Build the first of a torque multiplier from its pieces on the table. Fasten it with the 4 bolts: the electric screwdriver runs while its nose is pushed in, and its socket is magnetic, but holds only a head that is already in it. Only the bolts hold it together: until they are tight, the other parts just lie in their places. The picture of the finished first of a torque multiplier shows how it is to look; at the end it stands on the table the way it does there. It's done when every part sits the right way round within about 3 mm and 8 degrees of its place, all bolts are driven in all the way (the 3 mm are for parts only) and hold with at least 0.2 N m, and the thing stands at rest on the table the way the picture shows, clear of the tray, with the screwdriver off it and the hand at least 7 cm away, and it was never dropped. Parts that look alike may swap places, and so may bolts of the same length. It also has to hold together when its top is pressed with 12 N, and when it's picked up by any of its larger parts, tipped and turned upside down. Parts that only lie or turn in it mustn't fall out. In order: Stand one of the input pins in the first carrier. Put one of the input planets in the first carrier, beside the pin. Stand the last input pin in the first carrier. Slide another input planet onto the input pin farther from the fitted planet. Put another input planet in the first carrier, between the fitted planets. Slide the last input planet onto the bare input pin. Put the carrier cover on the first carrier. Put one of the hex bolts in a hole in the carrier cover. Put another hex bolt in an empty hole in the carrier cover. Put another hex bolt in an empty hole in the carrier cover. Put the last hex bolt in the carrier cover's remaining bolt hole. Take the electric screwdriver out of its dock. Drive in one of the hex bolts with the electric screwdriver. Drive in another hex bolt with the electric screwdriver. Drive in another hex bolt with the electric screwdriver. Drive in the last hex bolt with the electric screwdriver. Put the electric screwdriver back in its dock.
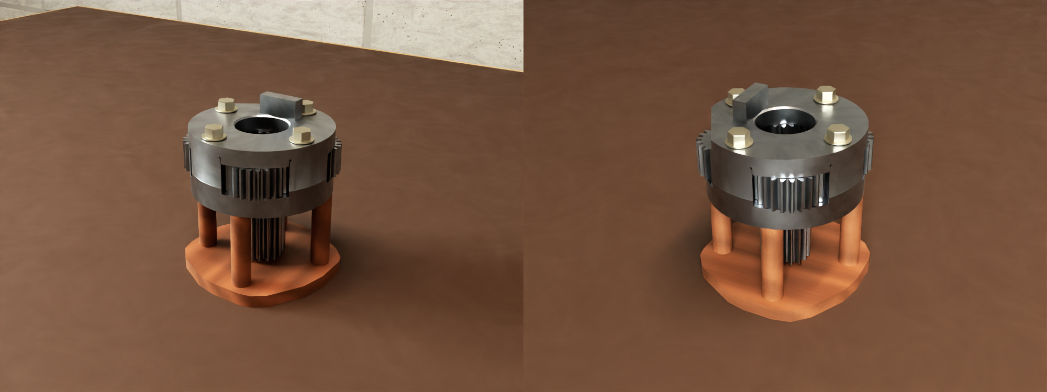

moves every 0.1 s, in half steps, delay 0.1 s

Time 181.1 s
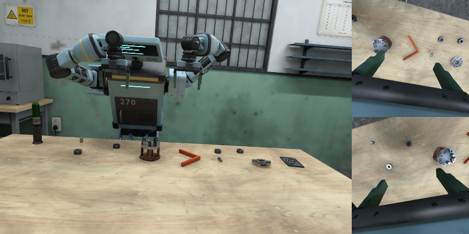C511 R431521517500600500600500504110e363502524 L519518530499600499600501505110e567465591

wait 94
R500502500 L500502500
hold
Re496492501 Le502486498
Le503476496
R500502500 Le503474496
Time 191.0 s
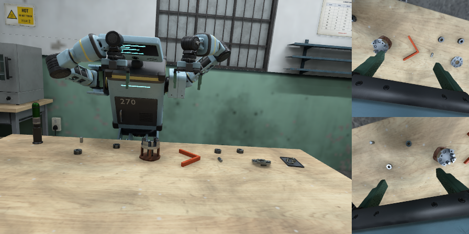C511 R431521517500600500600500504110e362500524 L519518530500600499600500505110e567462590

Re493488503 L500506500e501474494
Re493484505 Le501470496
Re492480507 Le501466494
R500502500e490478508 Le499462494
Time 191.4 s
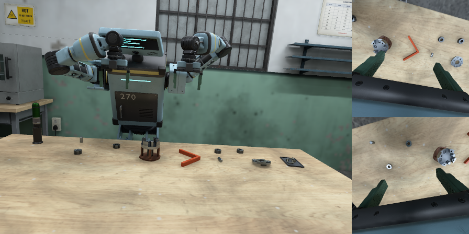C511 R431522517500600500600500504110e360496525 L519518530500600499600500505110e567456589

Re492476511 Le499460494
Re492476511 Le497460493
Re493476513 Le495462493
Re493476513 L500500500e495464493
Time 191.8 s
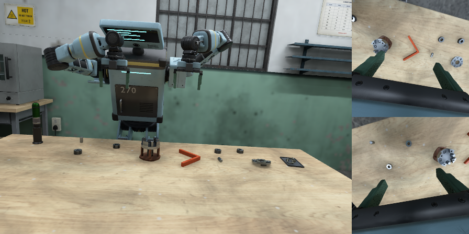C511 R431522517500600500600500504110e359491527 L519518530499600499600501505110e567447588

R500500500e496478511 Le495468495
R500498500e496480511 L500498500e495472495
R500498500 Le496478497
L500496500
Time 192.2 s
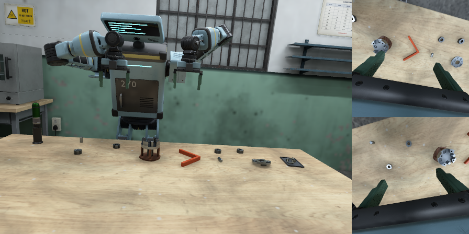C511 R431521517500600500600500504110e358487530 L519518530499600499600501505110e566441587

hold
hold
L500496500
hold
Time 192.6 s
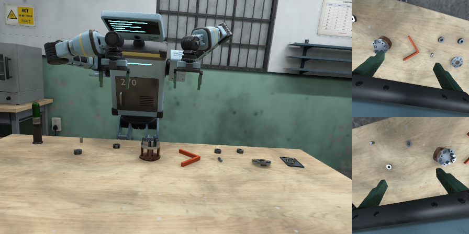C511 R431522517500600500600500504110e358487530 L519518530499600499600501505110e565440587

hold
hold
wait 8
B501503500
B503508500
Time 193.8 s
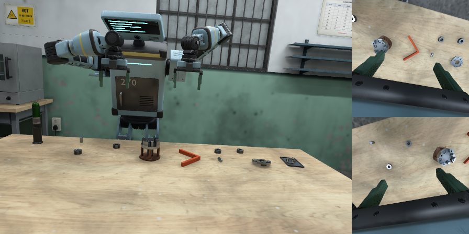C511 R431521517500600500600500504110e358486530 L519518530500600499600501505110e566440587

B505514500
B507519501
B508523501
B510527500
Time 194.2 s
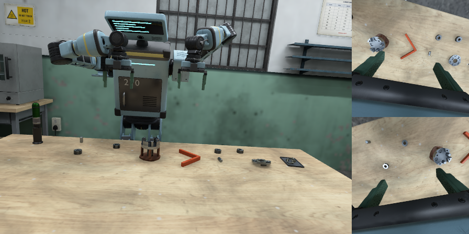C511 R441521514500600500600500504110e366486527 L528518527499600499600501505110e574440585

B511530500
B512533501
B513535501
B513536501
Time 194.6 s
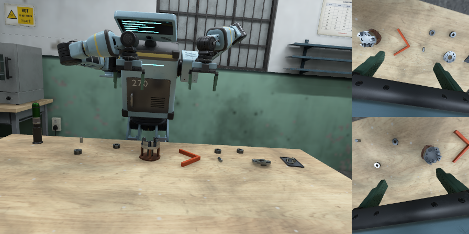C511 R454521510500600500600500504110e381486523 L541518523499600499600501505110e588440581

B513537501
B513537501
B513535500
B512533500
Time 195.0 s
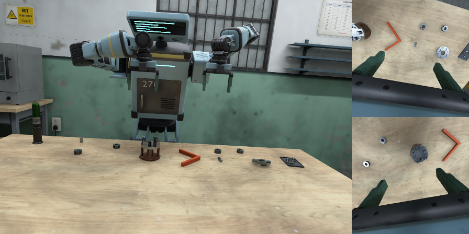C511 R471521505500600500600500504110e397486518 L558518519499600499600501506110e604440576

B511531501
B510528501
B509523500
B507519500
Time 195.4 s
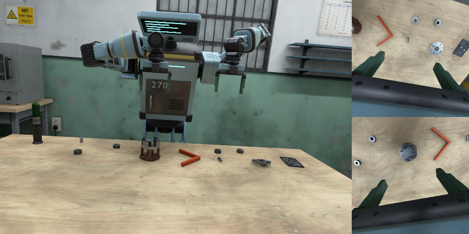C511 R484521501500600500600500504110e409486514 L572518515499600499600501506110e617440572

B505514500
B503509500
hold
hold
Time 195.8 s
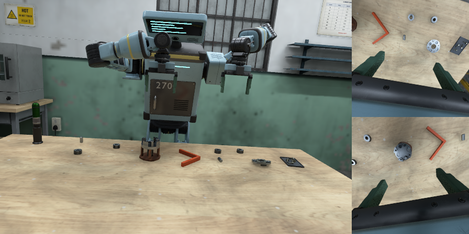C511 R488521500500600500600500504110e414486512 L575518514499600499600501506110e621440571

hold
hold
hold
hold
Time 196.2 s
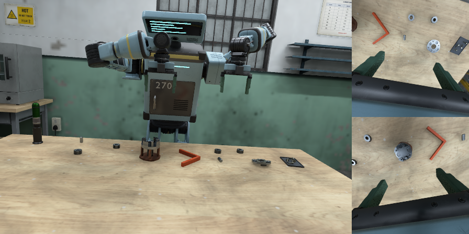C511 R487521500500600500600500504110e414486512 L574518514499600499600501506110e621440571

hold
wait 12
L502500500
L508498500
L518498500498498500500
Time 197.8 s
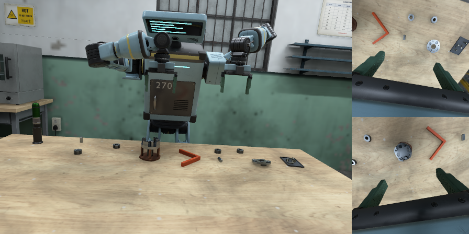C511 R487521500500600500600500504110e414486512 L575518514499600499600501506110e621441571

L528496502496496499500
L536496503496494499500e517506528
L544496505498494500500
L550496506498494502500e523512537
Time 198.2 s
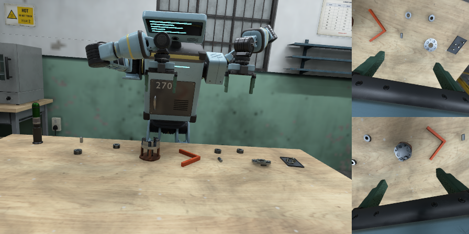C511 R487521500500600500600500504110e414487512 L582517514500600497600500509110e625443577

L556498507496494501500
L559502512496494501500e529522545
L560508517496494501500
L559512519497494504500e531534549
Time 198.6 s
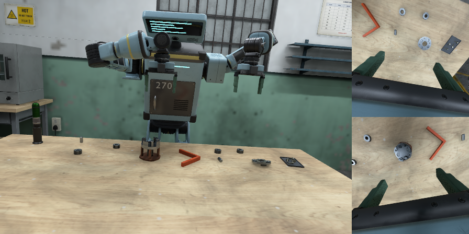C511 R487521500500600500600500504110e414486513 L594517516498600494599502513110e632448587

L557518520499496506500
L553522521497496505500
L547530522499498506500e530556541
L536538522500502508500
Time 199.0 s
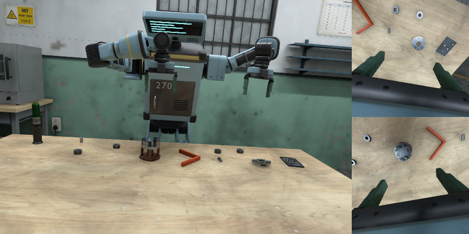C511 R487521500500600500600500504110e414486512 L607522522493599492598508516110e639459597

L525544519500506510500e525568528
L513550515500510510500e525576519
L502552511500514510500e521578508
L489554504500516510500e517580497
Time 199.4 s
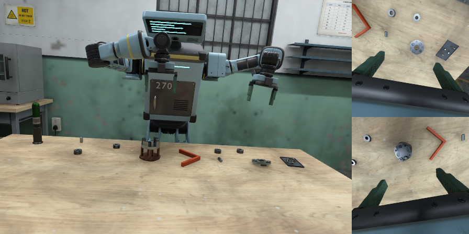C511 R487521500500600500600500505110e414486513 L610533525485599492598516509110e644475601

L476558499500520510500e511584484
L464554495500524508500
L455550489501528506500
L448546485501532506500e497574454
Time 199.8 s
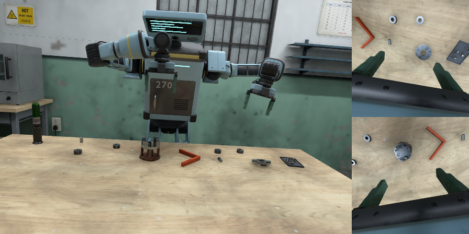C511 R487521500500600500600500504110e414486513 L604543524478597495597522495110e646492596

L443540480499534504500e493562447
L437532477496536501500
L435530478496536499500e487546436
L435524478496536497500e483530433
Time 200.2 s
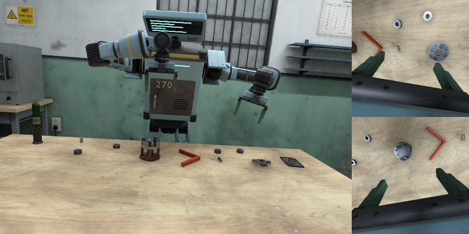C511 R487521500500600500600500504110e414486513 L592551520475597500592524469110e643505584

L439516479495538495500e479522432
L443508480493538492500e477512434
L446512483496536491500e475510434
L453504482494532489500e474502439
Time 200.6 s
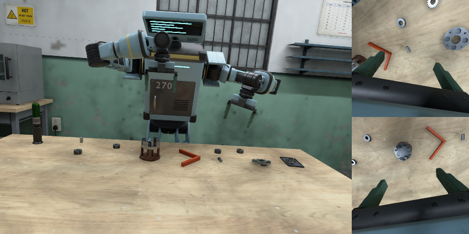C511 R487522500500600500600500504110e414487512 L579555515480598503581518444110e639508569

L457502483494530489500e475496444
L462502486494528489500e476494448
L468500487494526489500e477492454
L474496488494524489500
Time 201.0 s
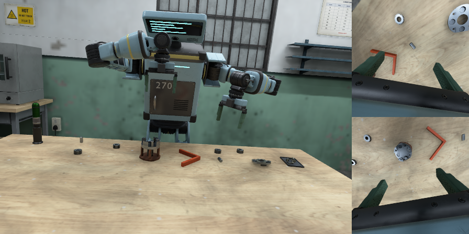C511 R487522500500600500600500504110e414487512 L570556511490599503568509427110e633507558

L480496490496520489500e480486467
L483500492498516491500
L487498493497512493500e488488479
L493500496499508496500
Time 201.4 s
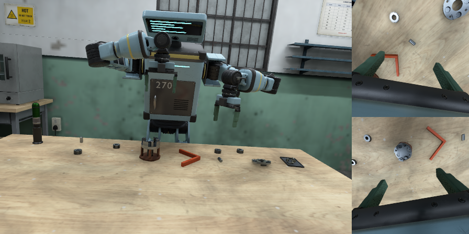C511 R487522500500600500600500504110e414486513 L565555509498600501556502417110e630505552

L495496497498504498500
hold
L500500500
hold
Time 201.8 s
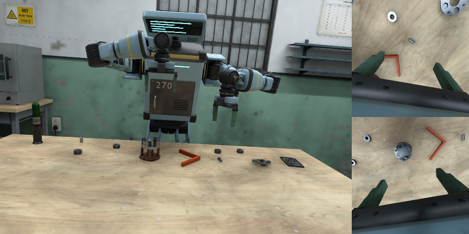C511 R487521500500600500600500504110e414486513 L564555509499600500555500416110e629505551

hold
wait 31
R500500500500500500460 L500500500500502500460
R503504496501500496460 L500504500500498500460
R504510491504500493460e491502502 L500508498500492500460
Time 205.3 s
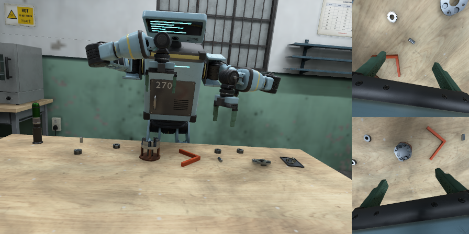C511 R487522500501600500600499505092e413487513 L564555509499600500555500416091e629505551

R508522481507500487460e485502503 L500514498500486500460
R514532472508500479460 L500520498500478500460
R519540465510502471464 L500528500500472500472e500506502
R520542461513502468500 L500530498498468500500
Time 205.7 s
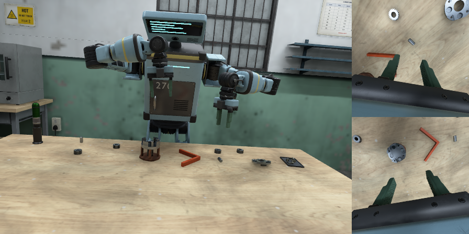C511 R490528494516599506599484504053e410491513 L564559508499600500567501426034e629507551

R521546459513500466500 L500532498500464500500
R521548457513500466500 L500534498500464500500
R520542461512500470500 L500532498500466500500
R519538469509500475500 L502532500500466500500
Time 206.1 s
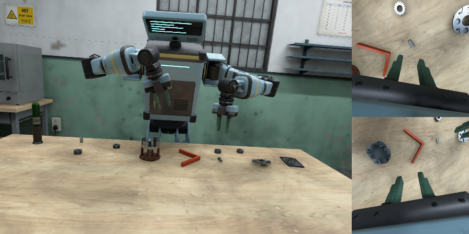C511 R495538485539591516592461501034e408503515 L565566508499600500584500446034e628510551

R516534481506502483500 L500534500500464500500
R514526493504502491500 L500534500500464500500
R509514498 L498534500500466500500
L498534498498466500500
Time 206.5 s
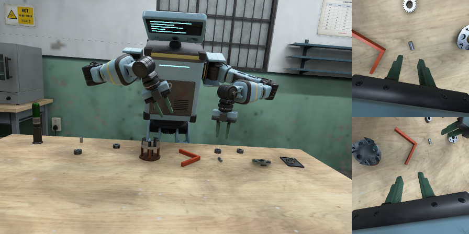C511 R497543483546587519588453498034e409508515 L565574508499600500596501473034e628514552

L501534496498464500500
L501536496500464500500
L500534498500466500500
L500532498500468500500e496510499
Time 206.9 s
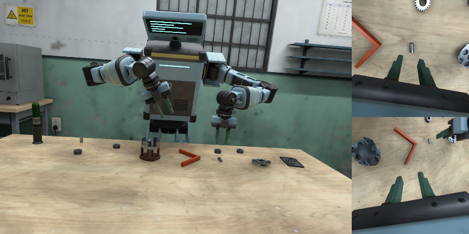C511 R497543482546587519588453498034e409508515 L565582508500600499600500499034e627518552

L500528498500472500500
L500526498500478500500
R500500500 L500524500500486500500
L500522500500492500500
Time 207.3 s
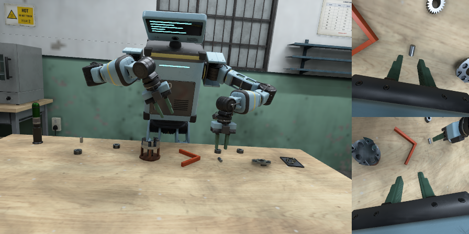C511 R497543483546587519588453498034e409508515 L565587507500600499599500513034e626520552

L500514500
hold
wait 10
L500502500
hold
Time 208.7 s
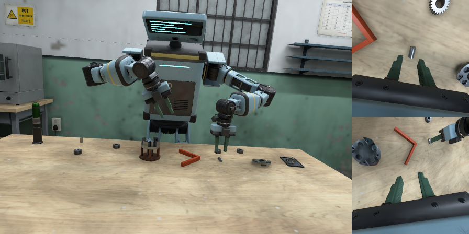C511 R497543483546587519588453498034e409508515 L565589507500600499599500515034e625521552

hold
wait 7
L500502502
L500512508500498500500
L501526515500496500500
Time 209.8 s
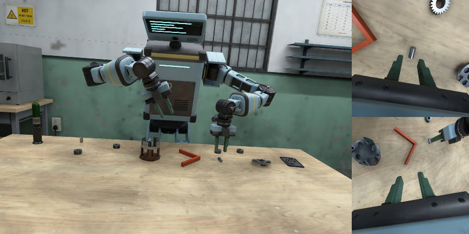C511 R497543483546587519588453498034e409508515 L565590508500600499599500515034e625521553

L501544516
L501552516500498502500
L500544510
L501530504498498500500
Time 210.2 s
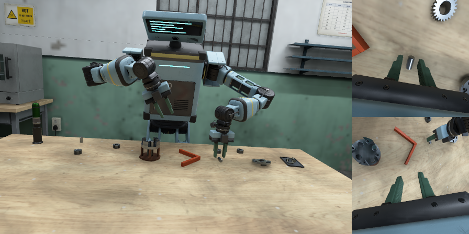C511 R497543483546587519588453498034e409508515 L565600511499600499599501517034e625525555

hold
L500504500500500500500
L500500500500500500466
L500500500
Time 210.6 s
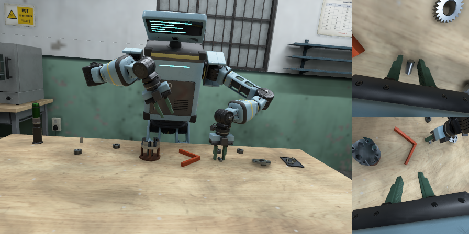C511 R497543483546587519588453498034e409508515 L565601511499600499598501517027e625526555

hold
hold
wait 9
L500498500
L500488498
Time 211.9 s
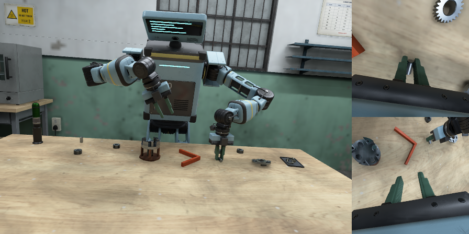C511 R497543483546587519588453498034e409508515 L565601511499600499598501517015e625526555

L501474496500502500500
L500458498
L496448499499504504500e511474496
L487454495498508508500
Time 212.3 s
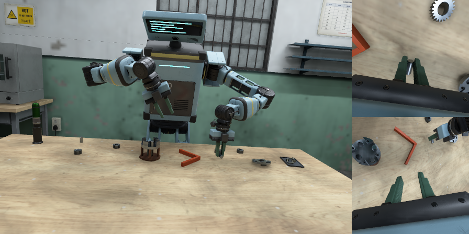C511 R497543483546587519588453498034e409508515 L564592511498600498599503515015e627522555

L477468491496514509500
L468474487493520513500
L460476486490526518500
L458476485488528520500
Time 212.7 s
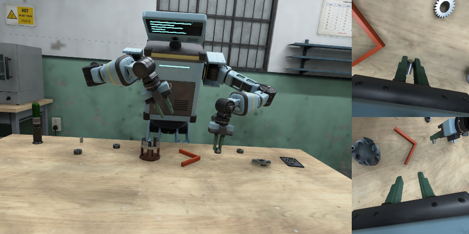C511 R497543482546587519588453498034e409508515 L557586508486599494599514498015e627521554

L456476485486528520500
L454476484486528518500
L454476484486528518500
L457474483484528519500
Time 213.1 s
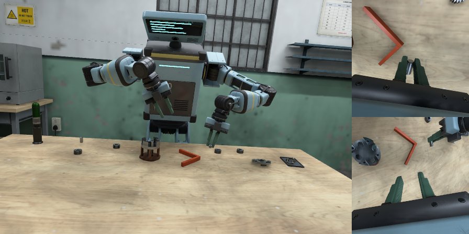C511 R497543483546587519588453498034e409508515 L549582505473596488595524478015e626521554

L456474485482528519500
L454476486480526516500
L454476486480526516500e495498495
L454474484478526516500
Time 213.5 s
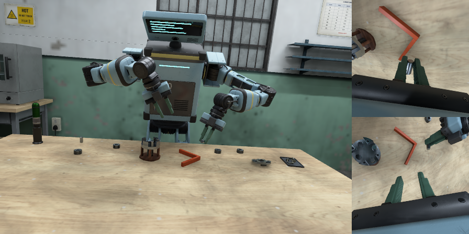C511 R497543483546587519588453498034e409508515 L539577502458589483584531456015e626521553

L457472483478524516500
L458474485478524516500
R500500500 L459470483476524516500
L458472485474524515500
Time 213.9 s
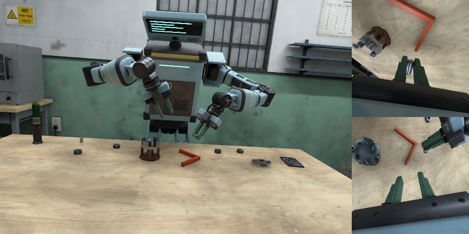C511 R498543483546587519588453498034e409508515 L529570498445580477570530436015e624522552

L458474485474522515500
L458474485472522515500
L458474485473520513500
L456474485473520513500
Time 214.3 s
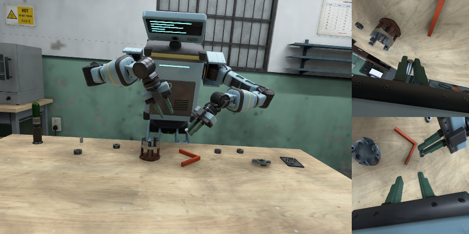C511 R497543483546587519588453498034e409508515 L520565495433569472556522420015e622524550

L456472487471518512500
L458472487471516512500e488506489
L460476488471516512500
L464482486476514509500
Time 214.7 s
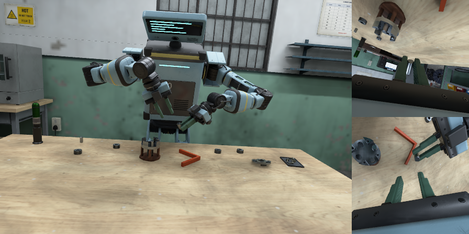C511 R497543483546587519588453498034e409508515 L510559491422554468542506409015e619526548

L468486487482510507500
L473494490489506506500
L481500492493502503500
hold
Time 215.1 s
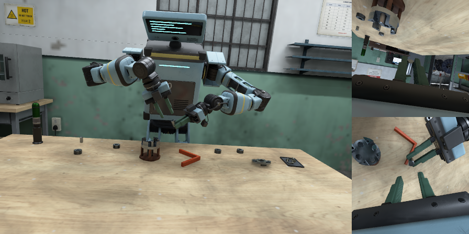C511 R497543483546587519588453498034e409508515 L505558489420550467538500408015e616528546

L498500498
hold
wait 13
R503504505
R510510512500498498500
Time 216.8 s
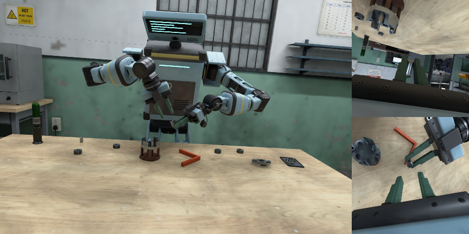C511 R498543483546587519588453498034e409508515 L505558489420550467538500408015e616528545

R516522522
R523534529
R523538525
R519530516
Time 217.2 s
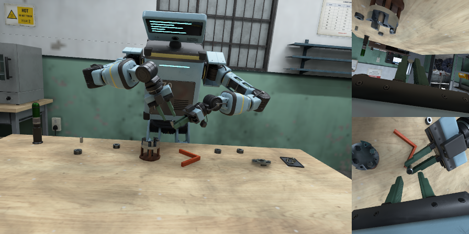C511 R502550488547586520588452499034e410512516 L505558489420550467538500408015e616528545

R511520508
R504510503
hold
hold
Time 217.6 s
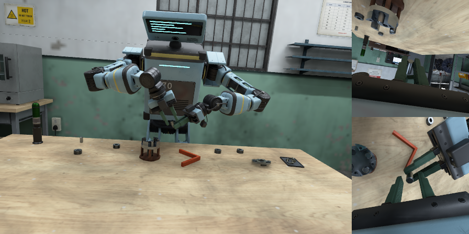C511 R503553489547586520588452499034e411514516 L505558489420550467538500408015e616528545

R500498500500500500466
hold
hold
R502500500
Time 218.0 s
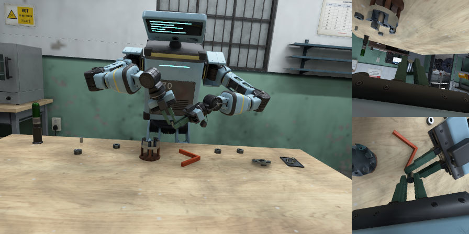C511 R503553489547586520588453499015e411514516 L505557489420550467538500408015e616528546

hold
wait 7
L498500500500500500515
L498500502500500500514
hold
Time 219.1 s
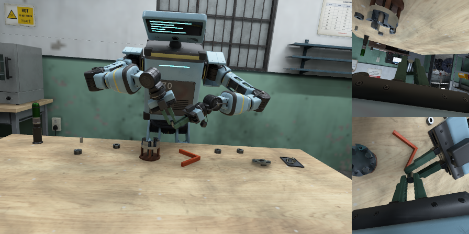C511 R503553489547586520588452499015e411514516 L505557489420550467538500408028e615528545

hold
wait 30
R500498500
R496494499 L507494504
R490488498 L519486508
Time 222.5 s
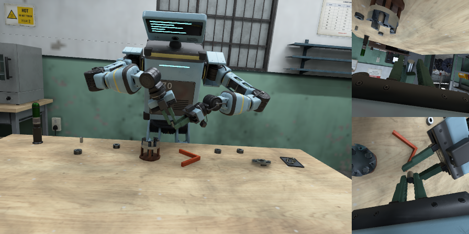C511 R503552489547586520588452499015e411514516 L506557490420550467538500408029e616528546

R482484498498500502500 L534480513
R473488503495498505500 L545480520500502498500
R465502511494494511500 L553494521504502491500
R459518520490492516500e476484505 L554512517508500483527
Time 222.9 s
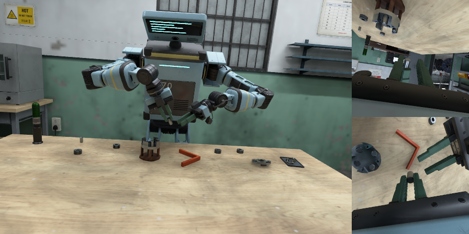C511 R498550490543589518590456502015e407511517 L514554493421553468538500407029e623523551

R452530525487490522500 L561530519509500477500
R445538527485488525500 L574538526512500470500
R441540529484486527500 L584542530515500466500
R439538530486486528500 L585542532516500464500e526466522
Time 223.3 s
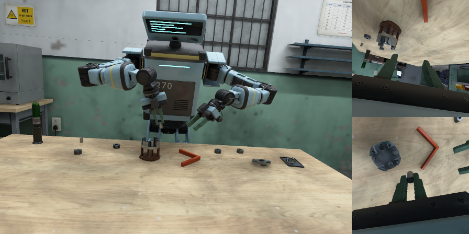C511 R486558495525596510595474514015e401509519 L530561498434570473538500408056e630517556

R441538531486486528500 L580540537514500464500
R442536531488488526500 L573538544514500464500
R452534527491490523500 L567538551516500464500
R461532520492490519500 L562538556516500464500
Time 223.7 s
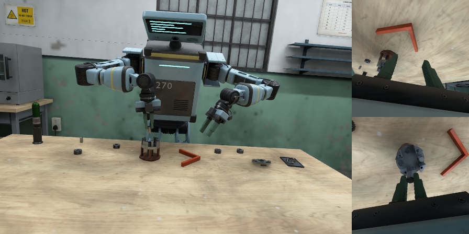C511 R474566502506600503597493524015e397509521 L546570508455587481538500408056e634512561

R475530513496494511500 L554538566516500464500
R489524506499498506500 L548538575516500464500
R497514504 L541538578516500464500
L537540575514500464500
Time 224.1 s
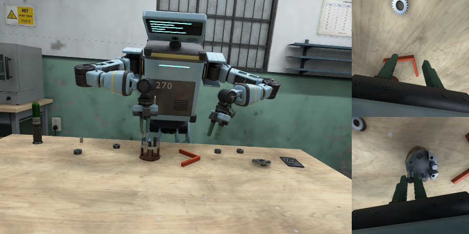C511 R471571504500600501596500527015e396510521 L557578523479597492539500408056e635512563

L532538570512502470500e495508495
L529534559511502476500
L520530539508500483500
L510526522504500491500
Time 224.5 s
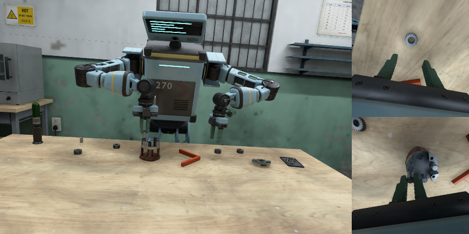C511 R471571504500600501596500527015e396510522 L563586535497600499538500408056e634515563

L502516509
hold
hold
hold
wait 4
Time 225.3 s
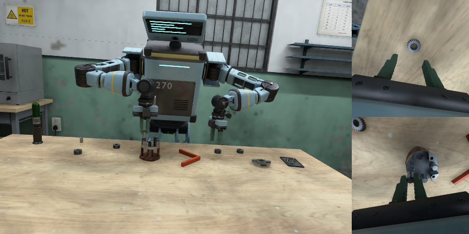C511 R471571504500600501596500527015e396510522 L563588537499600500538500408056e634516563

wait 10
R500504500498500500500
R500508498
R500510500
R502508500
R502510500
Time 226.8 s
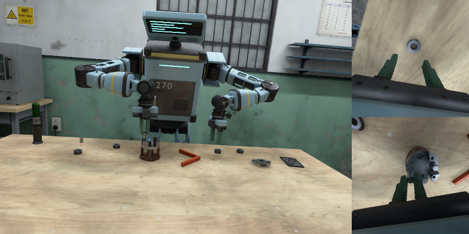C511 R471573504500600500596500527015e396511522 L563588537499600500538500408056e634516563

R500510498
R500510498
R502510498
R502510500500498500500
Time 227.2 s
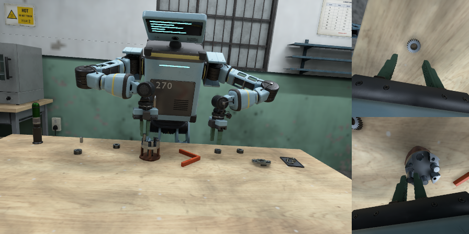C511 R471575503500600500596500527015e397512522 L563588537499600500538500408056e634516563

R502510500
R502510500
R502510500
R500510498
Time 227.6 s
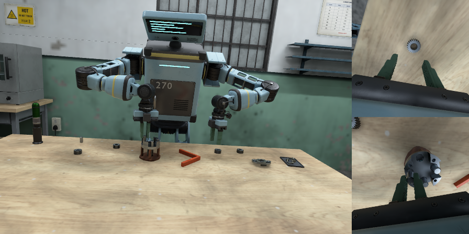C511 R472577503500600500596500528015e397514522 L563588537499600500538500408056e634516563

R500512500
R500510500
R500506500
R500504500
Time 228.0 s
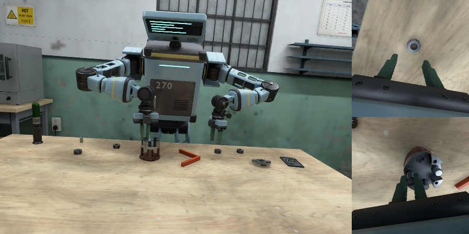C511 R472579503500600500596500528015e398514522 L563588537499600500538500408056e634516563

R500504500
R500506500
R500506498
R500506498
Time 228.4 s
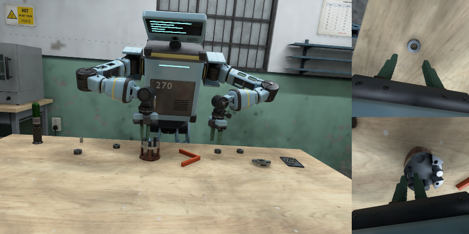C511 R472581503500600500596500528015e398515522 L563588537499600500538500408056e634516563

R500506498
hold
hold
hold
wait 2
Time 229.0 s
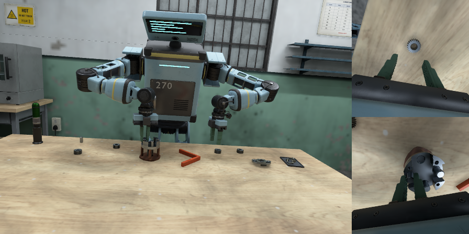C511 R472581503500600500596500528015e398515522 L563588537499600500538500408056e634516563

hold
R500504498500500500515
R500504498500500500507
hold
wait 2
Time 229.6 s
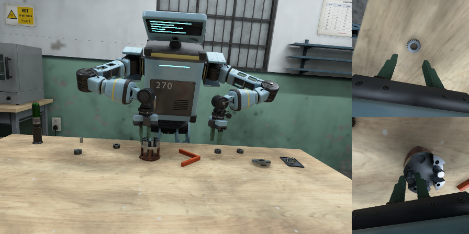C511 R472581503500600500596500528022e398515522 L563588537499600500538500408056e634516563

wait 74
L502502500
L508510500
L516522501
L522538503
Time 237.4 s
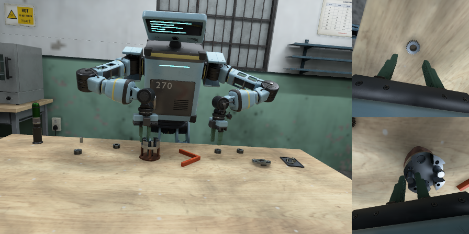C511 R472582503500600500596500528022e398515522 L565590537499600500538500408056e634516564

L525552505
L518546504
L505532503
L500516502
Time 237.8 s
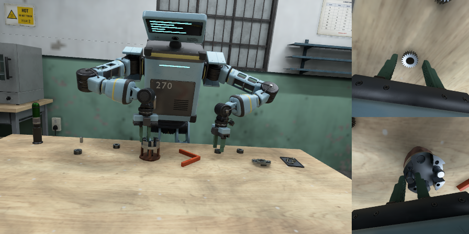C511 R472581503500600500596500528022e398515522 L568600537499600500538500408056e635518567

hold
hold
L500498500500500500460
L500500500500500500460
L500500498500500500460
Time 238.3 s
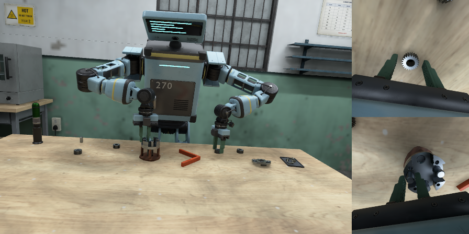C511 R472581503500600500596500528022e398515522 L568600537499600500538500408037e635519567

L500500500500500500464
hold
hold
L500500500
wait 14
R500494502 L500494500
R500484502 L500480500
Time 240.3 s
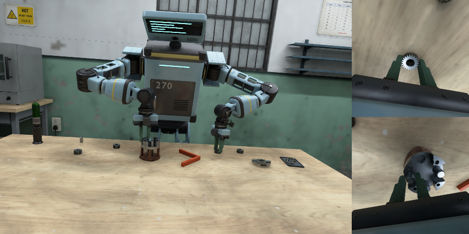C511 R472581503500600500596500528022e398515522 L568599537499600500538500408036e635518567

R498470502 L498464498
R498458502 L493448496
R491458504500502500500 L480442490
R478472508500504500500 L459446481e479494453
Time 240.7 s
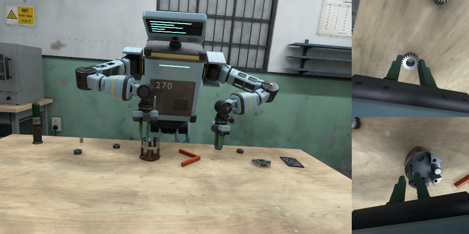C511 R471574504500600500596500528022e396512522 L567591537499600499538500408036e635515566

R458490514500508500500e461486520 L438454473
R438502522500510500500 L419456465
R421506528500512500512 L410456459
R409512536502514500500 L406458460
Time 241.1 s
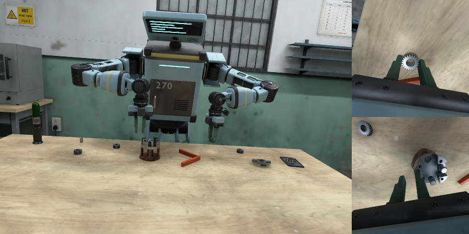C511 R461572507500600500598500522023e384509529 L553580530499600500538500408036e624517549

R404508537500516500500 L407458458500502500500
R402512539500516500500 L407462456
R402512537500516500500 L405470456500502500500
R404510537500516500500 L403478455500504500500e407494438
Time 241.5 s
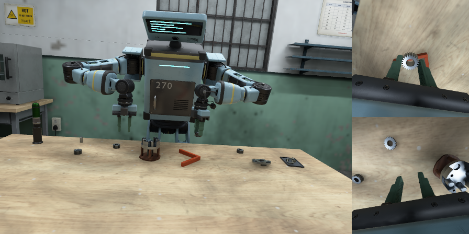C511 R437575516500600500600500509034e368507547 L530572520499600500537500407036e606518533

R404510537500516500500 L401484455
R404512537500516500500 L403488457500504502500
R404514537502516500500 L403494457498504502500
R407512536502516500500 L405502458498506502500
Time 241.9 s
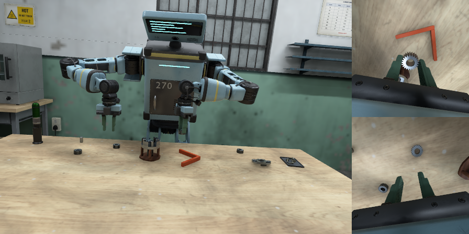C511 R417577524501600500600499497034e357501568 L509569510499600500534501406036e585517523

R405512535500516500500 L405508458500506502500
R405512533500516502500 L407508454500506502500
R406510531500516502500 L415508458e410490489
R410510532500514500500 L430512465498504500500
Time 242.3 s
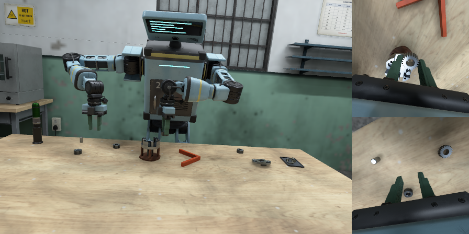C511 R399580531500600500599500486034e353494587 L491570502499600501531501405036e564516519

R418510530500512500500e499478563 L452516478
R434510525500512500500 L474518488498502502500
R454512517500508500500 L489516494
R477516512
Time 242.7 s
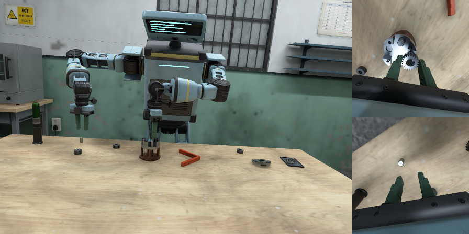C511 R382582536501600499597499477034e353490598 L482574498499600500529500404036e556517520

R491512504500502500500
R498506502 L502500500
R500502500
hold
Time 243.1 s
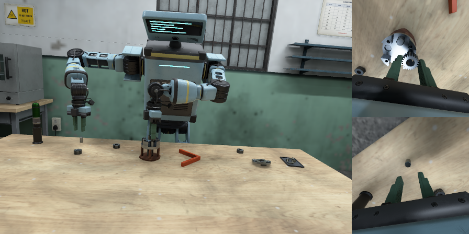C511 R381584537501600500597499476034e353489598 L481574498499600499529500404036e556517520

hold
hold
hold
hold
L500500500
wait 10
L500502500
L502506500
L502508500
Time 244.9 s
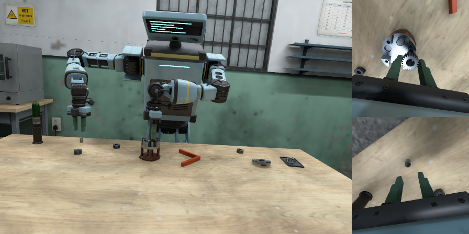C511 R381584537501600500597499476034e353490598 L482575498499600500529500404036e556517520

hold
L500504498
L498504498
L498506500
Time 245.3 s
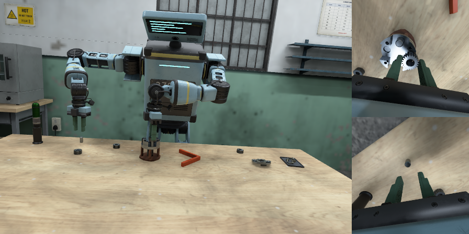C511 R381584537501600500597499476034e353490598 L482576498499600500529500404036e556518520

hold
L500506500
L500506500
L498508500
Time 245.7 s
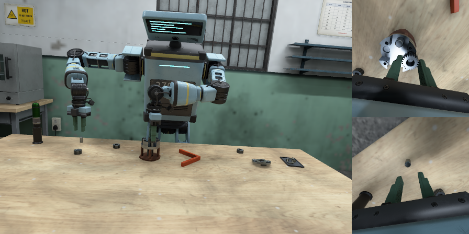C511 R381584537501600500597499476034e353490598 L482578498499600500529500404036e556519520

L498508500
L500510500
L500510500
L500510500
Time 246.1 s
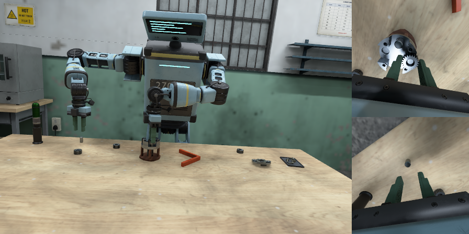C511 R381584537501600500597499476034e353490598 L481580498499600500529500404036e556520521

L500508500
L500508500
L500508500
L500508500
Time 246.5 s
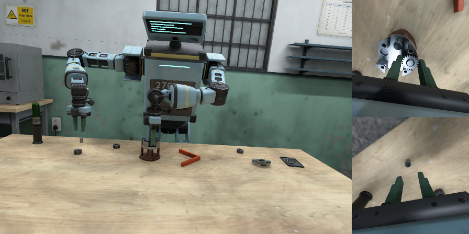C511 R381584537501600500597499476034e353490598 L481582498499600500529500404036e555521521

L500506500
L498504500
hold
L500502500500502500500
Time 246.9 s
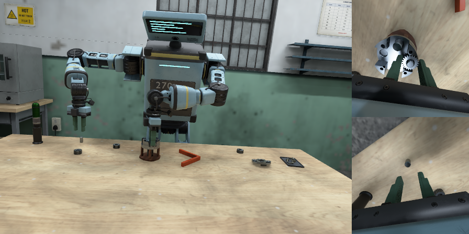C511 R381584537501600500597499476034e353490598 L481582498499600500529500404036e555521521

hold
hold
hold
L500502500500500500515
L500502500500500500506
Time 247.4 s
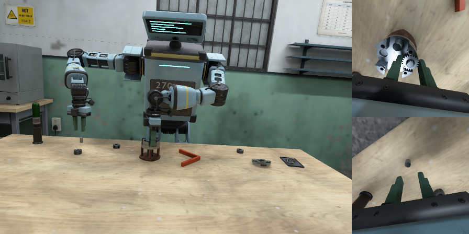C511 R381584537501600500597499476034e353490598 L481582498499600500528500404042e555521521

hold
hold
hold
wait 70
R501508506
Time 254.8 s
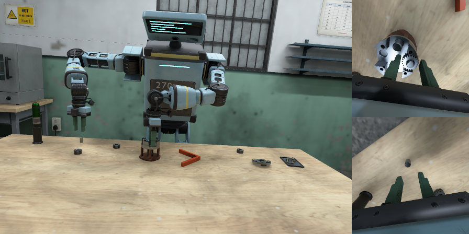C511 R381584537501600499597499476034e353490598 L481583498499600500528500404042e555521521

R501518513
R502534519
R503548523
R504550519
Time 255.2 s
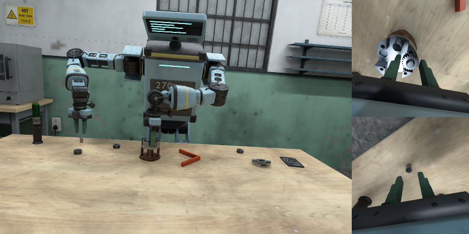C511 R381593542501600500597499476034e353490596 L481583498499600500528500404042e555521521

R502538509
R500520500
R500508500
hold
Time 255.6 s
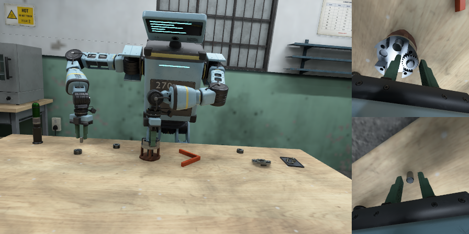C511 R381596542501600500597499476034e353492594 L481583498499600500528500404042e555521521

R500500500500500502466
hold
R500500500500500500500
hold
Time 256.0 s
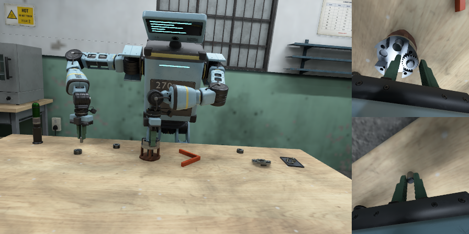C511 R381597542500600499597500476015e353492594 L481583498499600500528500404042e555521521

hold
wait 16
R500496500 L498496500
R500484500 L498486502
R500470498 L500472502
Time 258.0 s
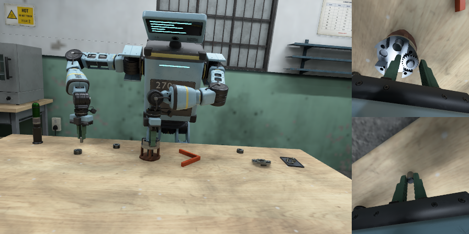C511 R381596542500600500597500476015e353491595 L481582498499600500528500404042e555521521

R503456495500502500500 L504460501
R514450491500506500500 L512456502500498498500
R532454482500510500500 L525464509500496498500
R550462474500516500500 L541476517500494500500
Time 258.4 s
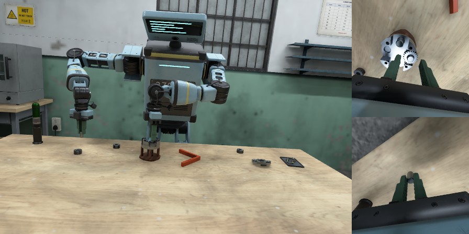C511 R385585540500600499596500472015e353489597 L484573499499600500530500404042e558517520

R571466462500522500500 L565486524502492500500e572496499
R585466454500528500500 L581490531502490500515
R590468451500530500500 L595492536500488500500
R588470451500530500500 L601494537500486500500
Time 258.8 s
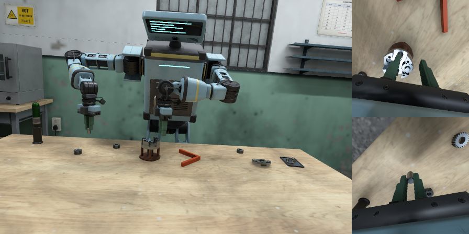C511 R399579532500600499590500456015e353495584 L497570504499600500535500406055e576517521

R590470451500530498500 L601500535502486498500
R592470450500530498500e525526399 L599504533502488498500e597498533
R590472451500530500500 L599508535500488500500
R589474453500530500500 L601510537500486500500
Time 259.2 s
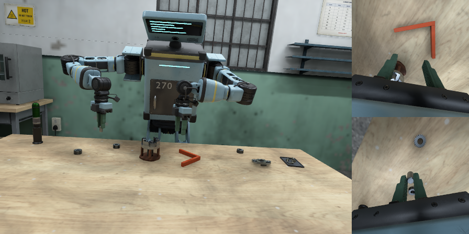C511 R421572520500600499576500435015e359501563 L522570513499600499545500411057e598517528

R592476460500532500500 L597512534502486498500
R596476463500532500500e557514402 L597514533502488498500
R599482465500530500500 L597516533500488500500
R602486470500532500500 L599518535500488500500
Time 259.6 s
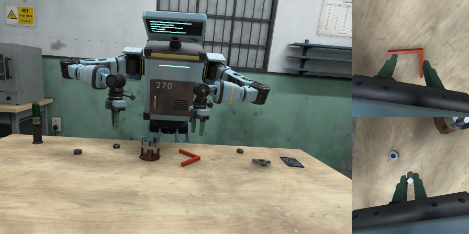C511 R439567513500600500561500421015e371505542 L541573519499600500553500415057e618517542

R604490483498532500500 L597518534500488500500e577480581
R603496497498530500500 L597520536500488498500
R600504509500528498500 L596518538502488498500
R593512515500526498500 L596518538502488500500
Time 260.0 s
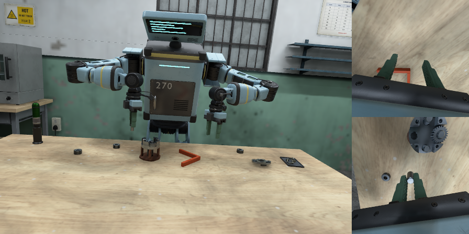C511 R461566510500600500542500409015e388509526 L562577527499600500560500420057e634513560

R579516514500522500500e569518461 L597522536500486500500
R557518510498516500500 L595524534500486500500
R534520505 L591520533500488500500
R512520502500504500500 L585518532500490500500
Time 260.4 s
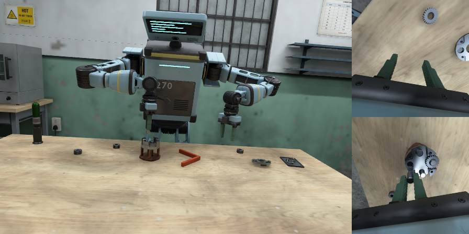C511 R477569513500600500528500404015e400513520 L583582535499600500568501427057e643505582

L570518527500492498500
R500502500 L551518519500492498500
R500500500 L531518510
L513516505
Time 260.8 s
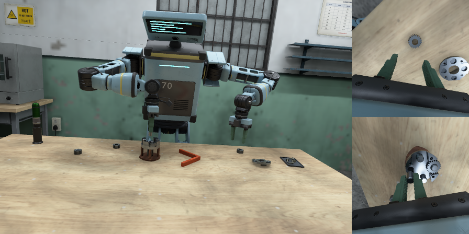C511 R478571513500600500527500404015e401514520 L597586540499600500572500431057e645500592

hold
hold
hold
hold
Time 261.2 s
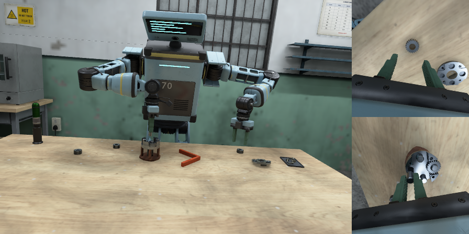C511 R477571513500600500527500404015e401514520 L597587541500600500572500431057e645501592

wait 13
R500504500
R500508500
R500510500
R498510500
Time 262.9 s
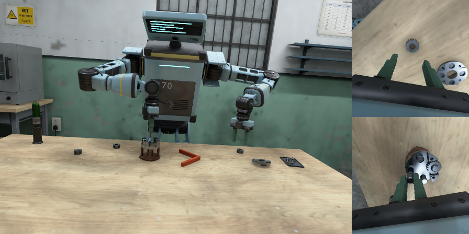C511 R477573513500600500527500404015e401515520 L597587541500600500572500431057e645501592

R498510500
R498510500
R500510500
R500512500
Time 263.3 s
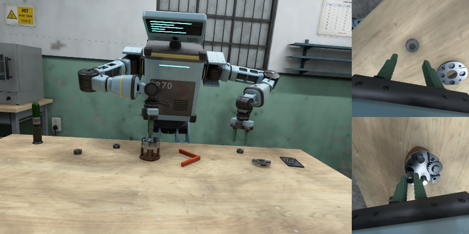C511 R477575513500600500527500404015e401516521 L597587541500600500572500431057e645501592

R500510500
R500510500
R500510500
R500510500
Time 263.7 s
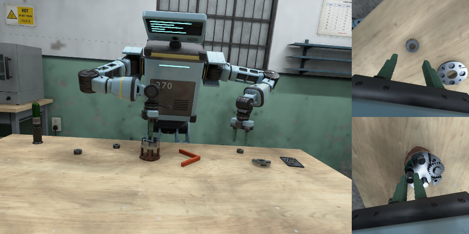C511 R477577513500600500527500404015e401517521 L597587541500600500572500431057e645501592

R498510500
R498510500
R500508500
R502506500
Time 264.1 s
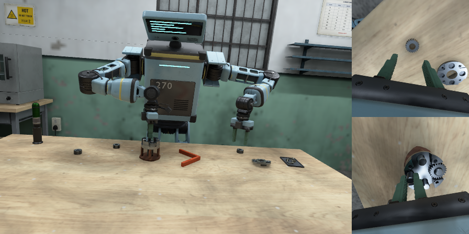C511 R477580513500600500527500404015e401518521 L597587541500600500572500431057e645501592

hold
R500504500
R500506500
R500506500
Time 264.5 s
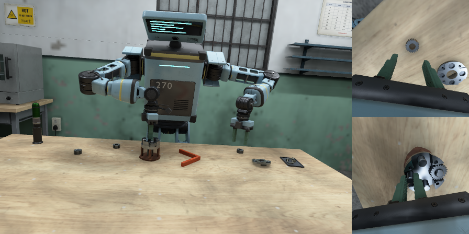C511 R477581513500600500527500404015e401518522 L597587541500600500572500431057e645501592

R500504500
R498504500
hold
hold
hold
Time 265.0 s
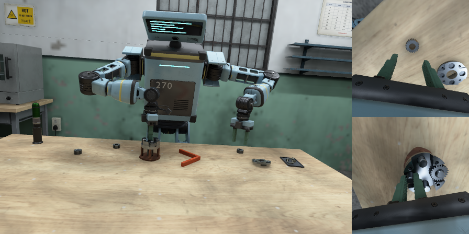C511 R477581513500600500527500404015e401519522 L597587541500600500572500431057e645501592

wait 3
R500504500500500500514
R500504500500500500507
hold
L500500500
hold
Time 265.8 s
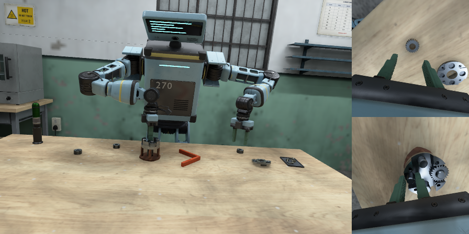C511 R477582513500600500527500404022e401519522 L597587541500600500572500431057e645501592

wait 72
L500502500
L504506503500504500500
L509514508500508500500
L514524513500512500500
L515534515500516500500
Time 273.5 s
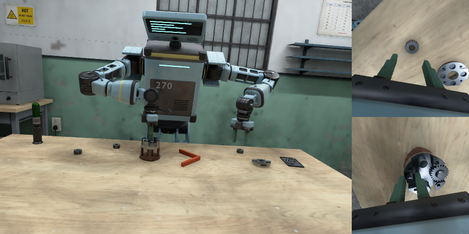C511 R477582513500600500527500404022e401519522 L598589542500600500570500428057e645501593

L513542515500514500500
L509542508500510500500
L504534503
L502522500500502500500
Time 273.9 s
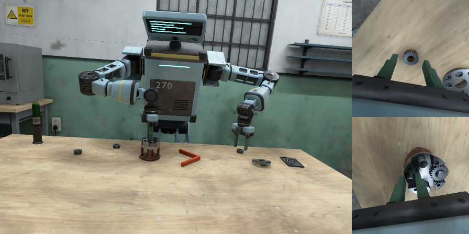C511 R477582513500600500527500404022e401519522 L601598544500600500563500422057e645503592

L500510500
hold
hold
L500500500500500500460
L500500500500500500460
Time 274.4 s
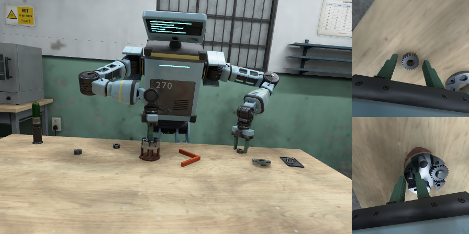C511 R477582513500600500527500404022e401519522 L601600544500600500562500422056e645503592

L500500500500500500460
L500500500500500500460
hold
hold
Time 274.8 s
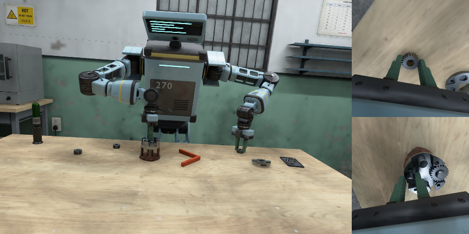C511 R477582513500600500527500404022e401519522 L601600544500600500562500422036e645503592

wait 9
R500498500 L500498500
R500488500 L500486500
R500474500 L500472500
R498460500 L496456497500498502500
R498452500500500498500 L489444494499498506500
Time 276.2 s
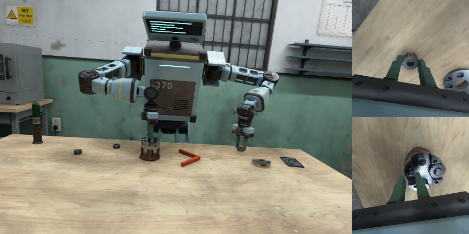C511 R477576513500600500527500404022e400516521 L600594544499600500563501422036e645501594

R498458500502500492500 L479446485500494510500
R498468498501502486500 L464456476501490515500
R499474496502502480500 L448460467501486523500
R499474494502504472534 L435458460500484529500
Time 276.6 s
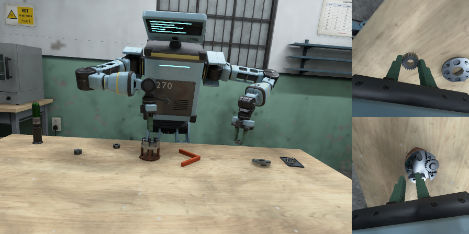C511 R477568513510600500526498404022e395514523 L593584539488599499568508427036e645499593

R497474493503506468500 L430458455502484531500
R498472491503506466500 L427458450504482531500
R500470492503504464500 L425458450504482531500e492508458
R500470492503504464500 L426458452504482531500
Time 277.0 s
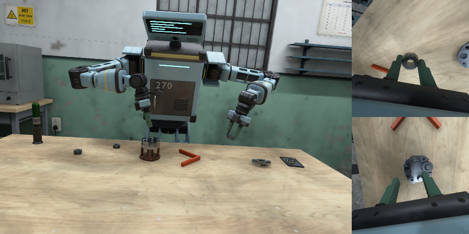C511 R476562511534594502521494403056e383514532 L577575529465594499573526436036e644502586

R497468493503504464500 L428456454506482532500
R497470493505506464500 L425458458508484532500
R495468493505506464500 L425454458508484532500
R496468491505504464500 L427454460508484532500
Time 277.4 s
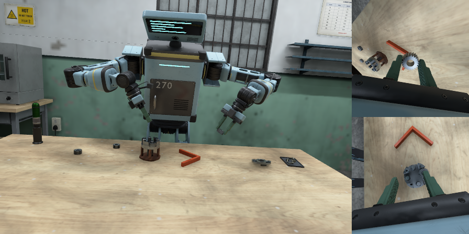C511 R475554509561579503515492401056e374514541 L559564518442581497571549449036e642505577

R495466493505504464500 L426454464510486533500
R497464495505504464500 L425456468510486531500
R495464493505504464500e475498534 L422458472512486531500e482514457
R495464493505504464500 L420456473512486533500
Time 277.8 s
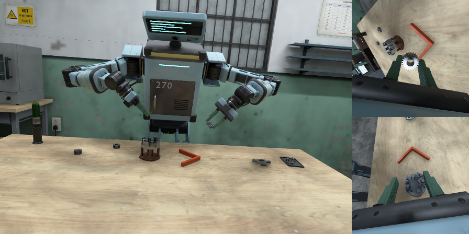C511 R474547508579561504510493401056e368514549 L543555511425566497562568461036e638508568

R495466493505502464500 L421454477513488533500
R495464493505502464500 L422450484514490531500
R493464492507502465500 L421454488514490531500
R493464492507502465500 L418454489514490531500
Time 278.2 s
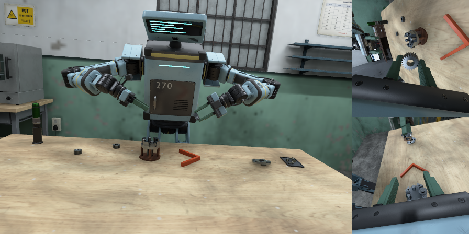C511 R473539506593538505507495400056e366516555 L525545508412547496546585473036e633513560

R494466491507502465500 L418454491515492534500e469526463
R493466492505502464500 L418454491515492534500
R493466492505502466500 L420454492516494532500
R495466493507500469500 L418450491516494532500
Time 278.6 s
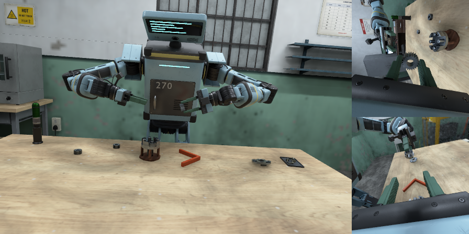C511 R471532504599513504504498400056e366521559 L507535506403525496525596486036e626520552

R499472494505500475500 L418450489516496532500
R503480496504500480500 L420452490516496530500
R508490500502500488500 L430460492515498528500
R512496500501500494500 L442468494512498523500
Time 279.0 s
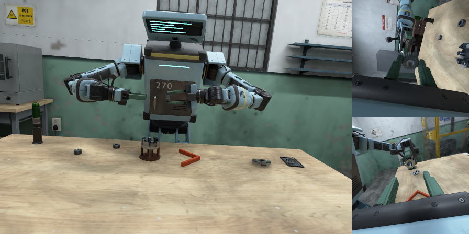C511 R472528503600501505505500400056e367526559 L491526504400504495504600498036e614529544

L460482498507498514500
L474490499503500507500e480504486
hold
L496500501
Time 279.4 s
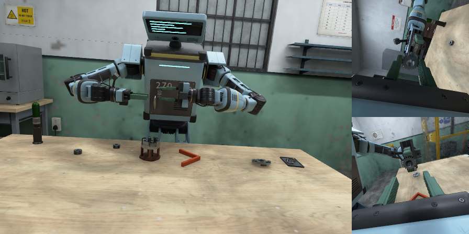C511 R473528503600500504504500400056e368527559 L486524504400499495499600500036e609531541

L500500500
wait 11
R506496501
R518488502500500498500
R535480501
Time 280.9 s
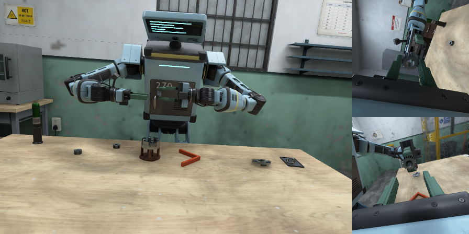C511 R475527504600500505505500400056e368527558 L486524504400499495499600500036e609531541

R549476500e517498469
R551480502
R538490502
R522498501
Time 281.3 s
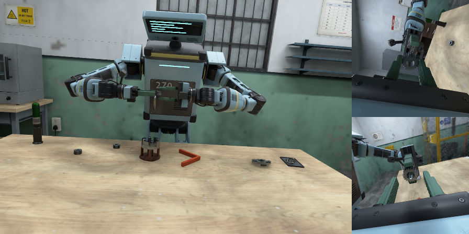C511 R484523504600499505505501400056e372527552 L486524504400499495499600500036e609531542

hold
hold
R500500500500500500460
R500500500500500500460
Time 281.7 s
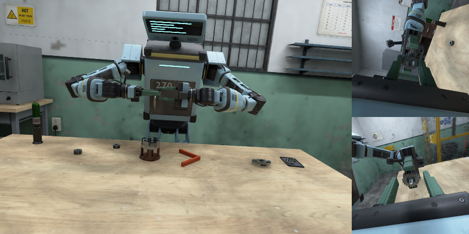C511 R485523504600499505505501400056e373527552 L486524504400499495499600500036e609531541

R500500500500500500460
R500500500500500500463
hold
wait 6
L500500500500500500515
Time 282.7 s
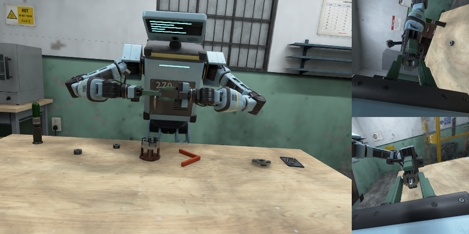C511 R485523504600499505505501400036e373528552 L486524504400499495499600500036e609531541

L500500500500500500514
hold
hold
hold
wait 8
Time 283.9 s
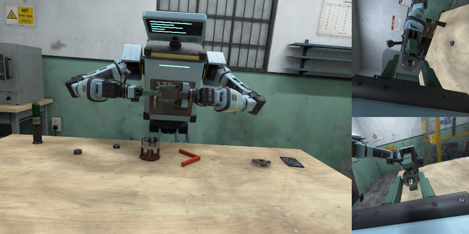C511 R485523504600500505505501400036e373527552 L486524504400499495499600500050e609531541

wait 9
R496500501 L504502501
R486500499 L516502501
R478502499500500502500 L530502502
R475508501498500508500 L543502501500500498500
R479516502497500514500 L549504502501500496500
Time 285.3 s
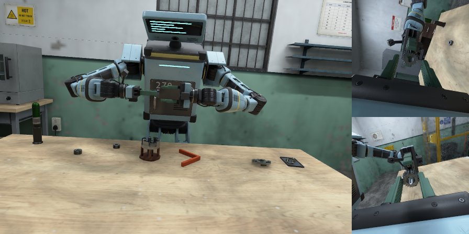C511 R481524504600502504504500400036e370526554 L492524504400500495500600500050e613532545

R489524504496500520500 L541510500500500490500
R497532505494498527500 L531518498499500484500
R501538506493498531500 L527526497501500476500
R501540506495498536500 L529532496503500468500
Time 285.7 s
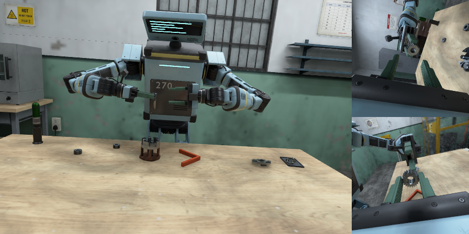C511 R480529505598518505505498400036e368520553 L499527504401509495509600500050e619525547

R500540508495500536500 L534536493501500464500e523426486
R500540508493498535500 L536536493501500464500
R498540508493498535500 L536536495501500464500
R499538506493498535500 L535536497502500462500
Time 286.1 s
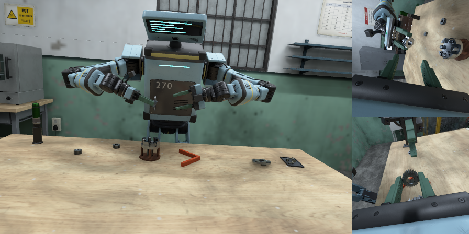C511 R480538506590543505508494400036e369514549 L506535503406534495534594502050e623511545

R497538505495498536500 L538534496502500462500
R496538507495496536500 L540534494502500462500
R498536508495496536500e519480467 L540536494501500464500e498456489
R498538508495496536500 L540536496501500464500
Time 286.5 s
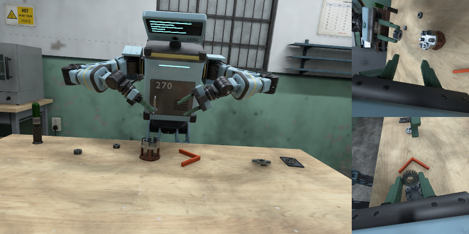C511 R480547508576565504512492401036e372510543 L514542502420559496559581503050e624501543

R498538508495496536500 L540534496502500462500
R496538507495496536500 L540534496502500462500
R496536507495496536500 L540532496501500464500
R496536507497494536500 L542534496501500464500
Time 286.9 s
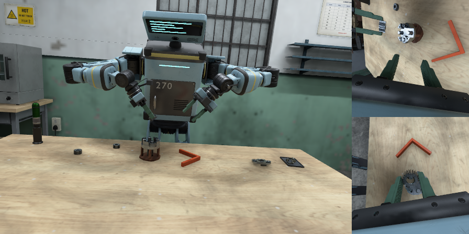C511 R479555509556583503516492402036e378509535 L523550501439579497579561504050e622495541

R496534507497494536500 L542534496502500462500
R494532507497496536500 L541534498502502462500
R494532507497496536500 L542530496501500464500e476474479
R494534507497494536500e551490462 L540530494501500464500
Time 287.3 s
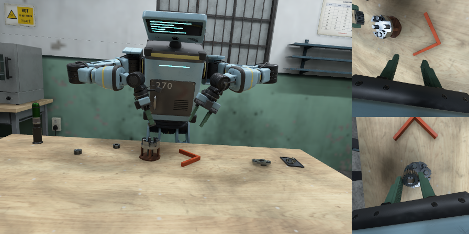C511 R478563511528596502523495403036e388508526 L533558500466594498594534505050e618490537

R494530507497494534500 L540528494501500464500
R495526505498496530500 L540524496501500465500
R497530505499496524500 L535524499500500469500
R497526504498496518500 L527516497501500476500
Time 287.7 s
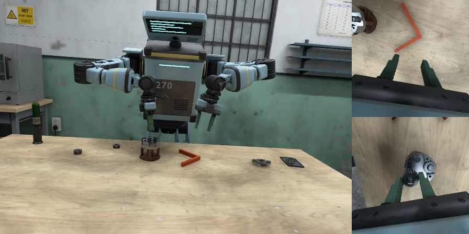C511 R478569512508600501526499404036e398507520 L541563499488599499599512505050e612487533

R497524504500498510500 L519512498501500484500
R499522504499500504500 L511508498500500490500
R500512502500500502500 L504502499
hold
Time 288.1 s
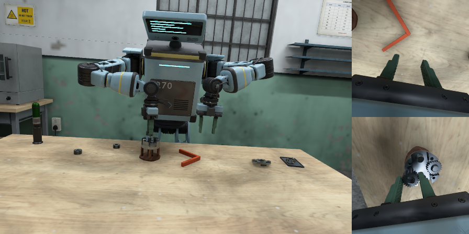C511 R477574513501600500528500404036e401509519 L544565499499600499600501505050e610486531

hold
hold
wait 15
R502502500
R502506500
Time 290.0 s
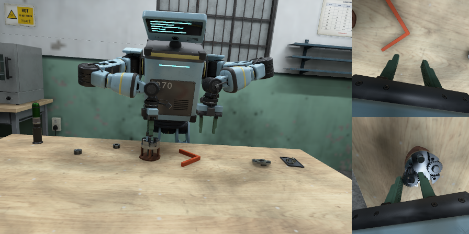C511 R477575513500600500528500404036e401509519 L544565499499600499600501505050e610486531

R500508500
R498508500
R498506500
R500504500
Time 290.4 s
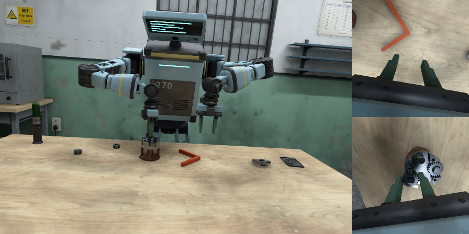C511 R477576513500600500528500404036e401510519 L544565499499600499600501505050e610486531

R500504500
R500506502
R500506500
R500508500
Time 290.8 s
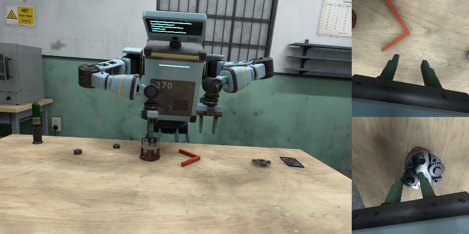C511 R477577513500600500528500404036e401511519 L544565499499600499600501505050e610486531

R498508500
R498508500
R498510500
R500510500
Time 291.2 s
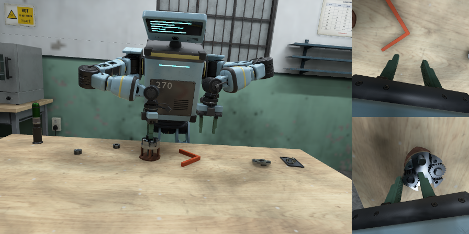C511 R477579513501600500528500404036e401512520 L544565499499600499600501505050e610486531

R500510500
R500510500
R500510500
R500508500
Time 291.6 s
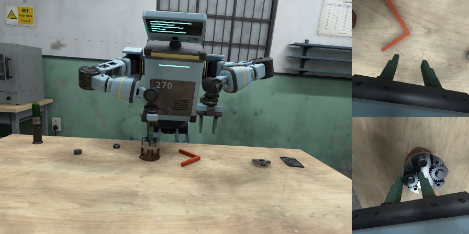C511 R477582513500600500528500404036e401513520 L544565499499600499600501505050e610486531

R500508500
R500506500
R500506500
hold
hold
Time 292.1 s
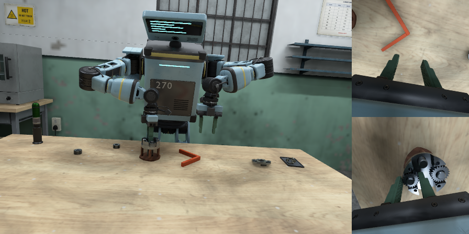C511 R477582513500600500528500404036e401513520 L544565499499600499600501505050e610486531

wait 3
R500506500500500500514
R500506500500500500506
hold
hold
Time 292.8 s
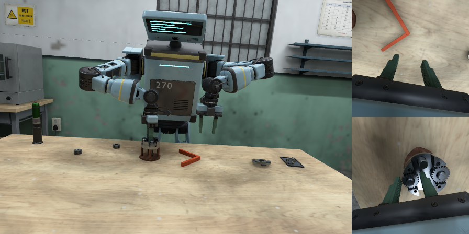C511 R477583513500600500528500404042e401514520 L544565499499600499600501505050e610486531

hold
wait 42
R500496500
R500484500
R500472500
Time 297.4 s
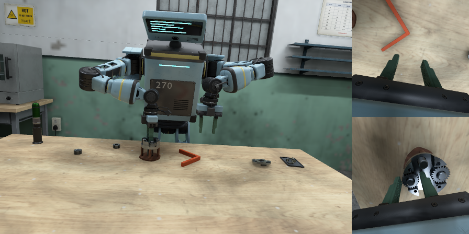C511 R477582513500600500528500404042e401513520 L544565499499600499600501505050e610486531

R498458500
R491454496500498500500
R473464492500492500500
R453476488500486500500
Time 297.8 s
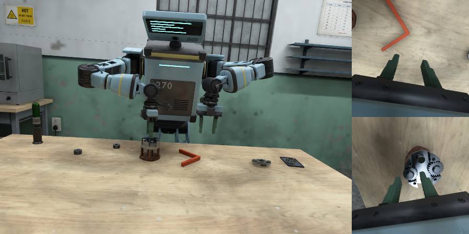C511 R476574513500600500529500404042e398508520 L545565499499600499600501505050e610486531

R426484483500482500500e436472534
R408488481500476500515
R400496491500472500500
R401508506500472500500
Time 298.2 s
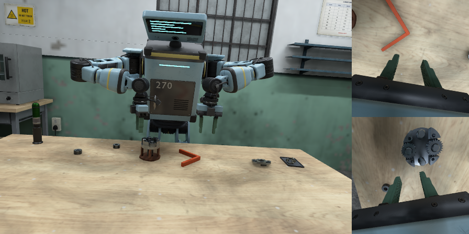C511 R459570509501600500544499410050e382503530 L544565499499600499600501505050e610486531

R406520528500472500500
R415532548502472500500
R429544559502474500500
R442548562500476502500
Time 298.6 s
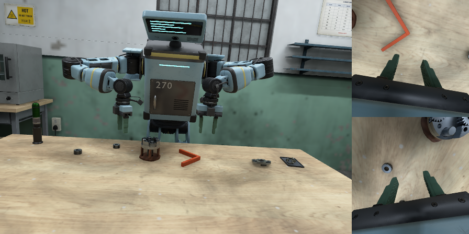C511 R438577518501600500563500423057e368503546 L544565499499600499600501505050e610486531

R454546556500480502500
R464540544500486500500
R476532528500492500500
R489520514500496500500
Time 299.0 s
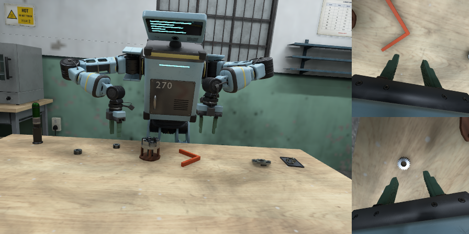C511 R430585527501600500571500430057e363505556 L544565499499600499600501505050e610486531

R497510505
hold
hold
hold
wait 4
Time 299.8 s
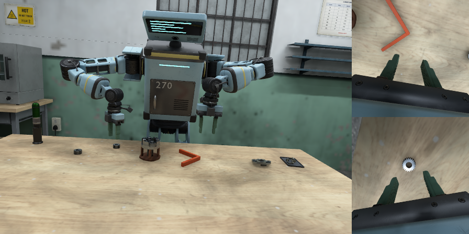C511 R429587528500600500572500431057e362505556 L544565499499600499600501505050e610486531

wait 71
R500502500
R502506502500496500500
R505512505500494500500
R509522508500490500500e507506485
R512532511500486500500
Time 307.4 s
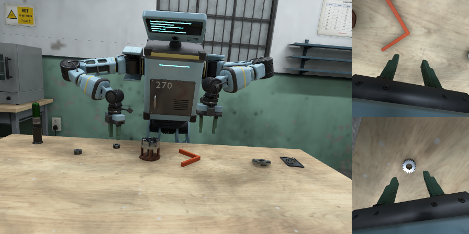C511 R430591529500600500576500435057e363506555 L544565499499600499600501505050e610486531

R510538510500486500500
R508540510500490500500
R503536507
R502524502500498500500
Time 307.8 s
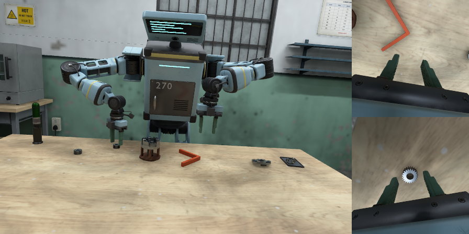C511 R432599531500600500580500440057e365510552 L544565499499600499600501505050e610486531

R500512500
hold
hold
R500500500500500500460
R500500500500500500460
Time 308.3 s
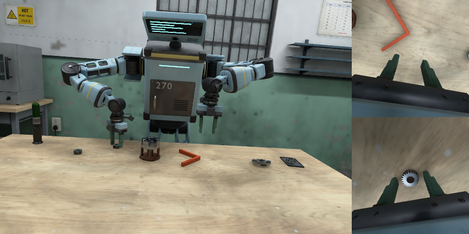C511 R432600531500600500580500440057e366511552 L544565499499600499600501505050e610486531

R500500500500500500460
hold
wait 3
R500500500500500500460
hold
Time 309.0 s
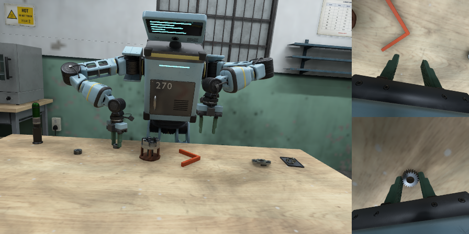C511 R432600531500600500580500440036e366511552 L544565499499600499600501505050e610486531

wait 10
L500500500500500500506
R500490500 L496498499500500502500
R500478500 L491494496497498505500
R500460498500500498500 L481488492495496513500
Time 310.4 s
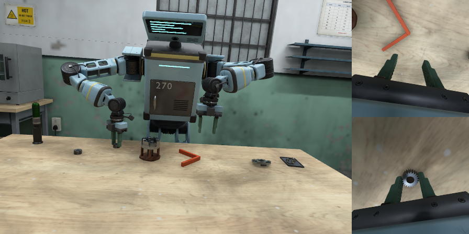C511 R432596531501600500580500440036e365510552 L543564498496600498600504506056e611486531

R503446496501502496500 L470484488492496521500
R503444486504504493500 L461480484490494529500
R503452478507504487500 L455476482489492532500
R505458466510508480500 L451474482489492534500e516508511
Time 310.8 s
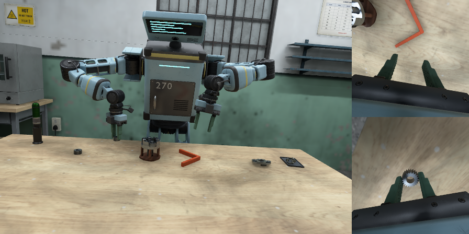C511 R432585528508600503578496438036e362505556 L534559495475596490596526510056e614489534

R509460457512510474500 L451472482487494534500
R509458449514512472500 L449470479489492534500
R509456447514512470500 L449470479489492534500
R509454447516510471500e502486492 L451470480489494534500
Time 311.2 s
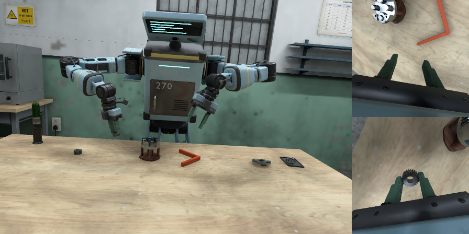C511 R434577518527596511572488431036e361502557 L525554491455587481587547511056e616491535

R509452447517510469500 L453466480491494535500
R513452448519510469500 L453466480491494535500
R515452448518512471500 L453466480491494535500e501518504
R519452449518510471500 L455468482493494535500
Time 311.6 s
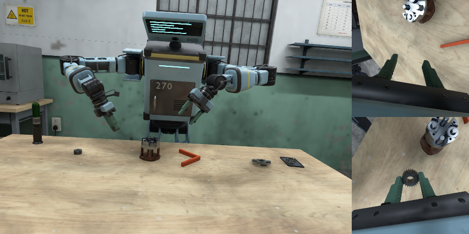C511 R436567506548585520563483424036e363500553 L514547487436572473572568511056e617496536

R520452453518510471500 L455464480492494537500
R523456458520510472500 L457470483493496535500
R525450456520508472500 L457464481491496535500
R529450457520508472500 L455464480490496537500
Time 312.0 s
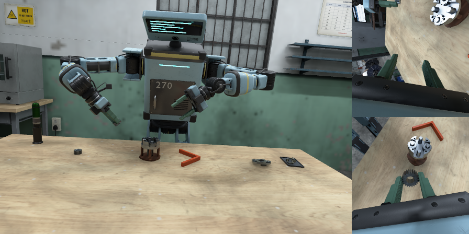C511 R441556496567569528553482417036e367502547 L505539482421551467551586508056e616502536

R531452457520508472500 L455466482492496537500e485532493
R535450460522508472500 L457464483495496536500
R538450463522506472500 L459464483495498536500
R542448464522506472500 L459464483492498537500
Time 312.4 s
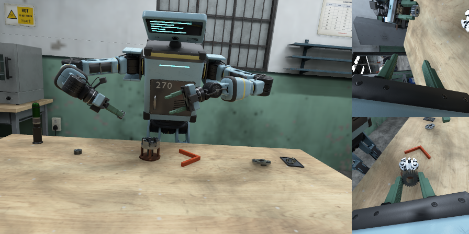C511 R448545488581548533545485412036e374505539 L495531479411526463526596505056e612509534

R546448465522504472500 L459468481493498535500
R546448465524504472500 L461472484493498531500
R544450464524504472500 L464474484495500525500
R542452464524504474500e542510464 L472486488497500516500
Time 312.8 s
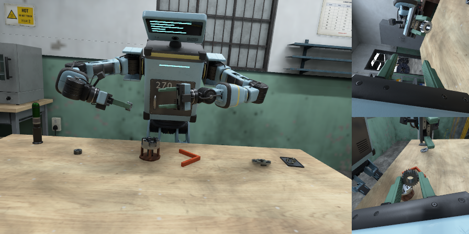C511 R458534480590524537540493409036e383509531 L486526475408503462503600501056e605516532

R542450464521502476500 L478488489498498510500
R539456469519502477500 L487498495
R534462476514502480500 L496498497500500502500
R525476487511502488500 L498500500
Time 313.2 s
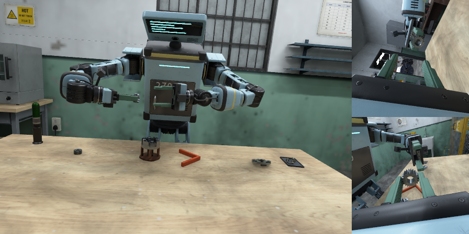C511 R467524473592503538538500408036e391511525 L483524474408499461499600500056e602520531

R521488496506500493500
R514496501503500496500
hold
hold
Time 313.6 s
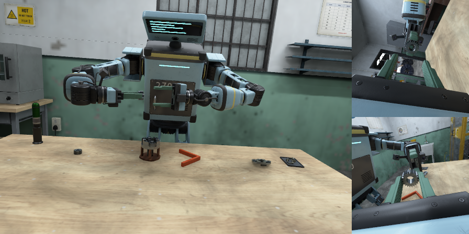C511 R469523473592500538538501408036e393512524 L483524474408499461499600500056e602519530

hold
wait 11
L491500502
L476498505
L460498504
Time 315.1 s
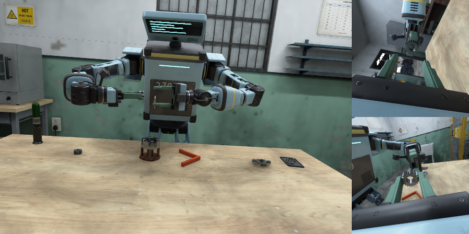C511 R469523473592500538538501408036e393512524 L481524474408499461499600500056e599524531

L447498501e445552499
L450500496
L463500492
L481498494
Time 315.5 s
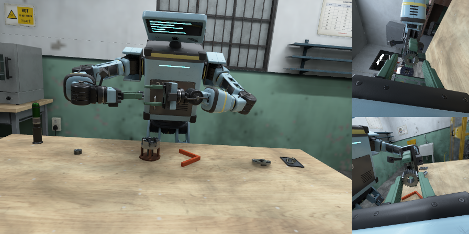C511 R469523473592500538538501408036e393512524 L471524474408499461499600500056e589531530

hold
hold
L500500500500500500460
L500500500500500500460
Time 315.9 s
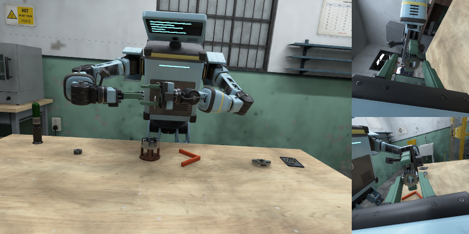C511 R469523473592500538538501408036e393512524 L470523473408499461499600500048e588531530

L500500500500500500460
L500498500500500500490
L500498500500500500490
L500498500500500500490
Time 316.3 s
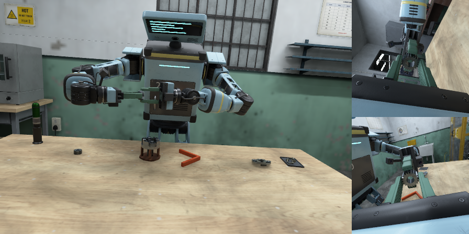C511 R469523473592499538538501408036e393512524 L470524473408500461500600500036e588531530

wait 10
R500502500500500500514
hold
R500500500
hold
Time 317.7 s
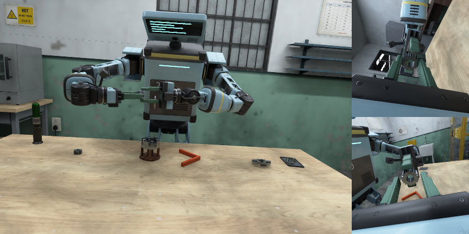C511 R469523473592499538538501408050e393512524 L470523473408499461499600500036e588531530

hold
hold
hold
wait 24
R496500499 L504500503
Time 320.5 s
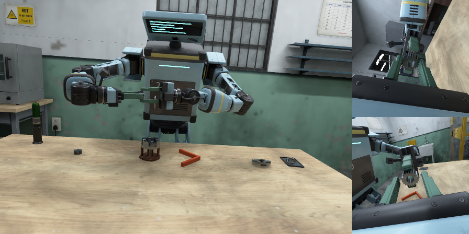C511 R469523473592499538538501408050e393512524 L470524473408499461499600500036e588531530

R483500494 L515500507
R468500489500500502500 L524504511500500498500
R454500484 L528508514501500494500
R451506488497500505500 L521516519505500487500
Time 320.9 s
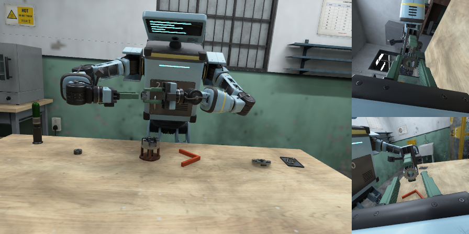C511 R463523471592500538538501408050e393511523 L474525475408501461501600500036e593532532

R457518499494500511500 L512526521508500479500
R459530510489498516507 L506532522510502473500
R455542519485498523500 L504538521510502469500
R450550524482500529500e455476528 L504540521511500468500
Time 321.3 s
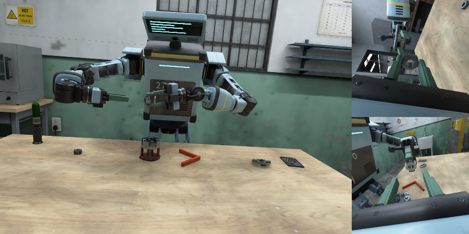C511 R452531473591518538539498408057e389509526 L476533480410524463523597508036e594532533

R447554528481500531500 L505540524511500466500
R445554527481498533500 L507538526511502466500
R445552527481496533500 L507540526511502466500
R446550525481496533500 L507540524511502468500
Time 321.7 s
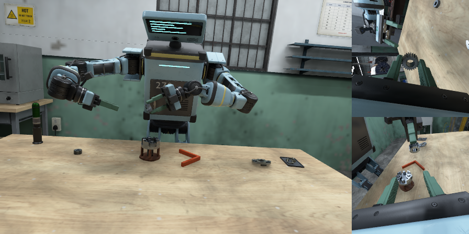C511 R441542479583544534541494409057e379505533 L478541486420549466547587516036e593527530

R444550525481498533500 L507538524511502468500
R442550525481498533500 L507536526511502466500
R442550525481496533500 L507536526513500466500
R444552525481494533500 L509538524513500466500
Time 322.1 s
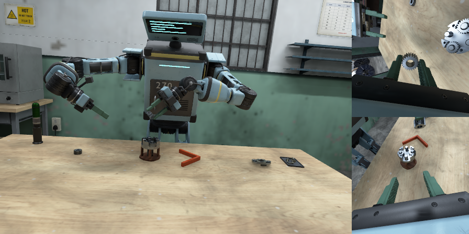C511 R428553484569567528545491411057e372502541 L480549491435570472567571523036e589523526

R444552525483494533500 L509538526511502466500
R442550525483496533500 L510536529511502466500
R441548527483496533500e474484537 L511536527513502466500e467474483
R439548528483494533500 L511534525513502468500
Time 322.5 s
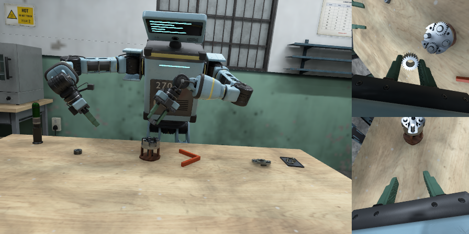C511 R417563489552583521550491414057e366500549 L482556496452585479581552527036e583518522

R437548526483494533500 L511534525513502468500
R437550526483494533500 L511534527513502466500
R438548524485494534500 L511532527513502466500
R440546524485496534500 L511530525513502468500
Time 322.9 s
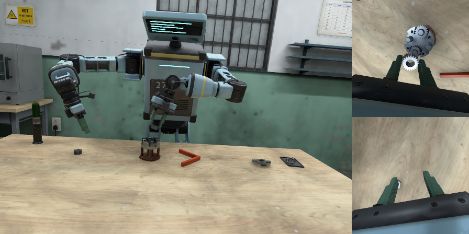C511 R404573494529595512555494417057e361499557 L484564502474596489591528529036e573515520

R442544525485496534500 L511530525513502468500
R446542524486494530500 L509528524510502471500
R454538517488494526500 L506528520509502477500
R467534512492496521500 L505528513507502485500
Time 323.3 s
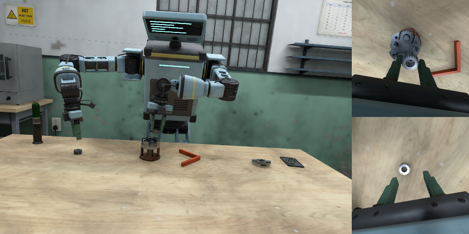C511 R391584499505600501560498420057e359499563 L486571507496600498596504529036e564514519

R480526506495498513500 L505526507504502491500e486502499
R489518502 L503520505
R496510501500500502500 L500510500
hold
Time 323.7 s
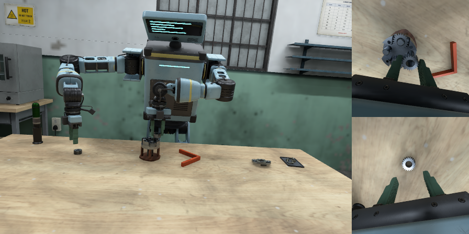C511 R389587500500600500560500420057e359500563 L486574508499600499596501529036e563515519

hold
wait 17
L502502502
L502504502500498500500
L502506500
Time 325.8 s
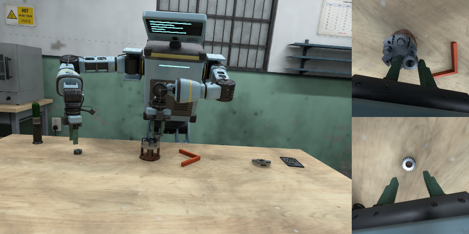C511 R390587500500600500560500420057e359500563 L487575508499600499596501529036e563516519

L502506498
L502506498
L502508500
L502508502
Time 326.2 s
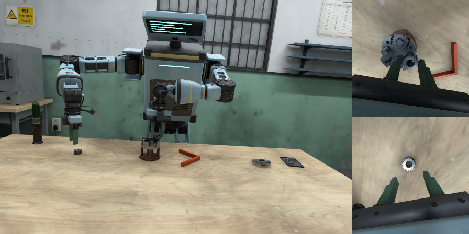C511 R390587500500600500560500420057e359500563 L487576508499600499596502529036e563516519

L500506500
L500504498
L502504498
L502506498
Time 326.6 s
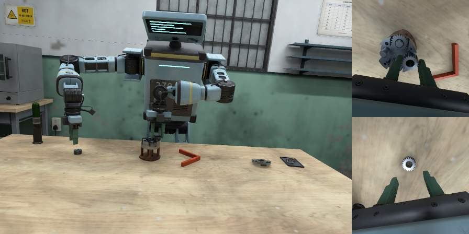C511 R389587500500600500560500420057e359500563 L487577508499600499596502529036e563517519

L502510498
L502510498
L502510500
L502510498
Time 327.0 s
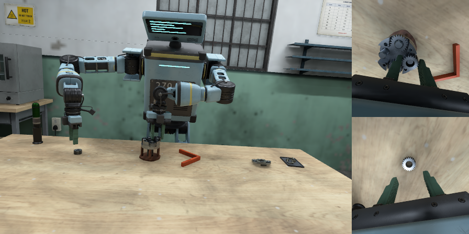C511 R389587500500600500560500420057e359500563 L487579508499600499596502529036e563518520

L502510498
L502510498
L502512498
L502512498
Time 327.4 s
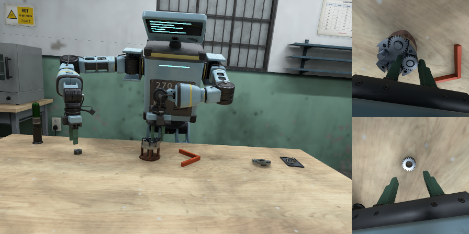C511 R389587500500600500560500420057e359500563 L487581508498600499596502529036e563519520

L502510498
L502508498
L502510498
hold
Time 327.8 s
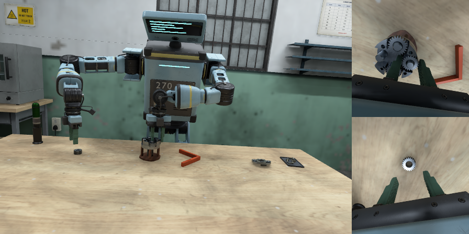C511 R390587500500600500560500420057e359500563 L487582508499600499596502529036e563520520

hold
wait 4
L502510500500500498514
L502510500500500498505
hold
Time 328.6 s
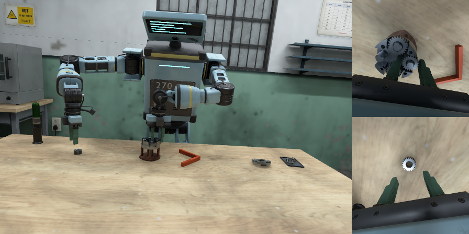C511 R390587500500600500560500420057e359500563 L487584508500600499596501530048e562520520

L498498500
hold
hold
hold
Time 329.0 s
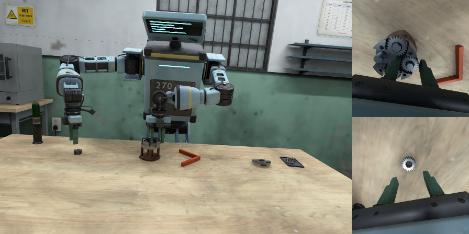C511 R390587500500600500560500420057e359500563 L487584508499600499596501529041e562520520

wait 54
R502504502500496500500
R505510503500490500500
R509516506500482500500
R511520508500476500500
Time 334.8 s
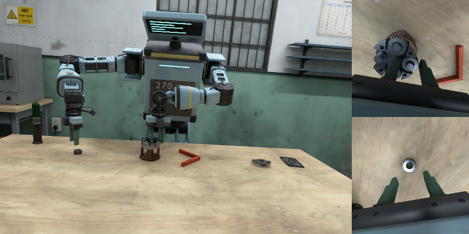C511 R391589501500600500566500425057e359501563 L487584508499600499596501529041e562520520

R511522508500476500500
R511524508500476500500e504500491
R509528506500480500500
R506532501500488500500
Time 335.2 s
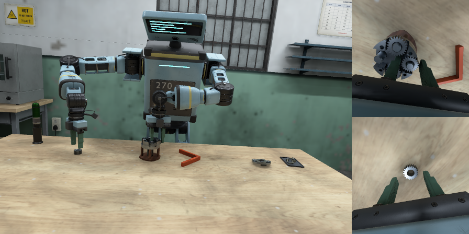C511 R393595502500600500579500438057e360501561 L487584508499600499596501529041e562520520

R502532502500494500500
R500524502
R500512500
R500504500
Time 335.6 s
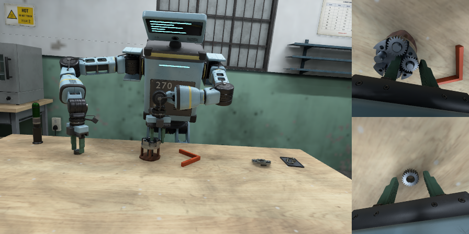C511 R393599503500600500580500440057e361503559 L487584508499600499596501529041e562520520

hold
R500500500500500500460
R500500500500500500460
R500500500500500500460
R500500500500500500460
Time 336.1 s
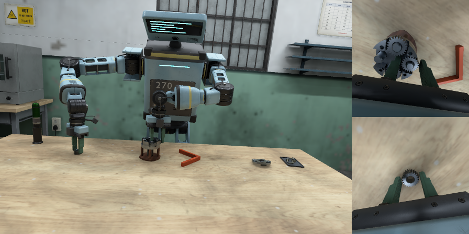C511 R393599503500600500580500440036e361503559 L487584508499600499596501529041e562520520

hold
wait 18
R500492500 L500492500
R500478502 L500478498
R504460501 L502464498
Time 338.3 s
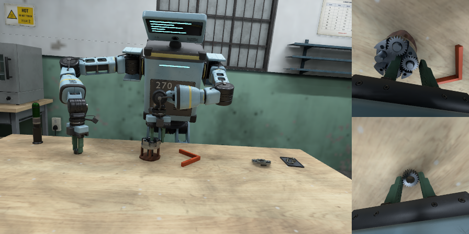C511 R393597503500600500580500440036e360503560 L487582508500600499596501529041e562519520

R510444500500496500500 L504454501
R525444499500490500500 L518456504
R541454498500486500500 L536468505e538478496
R566460497500478500500 L558478508
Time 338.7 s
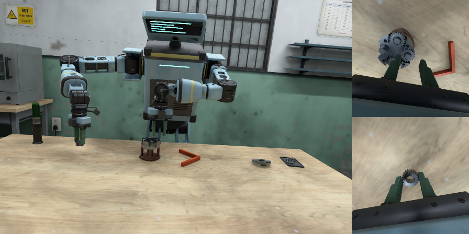C511 R400585503500600500584500446036e359500562 L492572509499600499596501529041e567515519

R586462498500472500500 L579482512
R596464500500468500500 L593484515
R598462500500466500500e528492445 L599484516
R600462502500466500500 L603486517e603484527
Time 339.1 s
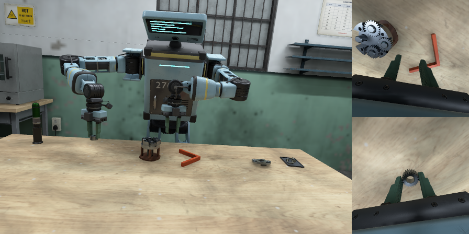C511 R420577503500600499595500468036e364499552 L513569512499600499596501529041e586513522

R602464503502466500500 L605486518
R604466503502466500500 L603486517
R602470501500466500500 L597486516
R602476499500466498500 L585486514
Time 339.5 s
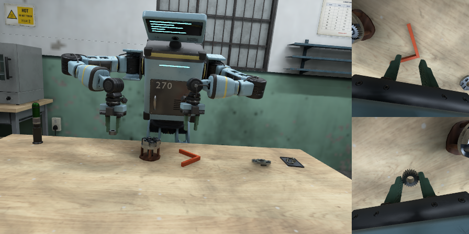C511 R440571503500600500600500490036e373498538 L532566515499600499596501529041e607510531

R604484499500464498500e568496430 L569490510e563482542
R602494499500466500500 L552494507
R600504502500468500500 L534496505
R585512503500472498500 L518498504
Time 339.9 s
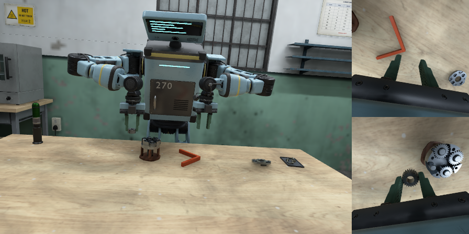C511 R462570503500600500599500516036e389499524 L544564517499600499596501529041e617507538

R565516501500476498500
R541518500500484500500 L500500500500500500500
R520518500
R506512499498498500500
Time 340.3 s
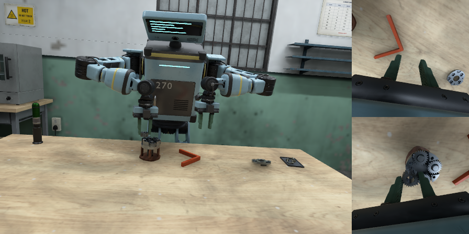C511 R472573503500600500596500528036e398502519 L544564517499600499596501529041e618507539

R500504500
hold
R500500500
hold
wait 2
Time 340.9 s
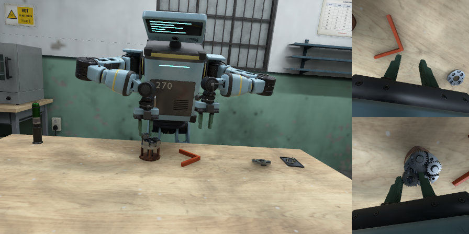C511 R472574503500600500596500528036e398502519 L544564517499600499596501529041e618507539

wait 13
R500500500
R498502500
R498506500
R498506500
R498506500
R498504500
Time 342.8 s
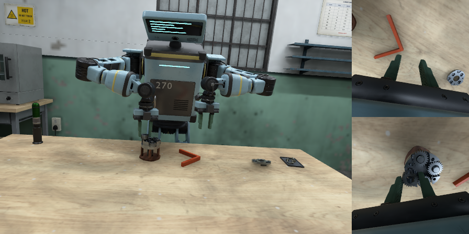C511 R472575503500600500596500528036e398503519 L544564517499600499596501529041e618507539

R498504500
R500504500
R500506500
R502504502
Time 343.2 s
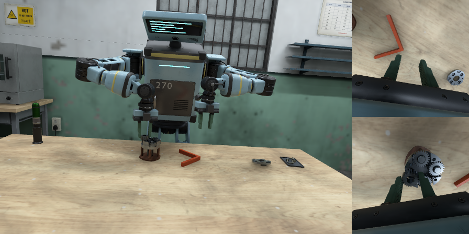C511 R472576503500600500596500528036e398503519 L544564517499600499596501529041e618507539

R500508500
R500510500
R500510500
R500508502
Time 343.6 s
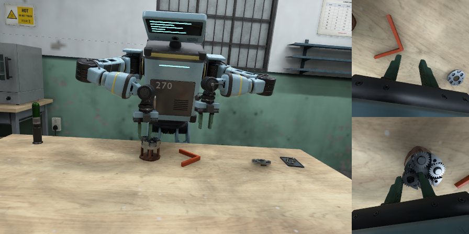C511 R472578503500600500596500528036e399504519 L544564517499600499596501529041e618507539

R500508502
R500510500
R500510500
R500510500
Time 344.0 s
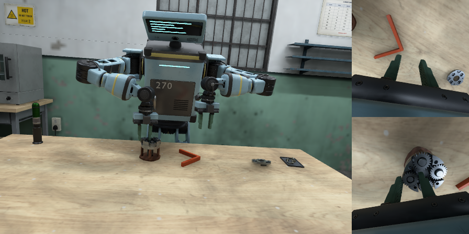C511 R471581504500600500596500528036e399505519 L544564517499600499596501529041e618507539

R500508500
R500508500e502498498
R500508500
R500506500
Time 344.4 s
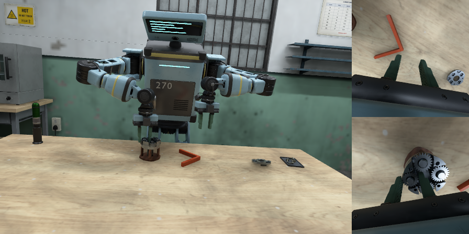C511 R472582503500600500596500528036e399506519 L544564517499600499596501529041e618507539

hold
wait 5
R500506500500502500515
R500506500500502500505
hold
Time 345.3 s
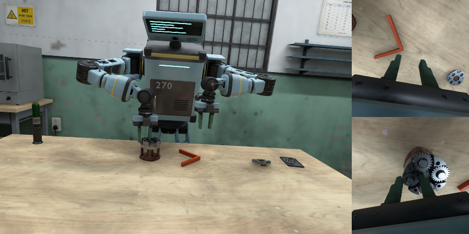C511 R471583503500600500596500527048e399506519 L544564517499600499596501529041e618507539

hold
hold
hold
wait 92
R500498500 L502500500500500500540
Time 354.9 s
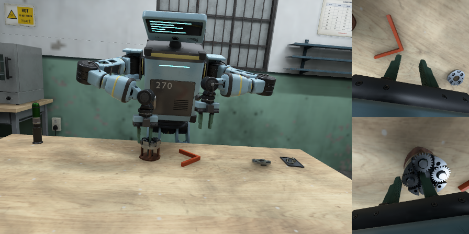C511 R472583503500600500596500527041e399506519 L544564517499600499596501529042e618507539

R500488500 L510502500500502500540
R500474500 L521506498498506500540
R500460500502500500500 L542512494496512499540
R500452500502500498500 L563516493496516499532
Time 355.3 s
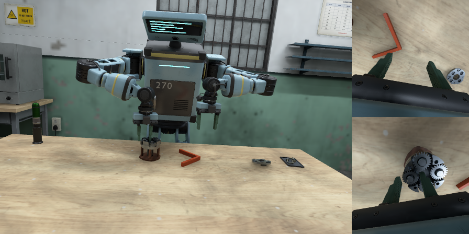C511 R471578503500600500596500527041e399504519 L549566517500600498597501525092e622507542

R501460496504504493500 L582518490494520499500
R501478494504508489500 L592522491492524498500
R502490490508512483500 L596524489493524496500e552484572
R500496488511514478540 L599524486493524496500
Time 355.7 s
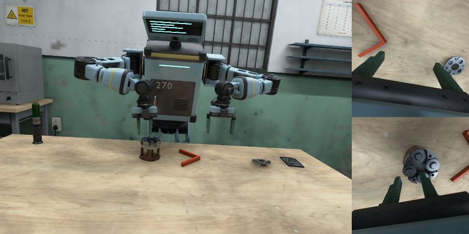C511 R472572502508600503597491522041e394502521 L568570515500600493600500508110e633505557

R501496484514516474540 L598522482493526496500
R501498484516518471540 L597522483493526496500
R501496484518520471540 L597520483493524494500
R501496484518520473540 L599520484491524494500
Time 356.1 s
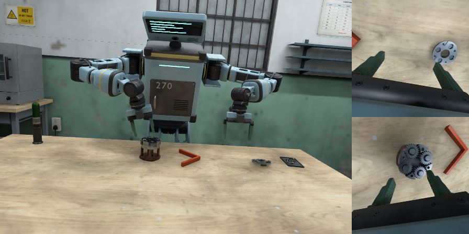C511 R472571499530595512595469507085e388506526 L590575511501599487599497490110e640502571

R501496484518518473500 L595522483491524494500
R499498484520518473500 L591520484493522494500
R499496484522516474500 L574520487495518495500
R499496484522516474500 L557520489496514497500
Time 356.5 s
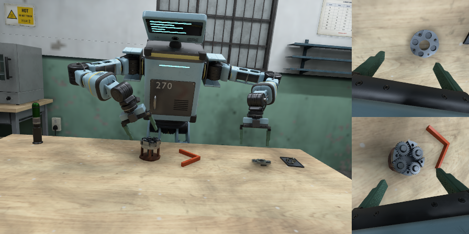C511 R472570495552583522586450487110e384510530 L610580507503598481596492473110e643501581

R501494484522516474500 L536520493496510497500
R499494484524516474500 L519518496
R499492484526514475500e503520505 L507510497
R500494482526512475500
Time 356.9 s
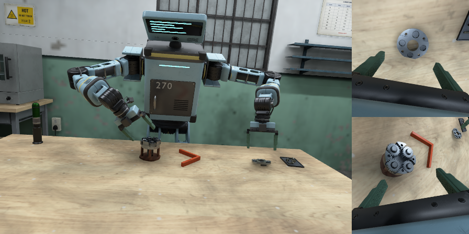C511 R472569492567569528574440469110e384515532 L614583507503598480595491470110e643501582

R499494484525512477500
R497494485525512477500
R497490485527510477500
R497490483528510475500
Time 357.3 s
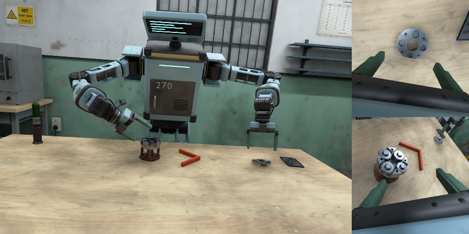C511 R471567488580549533560436451110e386521532 L614583507503598480595491470110e643501582

R498492481528508475500
R495492483529506477500
R497490483529506477500
R498490481529506477500
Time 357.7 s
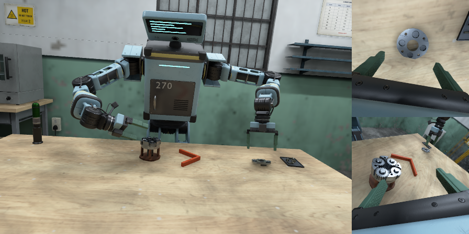C511 R470565484589527537545439435110e392527531 L614583507503598480595491470110e643501582

R497492483529504479500
R499492485527502479500
R500492488522502482500
R504494493517500487500
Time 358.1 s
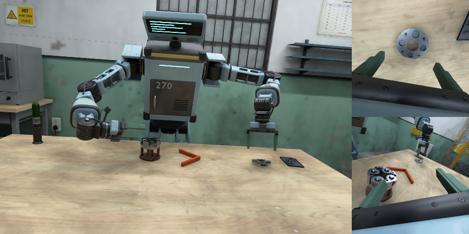C511 R470563481592505538535447422110e400532529 L614583507503598480595491470110e643501582

R509496498512500492500
R514498501
hold
R504500501500500500500
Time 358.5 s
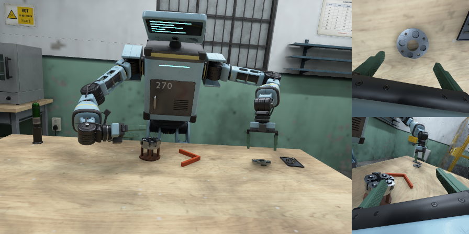C511 R472563481592500538533450420110e402534528 L614583507503598480595491470110e643501582

hold
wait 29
L500504500
L504514503
L507528508
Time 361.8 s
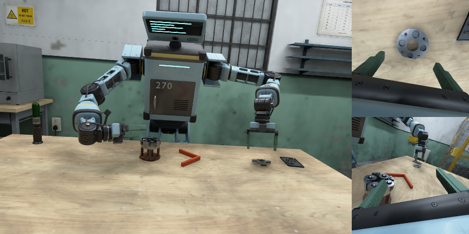C511 R472563481592500538533451420110e402534528 L614585507503598480595491470110e643502582

L511546508500502500500
L511554508e496508489
L507552504
L505542497
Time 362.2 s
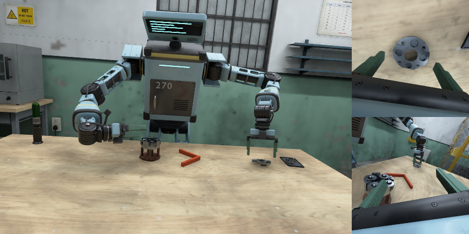C511 R472563481592500538533451420110e402534528 L616594508503598480595491469110e643504580

L502534498
L500522498
hold
hold
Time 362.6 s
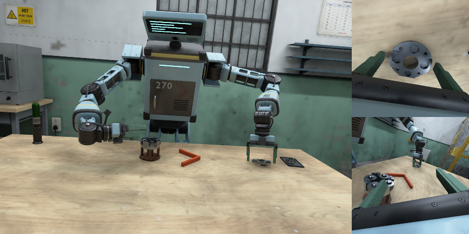C511 R472563481592500538533451420110e402534528 L616600508503598480595491469110e642506578

L500500500500500500460
L500500500500500500460
L500500500500500500460
L500500500500500500460
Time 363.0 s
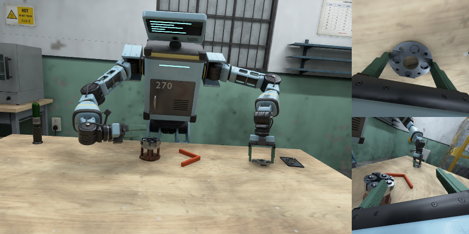C511 R472563481592500538533451420110e402534528 L616600508503598480595491469089e642506578

L500500500500500500490
L500500500500500500490
L500500500500500500490
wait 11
L500494500
L500482502
L498466500
L494450499500502502500
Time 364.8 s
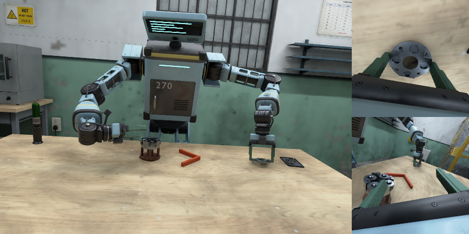C511 R472563480592500538533451420110e402534528 L616596508503598480595491469090e643504579

L482446496499500506500
L464454495498500512500
L441468490494500519500
L419474485492500527500
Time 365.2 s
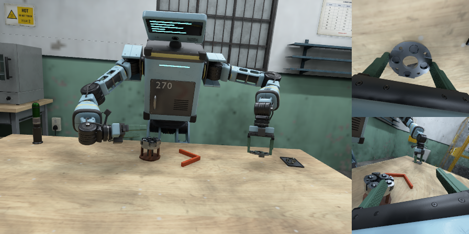C511 R472563481592500538533451420110e402534528 L607586506492597477595501469090e643502581

L401478484493500533500
L393478482491498535500
L391478483490498537500e494506478
Re498496498 L393476486490500537500
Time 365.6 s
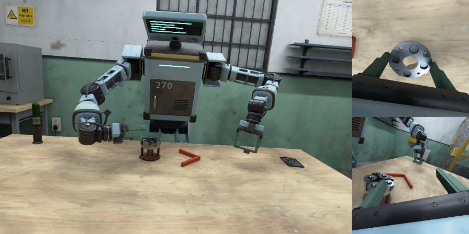C511 R472563481592500538533451420110e402534528 L587583503470591472593521469090e642504578

L395474484490500537500
L395474486492500537500
L390478487492500537500
L389472485492500537500
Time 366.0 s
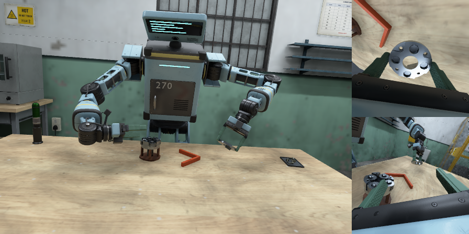C511 R472563481592500538533451420110e402533528 L564578500447578467584543467090e640507572

L389470485492500537500
L391470485492500537500
L393472486492500537500e472532459
L397472487492500537500
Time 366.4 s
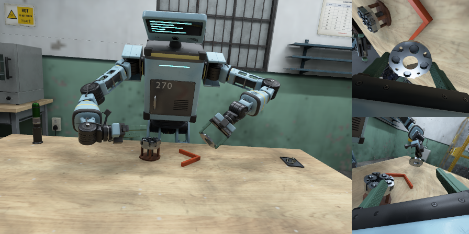C511 R472563480592500538533451420110e402533528 L540572496428559463569562464090e635514564

L397472487492500537500
L395474486492500537500
L394476488493502535500
L400476487493502535500e446566473
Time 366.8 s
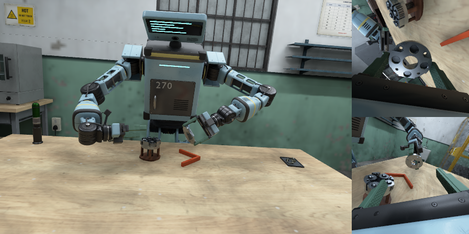C511 R472563481592500538533451420110e402533528 L515566493414533462548578460090e625524555

L407476487493500535500
L407476487493500535500
L406474489493502533500
L417476489494502529500
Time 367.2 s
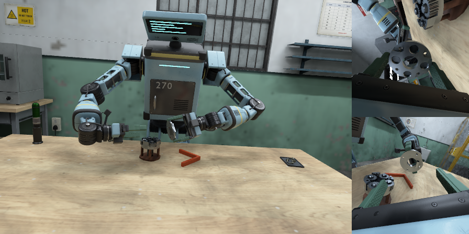C511 R472563481592500538533451420110e402533528 L495561490408509462527585455090e609548557

L433482488495500523500
L455490493497500516500
L470494496
L486496499
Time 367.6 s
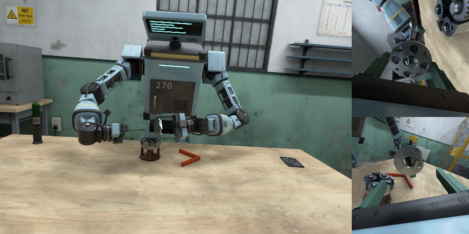C511 R472563481592500538533451420110e402533528 L486560488408500462519587454090e595559560

L496498499
L500500502500500502500
hold
hold
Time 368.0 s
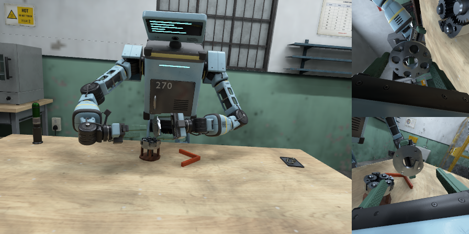C511 R472563481592500538533451420110e402533528 L485560488408500462519587454090e594559560

hold
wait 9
R502498502
R509496508
R521492519
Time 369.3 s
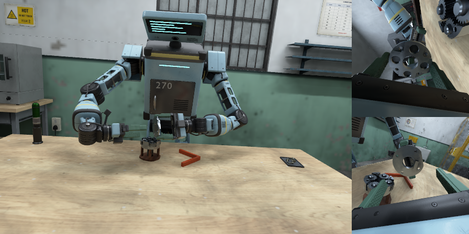C511 R472563481592500538533451420110e401533529 L485560488408499462519587454090e594559560

R533486529498500498500 L500498500
R542482533
R545486530
R541492521
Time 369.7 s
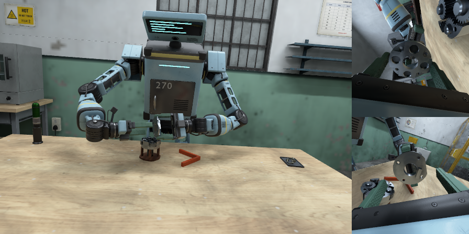C511 R480560487592499538533450420110e398534531 L485560488408499462519587454090e594559560

R532496515
R521498508
R507500504
hold
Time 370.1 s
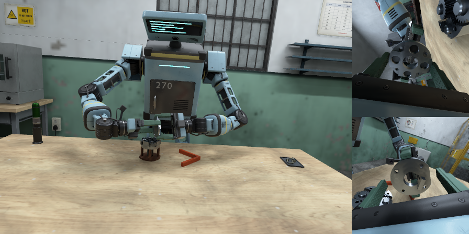C511 R486559490592499538533450420110e398535532 L485560488408499462519587454090e594559560

hold
R500500500500502500460
R500500500500502500460
R500500500500500500460
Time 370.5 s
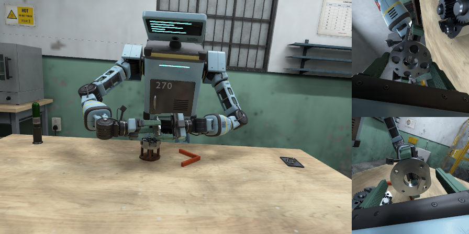C511 R486559490593499537532450420093e398535532 L485560488408499462519587454090e594559560

R500500500500500500460
R500500500500500500490
R500500500500500500490
R500500500500500500490
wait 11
L500498500500500500514
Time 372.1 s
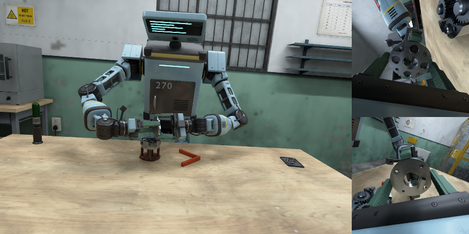C511 R486559490593499537532450420085e398535532 L485560488408500462519587454090e594559560

L498498500500500500511
hold
hold
hold
hold
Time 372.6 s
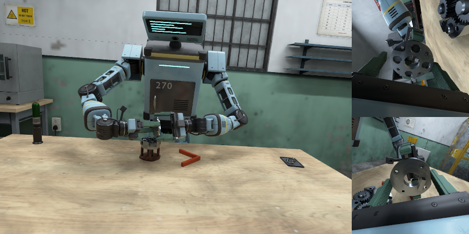C511 R486559490593500537532450420085e398535532 L485559488408499462519587454101e594559560

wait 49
R494498499 L506498501
R483500494 L517498506
R475500491499500504500 L534500511498500500500
R475500495498500508500 L551502519498500498500
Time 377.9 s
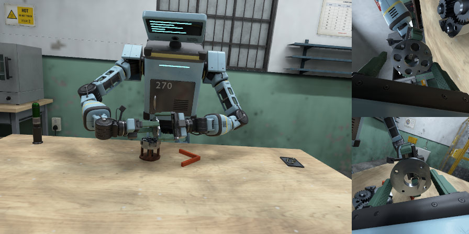C511 R483560488593501537533450420085e397534532 L489559489408500462519586453101e597559562

R482502500499500514500e478476497 L563504521498500491500
R490504508499500522500 L567508514493500484500
R496506511500500529500 L573512511490502478460
R495508513499502533500 L583512511490504471460e576440510
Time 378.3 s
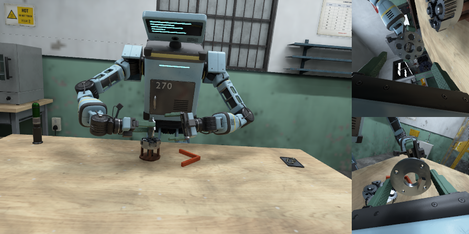C511 R480561490592516537540455420085e391529532 L503561493408508462528582450097e610553567

R495508513501504535500 L594516511488504467460
R496506511501504535500 L596518512488506467460
R493508513499504535500 L598522512488508467460
R493504513499506535500 L600520513487508467472e555442528
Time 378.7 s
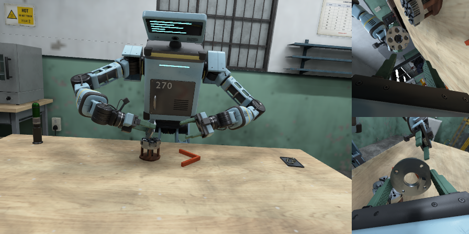C511 R479563492585540534548467419085e386520532 L524565495411527464545568442039e625540572

R493506513499506535500 L600520513488508467500
R494504511499506535500 L600518513488510467500
R494504511497508534500 L600518513490512467500
R492504511497508534500 L602516511491514465500
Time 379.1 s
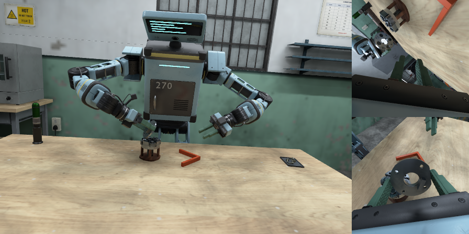C511 R478564495575559530551478417085e384511530 L543568498417544466554552434026e635528578

R491504512497508532500e498454489 L601516513490514467500
R491502512497508534500 L601518513490514467500
R493502513497510534500 L601520515492516468500
R494502511495510534500 L599518514494516468500
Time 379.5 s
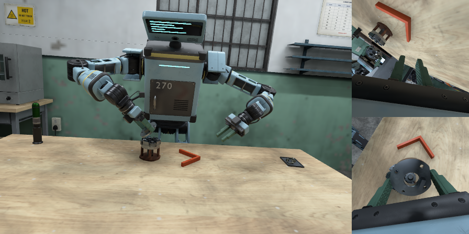C511 R476565498557579523549490413085e384502528 L568572501428563472557531424026e640519584

R492504511495510534500 L599518514494518468500
R489502512495512534500 L601518513494518468500
R489502512493512531500 L602518511496520471500
R491502512492512531500 L600518511496520471500e507474506
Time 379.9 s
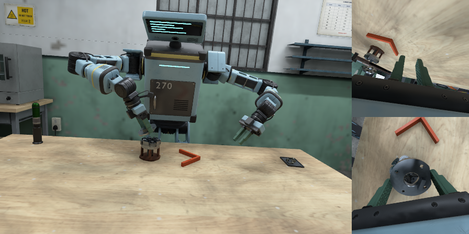C511 R474566500537591515543497410085e388494525 L590576504441577478551515415026e643512588

R491502512491512533500e531460480 L602516511496520471500
R494500511491514533500 L601514513498522471500
R492498509492514531500 L605514516500522469500
R492500509490512527500 L605512516502522472500
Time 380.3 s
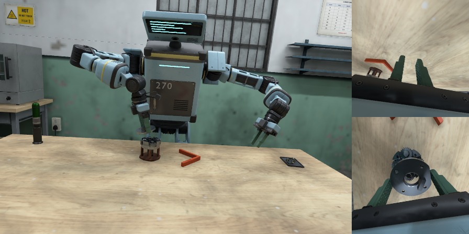C511 R473567503515599506534501406085e395486520 L612579507456589485539504408026e644508589

R492502509491510523500 L605512516502524472500
R495506505494508519500 L601516517502524472500
R495510503495504513500 L597516516504524472500
R498512502497502505500 L595516514503524474500
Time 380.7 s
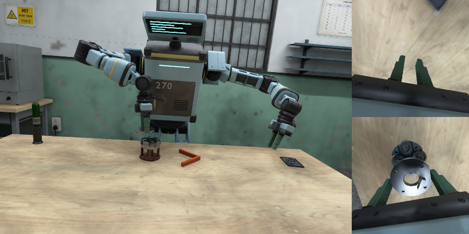C511 R472568504502600501528500404085e401484517 L632582510471595492524499403026e644507588

R498510502500502502500 L584516509504520478500
R498506502 L568516508504516482500
L548516504503512486500
L528518504502506492500
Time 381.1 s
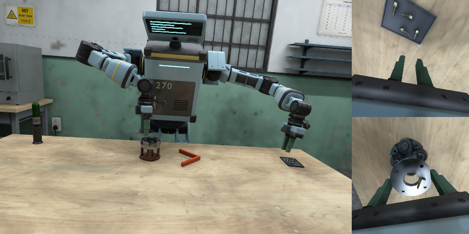C511 R471570504500600500527500404085e401485517 L649585512485599498510500400026e643510586

L510514502501502496500
hold
hold
L500500500500500500500
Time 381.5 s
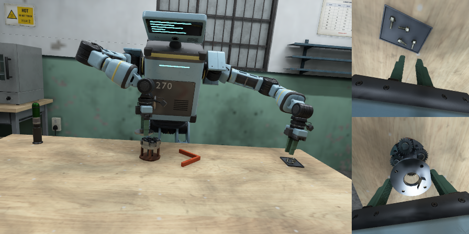C511 R471570504501600500527500404085e401485517 L651587512487599499508500400026e643510586

hold
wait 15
R504498501
R508502502
R510504502
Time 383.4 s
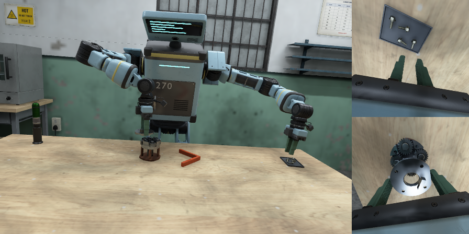C511 R472571504501600500527500404085e402485517 L651587512487599499508500400026e643511586

R507504504
R507504504
R507504504500498500500 L500500500
R508504502e511496496
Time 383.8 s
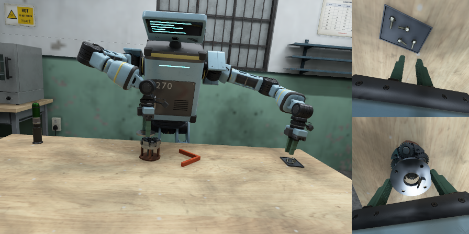C511 R474572505501600500528500404085e404486516 L651587512487599499508500400026e643511586

R508504502
R510502502
R509504504
R508504502
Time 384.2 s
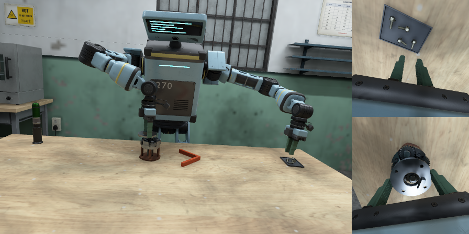C511 R476574506500600500528500404085e406486515 L651587512487599499508500400026e643511586

R507504504
R507504504
R508504502
R508504502
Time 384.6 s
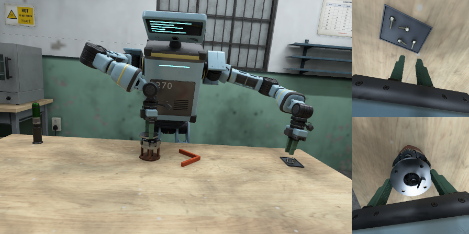C511 R477575506501600500528500404085e408487514 L651587512487599499508500400026e643511586

R510504502
R510504502
R508504502
R506504501
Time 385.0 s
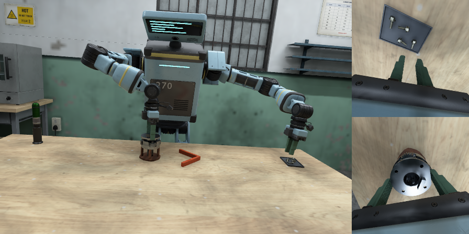C511 R479576506501600500528500404085e410488514 L651587512487599499508500400026e643511586

R504508501
R500508500
R500504500
R500502500
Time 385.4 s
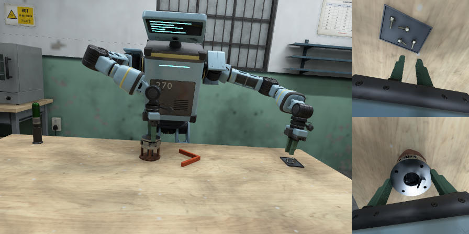C511 R479578506500600500528500404085e410489513 L651587512487599499508500400026e643510586

R500504502
R500506502500498500500
hold
R502502502
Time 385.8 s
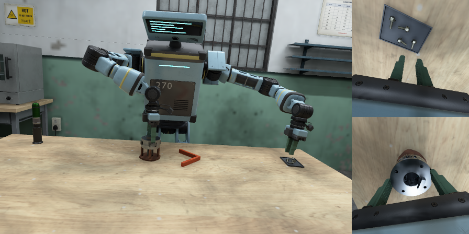C511 R479579506500600500529500404085e410490513 L651587512487599499508500400026e643511586

R502504502
R502504502500500500500
hold
hold
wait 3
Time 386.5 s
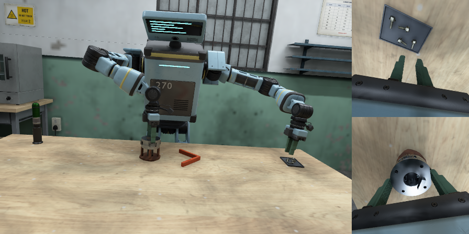C511 R479579506500600499528499404085e410490513 L651587512487599499508500400026e643511586

R502504502500500500515
hold
hold
hold
hold
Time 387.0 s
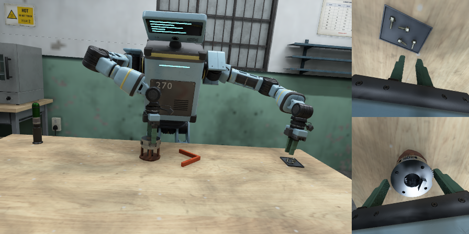C511 R479580507500600499528499404100e411490513 L651587512487599499508500400026e643511586

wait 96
L502502500500500502495
L504506501499500506500
L506510499500502510500
L508514500499502516500
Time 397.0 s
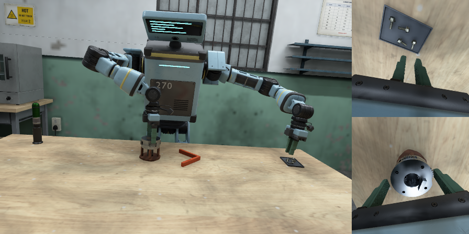C511 R479580507500600499528499404100e411490513 L652588512483599499507500400021e642512585

L510514500498502518500
L512516500500502518500
L509516498500502518500
L510516500498500518500
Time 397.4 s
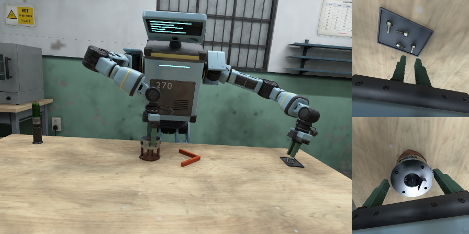C511 R479580507500600499528499404100e411490513 L654591512471596499506501400021e640517580

L512516500498500518500
L512516500498502520500
L513516499498502518500
L511514498499500516500
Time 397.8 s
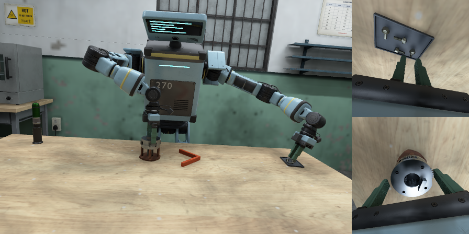C511 R479580507500600499528499404100e411490513 L657595512456590498505500400021e636522572

L502514498500500512500
L496518501501502506500
L493520503502502502500
L494514501
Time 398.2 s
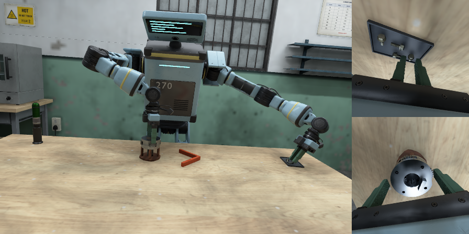C511 R479580507500600499528499404100e411490513 L657598512450587498504500400021e631525564

L496508499
hold
hold
L500500500500500500480
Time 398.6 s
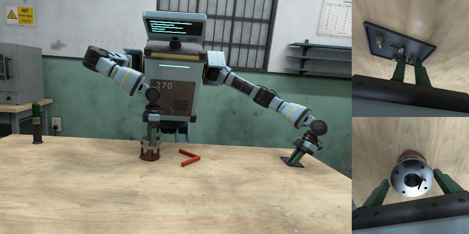C511 R479580507500600499528499404100e411490513 L656600512450587499504501400021e630525563

hold
hold
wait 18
R500498500 L500498500
R500488498 L500488500
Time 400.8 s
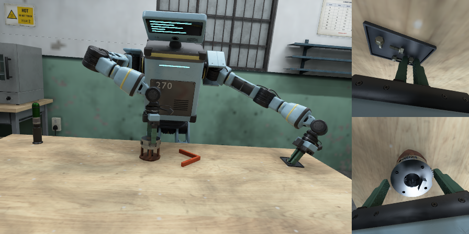C511 R479580507500600499528499404100e411490513 L656600512450587499504501400014e630525564

R498476498 L500474500500498500500
R496460501 L498458502
R491450502 L490450500502496500500e530470541
R476458505 L474454499508492502500
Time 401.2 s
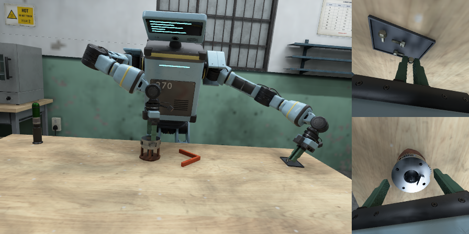C511 R479572507500600499528499404100e408486514 L655592512451587498506501400014e636521571

R458470508502500500460 L458462497512488500500
R432478512502500500460e436478532 L438472495518484500500
R413480515500500500460 L422474494523478499500
R401480516500500500470 L413476494525476499500
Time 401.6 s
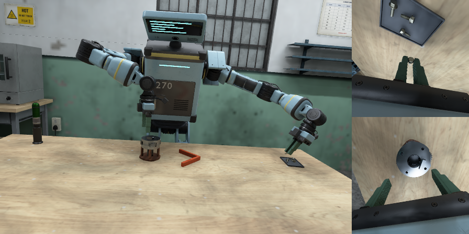C511 R468567508500600499529499404077e395481521 L645586511451587502516512402014e639516578

R394480517 L413476496527476497500
R392480520e405494582 L411476496527476497500
R393482523 L411476496527474497500
R396482519 L411476494527474497500
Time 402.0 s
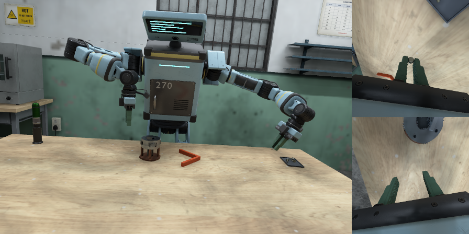C511 R442562513501600499529499404054e374481539 L623580510452587511536531412014e640515579

R394482517 L407478493527476496500
R395480513e432532609 L408476491526476493500
R397480513 L410478491526474493500
R395482515 L407480493526474493500
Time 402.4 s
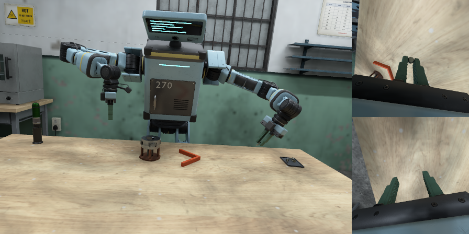C511 R422558516501600499529499404054e359487562 L606576509453586518551544426014e638517574

R397482515 L407480493526476493500
R394480517 L407480495526476493500e480514457
R392478516 L409482495526476491500
R393478514 L409484495526476491500
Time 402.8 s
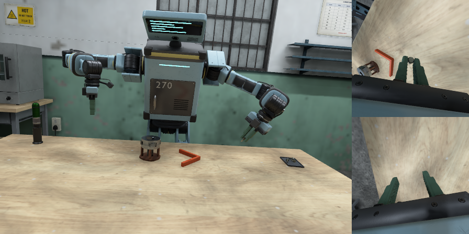C511 R396553520500600499529499404054e353495584 L583571507454584527567553449014e633521565

R393478513e498532567 L409484493527476489500
R393480514 L409490495527476489500e462516449
R393480514e505526546 L411492496525476489500
R395478513 L412490492525476489500
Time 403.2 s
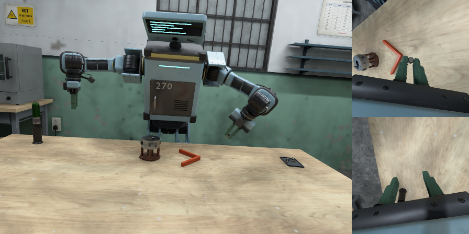C511 R376549523500600499529499404054e353501598 L566569507455582534578555470014e625524554

R399482516502500500500 L409498493527476487500
R397480513e503510517 L410494491525476487500
R396480511 L410494491523476486500
R395478513 L408498491524478484500
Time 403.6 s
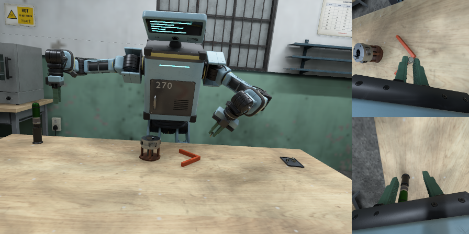C511 R351544526501600500529499404054e354503602 L544568505456579543587550498014e613528543

R399478516 L408498491524478484500
R413486515e499500494 L409500493524478484500
R432492510 L411500496524478484500e431502459
R456498507 L411502496524478484500
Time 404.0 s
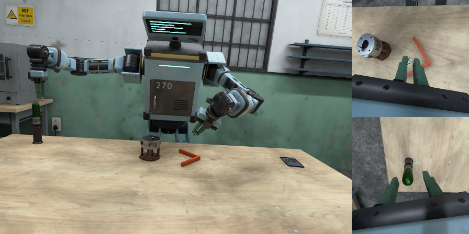C511 R332541529501600500529500404054e354503601 L524567504458575550591537521014e598530533

R475504503 L413502494524478484500
L413506494524480483500
R498502500 L412504490523480480500
L412502492522480482500
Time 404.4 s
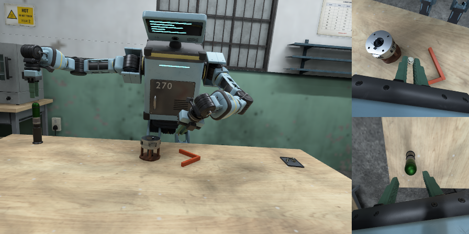C511 R328542530500600500529500404054e354502601 L508568502459572556590522538014e580530526

L415504497522482482500
R500500500 L429508497517484485500
L445514499513488488500
L467518499508492493500
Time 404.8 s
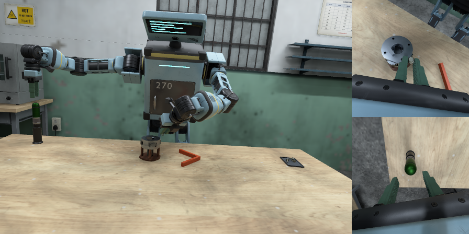C511 R328542530500600500529500404054e354502601 L491569501460568562586504551014e563529524

L486518499503496496500
L496512499
hold
hold
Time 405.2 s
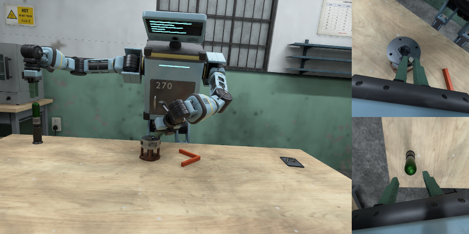C511 R328542530500600500529500404054e354502601 L488572501460567562585501553014e560529524

hold
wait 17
L500502500
L500504502
L499506504
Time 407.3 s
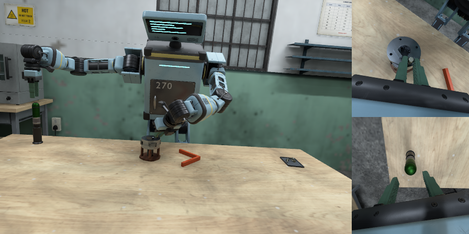C511 R328542530500600500529500404054e354502601 L487573501460567562585501553014e560529524

L500508502
L500506500
L500504500
L500504500
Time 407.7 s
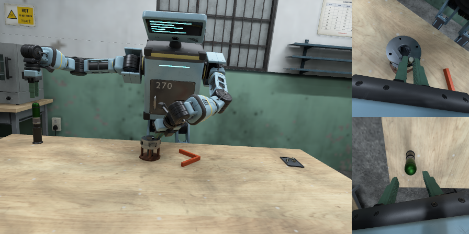C511 R328542530500600500529500404054e354502601 L487574502460567562585501553014e560530524

L500504500
L500504500
L500506500
L500508500
L500500500
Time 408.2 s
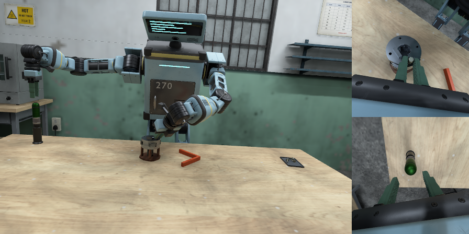C511 R328542530500600500529500404054e354502601 L487574502460567563585501553014e559530524

hold
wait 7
L500502500
L500504500
L500506500
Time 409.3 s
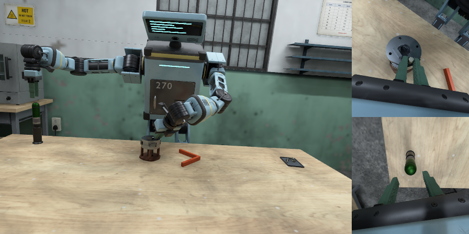C511 R328542530500600500529500404054e354502601 L488574502460567562585501553014e559530524

hold
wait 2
L500504502
hold
L502504500
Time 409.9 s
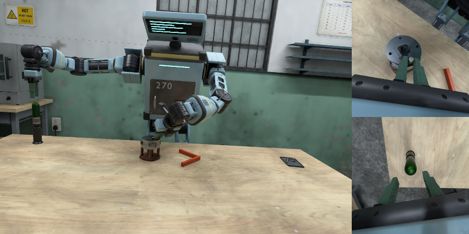C511 R328542530500600500529500404054e354502601 L487574502460567562585501553014e560530524

L502504498500500500500
L500504498
L498504498
L496504499
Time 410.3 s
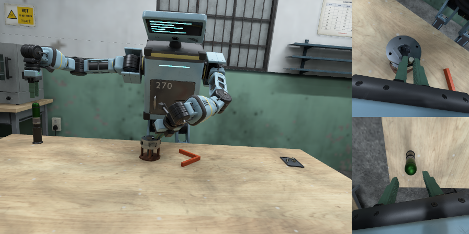C511 R328542530500600500529500404054e354502601 L487574501459567563585501553014e559530524

hold
L502502500
hold
L502502500
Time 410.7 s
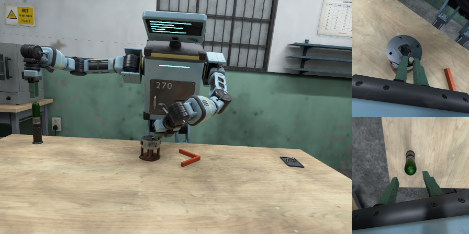C511 R328542530500600500529500404054e354502601 L487574501459567562585501553014e559530525

L502504500
L500506500
L500506500
L500504500
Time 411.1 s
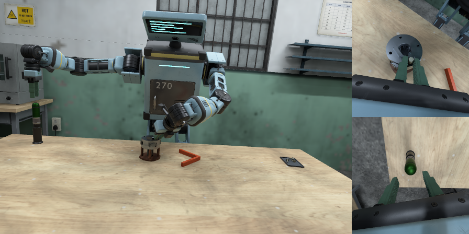C511 R328542530500600500529500404054e354502601 L487575501460567562585501553014e559530525

L500504500
L500504500
L500506500
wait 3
L500506500500500500500
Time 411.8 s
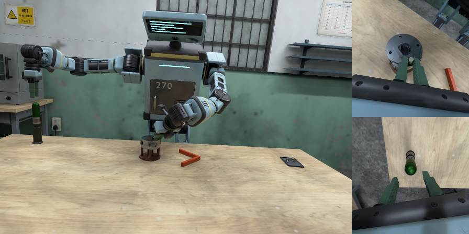C511 R328542530500600500529500404054e354502601 L487576501460566563585501553014e558530525

L500504500
L500504500500500500500
L500500500
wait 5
L500500500500500500515
L500500500500500500506
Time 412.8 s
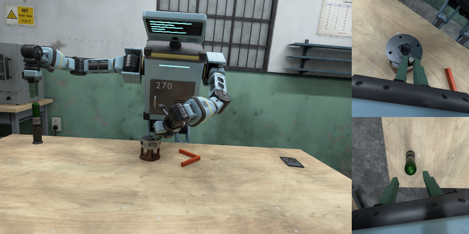C511 R328542530500600500529500404054e354502601 L487576501460567563585501553016e558530525

hold
hold
hold
hold
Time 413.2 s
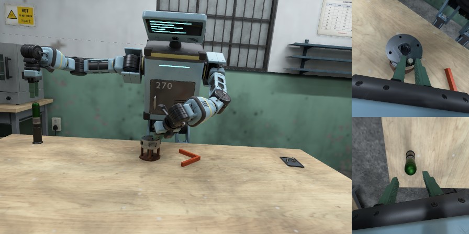C511 R328542530500600500529500404054e354502601 L487576501460567563585501553020e558530525

hold
hold
hold
hold
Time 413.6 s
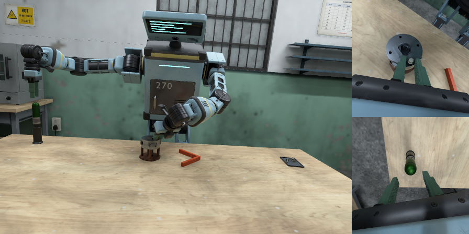C511 R328542530500600500529500404054e354502601 L487576501460567563585501553020e558530525

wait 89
L500498500
L500488500
L500476500
L506470499
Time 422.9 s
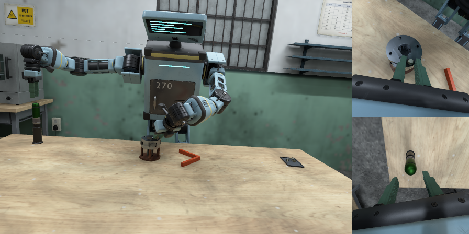C511 R328542530500600500529500404054e354502601 L487573501460567563585501553020e559530524

L514470501498502502500
L534478503493504503500
L558490506487506501505
L580496508483510503500
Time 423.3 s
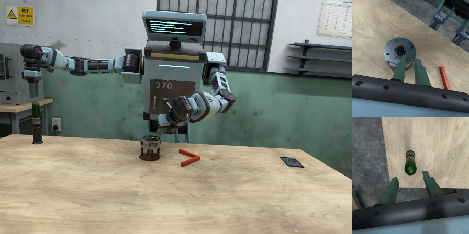C511 R328542530500600500529500404054e354502601 L494569502460570560586505551020e569530525

L596496510481512502500
L602498511479512502500e600494521
L604498509479514504500
L605496507479514504500
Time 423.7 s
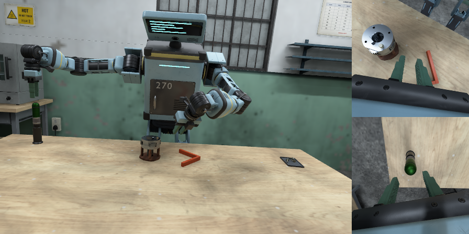C511 R328542530500600500529500404054e354502601 L516568504464578552590514541025e590529529

L607498508479514502500
L610502511480514500500
L612506511480516500500
L611510509480516500500
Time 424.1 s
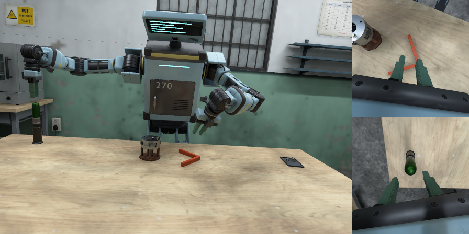C511 R328542530500600500529500404054e354502601 L540568506468585542594521528025e609527539

L609510508480516500500
L606512510480516498500e570474555
L608510510480516498500
L609512506480516498500
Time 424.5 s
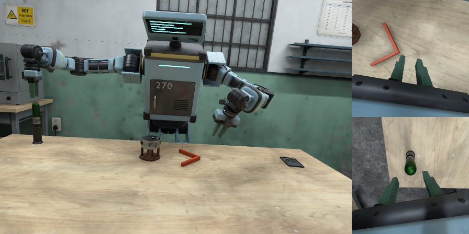C511 R328542530500600500529500404054e354502601 L563571508474591531596523513025e624522552

L607516506482516498500
L605518504482516498500
L603518505480516496500
L607518508480516496500
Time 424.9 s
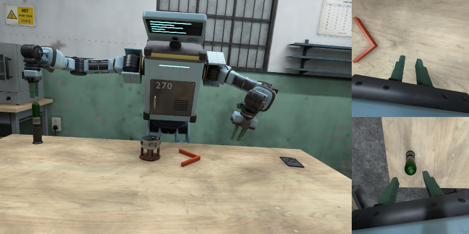C511 R328542530500600500529500404054e354502601 L589575510479596519597522496025e635517565

L608518512480516496500
L610520513481516494500
L608518512481518494500
L606516510483518494500
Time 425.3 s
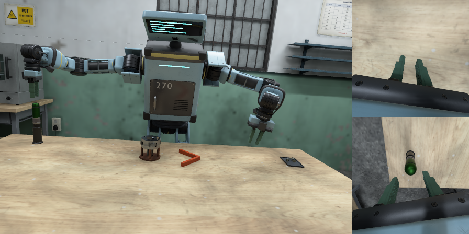C511 R328542530500600500529500404054e354502601 L610578512484598509597518483025e641511579

L604516509483516494500
L604516509481516492500
L606516510481518492500
L602518509483518492500
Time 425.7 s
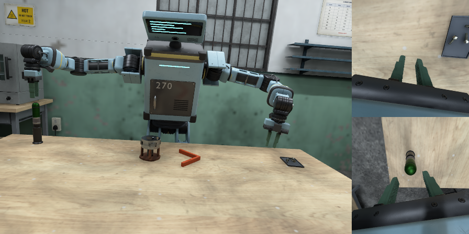C511 R328542530500600500529500404054e354502601 L636582514490599497594508467025e644504589

L594518507485516493500
L582516507487512493500
L566516506489510494500
L540518504493506494500
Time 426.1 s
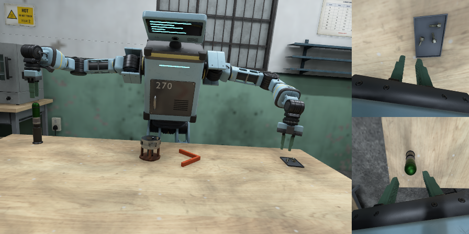C511 R328542530500600500529500404054e354502601 L652586516494599489591501458025e645501592

L520516502
L506510501
L500504500500500500500
hold
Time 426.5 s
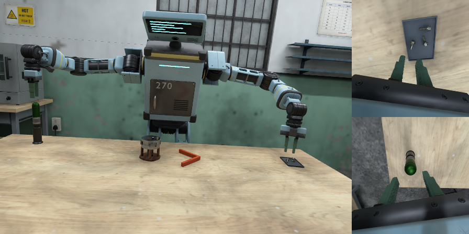C511 R328542530500600500529500404054e354502601 L654587516494599488590500457025e645502592

hold
hold
L500500500
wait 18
L500502500498500502496
L502504502495500503500
L503508507491500504500
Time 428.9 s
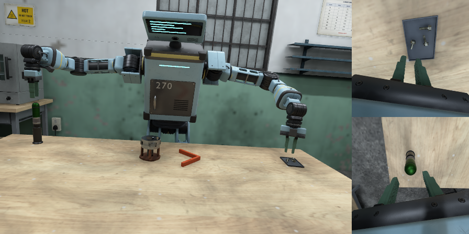C511 R328542530500600500529500404054e354502601 L654588516493599486590500457021e645502593

L502512509486500507500
L504514509482500508500
L504514509482498508500
L504514511484498507500
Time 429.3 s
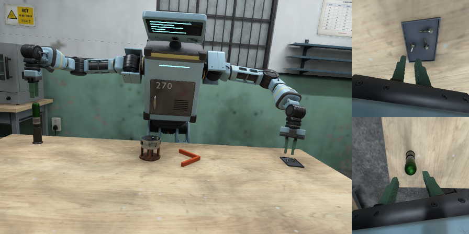C511 R328542530500600500529500404054e354502601 L654591518488596475591500458021e646498596

L504516509482500507500
L504514509482500508500
L504514509482500508500
L504514509484500509500
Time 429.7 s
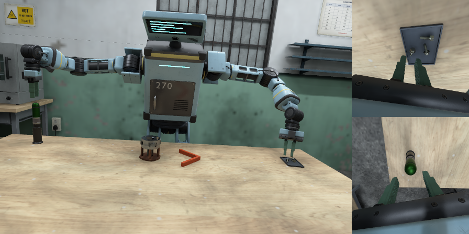C511 R328542530500600500529500404054e354502601 L655594520482590461591500458021e646496598

L505514507484498507500
L504514503487498505500
L500516498
L497516493498500502500
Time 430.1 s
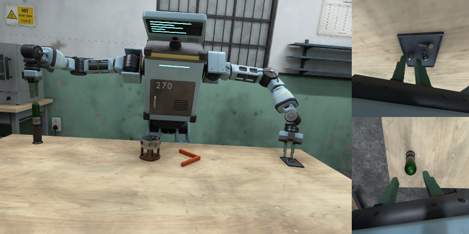C511 R328542530500600500529500404054e354502601 L656597521480587455591500459021e646497599

L495512493
L497508495
hold
hold
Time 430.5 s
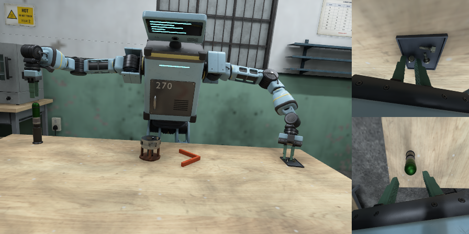C511 R328542530500600500529500404054e354502601 L655599520479587454591500459021e646499598

L500500500500500500480
hold
hold
hold
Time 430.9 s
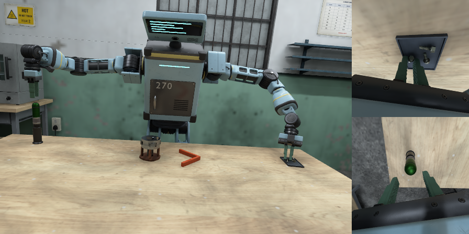C511 R328542530500600500529500404054e354502601 L655599520479587454591500459014e646499598

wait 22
L500488500
L498474500
L495456497502500500500
L487444495504500503500
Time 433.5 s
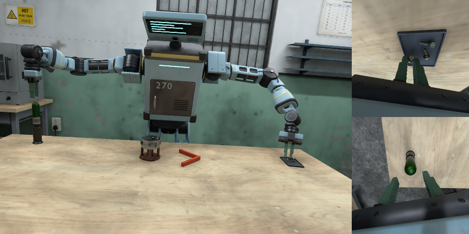C511 R328542530500600500529500404054e354502601 L654592519479587455591500459014e646496599

L470446488507496504500
L447460479511494506500
L425466470517492508500
L412466463523490509500
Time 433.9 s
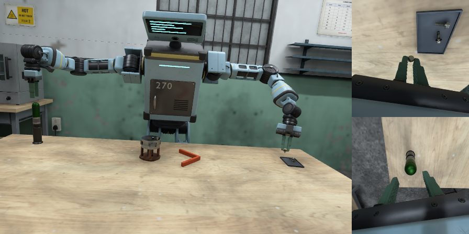C511 R328542530500600500529500404054e354502601 L644584515477589461592507463014e646492600

L408466460523488509500
L408468462523488509500
L405464464525488509500e494542458
L406462462525486507500
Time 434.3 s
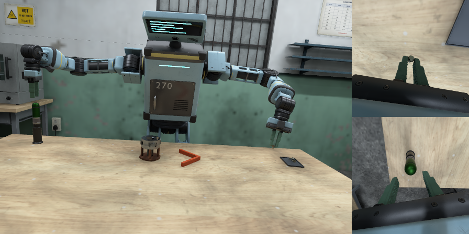C511 R328542530500600500529500404054e354502601 L624577507474593475594519473014e645500593

L404460460523486507500
L403468466525488507500
L405464464523488505500
L407466466523488505500
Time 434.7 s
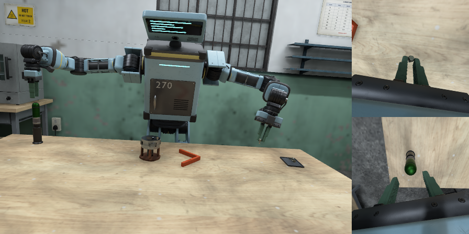C511 R328542530500600500529500404054e354501601 L601568498472595491595527488014e641510578

L402468471525488505500
L397470474525486505500e457526411
L396476478526486503500
L397480485528488504500
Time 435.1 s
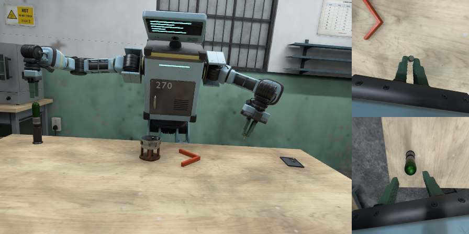C511 R328542530500600500529500404054e354502601 L579562493468595507595531504014e632517560

L393484494528488504500
L387490501528486502500
L384496509526486501500e440514436
L385502513526486501500
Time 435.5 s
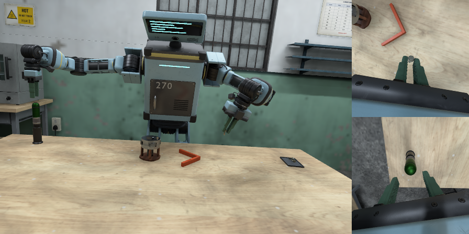C511 R328542530500600500529500404054e354502601 L557560493466592521594531518014e619521544

L390506520527488499500
L393508525527488499500
L396512529527488499500
L395516533527488499500
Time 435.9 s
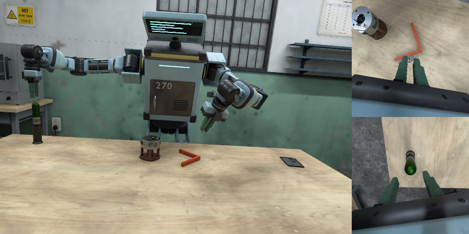C511 R328542530500600500529500404054e354502601 L534562498464586536591525532014e604525535

L395518533525488497500
L393518533525490497500
L393514533527490497500e421516477
L393514533527490497500
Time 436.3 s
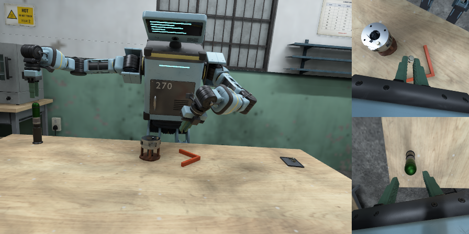C511 R328542530500600500529500404054e354502601 L511565506462578550589515544014e588530529

L393512531525490497500
L402514529524490495500
L417514524521492496500
L435518517517494497500
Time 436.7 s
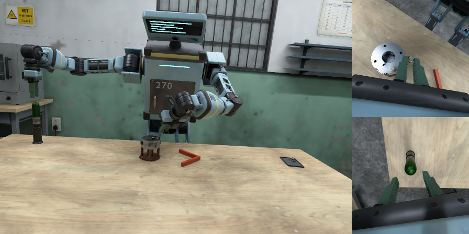C511 R328542530500600500529500404054e354502601 L490568512461569561586503551014e570534527

L461520510509496498500
L483518505502498498500
L496512501
hold
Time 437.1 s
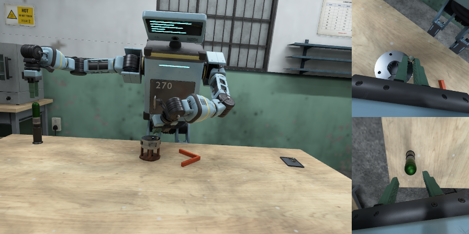C511 R328542530500600500529500404054e354502601 L484572513461567563585500553014e564535527

hold
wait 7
L500502500
hold
hold
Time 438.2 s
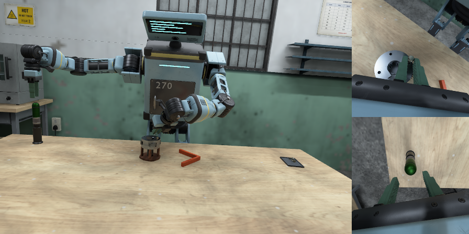C511 R328542530500600500529500404054e354502601 L484572513461567563585500553014e564535528

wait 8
L500506500
L500510498
L500510500
L500506500500498502500
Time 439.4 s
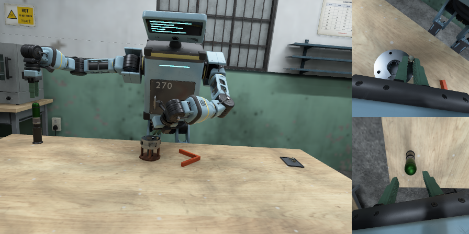C511 R328542530500600500529500404054e354502601 L484574513461567563585500553014e564536528

L500504500
L502506500500500500500
L500508500
L500500500500500500500
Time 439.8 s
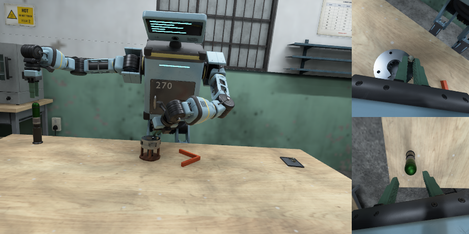C511 R328542530500600500529500404054e354502601 L484574513459566563585501553014e564536528

hold
hold
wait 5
L500500500500500498500
L500502500
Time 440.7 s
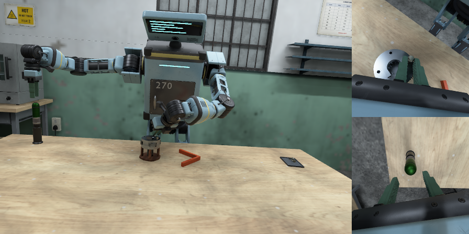C511 R328542530500600500529500404054e354502601 L484574513459567563584501554014e564536528

L500504500
L500506500
hold
hold
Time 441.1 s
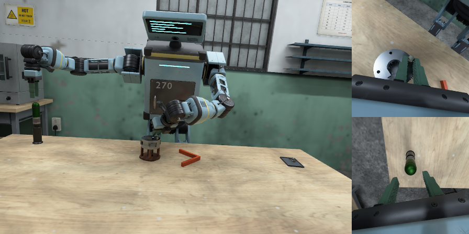C511 R328542530500600500529500404054e354502601 L484574513460566563585501553014e564536528

L500504500
L500504502
L502504502
L502504498
L500504498
L498502502
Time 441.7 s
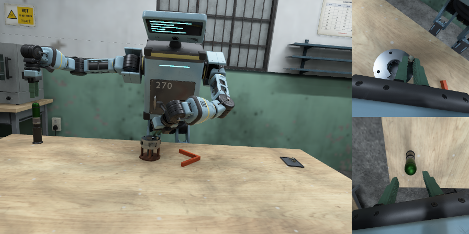C511 R328542530500600500529500404054e354502601 L484574513460567563584500554014e564536528

hold
L500502502
L500504502
L500506502
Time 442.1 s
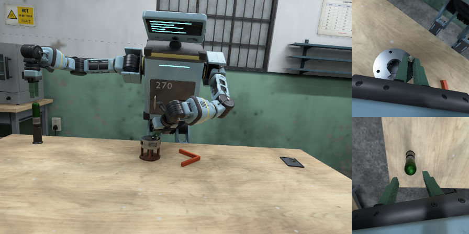C511 R328542530500600500529500404054e354502601 L484575513460567563584500554014e564536528

hold
L500504500
L500504500498500500500
L500506500
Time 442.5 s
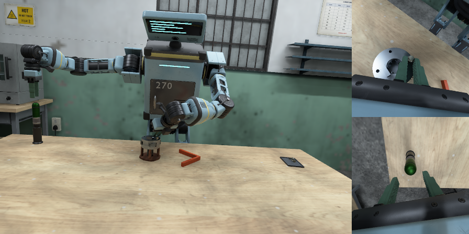C511 R328542530500600500529500404054e354502601 L484576513460567563584500554014e564537528

hold
L500506500
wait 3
L502504500500500498500
hold
L500500500500500500500
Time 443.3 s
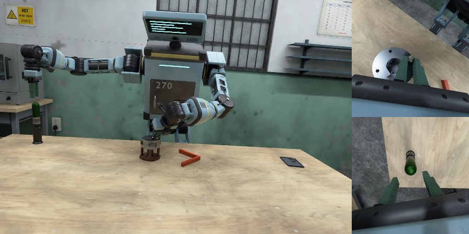C511 R328542530500600500529500404054e354502601 L484576513460567562584500554014e564537528

hold
R500500500
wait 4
L500500500500500500514
L500500500500500500506
hold
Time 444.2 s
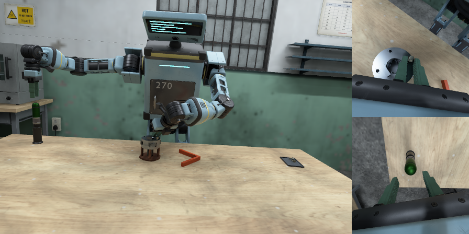C511 R328542530500600500529500404054e354502601 L484576513460567562584500554027e564537528

hold
hold
hold
hold
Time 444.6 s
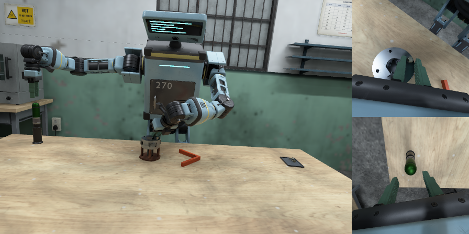C511 R328542530500600500529500404054e354502601 L484576513460567562584500554020e564537528

hold
hold
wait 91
L500494500
L500482500
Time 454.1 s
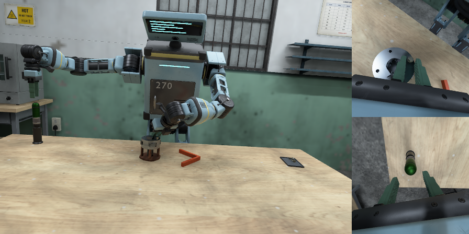C511 R328542530500600500529500404054e354502601 L484575513460567562584500554020e564537528

L504472501
L510468502
L521472506498502500500
L542484515496504499500
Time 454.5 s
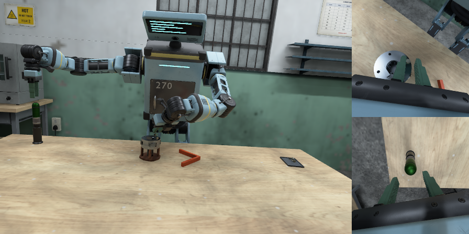C511 R328542530500600500529500404054e354502601 L488569514461568562585501553020e567535528

L565492522496508499505
L588496527494510501500
L602496529492510500500
L608496533494512499500
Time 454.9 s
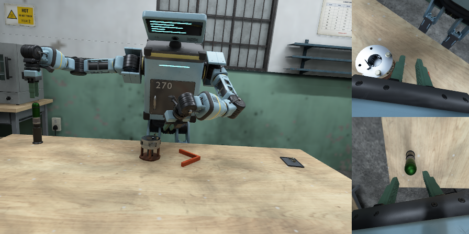C511 R328542530500600500529500404054e354502601 L507568520465572561588504547025e584537532

L608496533494512499500e592488531
L605498528494512499500
L607498524494512499500
L609502518494512499500e580474537
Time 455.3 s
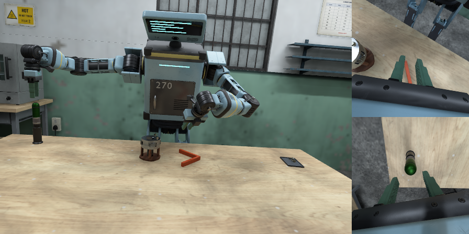C511 R328542530500600500529500404054e354502601 L530567526471575559592505539025e603534540

L612506511492514498500e581458535
L611508507494514499500
L611508505494512499500
L608510500495512497500
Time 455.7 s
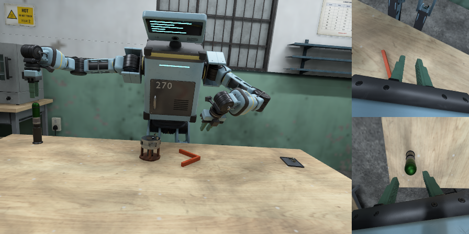C511 R328542530500600500529500404054e354502601 L554569527477578558595506530025e619527549

L607512498495514497500e548464536
L607516496495514497500e546456532
L608516492494512499500
L606520489494512499500
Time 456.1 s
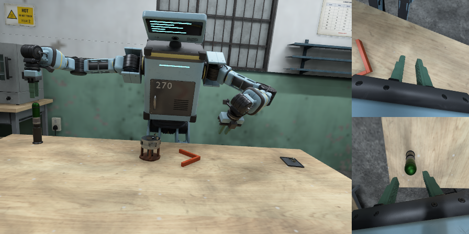C511 R328542530500600500529500404054e354502601 L575572527483581557598506521025e629519557

L605518487495512497500
L605518487495514497500
L603516487495514497500
L606516489495514497500
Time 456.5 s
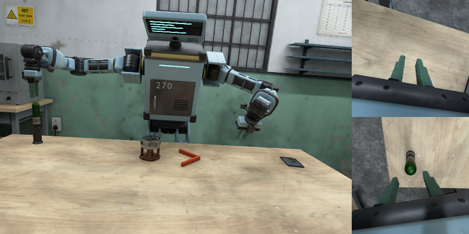C511 R328542530500600500529500404054e354502601 L600576523490583554599505510025e634516563

L610516490496512497500e515482517
L613516489496512497500
L611514486495514497500
L607514487495514497500
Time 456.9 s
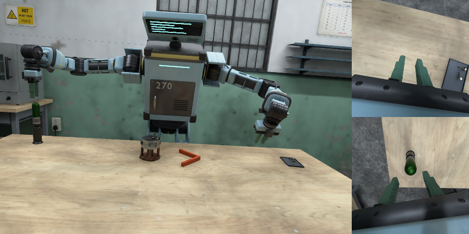C511 R328542530500600500529500404054e354502601 L622579521496585553600504502025e636513566

L607514487496514497500
L607516486496514497500
L607518486496514497500
L602520489495514497500
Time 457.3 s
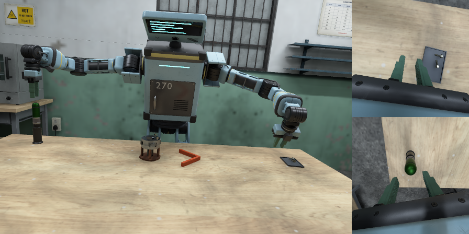C511 R328542530500600500529500404054e354502601 L645582519502586551600502492025e635514564

L592522491497512495500e488500477
L573522493497510495500
L553518493496508497500
L529518496
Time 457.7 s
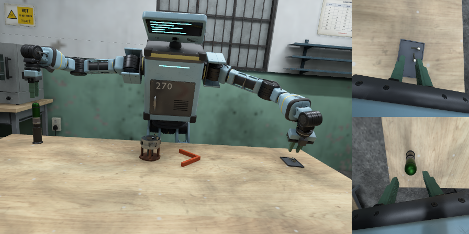C511 R328542530500600500529500404054e354502601 L663587518507587549599500484025e633514560

L513514499
L502508498
hold
hold
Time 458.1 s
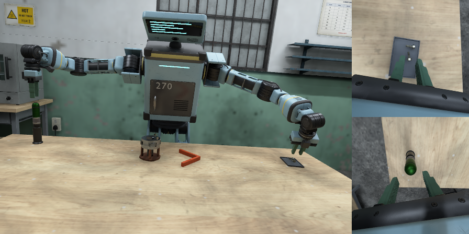C511 R328542530500600500529500404054e354502601 L663588517508587549599500484025e632515558

hold
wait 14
L500502500500502500496
L502512502
L501524504500502500500
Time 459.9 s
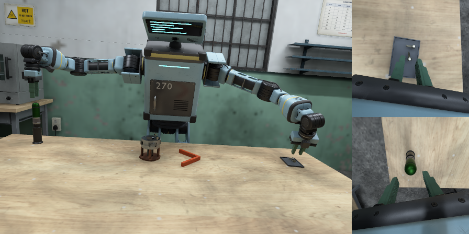C511 R328542530500600500529500404054e354502601 L664589518508587549599500483021e632516558

L500534502500502500500
L500542502500504500500
L501538506
L502526509
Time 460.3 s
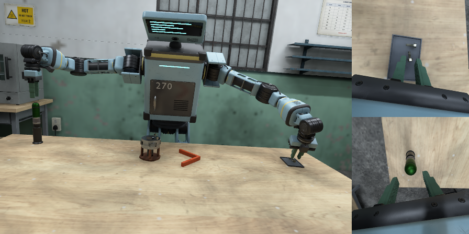C511 R328542530500600500529500404054e354502601 L663597518509587549598500481021e629520557

L503514507
L501510504
L502504502
hold
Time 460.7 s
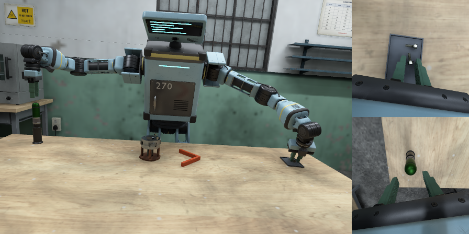C511 R328542530500600500529500404054e354502601 L664600520509587549598500481021e629521557

L500500500500500500479
hold
hold
L500500500
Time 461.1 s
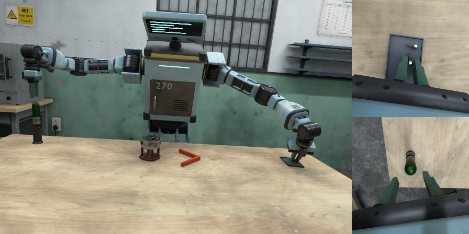C511 R328542530500600500529500404054e354502601 L664600520509587549598500481013e629521557

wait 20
L500494500
L498482500
L496462499
L492444498498500500500
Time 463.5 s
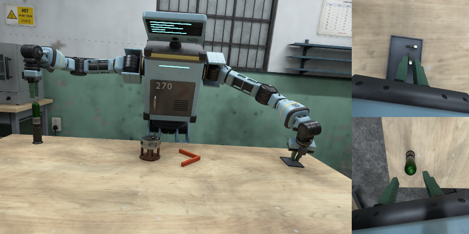C511 R328542530500600500529500404054e354502601 L663595519510587548598500481013e631519559

L480440498496500501500
L458444497491502502500
L436448495487504503500
L418446493483504505500e526464544
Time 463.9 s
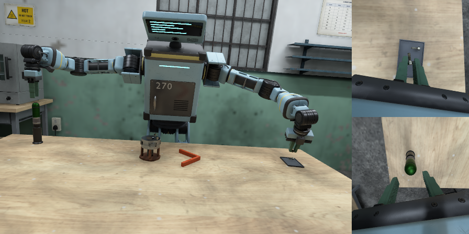C511 R328542530500600500529500404054e354502601 L655583519510590542598499479013e638512568

L408448491482502507500
L404452490480502506500
L400462489480504506500
L397464485480506506500
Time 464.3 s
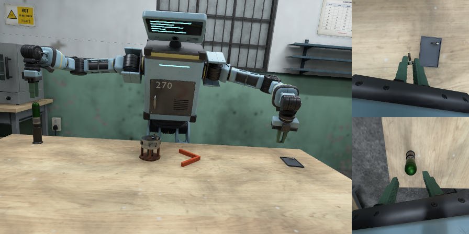C511 R328542530500600500529500404054e354502601 L632571516508596526597499476013e641506576

L393472484480504506500
L391478485478504508500
L390484487476506505500
L393490486476506505500e495502485
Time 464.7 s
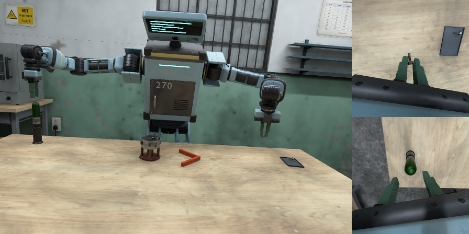C511 R328542530500600500529500404054e354502601 L608567513505599509596498472013e641506576

L389494485478506506500
L389496485478504506500
L387500485477506503500
L389502485477506503500
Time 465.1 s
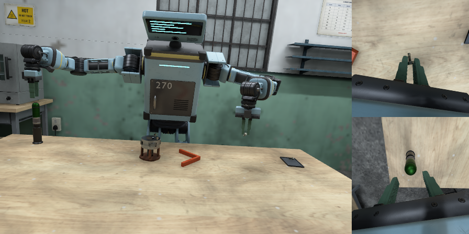C511 R328542530500600500529500404054e354502601 L587566510503600495595496469013e638509569

L390504487477506503500
L390502489477506503500e464530446
L392500490477506503500
L397496487477504503500
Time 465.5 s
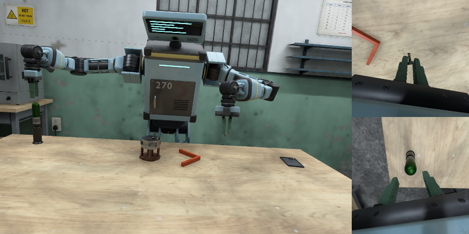C511 R328542530500600500529500404054e354502601 L561566507500597475594492466013e630516557

L397496487477504501500
L392496488477506501500
L388496489477506501500e422534435
L390498489477506501500
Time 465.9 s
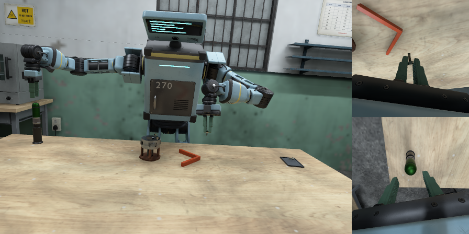C511 R328542530500600500529500404054e354502601 L537565505497591459593487465013e615525543

L393498486477506501500
L393502484477504501500e406526452
L391502483475504501500
L389500485475506501500
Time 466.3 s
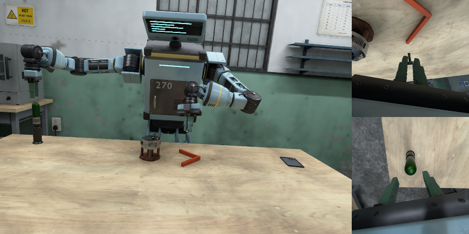C511 R328542530500600500529500404054e354502601 L513566501495583444591481464013e594531532

L390500489477506501500e398516469
L392502490477504501500
L392504490476504499500
L396506491478504499500e402504492
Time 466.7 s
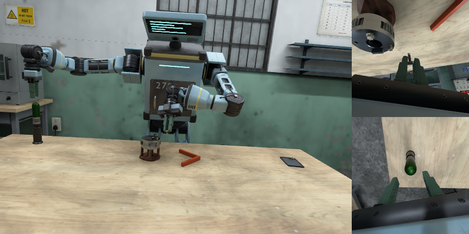C511 R328542530500600500529500404054e354502601 L490566499494572431590475465013e572534527

L407510493480504500500
L426512495484504501500
L450516496490504500500
L476518497494502501500
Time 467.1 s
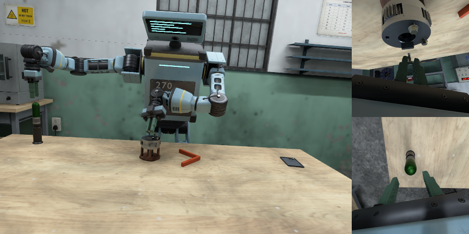C511 R328542530500600500529500404054e354502601 L476569498492565424589471466013e556535528

L492516498
L500510500
hold
hold
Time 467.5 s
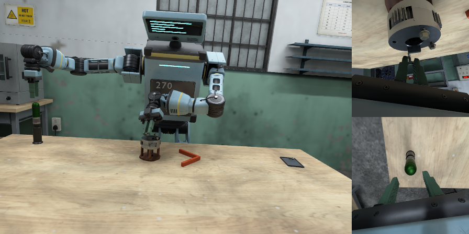C511 R328542530500600500529500404054e354502601 L475571498492564423590471466013e555536528

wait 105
L500502500500500498500
L500504498501498496500
L500506498499498496500
L500506498499498496500
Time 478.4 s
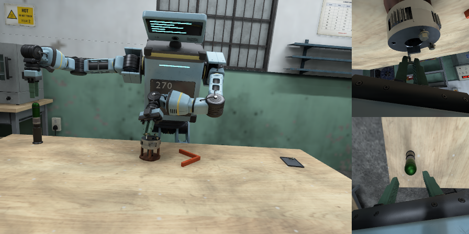C511 R328542530500600500529500404054e354502601 L475572497494564423589469467013e554536528

L502508500e496496497
L502508500
L500506500
L500506500
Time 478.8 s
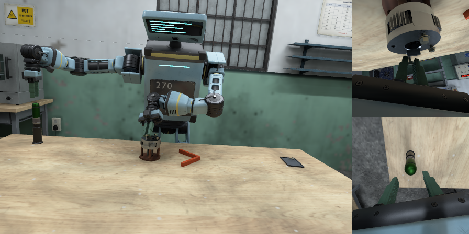C511 R328542530500600500529500404054e354502601 L476573497495563423589468468013e554536528

L500506502
L500508502
L500500500500500500500
L500500500502500500500
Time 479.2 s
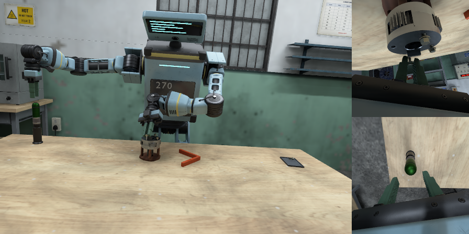C511 R328542530500600500529500404054e354502601 L476573497495563422589468468013e554536528

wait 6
L500502502
hold
L500504502
hold
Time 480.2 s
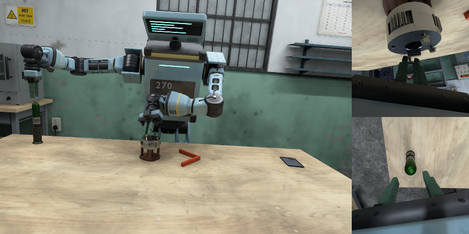C511 R328542530500600500529500404054e354502601 L475573497495563423589468468013e554536528

L500506500502500498500
L502504502
hold
L500504500
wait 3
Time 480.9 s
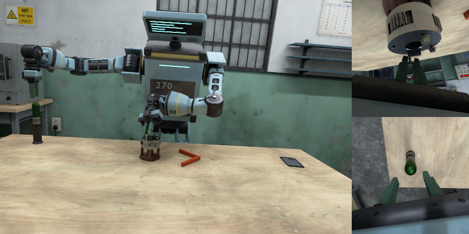C511 R328542530500600500529500404054e354502601 L475573497495563423589468468013e554536528

L500504502
L499504504
hold
L502504502
L504504503
L505504503
hold
L506504499
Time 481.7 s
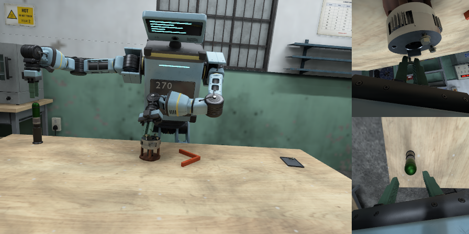C511 R328542530500600500529500404054e354502601 L475573497494563423589469468013e554536528

hold
L506506499
L506506499
L503504496
hold
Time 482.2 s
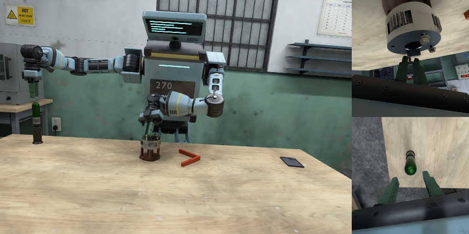C511 R328542530500600500529500404054e354502601 L476573497495564423589468468013e554536528

L500506498
L498504500
L496504499
L494504501
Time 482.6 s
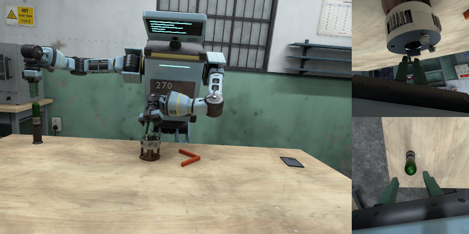C511 R328542530500600500529500404054e354502601 L475573497495564423589468468013e554536528

L495504503
L497504504
L499504504
L501504504
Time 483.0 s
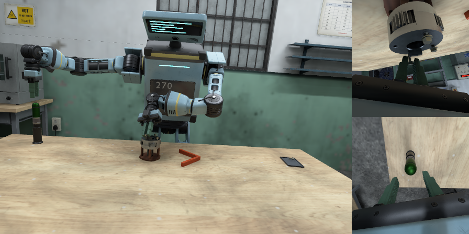C511 R328542530500600500529500404054e354502601 L475573498495564423589468468013e553536529

L503504505
L505504503
L506504501
L506506499
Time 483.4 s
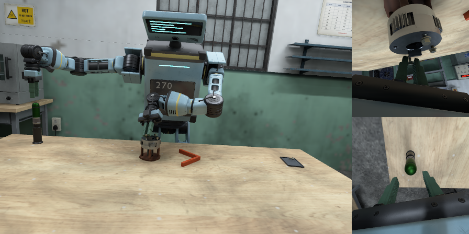C511 R328542530500600500529500404054e354502601 L475573498495564423589468468013e554537529

L505504497
L507504497
L509506496
L509504494
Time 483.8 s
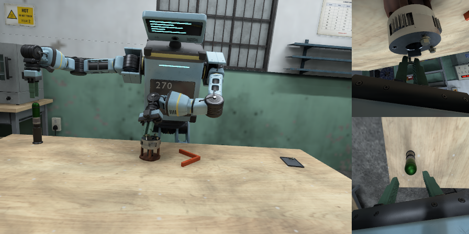C511 R328542530500600500529500404054e354502601 L475573498494564423589469467013e554537529

L512506492
L512506490
L510506492500500498500
L508504493
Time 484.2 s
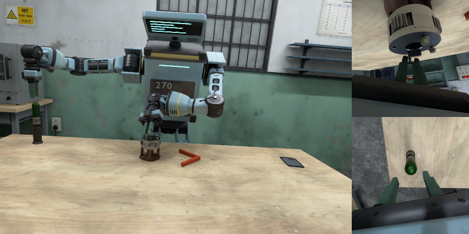C511 R328542530500600500529500404054e354502601 L475573498492564424589470466013e555537529

L505506495499502496500
L503506496
L500506498500502498500
L498504498
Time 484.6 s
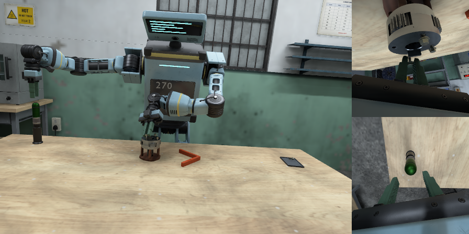C511 R328542530500600500529500404054e354502601 L475573498492564423588468465013e555536529

hold
L498506500
Le422750805
L500504500
hold
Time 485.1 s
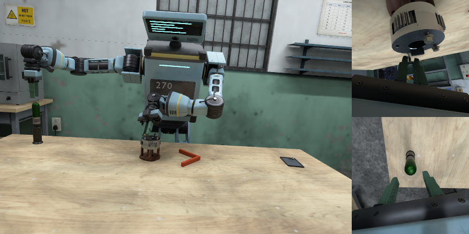C511 R328542530500600500529500404054e354502601 L468571501484564425587473459013e550552541

L570524476
hold
hold
L503502496
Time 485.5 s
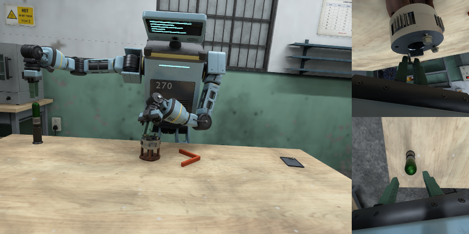C511 R328542530500600500529500404054e354502601 L475573498492564424588468464013e545567566

hold
hold
Le489506522
hold
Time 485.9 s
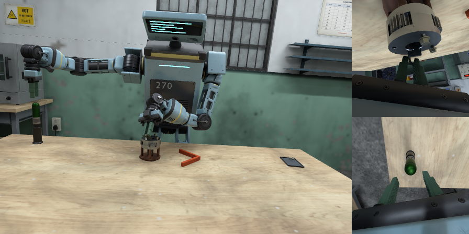C511 R328542530500600500529500404054e354502601 L475573498492564423588468465013e544568568

hold
hold
hold
hold
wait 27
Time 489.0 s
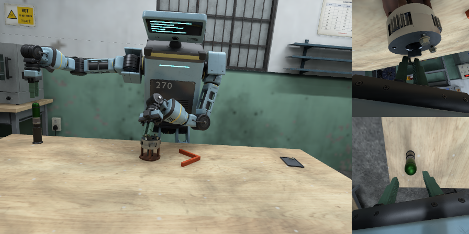C511 R328542530500600500529500404054e354502601 L475573498492564423588468465013e543568569

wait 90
L500500500
L500492500e502496490
L500482500
L498476498e499494484
L498476500500502500500
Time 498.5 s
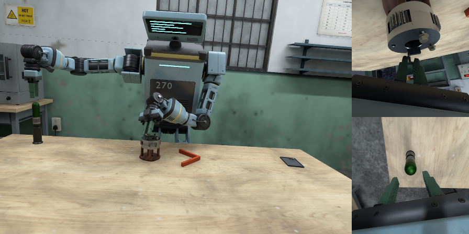C511 R328542530500600500529500404054e354502601 L475570498493564423588468465013e543567567

L497482504502506500500
L498490508502510500500
L498498512502514500500
L495500513502518498500
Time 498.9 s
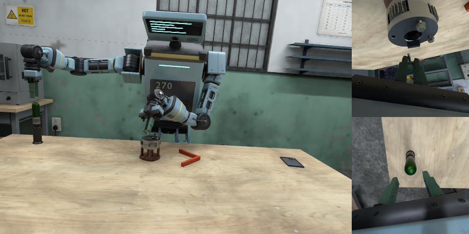C511 R328542530500600500529500404054e354502601 L475568499487565425585468458013e545567566

L495500515502520498500
L497500516502522500500
L497502516502522500500
L495502515502520500500
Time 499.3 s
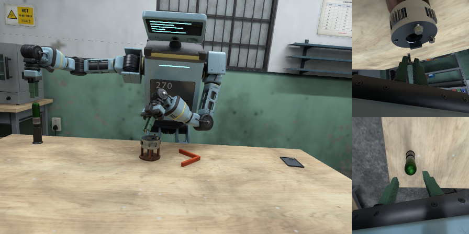C511 R328542530500600500529500404054e354502601 L474568502477566428578469446013e550568566

L495500515500520500500
L494500517500522502500
L495500515500522502500
L495500515498520502500
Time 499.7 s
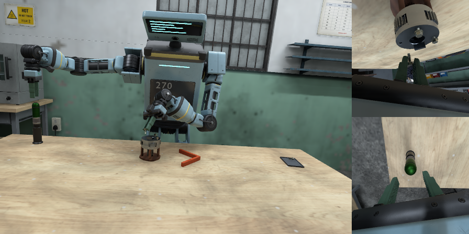C511 R328542530500600500529500404054e354502601 L473568506466566433569469435013e555569566

L495498515498520502500
L497500516498518502500
L498504510498514502500
L498508508498512502500
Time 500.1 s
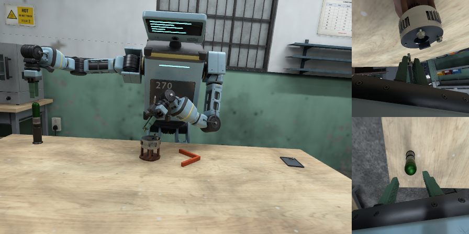C511 R328542530500600500529500404054e354502601 L472568509456564437560468426013e560569566

L499514506
L499518504
hold
L500504500
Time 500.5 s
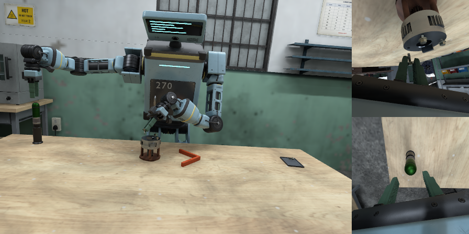C511 R328542530500600500529500404054e354502601 L471571510454564438557468424013e562570567

hold
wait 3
Le504496493
Le513488476
Le524478454
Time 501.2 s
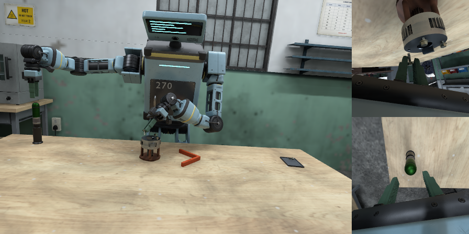C511 R328542530500600500529500404054e354502601 L471571510454564438557468424013e563569565

Le529468441
Le528462436
Le524456435
L500500500e521454439
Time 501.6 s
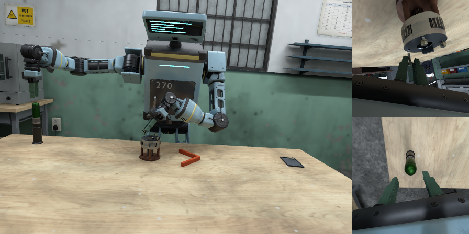C511 R328542530500600500529500404054e354502601 L471571510454563438557468424013e569561551

Le516452442
Le514448444
Le511446445
Le507442446
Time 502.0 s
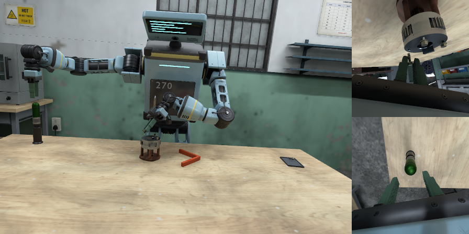C511 R328542530500600500529500404054e354502601 L471571510453563438557468424013e572550539

Le502440449
Le501446457
L500500500
hold
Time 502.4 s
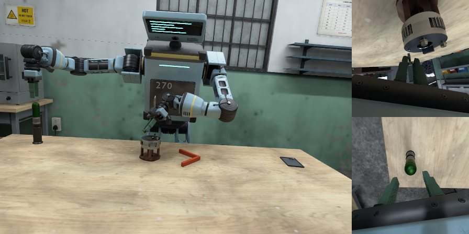C511 R328542530500600500529500404054e354502601 L471571510453564438557468424013e572540531

hold
hold
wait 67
L500502498
L501504496
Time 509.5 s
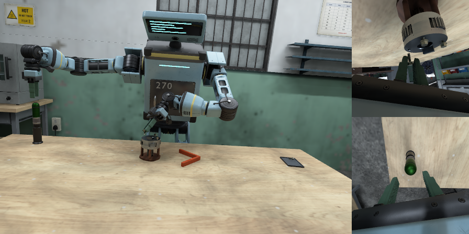C511 R328542530500600500529500404054e354502601 L471571510453564439557468424013e572540531

L501506496
L502506498
L502508500
L500510500
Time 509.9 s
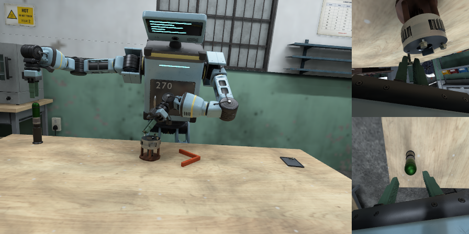C511 R328542530500600500529500404054e354502601 L472573509453564439557468424013e573540531

L500508500
L500504500502502500500
L500506500
L500508500
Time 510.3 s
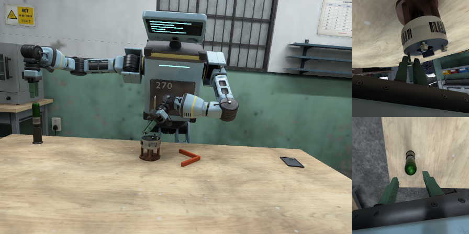C511 R328542530500600500529500404054e354502601 L471573509452564439556469423013e573541532

L500500500500500500500
hold
hold
hold
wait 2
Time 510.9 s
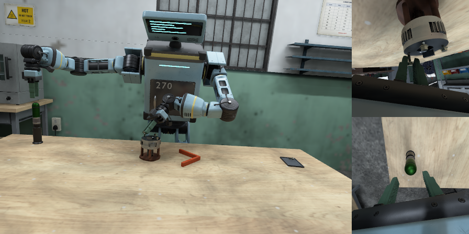C511 R328542530500600500529500404054e354502601 L471573509452564439556469423013e573541532

hold
hold
hold
L500502500
L500504500
L500506500
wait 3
L500506502
L502506500
L502504500502500498500
hold
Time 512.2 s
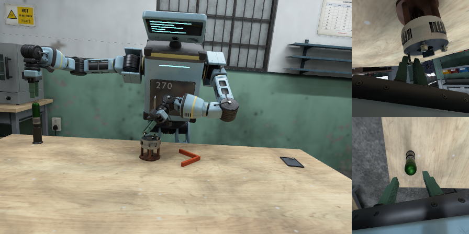C511 R328542530500600500529500404054e354502601 L471573509452563439556469424013e574541532

L500506498
L498506498
L498504500
hold
L498504502
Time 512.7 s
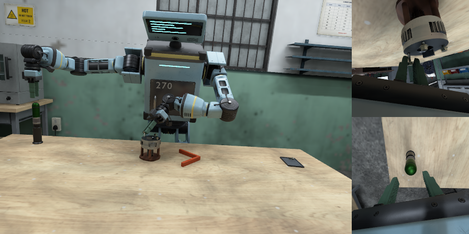C511 R328542530500600500529500404054e354502601 L471573509453563439556469424013e573541532

hold
L499506504
L501504504
L503504505
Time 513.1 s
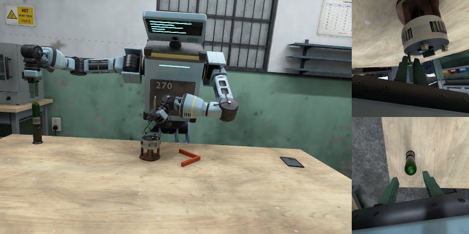C511 R328542530500600500529500404054e354502601 L471573509452563439556469424013e573541532

L506506501
hold
L505506497
L505506497
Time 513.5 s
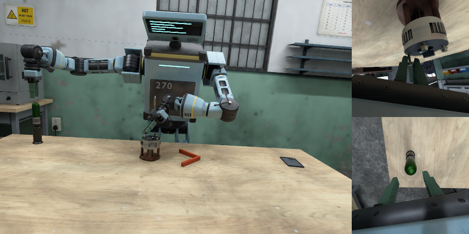C511 R328542530500600500529500404054e354502601 L472573509452563439556469423013e574541532

L505506495
L499502496
L498500498
L498502498
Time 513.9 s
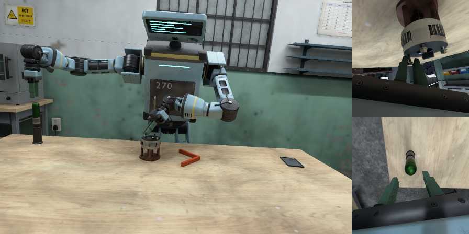C511 R328542530500600500529500404054e354502601 L472574509453564440556469423013e574541532

hold
L500504498
L500506500500500500500
L500506500
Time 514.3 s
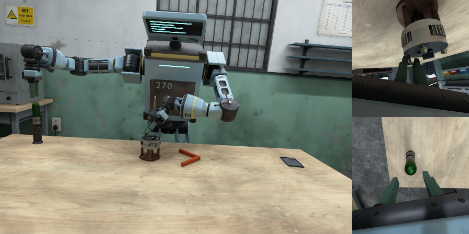C511 R328542530500600500529500404054e354502601 L472574509453564440556469423013e574542533

L500506500
hold
L500508500
L500508500502500498500
L500506500
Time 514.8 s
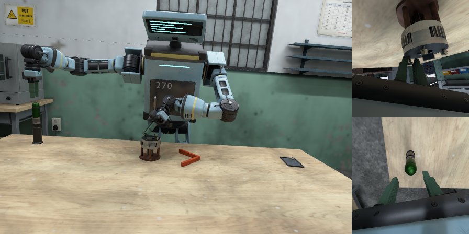C511 R328542530500600500529500404054e354502601 L472575509452564440556469423013e574542533

hold
L500504500500500500500
hold
L500500500
hold
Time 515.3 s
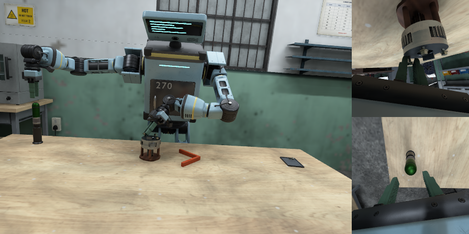C511 R328542530500600500529500404054e354502601 L472575509452564440556470423013e574542533

hold
hold
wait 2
L500500500500500500514
L500500500500500500506
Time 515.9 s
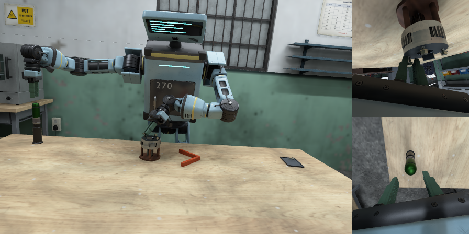C511 R328542530500600500529500404054e354502601 L472575509452564440556470423013e574542533

hold
hold
hold
hold
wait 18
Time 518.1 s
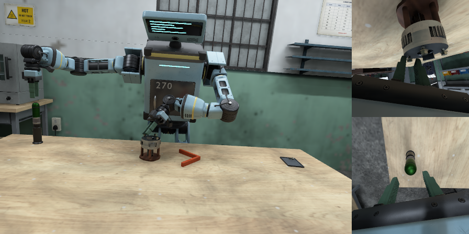C511 R328542530500600500529500404054e354502601 L472575509452564440556470423019e574542533

hold
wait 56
L500496500
L500486500
L502474500
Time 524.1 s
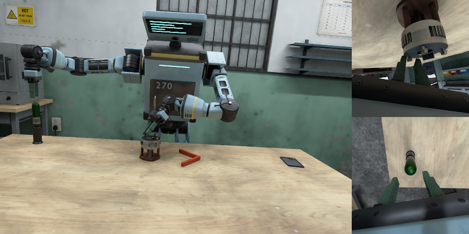C511 R328542530500600500529500404054e354502601 L472573509452564440556470423019e574541532

L508466500500500498500
L519468498503502496500
L538476494504504491500
L561484490507506487506e554460487
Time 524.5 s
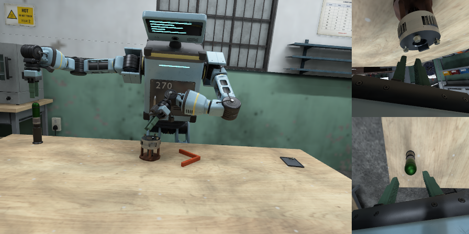C511 R328542530500600500529500404054e354502601 L476567509454567442554469422019e577537530

L584484489508510483500
L598482490510512480500
L606480491513512478500
L606480491513512478500e589434512
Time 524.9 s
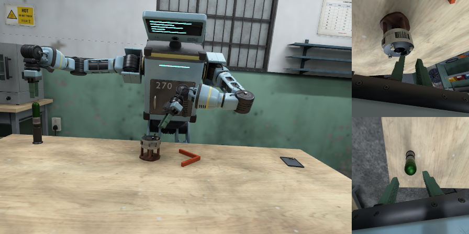C511 R328542530500600500529500404054e354502601 L499563507460578452542468415025e595526530

L604480489512512480500
L604480489512512480500
L604478489514514480500
L604476489514514480500
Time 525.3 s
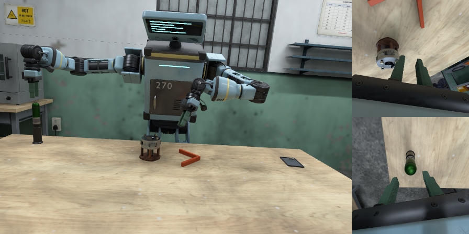C511 R328542530500600500529500404054e354502601 L522558504468587463528471408025e613513536

L604478489514514480500
L604482491514514480500e556450544
L606484491514514482500
L607486496513514484500
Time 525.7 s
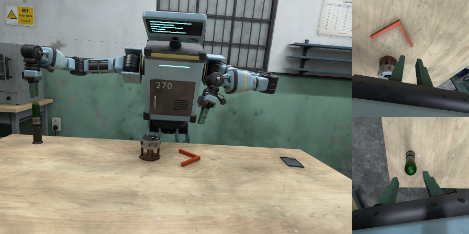C511 R328542530500600500529500404054e354502601 L545554502477594475515478404025e626502546

L611488499513514484500
L610492500513512486500
L612500503513512488500
L609506506510510490500
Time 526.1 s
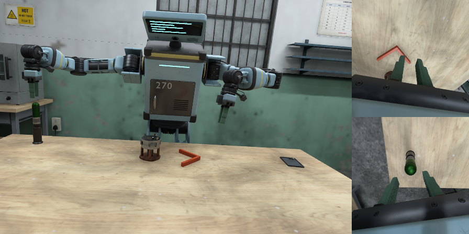C511 R328542530500600500529500404054e354502601 L566553503483597485505485401025e635499559

L610510513508508489500e530486561
L607516516508508491500
L605524518508508493500
L602532519506506493500
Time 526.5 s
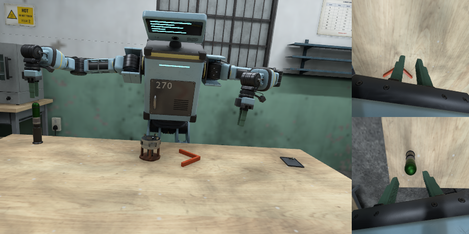C511 R328542530500600500529500404054e354502601 L589556506488599491498491400025e641497573

L598534520503504495500
R500500500 L595534524503502496500
L594538528503502496500
L596540530503502496500
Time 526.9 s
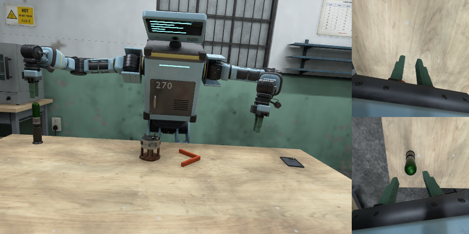C511 R328542530500600500529500404054e354502601 L610564511491599494496494400025e644497585

L594540528503502496500
L596540528503504496500
L596542528503504496500
L596542530502502498500
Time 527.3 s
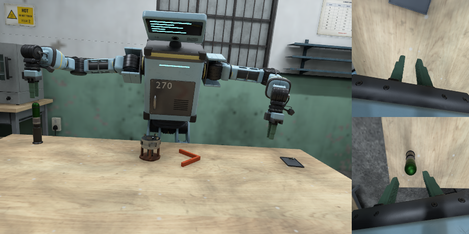C511 R328542530500600500529500404054e354502601 L631573517493600497493496400025e645496593

L596542530502502498500
L594538530503502496500
L590536527503502496500
L586534526503502496500
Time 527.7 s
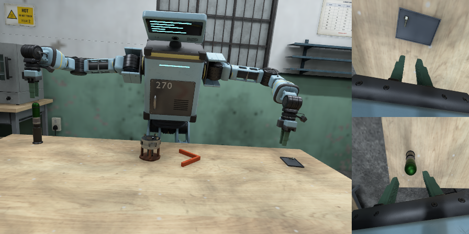C511 R328542530500600500529500404054e354502601 L654582525495600499491499400025e646496595

L571534521
L552530515502502498500
L531524508
L515518505
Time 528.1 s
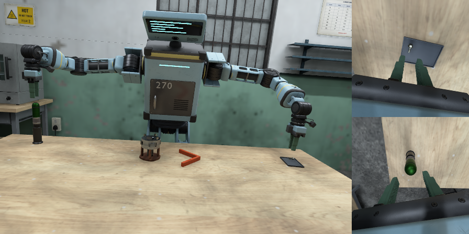C511 R328542530500600500529500404054e354502601 L663588527495600501490500401025e645498593

hold
hold
hold
hold
hold
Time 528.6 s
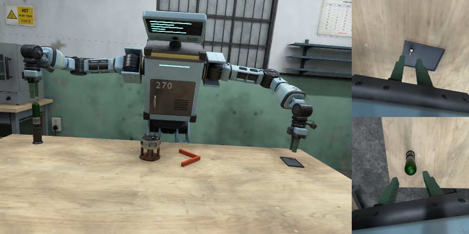C511 R328542530500600500529500404054e354502601 L664589528496600501490500401025e645498593

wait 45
L500502500500500500493
L502506500500500502500
L506512499501500506500
L511520498500502510500
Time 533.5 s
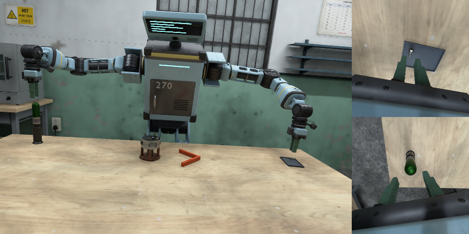C511 R328542530500600500529500404054e354502601 L665591527493600501490500401018e645499592

L515530499501502513500
L516534499501502513500
L513532499501502513500
L506526499
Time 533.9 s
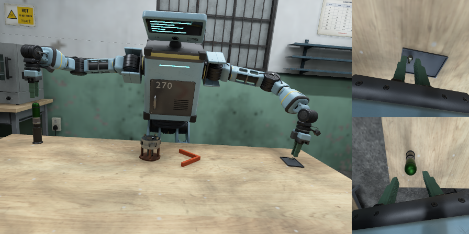C511 R328542530500600500529500404054e354502601 L668597527484599502488500401018e644504585

L500520500
L498514502500500500500
L498510500
hold
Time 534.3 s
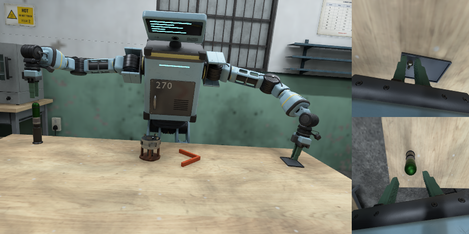C511 R328542530500600500529500404054e354502601 L667600527483599502488500401018e643506583

hold
L500500502500500500482
hold
L500500500
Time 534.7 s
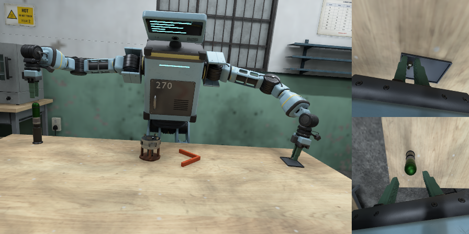C511 R328542530500600500529500404054e354502601 L667601527483599502488500401014e643506584

hold
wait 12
L500498500
L500486502
L498472502
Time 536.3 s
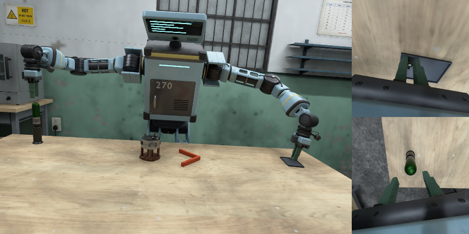C511 R328542530500600500529500404054e354502601 L667599528483599502488500401014e643505584

L492454498
L483446492498504502500
L468452489493510503500
L448464485489516506500
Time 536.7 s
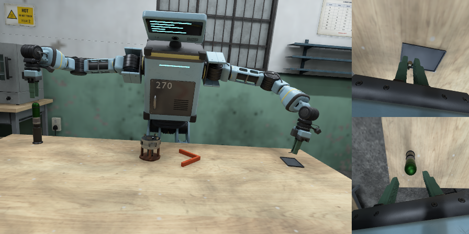C511 R328542530500600500529500404054e354502601 L662588526482598499483496401014e645500590

L425470478483522505500
L408470473478526506500
L402468469478528506500
L402470469478530506500
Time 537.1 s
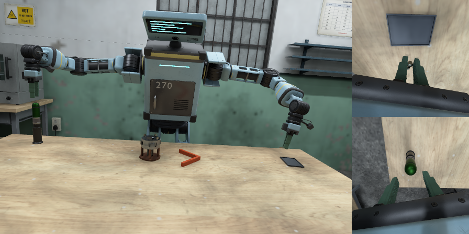C511 R328542530500600500529500404054e354502601 L645583521479597490467483407014e646497596

L401470467477530503500
L400470469475528503500
L400468469475528503500
L400470469475528501500
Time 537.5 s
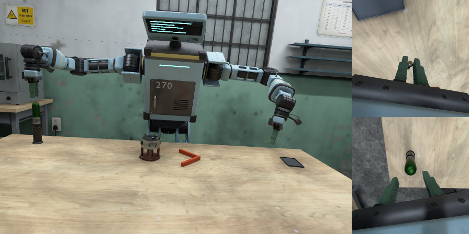C511 R328542530500600500529500404054e354502601 L623576514473594478449467421014e646495597

L403472467476528499500
L403470466474528499500
L407468468474526499500
L404466470474526499500
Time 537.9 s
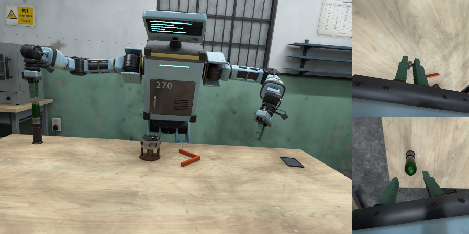C511 R328542530500600500529500404054e354502601 L599568506468588465432453444014e646497594

L402468469474526497500
L399468467473526494500e494512458
L401466467473524494500
L405466468473524494500
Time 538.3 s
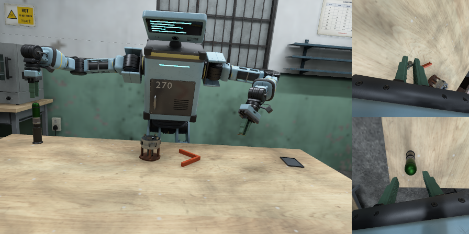C511 R328542530500600500529500404054e354501601 L580561500465582455422447465014e644499586

L404472472473524494500
L402470471471524492500e482520439
L402474480471522492500
L402478488471520490500
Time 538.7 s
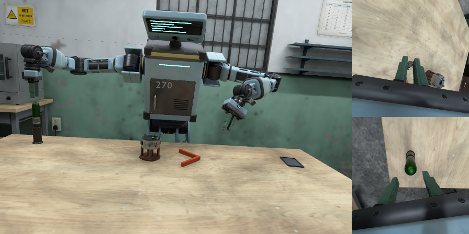C511 R328542530500600500529500404054e354501601 L559555494460574446415448491014e640504573

L401486496471520490500
L398490499469520490500
L399494505470520488500e457542434
L401496514470520488500
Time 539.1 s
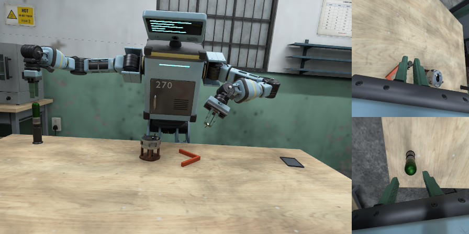C511 R328542530500600500529500404054e354501601 L537553495457565437412456515014e632513559

L401500522470518488500
L402504529470516488500
L403512535470516486500
L403516543470516486500
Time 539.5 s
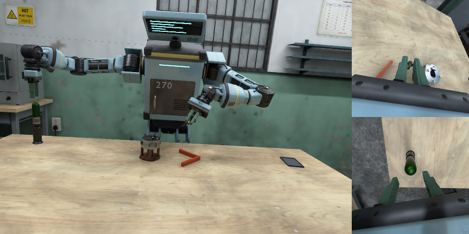C511 R328542530500600500529500404054e354502601 L513555502454553428411473537014e618525547

L404518548470514486500
L404520548470512486500e405562466
L407522544472512486500
L415522537474510486500
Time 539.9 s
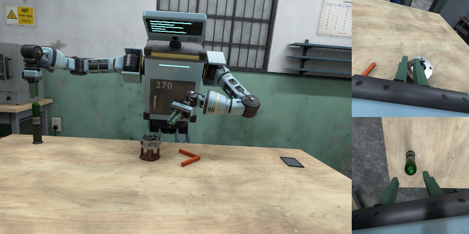C511 R328542530500600500529500404054e354502601 L493559512452542423413491549014e598539540

L430522520480508490500
L448524504487506493500
L467522491
L482518488
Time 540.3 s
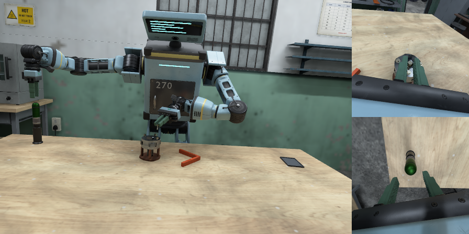C511 R328542530500600500529500404054e354502601 L483564512452537421415499552014e586544538

L494510491500500500500
hold
hold
hold
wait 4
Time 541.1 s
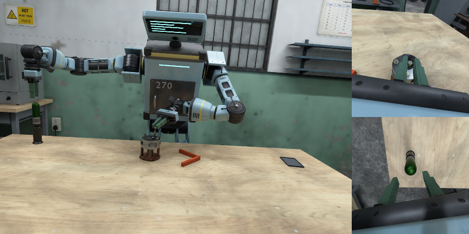C511 R328542530500600500529500404054e354502601 L482565511452537421415499552014e585545538

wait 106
L497500495
L492502488
L485504474
L476502460
L471500453498500500500
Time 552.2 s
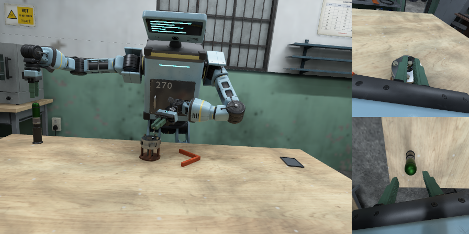C511 R328542530500600500529500404054e354502601 L479565506452537421414499552014e582544537

L473500454
L478504461
L485508474
L492514488
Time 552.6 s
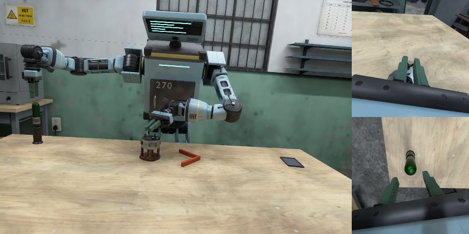C511 R328542530500600500529500404054e354502601 L474566498452537420414500552014e578542534

L499518496
L500516498
L500508500
hold
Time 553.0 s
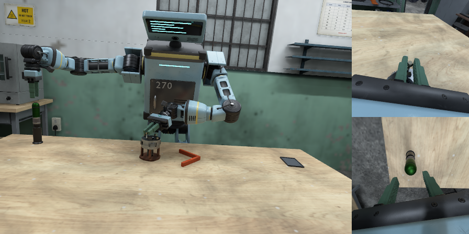C511 R328542530500600500529500404054e354502601 L474569497452537420415500552014e578543535

hold
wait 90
L500506500
L498510500
L498508500
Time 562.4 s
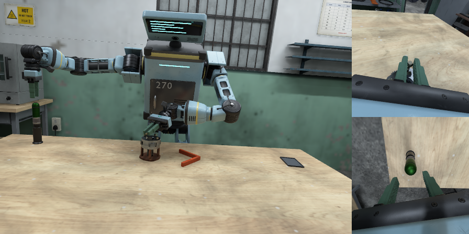C511 R328542530500600500529500404054e354502601 L474570497452537420415500552014e578544535

L500504500
L500504500
L500506500
hold
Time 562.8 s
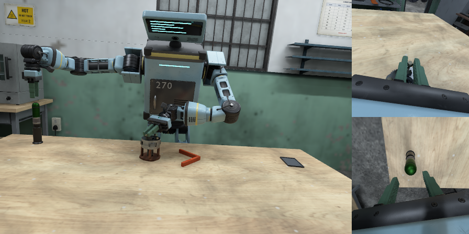C511 R328542530500600500529500404054e354502601 L474571497452536420414500552014e578544536

L500506500
L500508500
L500508500
hold
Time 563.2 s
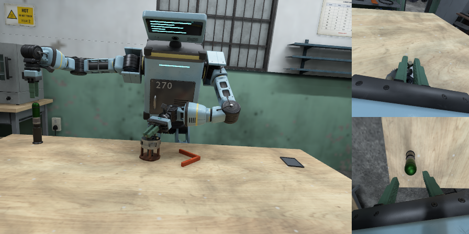C511 R328542530500600500529500404054e354502601 L474572497452537420414500552014e578545536

hold
hold
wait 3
L500500500500500500514
L500500500500500500506
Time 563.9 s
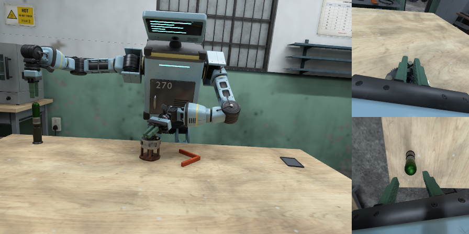C511 R328542530500600500529500404054e354502601 L474573497452537420415500552015e578545536

hold
hold
hold
hold
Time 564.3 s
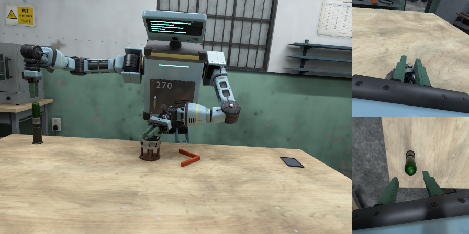C511 R328542530500600500529500404054e354502601 L474573497452537420415500552020e578545536

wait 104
R500502500 L500498500
R502510500 L500488500
R504524501 L500474500e501484486
R504542501 L504468499502500498500
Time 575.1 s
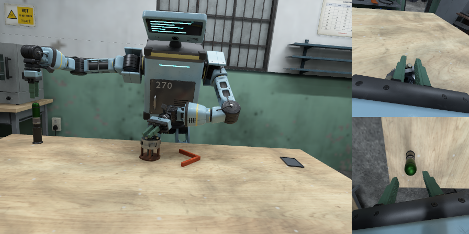C511 R329543530500600500529500404054e354502602 L474571497452537420415500552020e578543535

R504558501 L510468500505500497500
R504566501 L525478499511500494500
R504566501e502508502 L539492498517500489500
R502556500 L555496499524500484500
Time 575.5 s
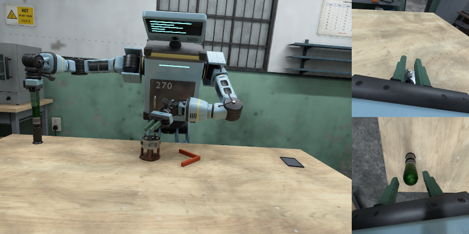C511 R329556530500600500529500404054e354503603 L478566497453543423414500552020e582538532

R502544500 L566494499528500483500
R502534502 L575492501532500482500
R500520500500500500460 L577490502533500480500
R500508498500500500460 L577490502533500480500
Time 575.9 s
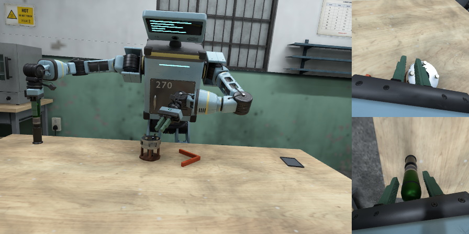C511 R330565530500600500528500404054e354503603 L492564497460564434415500552020e594526530

R500502498500500500460 L575494503533500480500
R500500500500500500461 L577494504531500480500
L577496504531500478500
L577496504533500480500
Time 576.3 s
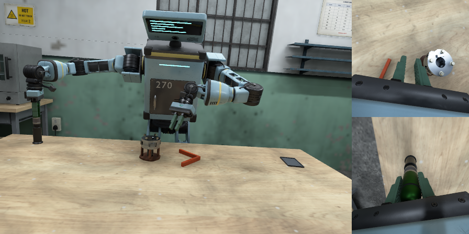C511 R330565530500600500528500404034e354503602 L509563498471582451415500552020e603515531

L577498504533500480500
L577500502533500480500
L573502501533500480500
L573506501533500480500
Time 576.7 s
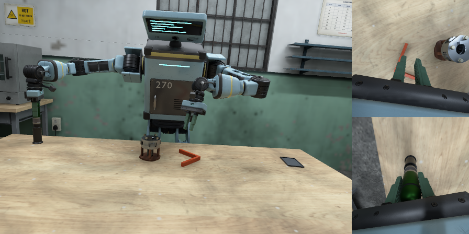C511 R330565530500600500528500404034e354503602 L525562498483595472415500552020e610507533

L573508503531500480500
L565508503526500483500
L552508505521498486500
L536506503514498491500
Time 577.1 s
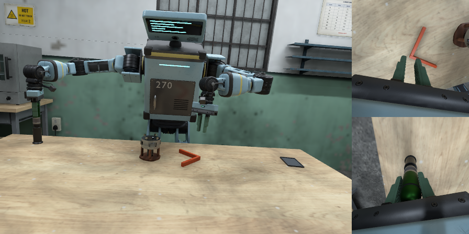C511 R330565530500600500528500404034e354503602 L540564499496600493415500552020e613505534

L522504501509500494500
L510502500
hold
hold
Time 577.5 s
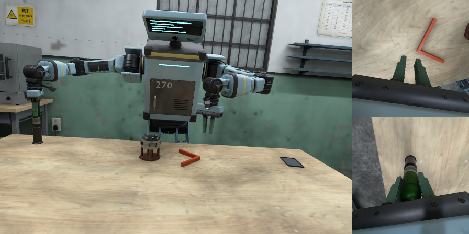C511 R330565530500600500528500404034e354503602 L544565499500600499414500552020e613504535

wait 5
R500496500
R500486500
R502468500
R504444499e500502502
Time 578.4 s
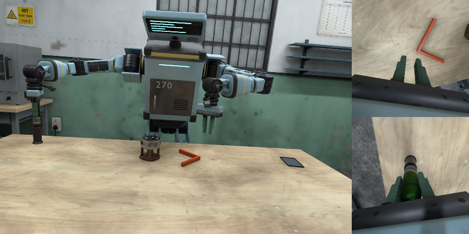C511 R330564530500600500528500404034e354503603 L544565499500600499414501552020e613505534

R505424497
R502414498
R502412500
R504424501e500498492
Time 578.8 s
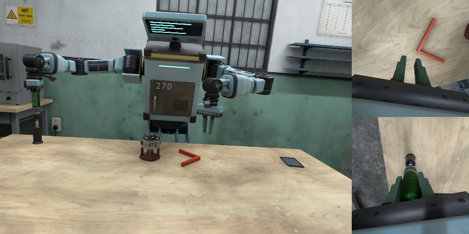C511 R330545530500600500528500404034e354502602 L544565499500600499414501552020e613505534

R511436498
R526454495
R545472491
R568482486
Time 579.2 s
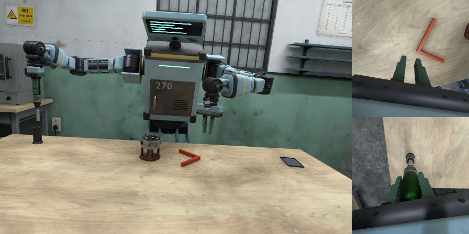C511 R336535529500600500528500404034e354501601 L544565499500600499414501552020e613505534

R586488479
R599492476
R603492475
R605492475
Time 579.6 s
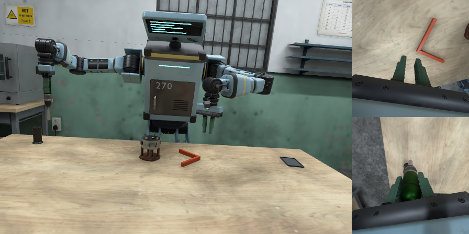C511 R353534525500600500528500404034e353499598 L544565499500600499414501552020e613505534

R603492475
R603492475
R601492476
R601492476
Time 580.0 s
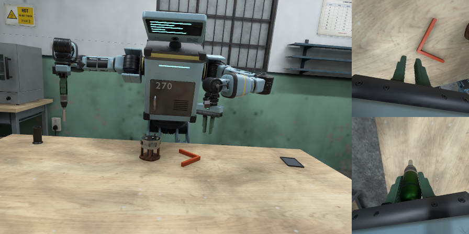C511 R375532520500600500529500404034e353495590 L544565499500600499414501552020e613505534

R603494476
R603496478
R603496478e512466431
R605498479
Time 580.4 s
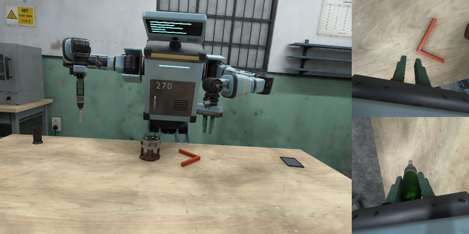C511 R400532514500600500528500404034e355489575 L544565499500600499414501552020e613505534

R607500477e525462417
R606504479500500500500 Le500508498
R603496476e541462412 L500498500500500500500
R605498479
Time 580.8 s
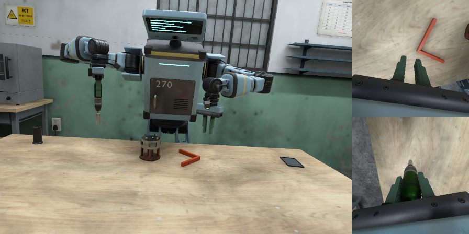C511 R423533510500600501529501404034e362482556 L544566499500600500414500552020e613505534

R603492475
R603502476e565472413
R604504473
R606504473
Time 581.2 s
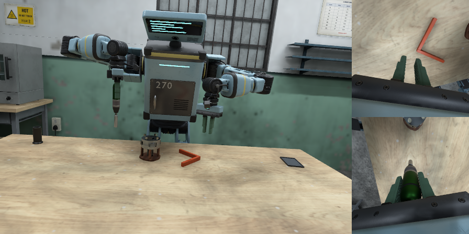C511 R446533505500600501528501404034e376476537 L544565499500600500414500552020e613506534

R605500475
R601504478e584484438
R594504479
R575508481
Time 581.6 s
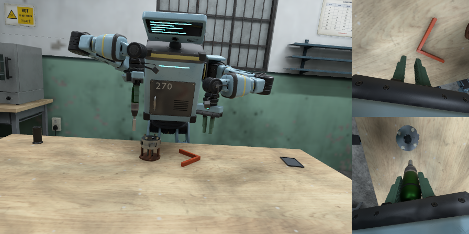C511 R468533500500600500528500404034e394472523 L544564499500600499414501552020e613504534

R556518487
R530516492
R513516499
R502510500
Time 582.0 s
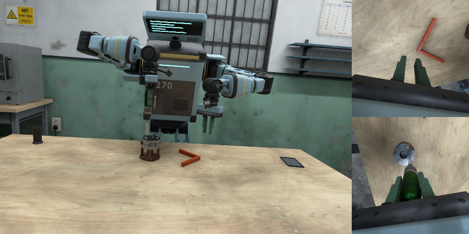C511 R476537498500600500529500404034e402474519 L544565499500600500414500552020e613505534

R500502500
hold
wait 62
R498502500
R496506499
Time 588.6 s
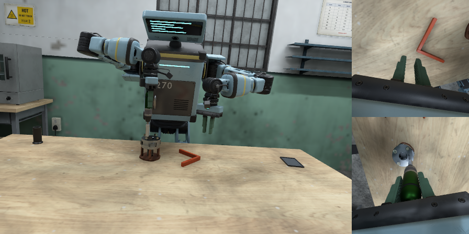C511 R476538498500600500529500404034e402475519 L544565499500600499414501552020e613505534

R496506499
R500506500
R500506500
R500508500
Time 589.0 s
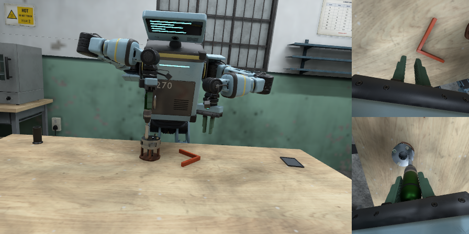C511 R475539498500600500528500404034e402475519 L544565499500600499414501552020e613505534

hold
R500506500
hold
hold
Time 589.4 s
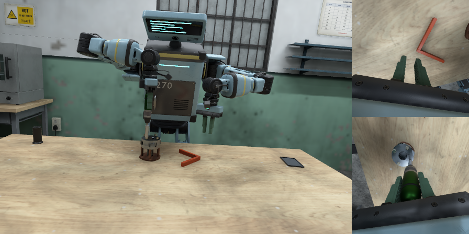C511 R475540498500600500529500404034e402476519 L544565499500600499414501552020e613505534

hold
hold
R500502500
hold
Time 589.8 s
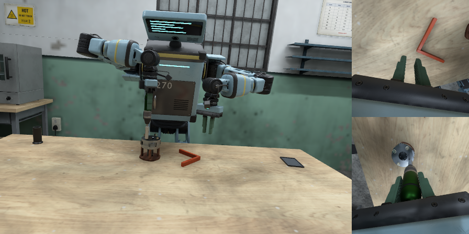C511 R475541498500600500528500404034e401476519 L544565499500600499414501552020e613505534

R500504500
R500506500
hold
hold
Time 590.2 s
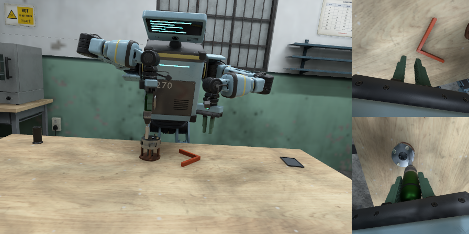C511 R475541498500600500528500404034e402476519 L544565499500600499414501552020e613505534

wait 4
Re491590492
hold
R496508497
R498510498
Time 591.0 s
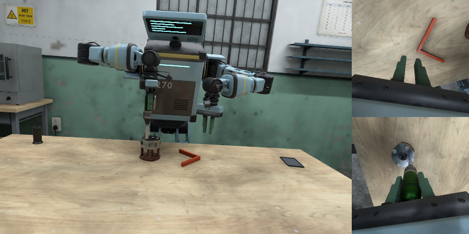C511 R475541498500600500529500404034e401487517 L544565499500600499414501552020e613505534

R500512500
R500510500
R498510500
R498512500
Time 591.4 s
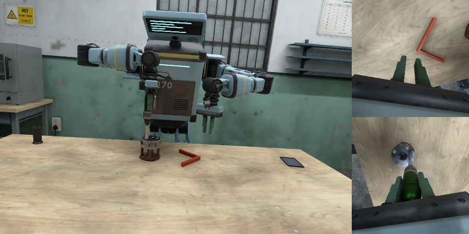C511 R475542498500600500528500404034e401488517 L544565499500600499414501552020e613505534

R500512500
R500512500
L500500498
R498512500
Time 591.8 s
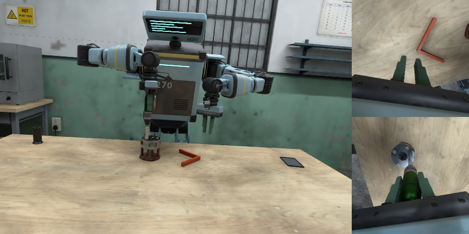C511 R475542498500600500529500404034e401488517 L544565499500600499414501552020e613505534

R498512500
hold
R500512500
R500514498
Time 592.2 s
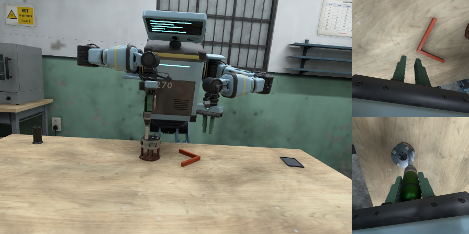C511 R475542498500600500528500404034e401488517 L544565499500600499414501552020e613505534

hold
R498512500
R498512500
hold
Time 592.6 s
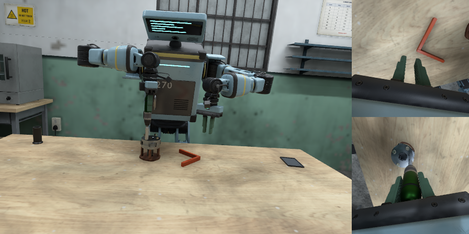C511 R475543498500600500529500404034e401488517 L544565499500600499414501552020e613505534

R498512500
R500514500
hold
hold
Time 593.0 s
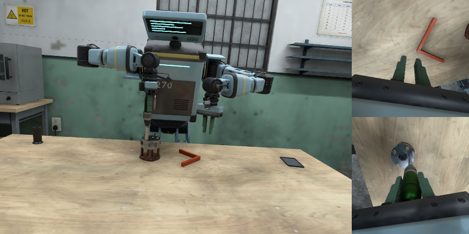C511 R475543498500600500529500404034e401488517 L544565499500600499414501552020e613505534

hold
R498512500
R498512500
hold
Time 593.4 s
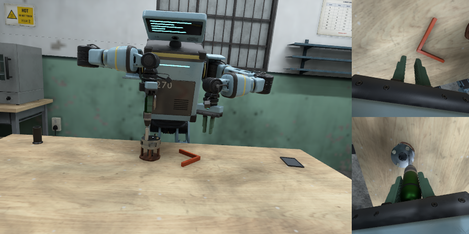C511 R475543498500600500529500404034e401489517 L544565499500600499414501552020e613505534

hold
hold
hold
Re502588498
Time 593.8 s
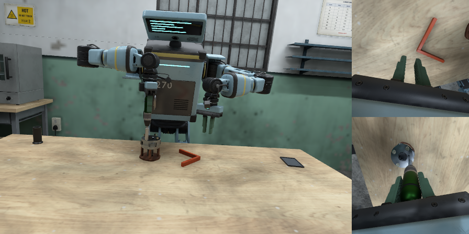C511 R475543498500600500529500404034e401489517 L544565499500600499414501552020e613505534

hold
R498506498
R498496498
R500484500
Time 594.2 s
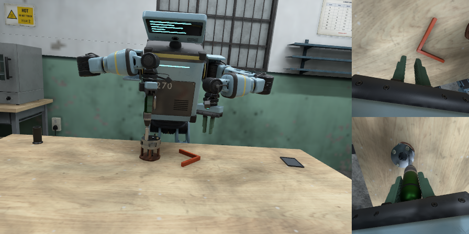C511 R475542498500600501528500404034e401499517 L544565499500600499414501552020e613505534

R500474500
R502466502
R504470509
R515480528
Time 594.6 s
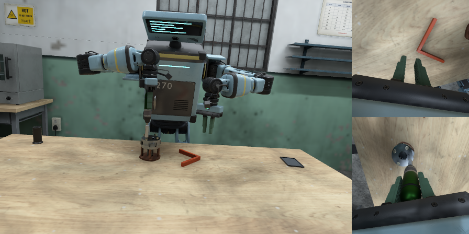C511 R475538498500600500528500404034e402496517 L544565499500600499414501552020e613505534

R525488546
R529496557
R529500559
R523506548
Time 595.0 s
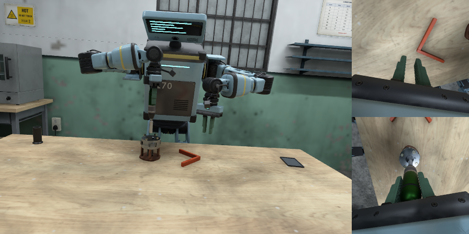C511 R481536510500600500528500404034e405495515 L544565499500600499414501552020e613505534

R516510530
R507508514
R503502505500500498500
R500500500
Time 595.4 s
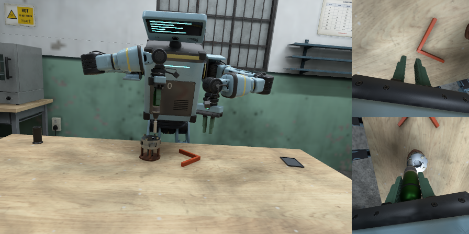C511 R483537514500600500528500404034e407497514 L544565499500600499414501552020e613505534

hold
R500498500
hold
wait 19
R500502500
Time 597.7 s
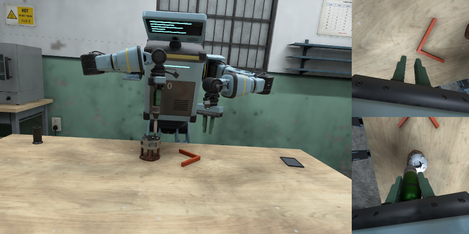C511 R483537514501600500528500404034e407497515 L544565499500600499414501552020e613505534

R500506498
R500508500
R500506500
R500506500
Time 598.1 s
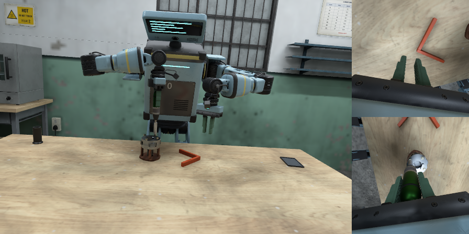C511 R483539514501600500528500404034e407498515 L544565499500600499414501552020e613505534

R500506500
R500508500
hold
hold
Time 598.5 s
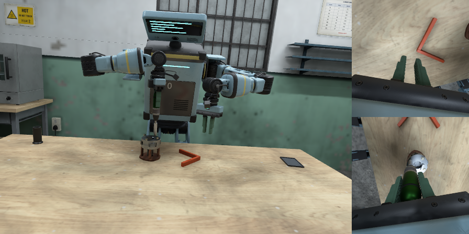C511 R484540514501600500528500404034e407498515 L544565499500600499414501552020e613505534

hold
hold
R500506500
hold
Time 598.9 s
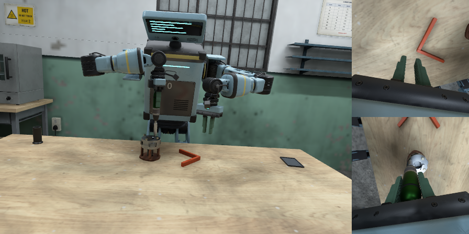C511 R484540514501600500528500404034e407498515 L544565499500600499414500552020e613505534

hold
R500500500
R500502500
R500504500
R500506500
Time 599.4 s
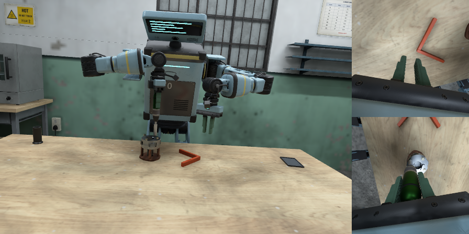C511 R484541514501600500528500404034e407499515 L544565499500600499414501552020e613505534

hold
hold
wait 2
Re508538502
hold
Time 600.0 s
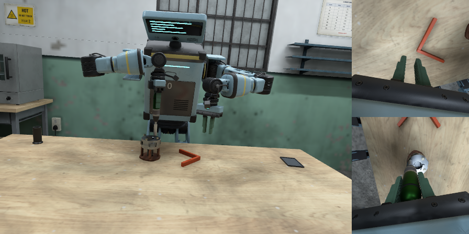C511 R484541514501600500528500404034e407502515 L544565499500600499414501552020e613505534

hold
R500508500
R500510500
R498508500
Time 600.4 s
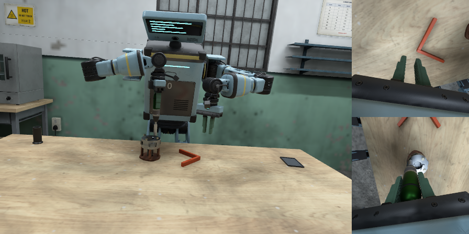C511 R484542514501600500528500404034e408504515 L544565499500600499414501552020e613505534

R498510500
hold
R500510500
R500510498
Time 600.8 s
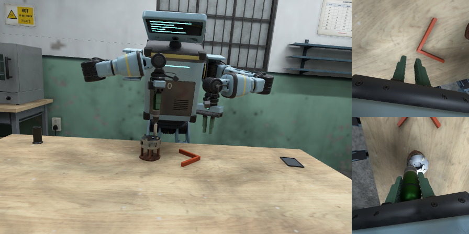C511 R483542514501600500528500404034e407504515 L544565499500600499414501552020e613505534

R500510498
R500512500
R500512500500500500500
hold
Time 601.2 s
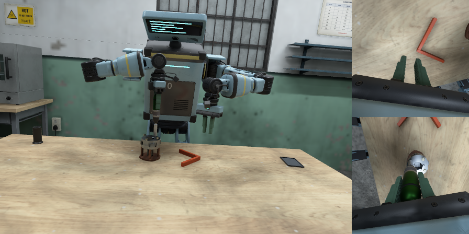C511 R484542514501600500528500404034e408504515 L544565499500600499414501552020e613505534

hold
R498512500
hold
hold
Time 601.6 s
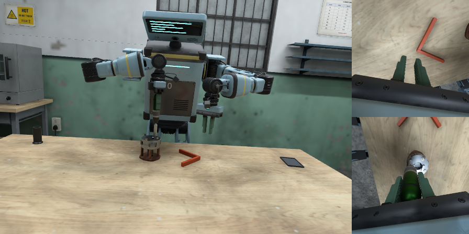C511 R484543514501600500529500404034e408504515 L544565499500600499414501552020e613505534

R500512500
hold
hold
R498512500
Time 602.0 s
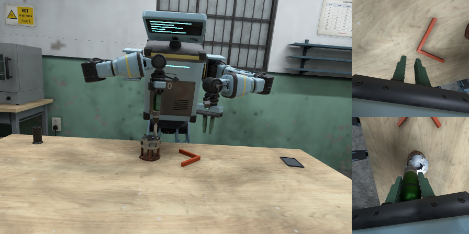C511 R484543514501600500529500404034e408504515 L544565499500600499414501552020e613505534

hold
R498512500
hold
R500512500
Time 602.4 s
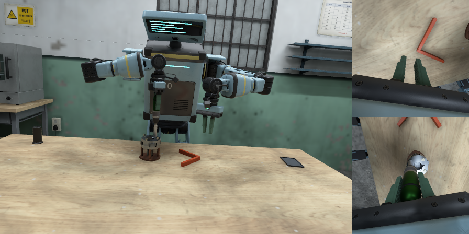C511 R484543514501600500530500405034e408505515 L544565499500600499414501552020e613505534

hold
R498512500
hold
hold
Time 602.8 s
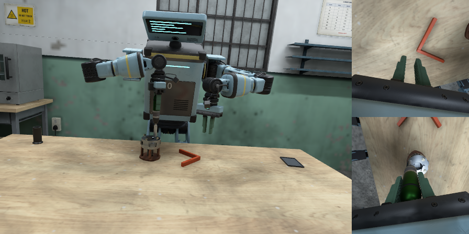C511 R484543514501600500529500404034e408505515 L544565499500600499414501552020e613505534

hold
Re505536505
hold
R498508500
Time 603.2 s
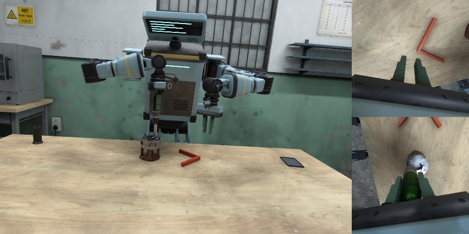C511 R484543514501600500529500404034e409508515 L544565499500600499414501552020e613505534

R500498500e498488500
R500488500e496470497
R500478502e495458495
R500472500e495452495
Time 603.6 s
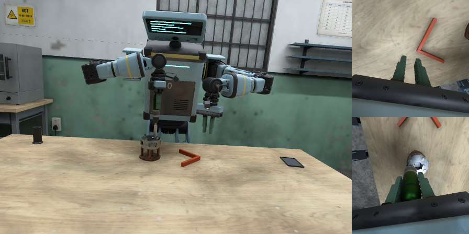C511 R484542514501600500529500404034e408503515 L544565499500600499414501552020e613505534

R500466498e497446495
R505472485e500448498
R511484468e509464496
R515492456
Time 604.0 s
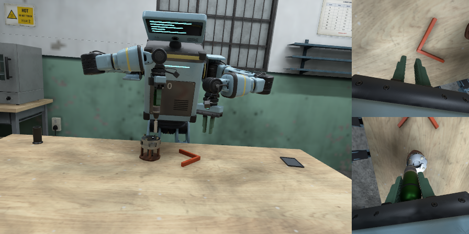C511 R485536510501600500529500404034e408493514 L544564499500600499414501552020e613505534

R514500452
R512500460
R507508475
R502508488
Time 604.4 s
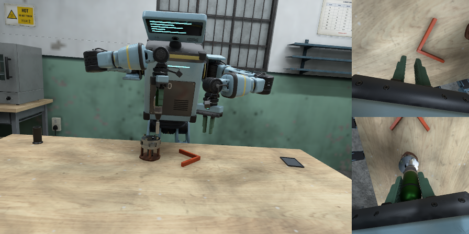C511 R487536502501600501528500404034e411494513 L544565499500600499414501552020e613505534

R501504496
hold
hold
hold
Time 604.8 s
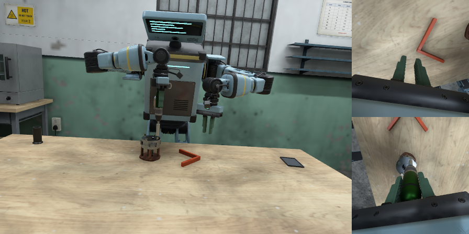C511 R487537501501600500529500404034e411494513 L544565499500600499414501552020e613505534

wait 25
R500502502
R500508502500500502500
R498510500
R500508500
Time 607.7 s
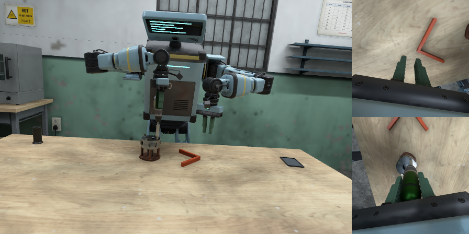C511 R487539502500600500529500404034e412495513 L544565499500600499414501552020e613505534

R500506500
R500506502
R500508500
hold
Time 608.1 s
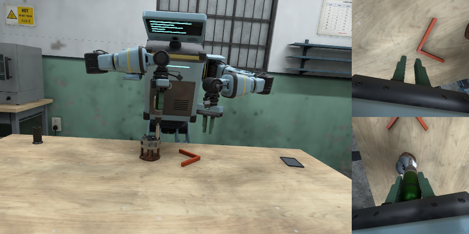C511 R487540502500600500528500404034e412495513 L544565499500600499414501552020e613505534

hold
hold
hold
hold
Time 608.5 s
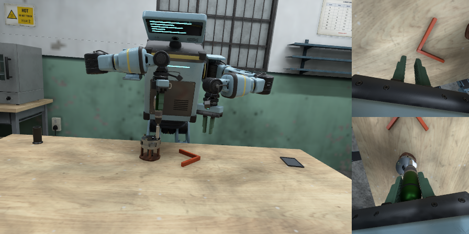C511 R487541501500600500529500404034e412496513 L544565499500600500414500552020e613505534

R498500502
R500502502
R500504500
R500506500
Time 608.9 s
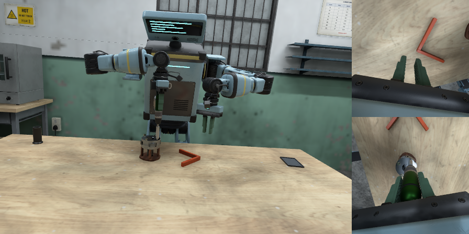C511 R487541502500600500528500404034e411496513 L544565499500600499414501552020e613505534

hold
hold
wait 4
Re504534503
hold
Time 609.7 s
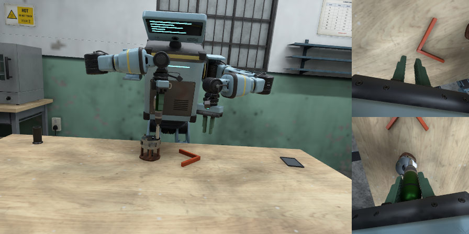C511 R487541502500600500529500404034e412498513 L544565499500600499414500552020e613505534

R498506500
R498510500
R500512500
R500512500
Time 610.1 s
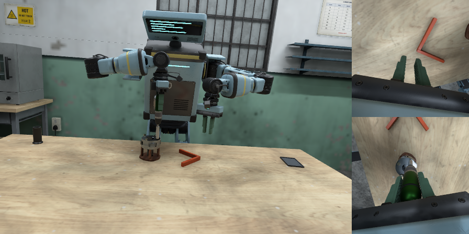C511 R487541502501600500529500404034e412500513 L544565499500600499414500552020e613505534

hold
R498510500
R498512500
hold
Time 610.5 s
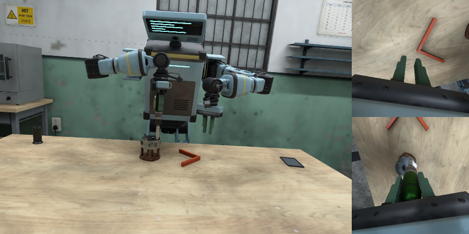C511 R487542502501600500529500404034e412500513 L544565499500600499414501552020e613505534

R500514500
hold
hold
hold
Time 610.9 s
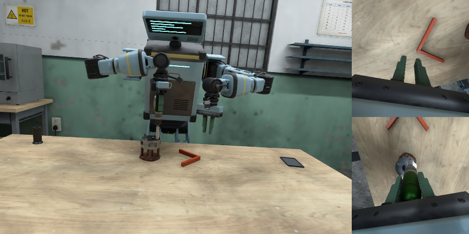C511 R487542502500600500529500404034e412501513 L544565499500600499414501552020e613505534

R498512500
R498512500
R498512500
R500512500
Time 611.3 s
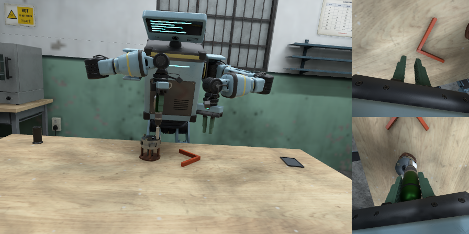C511 R487543502501600500529500404034e412501513 L544565499500600499414501552020e613505534

R500514500
hold
R498512500
hold
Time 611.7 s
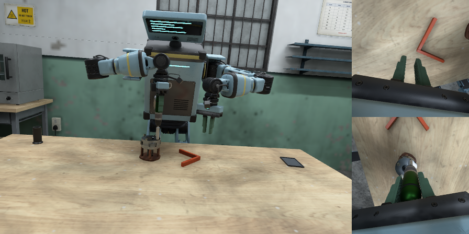C511 R487543502500600500529500404034e412501513 L544565499500600499414501552020e613505534

R498512500
hold
R500512500
R500514500
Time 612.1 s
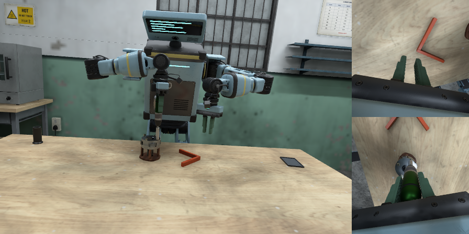C511 R487543502501600500529500404034e412501513 L544565499500600499414501552020e613505534

hold
hold
R498512500
hold
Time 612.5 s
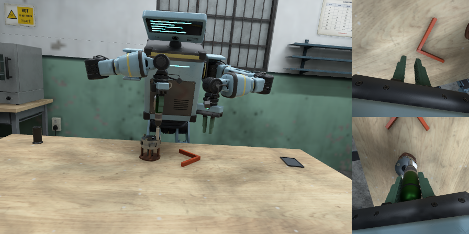C511 R487543502500600500529500404034e412501513 L544565499500600499414501552020e613505534

hold
Re504532503
hold
R498506500
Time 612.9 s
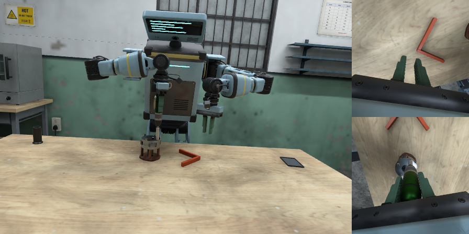C511 R487543502500600500529500404034e413504514 L544565499500600499414500552020e613505534

R498494502e496486499
R498482502e495468497
R498476500e495456497
R496466501e494452499
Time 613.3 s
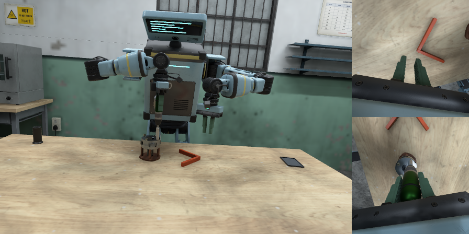C511 R487541502501600500529500404034e412499513 L544565499500600500414500552020e613505534

R491468504e489460502
R477480514
R456492526
R442496531
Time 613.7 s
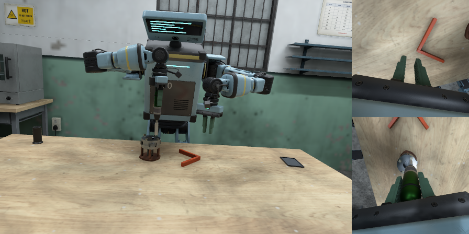C511 R483536504500600500528500404034e406494515 L544565499500600499414500552020e613505534

R440500532
R454504525
R474508515
R489508506
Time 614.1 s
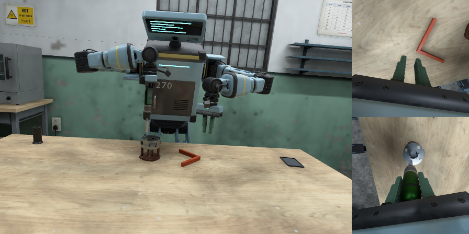C511 R472537510500600500529500404034e396495519 L544565499500600499414501552020e613505534

hold
hold
hold
hold
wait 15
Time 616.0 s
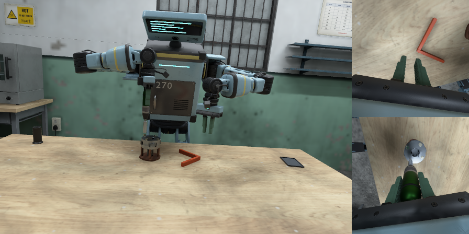C511 R472538510500600500529500404034e396496520 L544565499500600499414501552020e613505534

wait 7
R500500500
R500504502
R500506502500500498500
R500506500
R500506500
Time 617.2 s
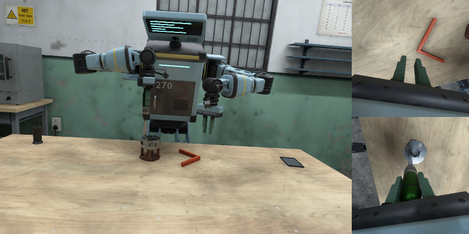C511 R471539510501600500528500404034e395497520 L544565499500600499414501552020e613505534

R502506500
R502506500
R500508500
hold
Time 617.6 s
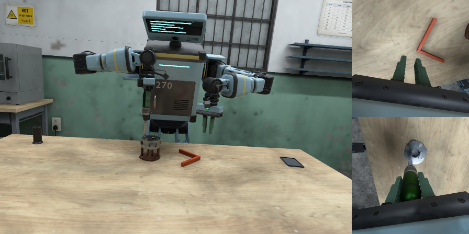C511 R472540510501600500529500404034e396497520 L544565499500600499414501552020e613505534

R500504500
hold
hold
R500506500
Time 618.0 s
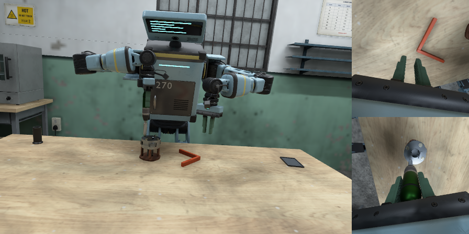C511 R472540510501600500529500404034e396497520 L544565499500600499414500552020e613505534

hold
hold
hold
R500506502
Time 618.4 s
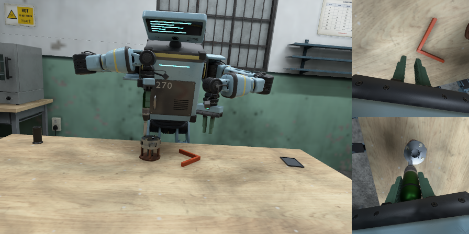C511 R472541510501600500528500404034e396497520 L544565499500600500414500552020e613505534

R500504500
hold
hold
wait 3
Re508550500
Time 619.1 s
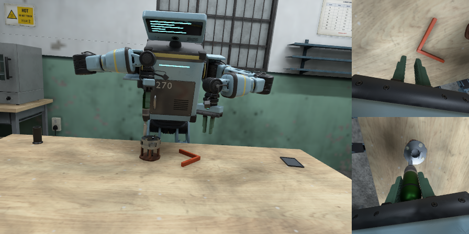C511 R472541510501600500528500404034e396497520 L544565499500600499414501552020e613505534

hold
R500506500
R500508500
hold
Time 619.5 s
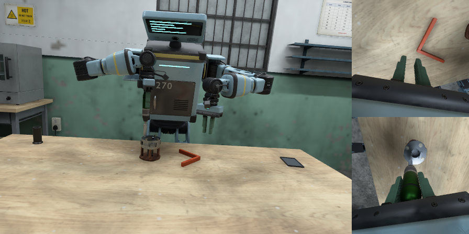C511 R472541510501600500529500404034e397504520 L544565499500600499414501552020e613505534

R500508500
R500510500
R500510500
hold
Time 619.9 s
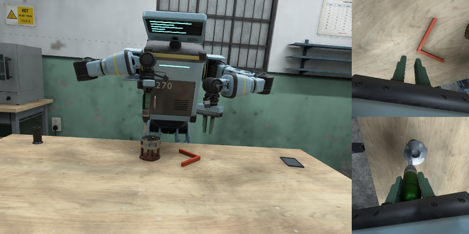C511 R472542510501600500529500404034e397504520 L544565499500600499414501552020e613505534

R500510500
hold
R500510500
R500510500
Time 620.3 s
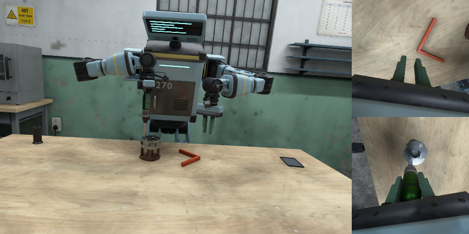C511 R472542510501600500529500404034e397504520 L544565499500600499414501552020e613505534

R500510500
R500512500
hold
hold
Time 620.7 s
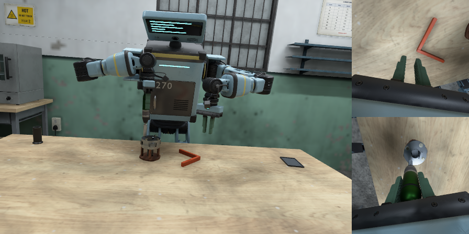C511 R472542510501600500529500404034e397505520 L544565499500600499414501552020e613505534

hold
hold
R500510500
R500510500
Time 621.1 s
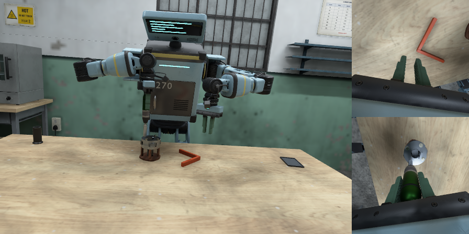C511 R472543510501600500529500404034e397505520 L544565499500600499414501552020e613505534

R500510500
R500512500
hold
hold
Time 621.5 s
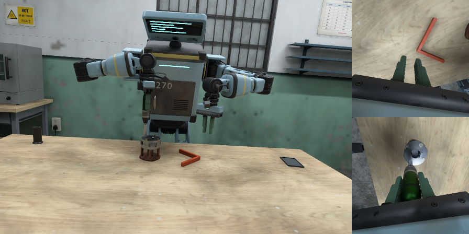C511 R472543510501600500529500404034e397505520 L544565499500600499414501552020e613505534

hold
hold
hold
hold
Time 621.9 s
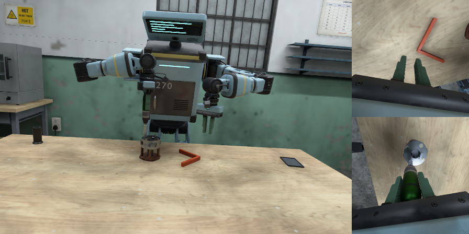C511 R472543510500600500529500404034e397505520 L544565499500600499414501552020e613505534

hold
Re507546506
hold
hold
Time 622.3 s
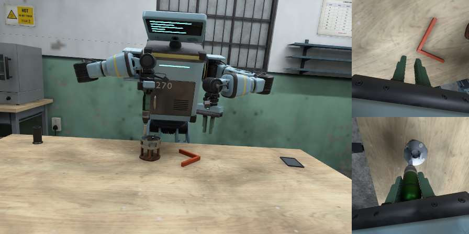C511 R472543510501600500529500404034e398510520 L544565499500600499414501552020e613505534

hold
hold
hold
hold
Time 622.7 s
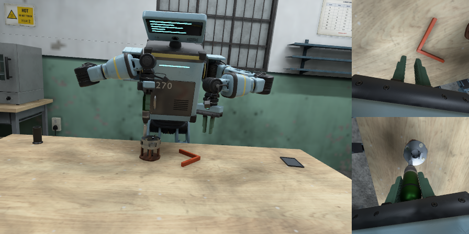C511 R472543510501600500528500404034e398510520 L544565499500600499414501552020e613505534

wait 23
R498500500
R498490500e494480499
R498480502e493464496
R500470502e495454497
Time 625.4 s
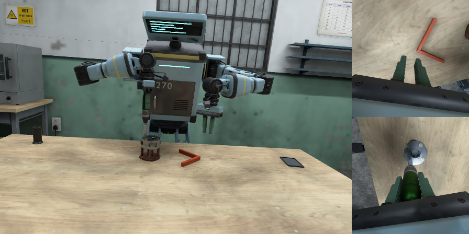C511 R471541510501600500529500404034e397507520 L544565499500600500414500552020e613505534

R498456502e497444495
R496450499e492438498
R485460501e483446505
R471468502
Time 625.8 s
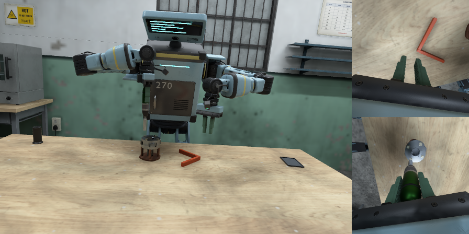C511 R470532510501600500529500404034e395495520 L544565499500600499414501552020e613505534

R447486507
R425494509
R405500513e419498565
R399500516
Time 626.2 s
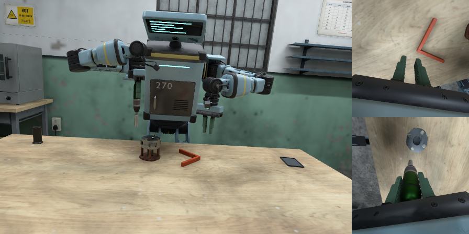C511 R452531513501600500529500404034e381494530 L544565499500600499414501552020e613505534

R397500515
R395502513
R395500515
R392500516
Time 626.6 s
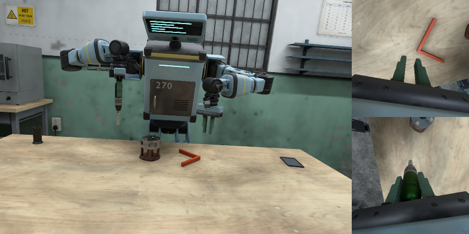C511 R432531515501600500529500404034e365494550 L544565499500600499414500552020e613505534

R394500517
R394502517
R394502517
R394500519
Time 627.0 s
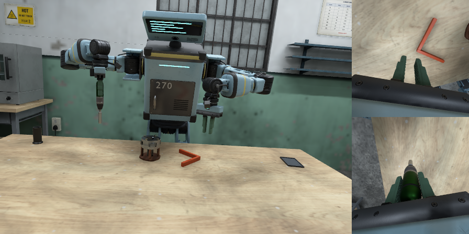C511 R409532519501600500529500404034e355492573 L544565499500600499414500552020e613505534

R392500516
R393500514500500502500
R393498514
R395496515
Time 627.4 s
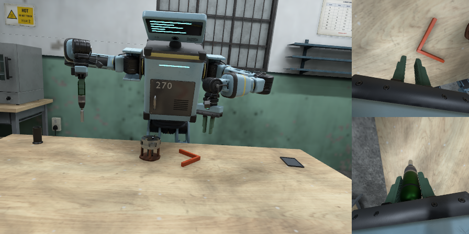C511 R386532522501600500529500404034e353489591 L544565499500600499414500552020e613505534

R392500516e501494555
R388502518
R390502516
R395506513
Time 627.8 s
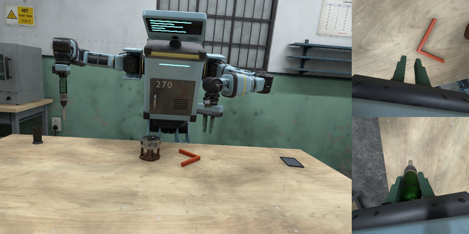C511 R362533526501600500529500404034e353487602 L544565499500600500414500552020e613504535

R396500511
R395498515e502502509
R403500515
R416502509
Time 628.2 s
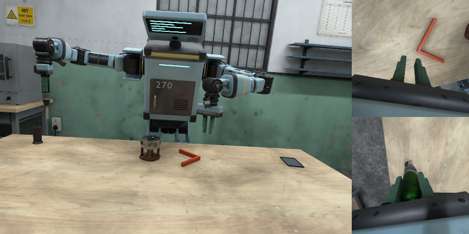C511 R337534529501600500529500404034e354487604 L544565499500600499414501552020e613505534

R438510505
R460526504
R482540500
R496548499
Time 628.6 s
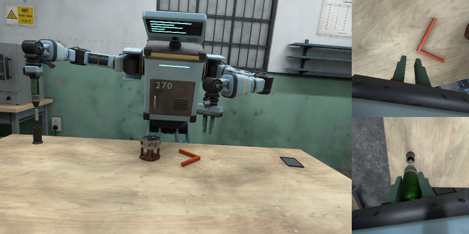C511 R329540530500600500529500404034e354487603 L544565499500600499414501552020e613505534

R502556498
R502562500
R502564500e499510496
R502564502
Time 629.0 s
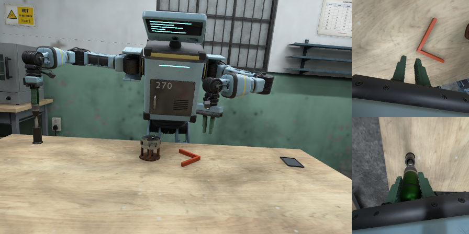C511 R330553530500600500529500404034e354488602 L544565499500600499414501552020e613505534

R502550500
R500532500
R500514500
hold
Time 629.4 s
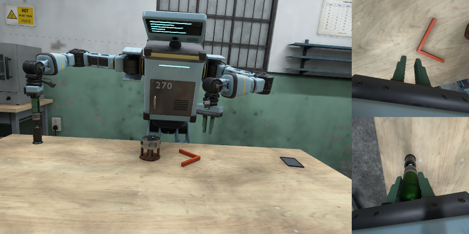C511 R330561530500600500529500404034e353489601 L544565499500600499414501552020e613505534

hold
R500498500
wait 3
R502502500
R502506500
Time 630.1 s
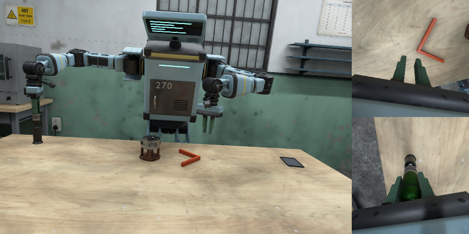C511 R330562530500600500529500404034e353489601 L544565499500600499414501552020e613505534

R500508500
R500508500
R500508502
R500508500
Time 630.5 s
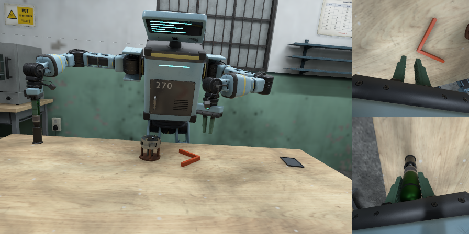C511 R330564530500600500529500404034e353489600 L544565499500600499414501552020e613505534

R500508500
R500508500
hold
R500500500
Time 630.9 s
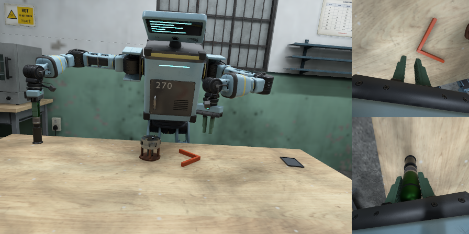C511 R330566530500600500529500404034e353489600 L544565499500600499414501552020e613505534

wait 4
R500502500500500500516
hold
hold
hold
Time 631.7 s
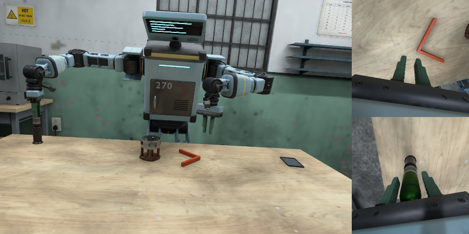C511 R330566530500600500529500404050e353489600 L544565499500600499414501552020e613505534

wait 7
R500496500
R500488502
R500474502
R500456500
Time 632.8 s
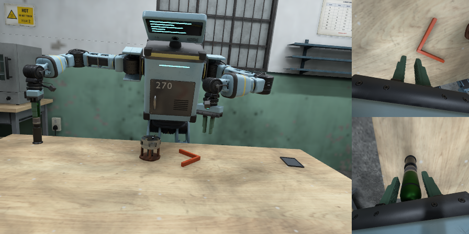C511 R330564530500600500529500404050e353489601 L544565499500600499414501552020e613505534

R502442498
R502430500
R500426502e501500513
R500436502
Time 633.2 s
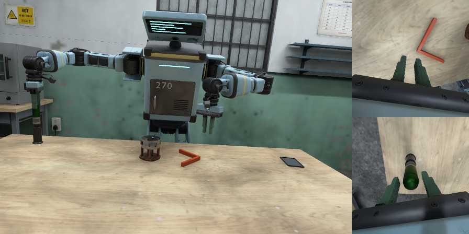C511 R330551530500600500529500404050e354487603 L544565499500600499414501552020e613505534

R500452500
R500468498
R501480496
hold
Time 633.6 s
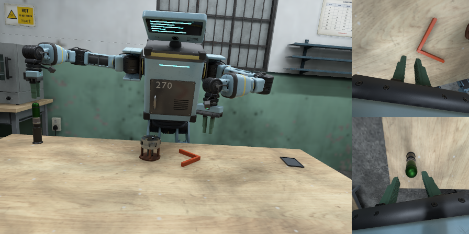C511 R330541530500600500529500404050e354487603 L544565499500600500414500552020e613505534

hold
hold
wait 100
L505500503500500500540
L514500509500498500500
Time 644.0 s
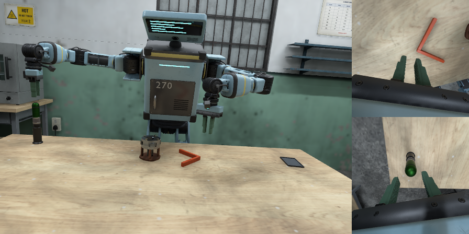C511 R330541530500600500529500404050e354487603 L544565499500600499414501552023e613505535

L532502521500492500500
L556502536500488500500
L572502546500486500500
L583502554500484500500
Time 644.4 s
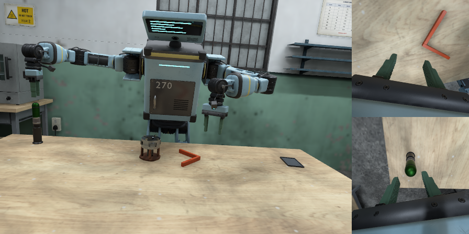C511 R330541530500600500529500404050e354487603 L557565508500600499410501544060e623505543

L590504560500482500500
L591504562500482500500
L590502560502484500500
L588502559502484500500
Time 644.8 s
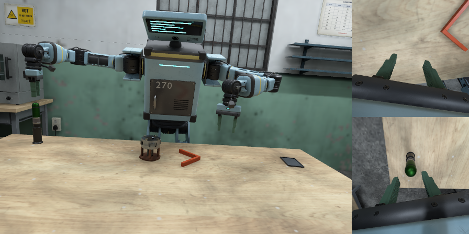C511 R330541530500600500529500404050e354487603 L574566519500600499406500533060e637502564

L588500559500482498500
L590500558500482498500
L591502556502482500500
L591504556502482500500
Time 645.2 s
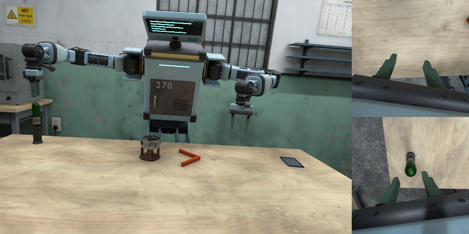C511 R330541530500600500529500404050e354487603 L596566533500600500402500518060e645497588

L590506558500484500500
L586504559500484500500
L578502555500484500500e493478594
L568500547500486498500
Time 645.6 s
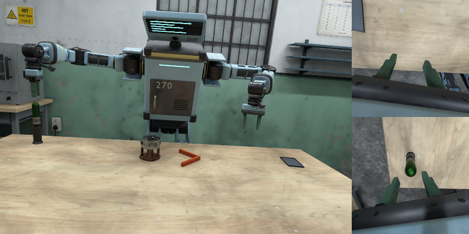C511 R330540530500600500529500404050e354487603 L614567545500600499400500507060e645490611

L550500533500490498500
L536502522500494500500
L520500510500496500500
L509500504
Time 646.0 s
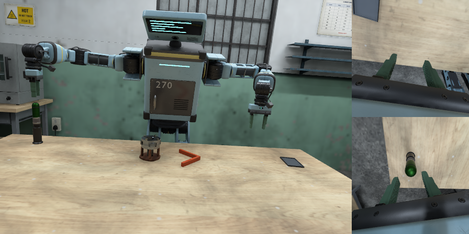C511 R330541530500600500529500404050e354487603 L621567549501600499400501503060e643488620

L502500500
hold
hold
hold
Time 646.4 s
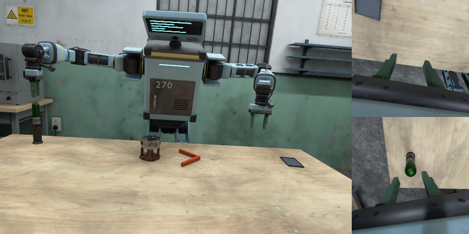C511 R330541530500600500529500404050e354487603 L621567549501600500400501502060e643488620

hold
hold
hold
hold
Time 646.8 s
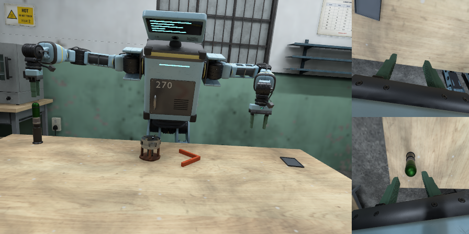C511 R330541530500600500529500404050e354487603 L621567549501600500400501502060e643488620

done
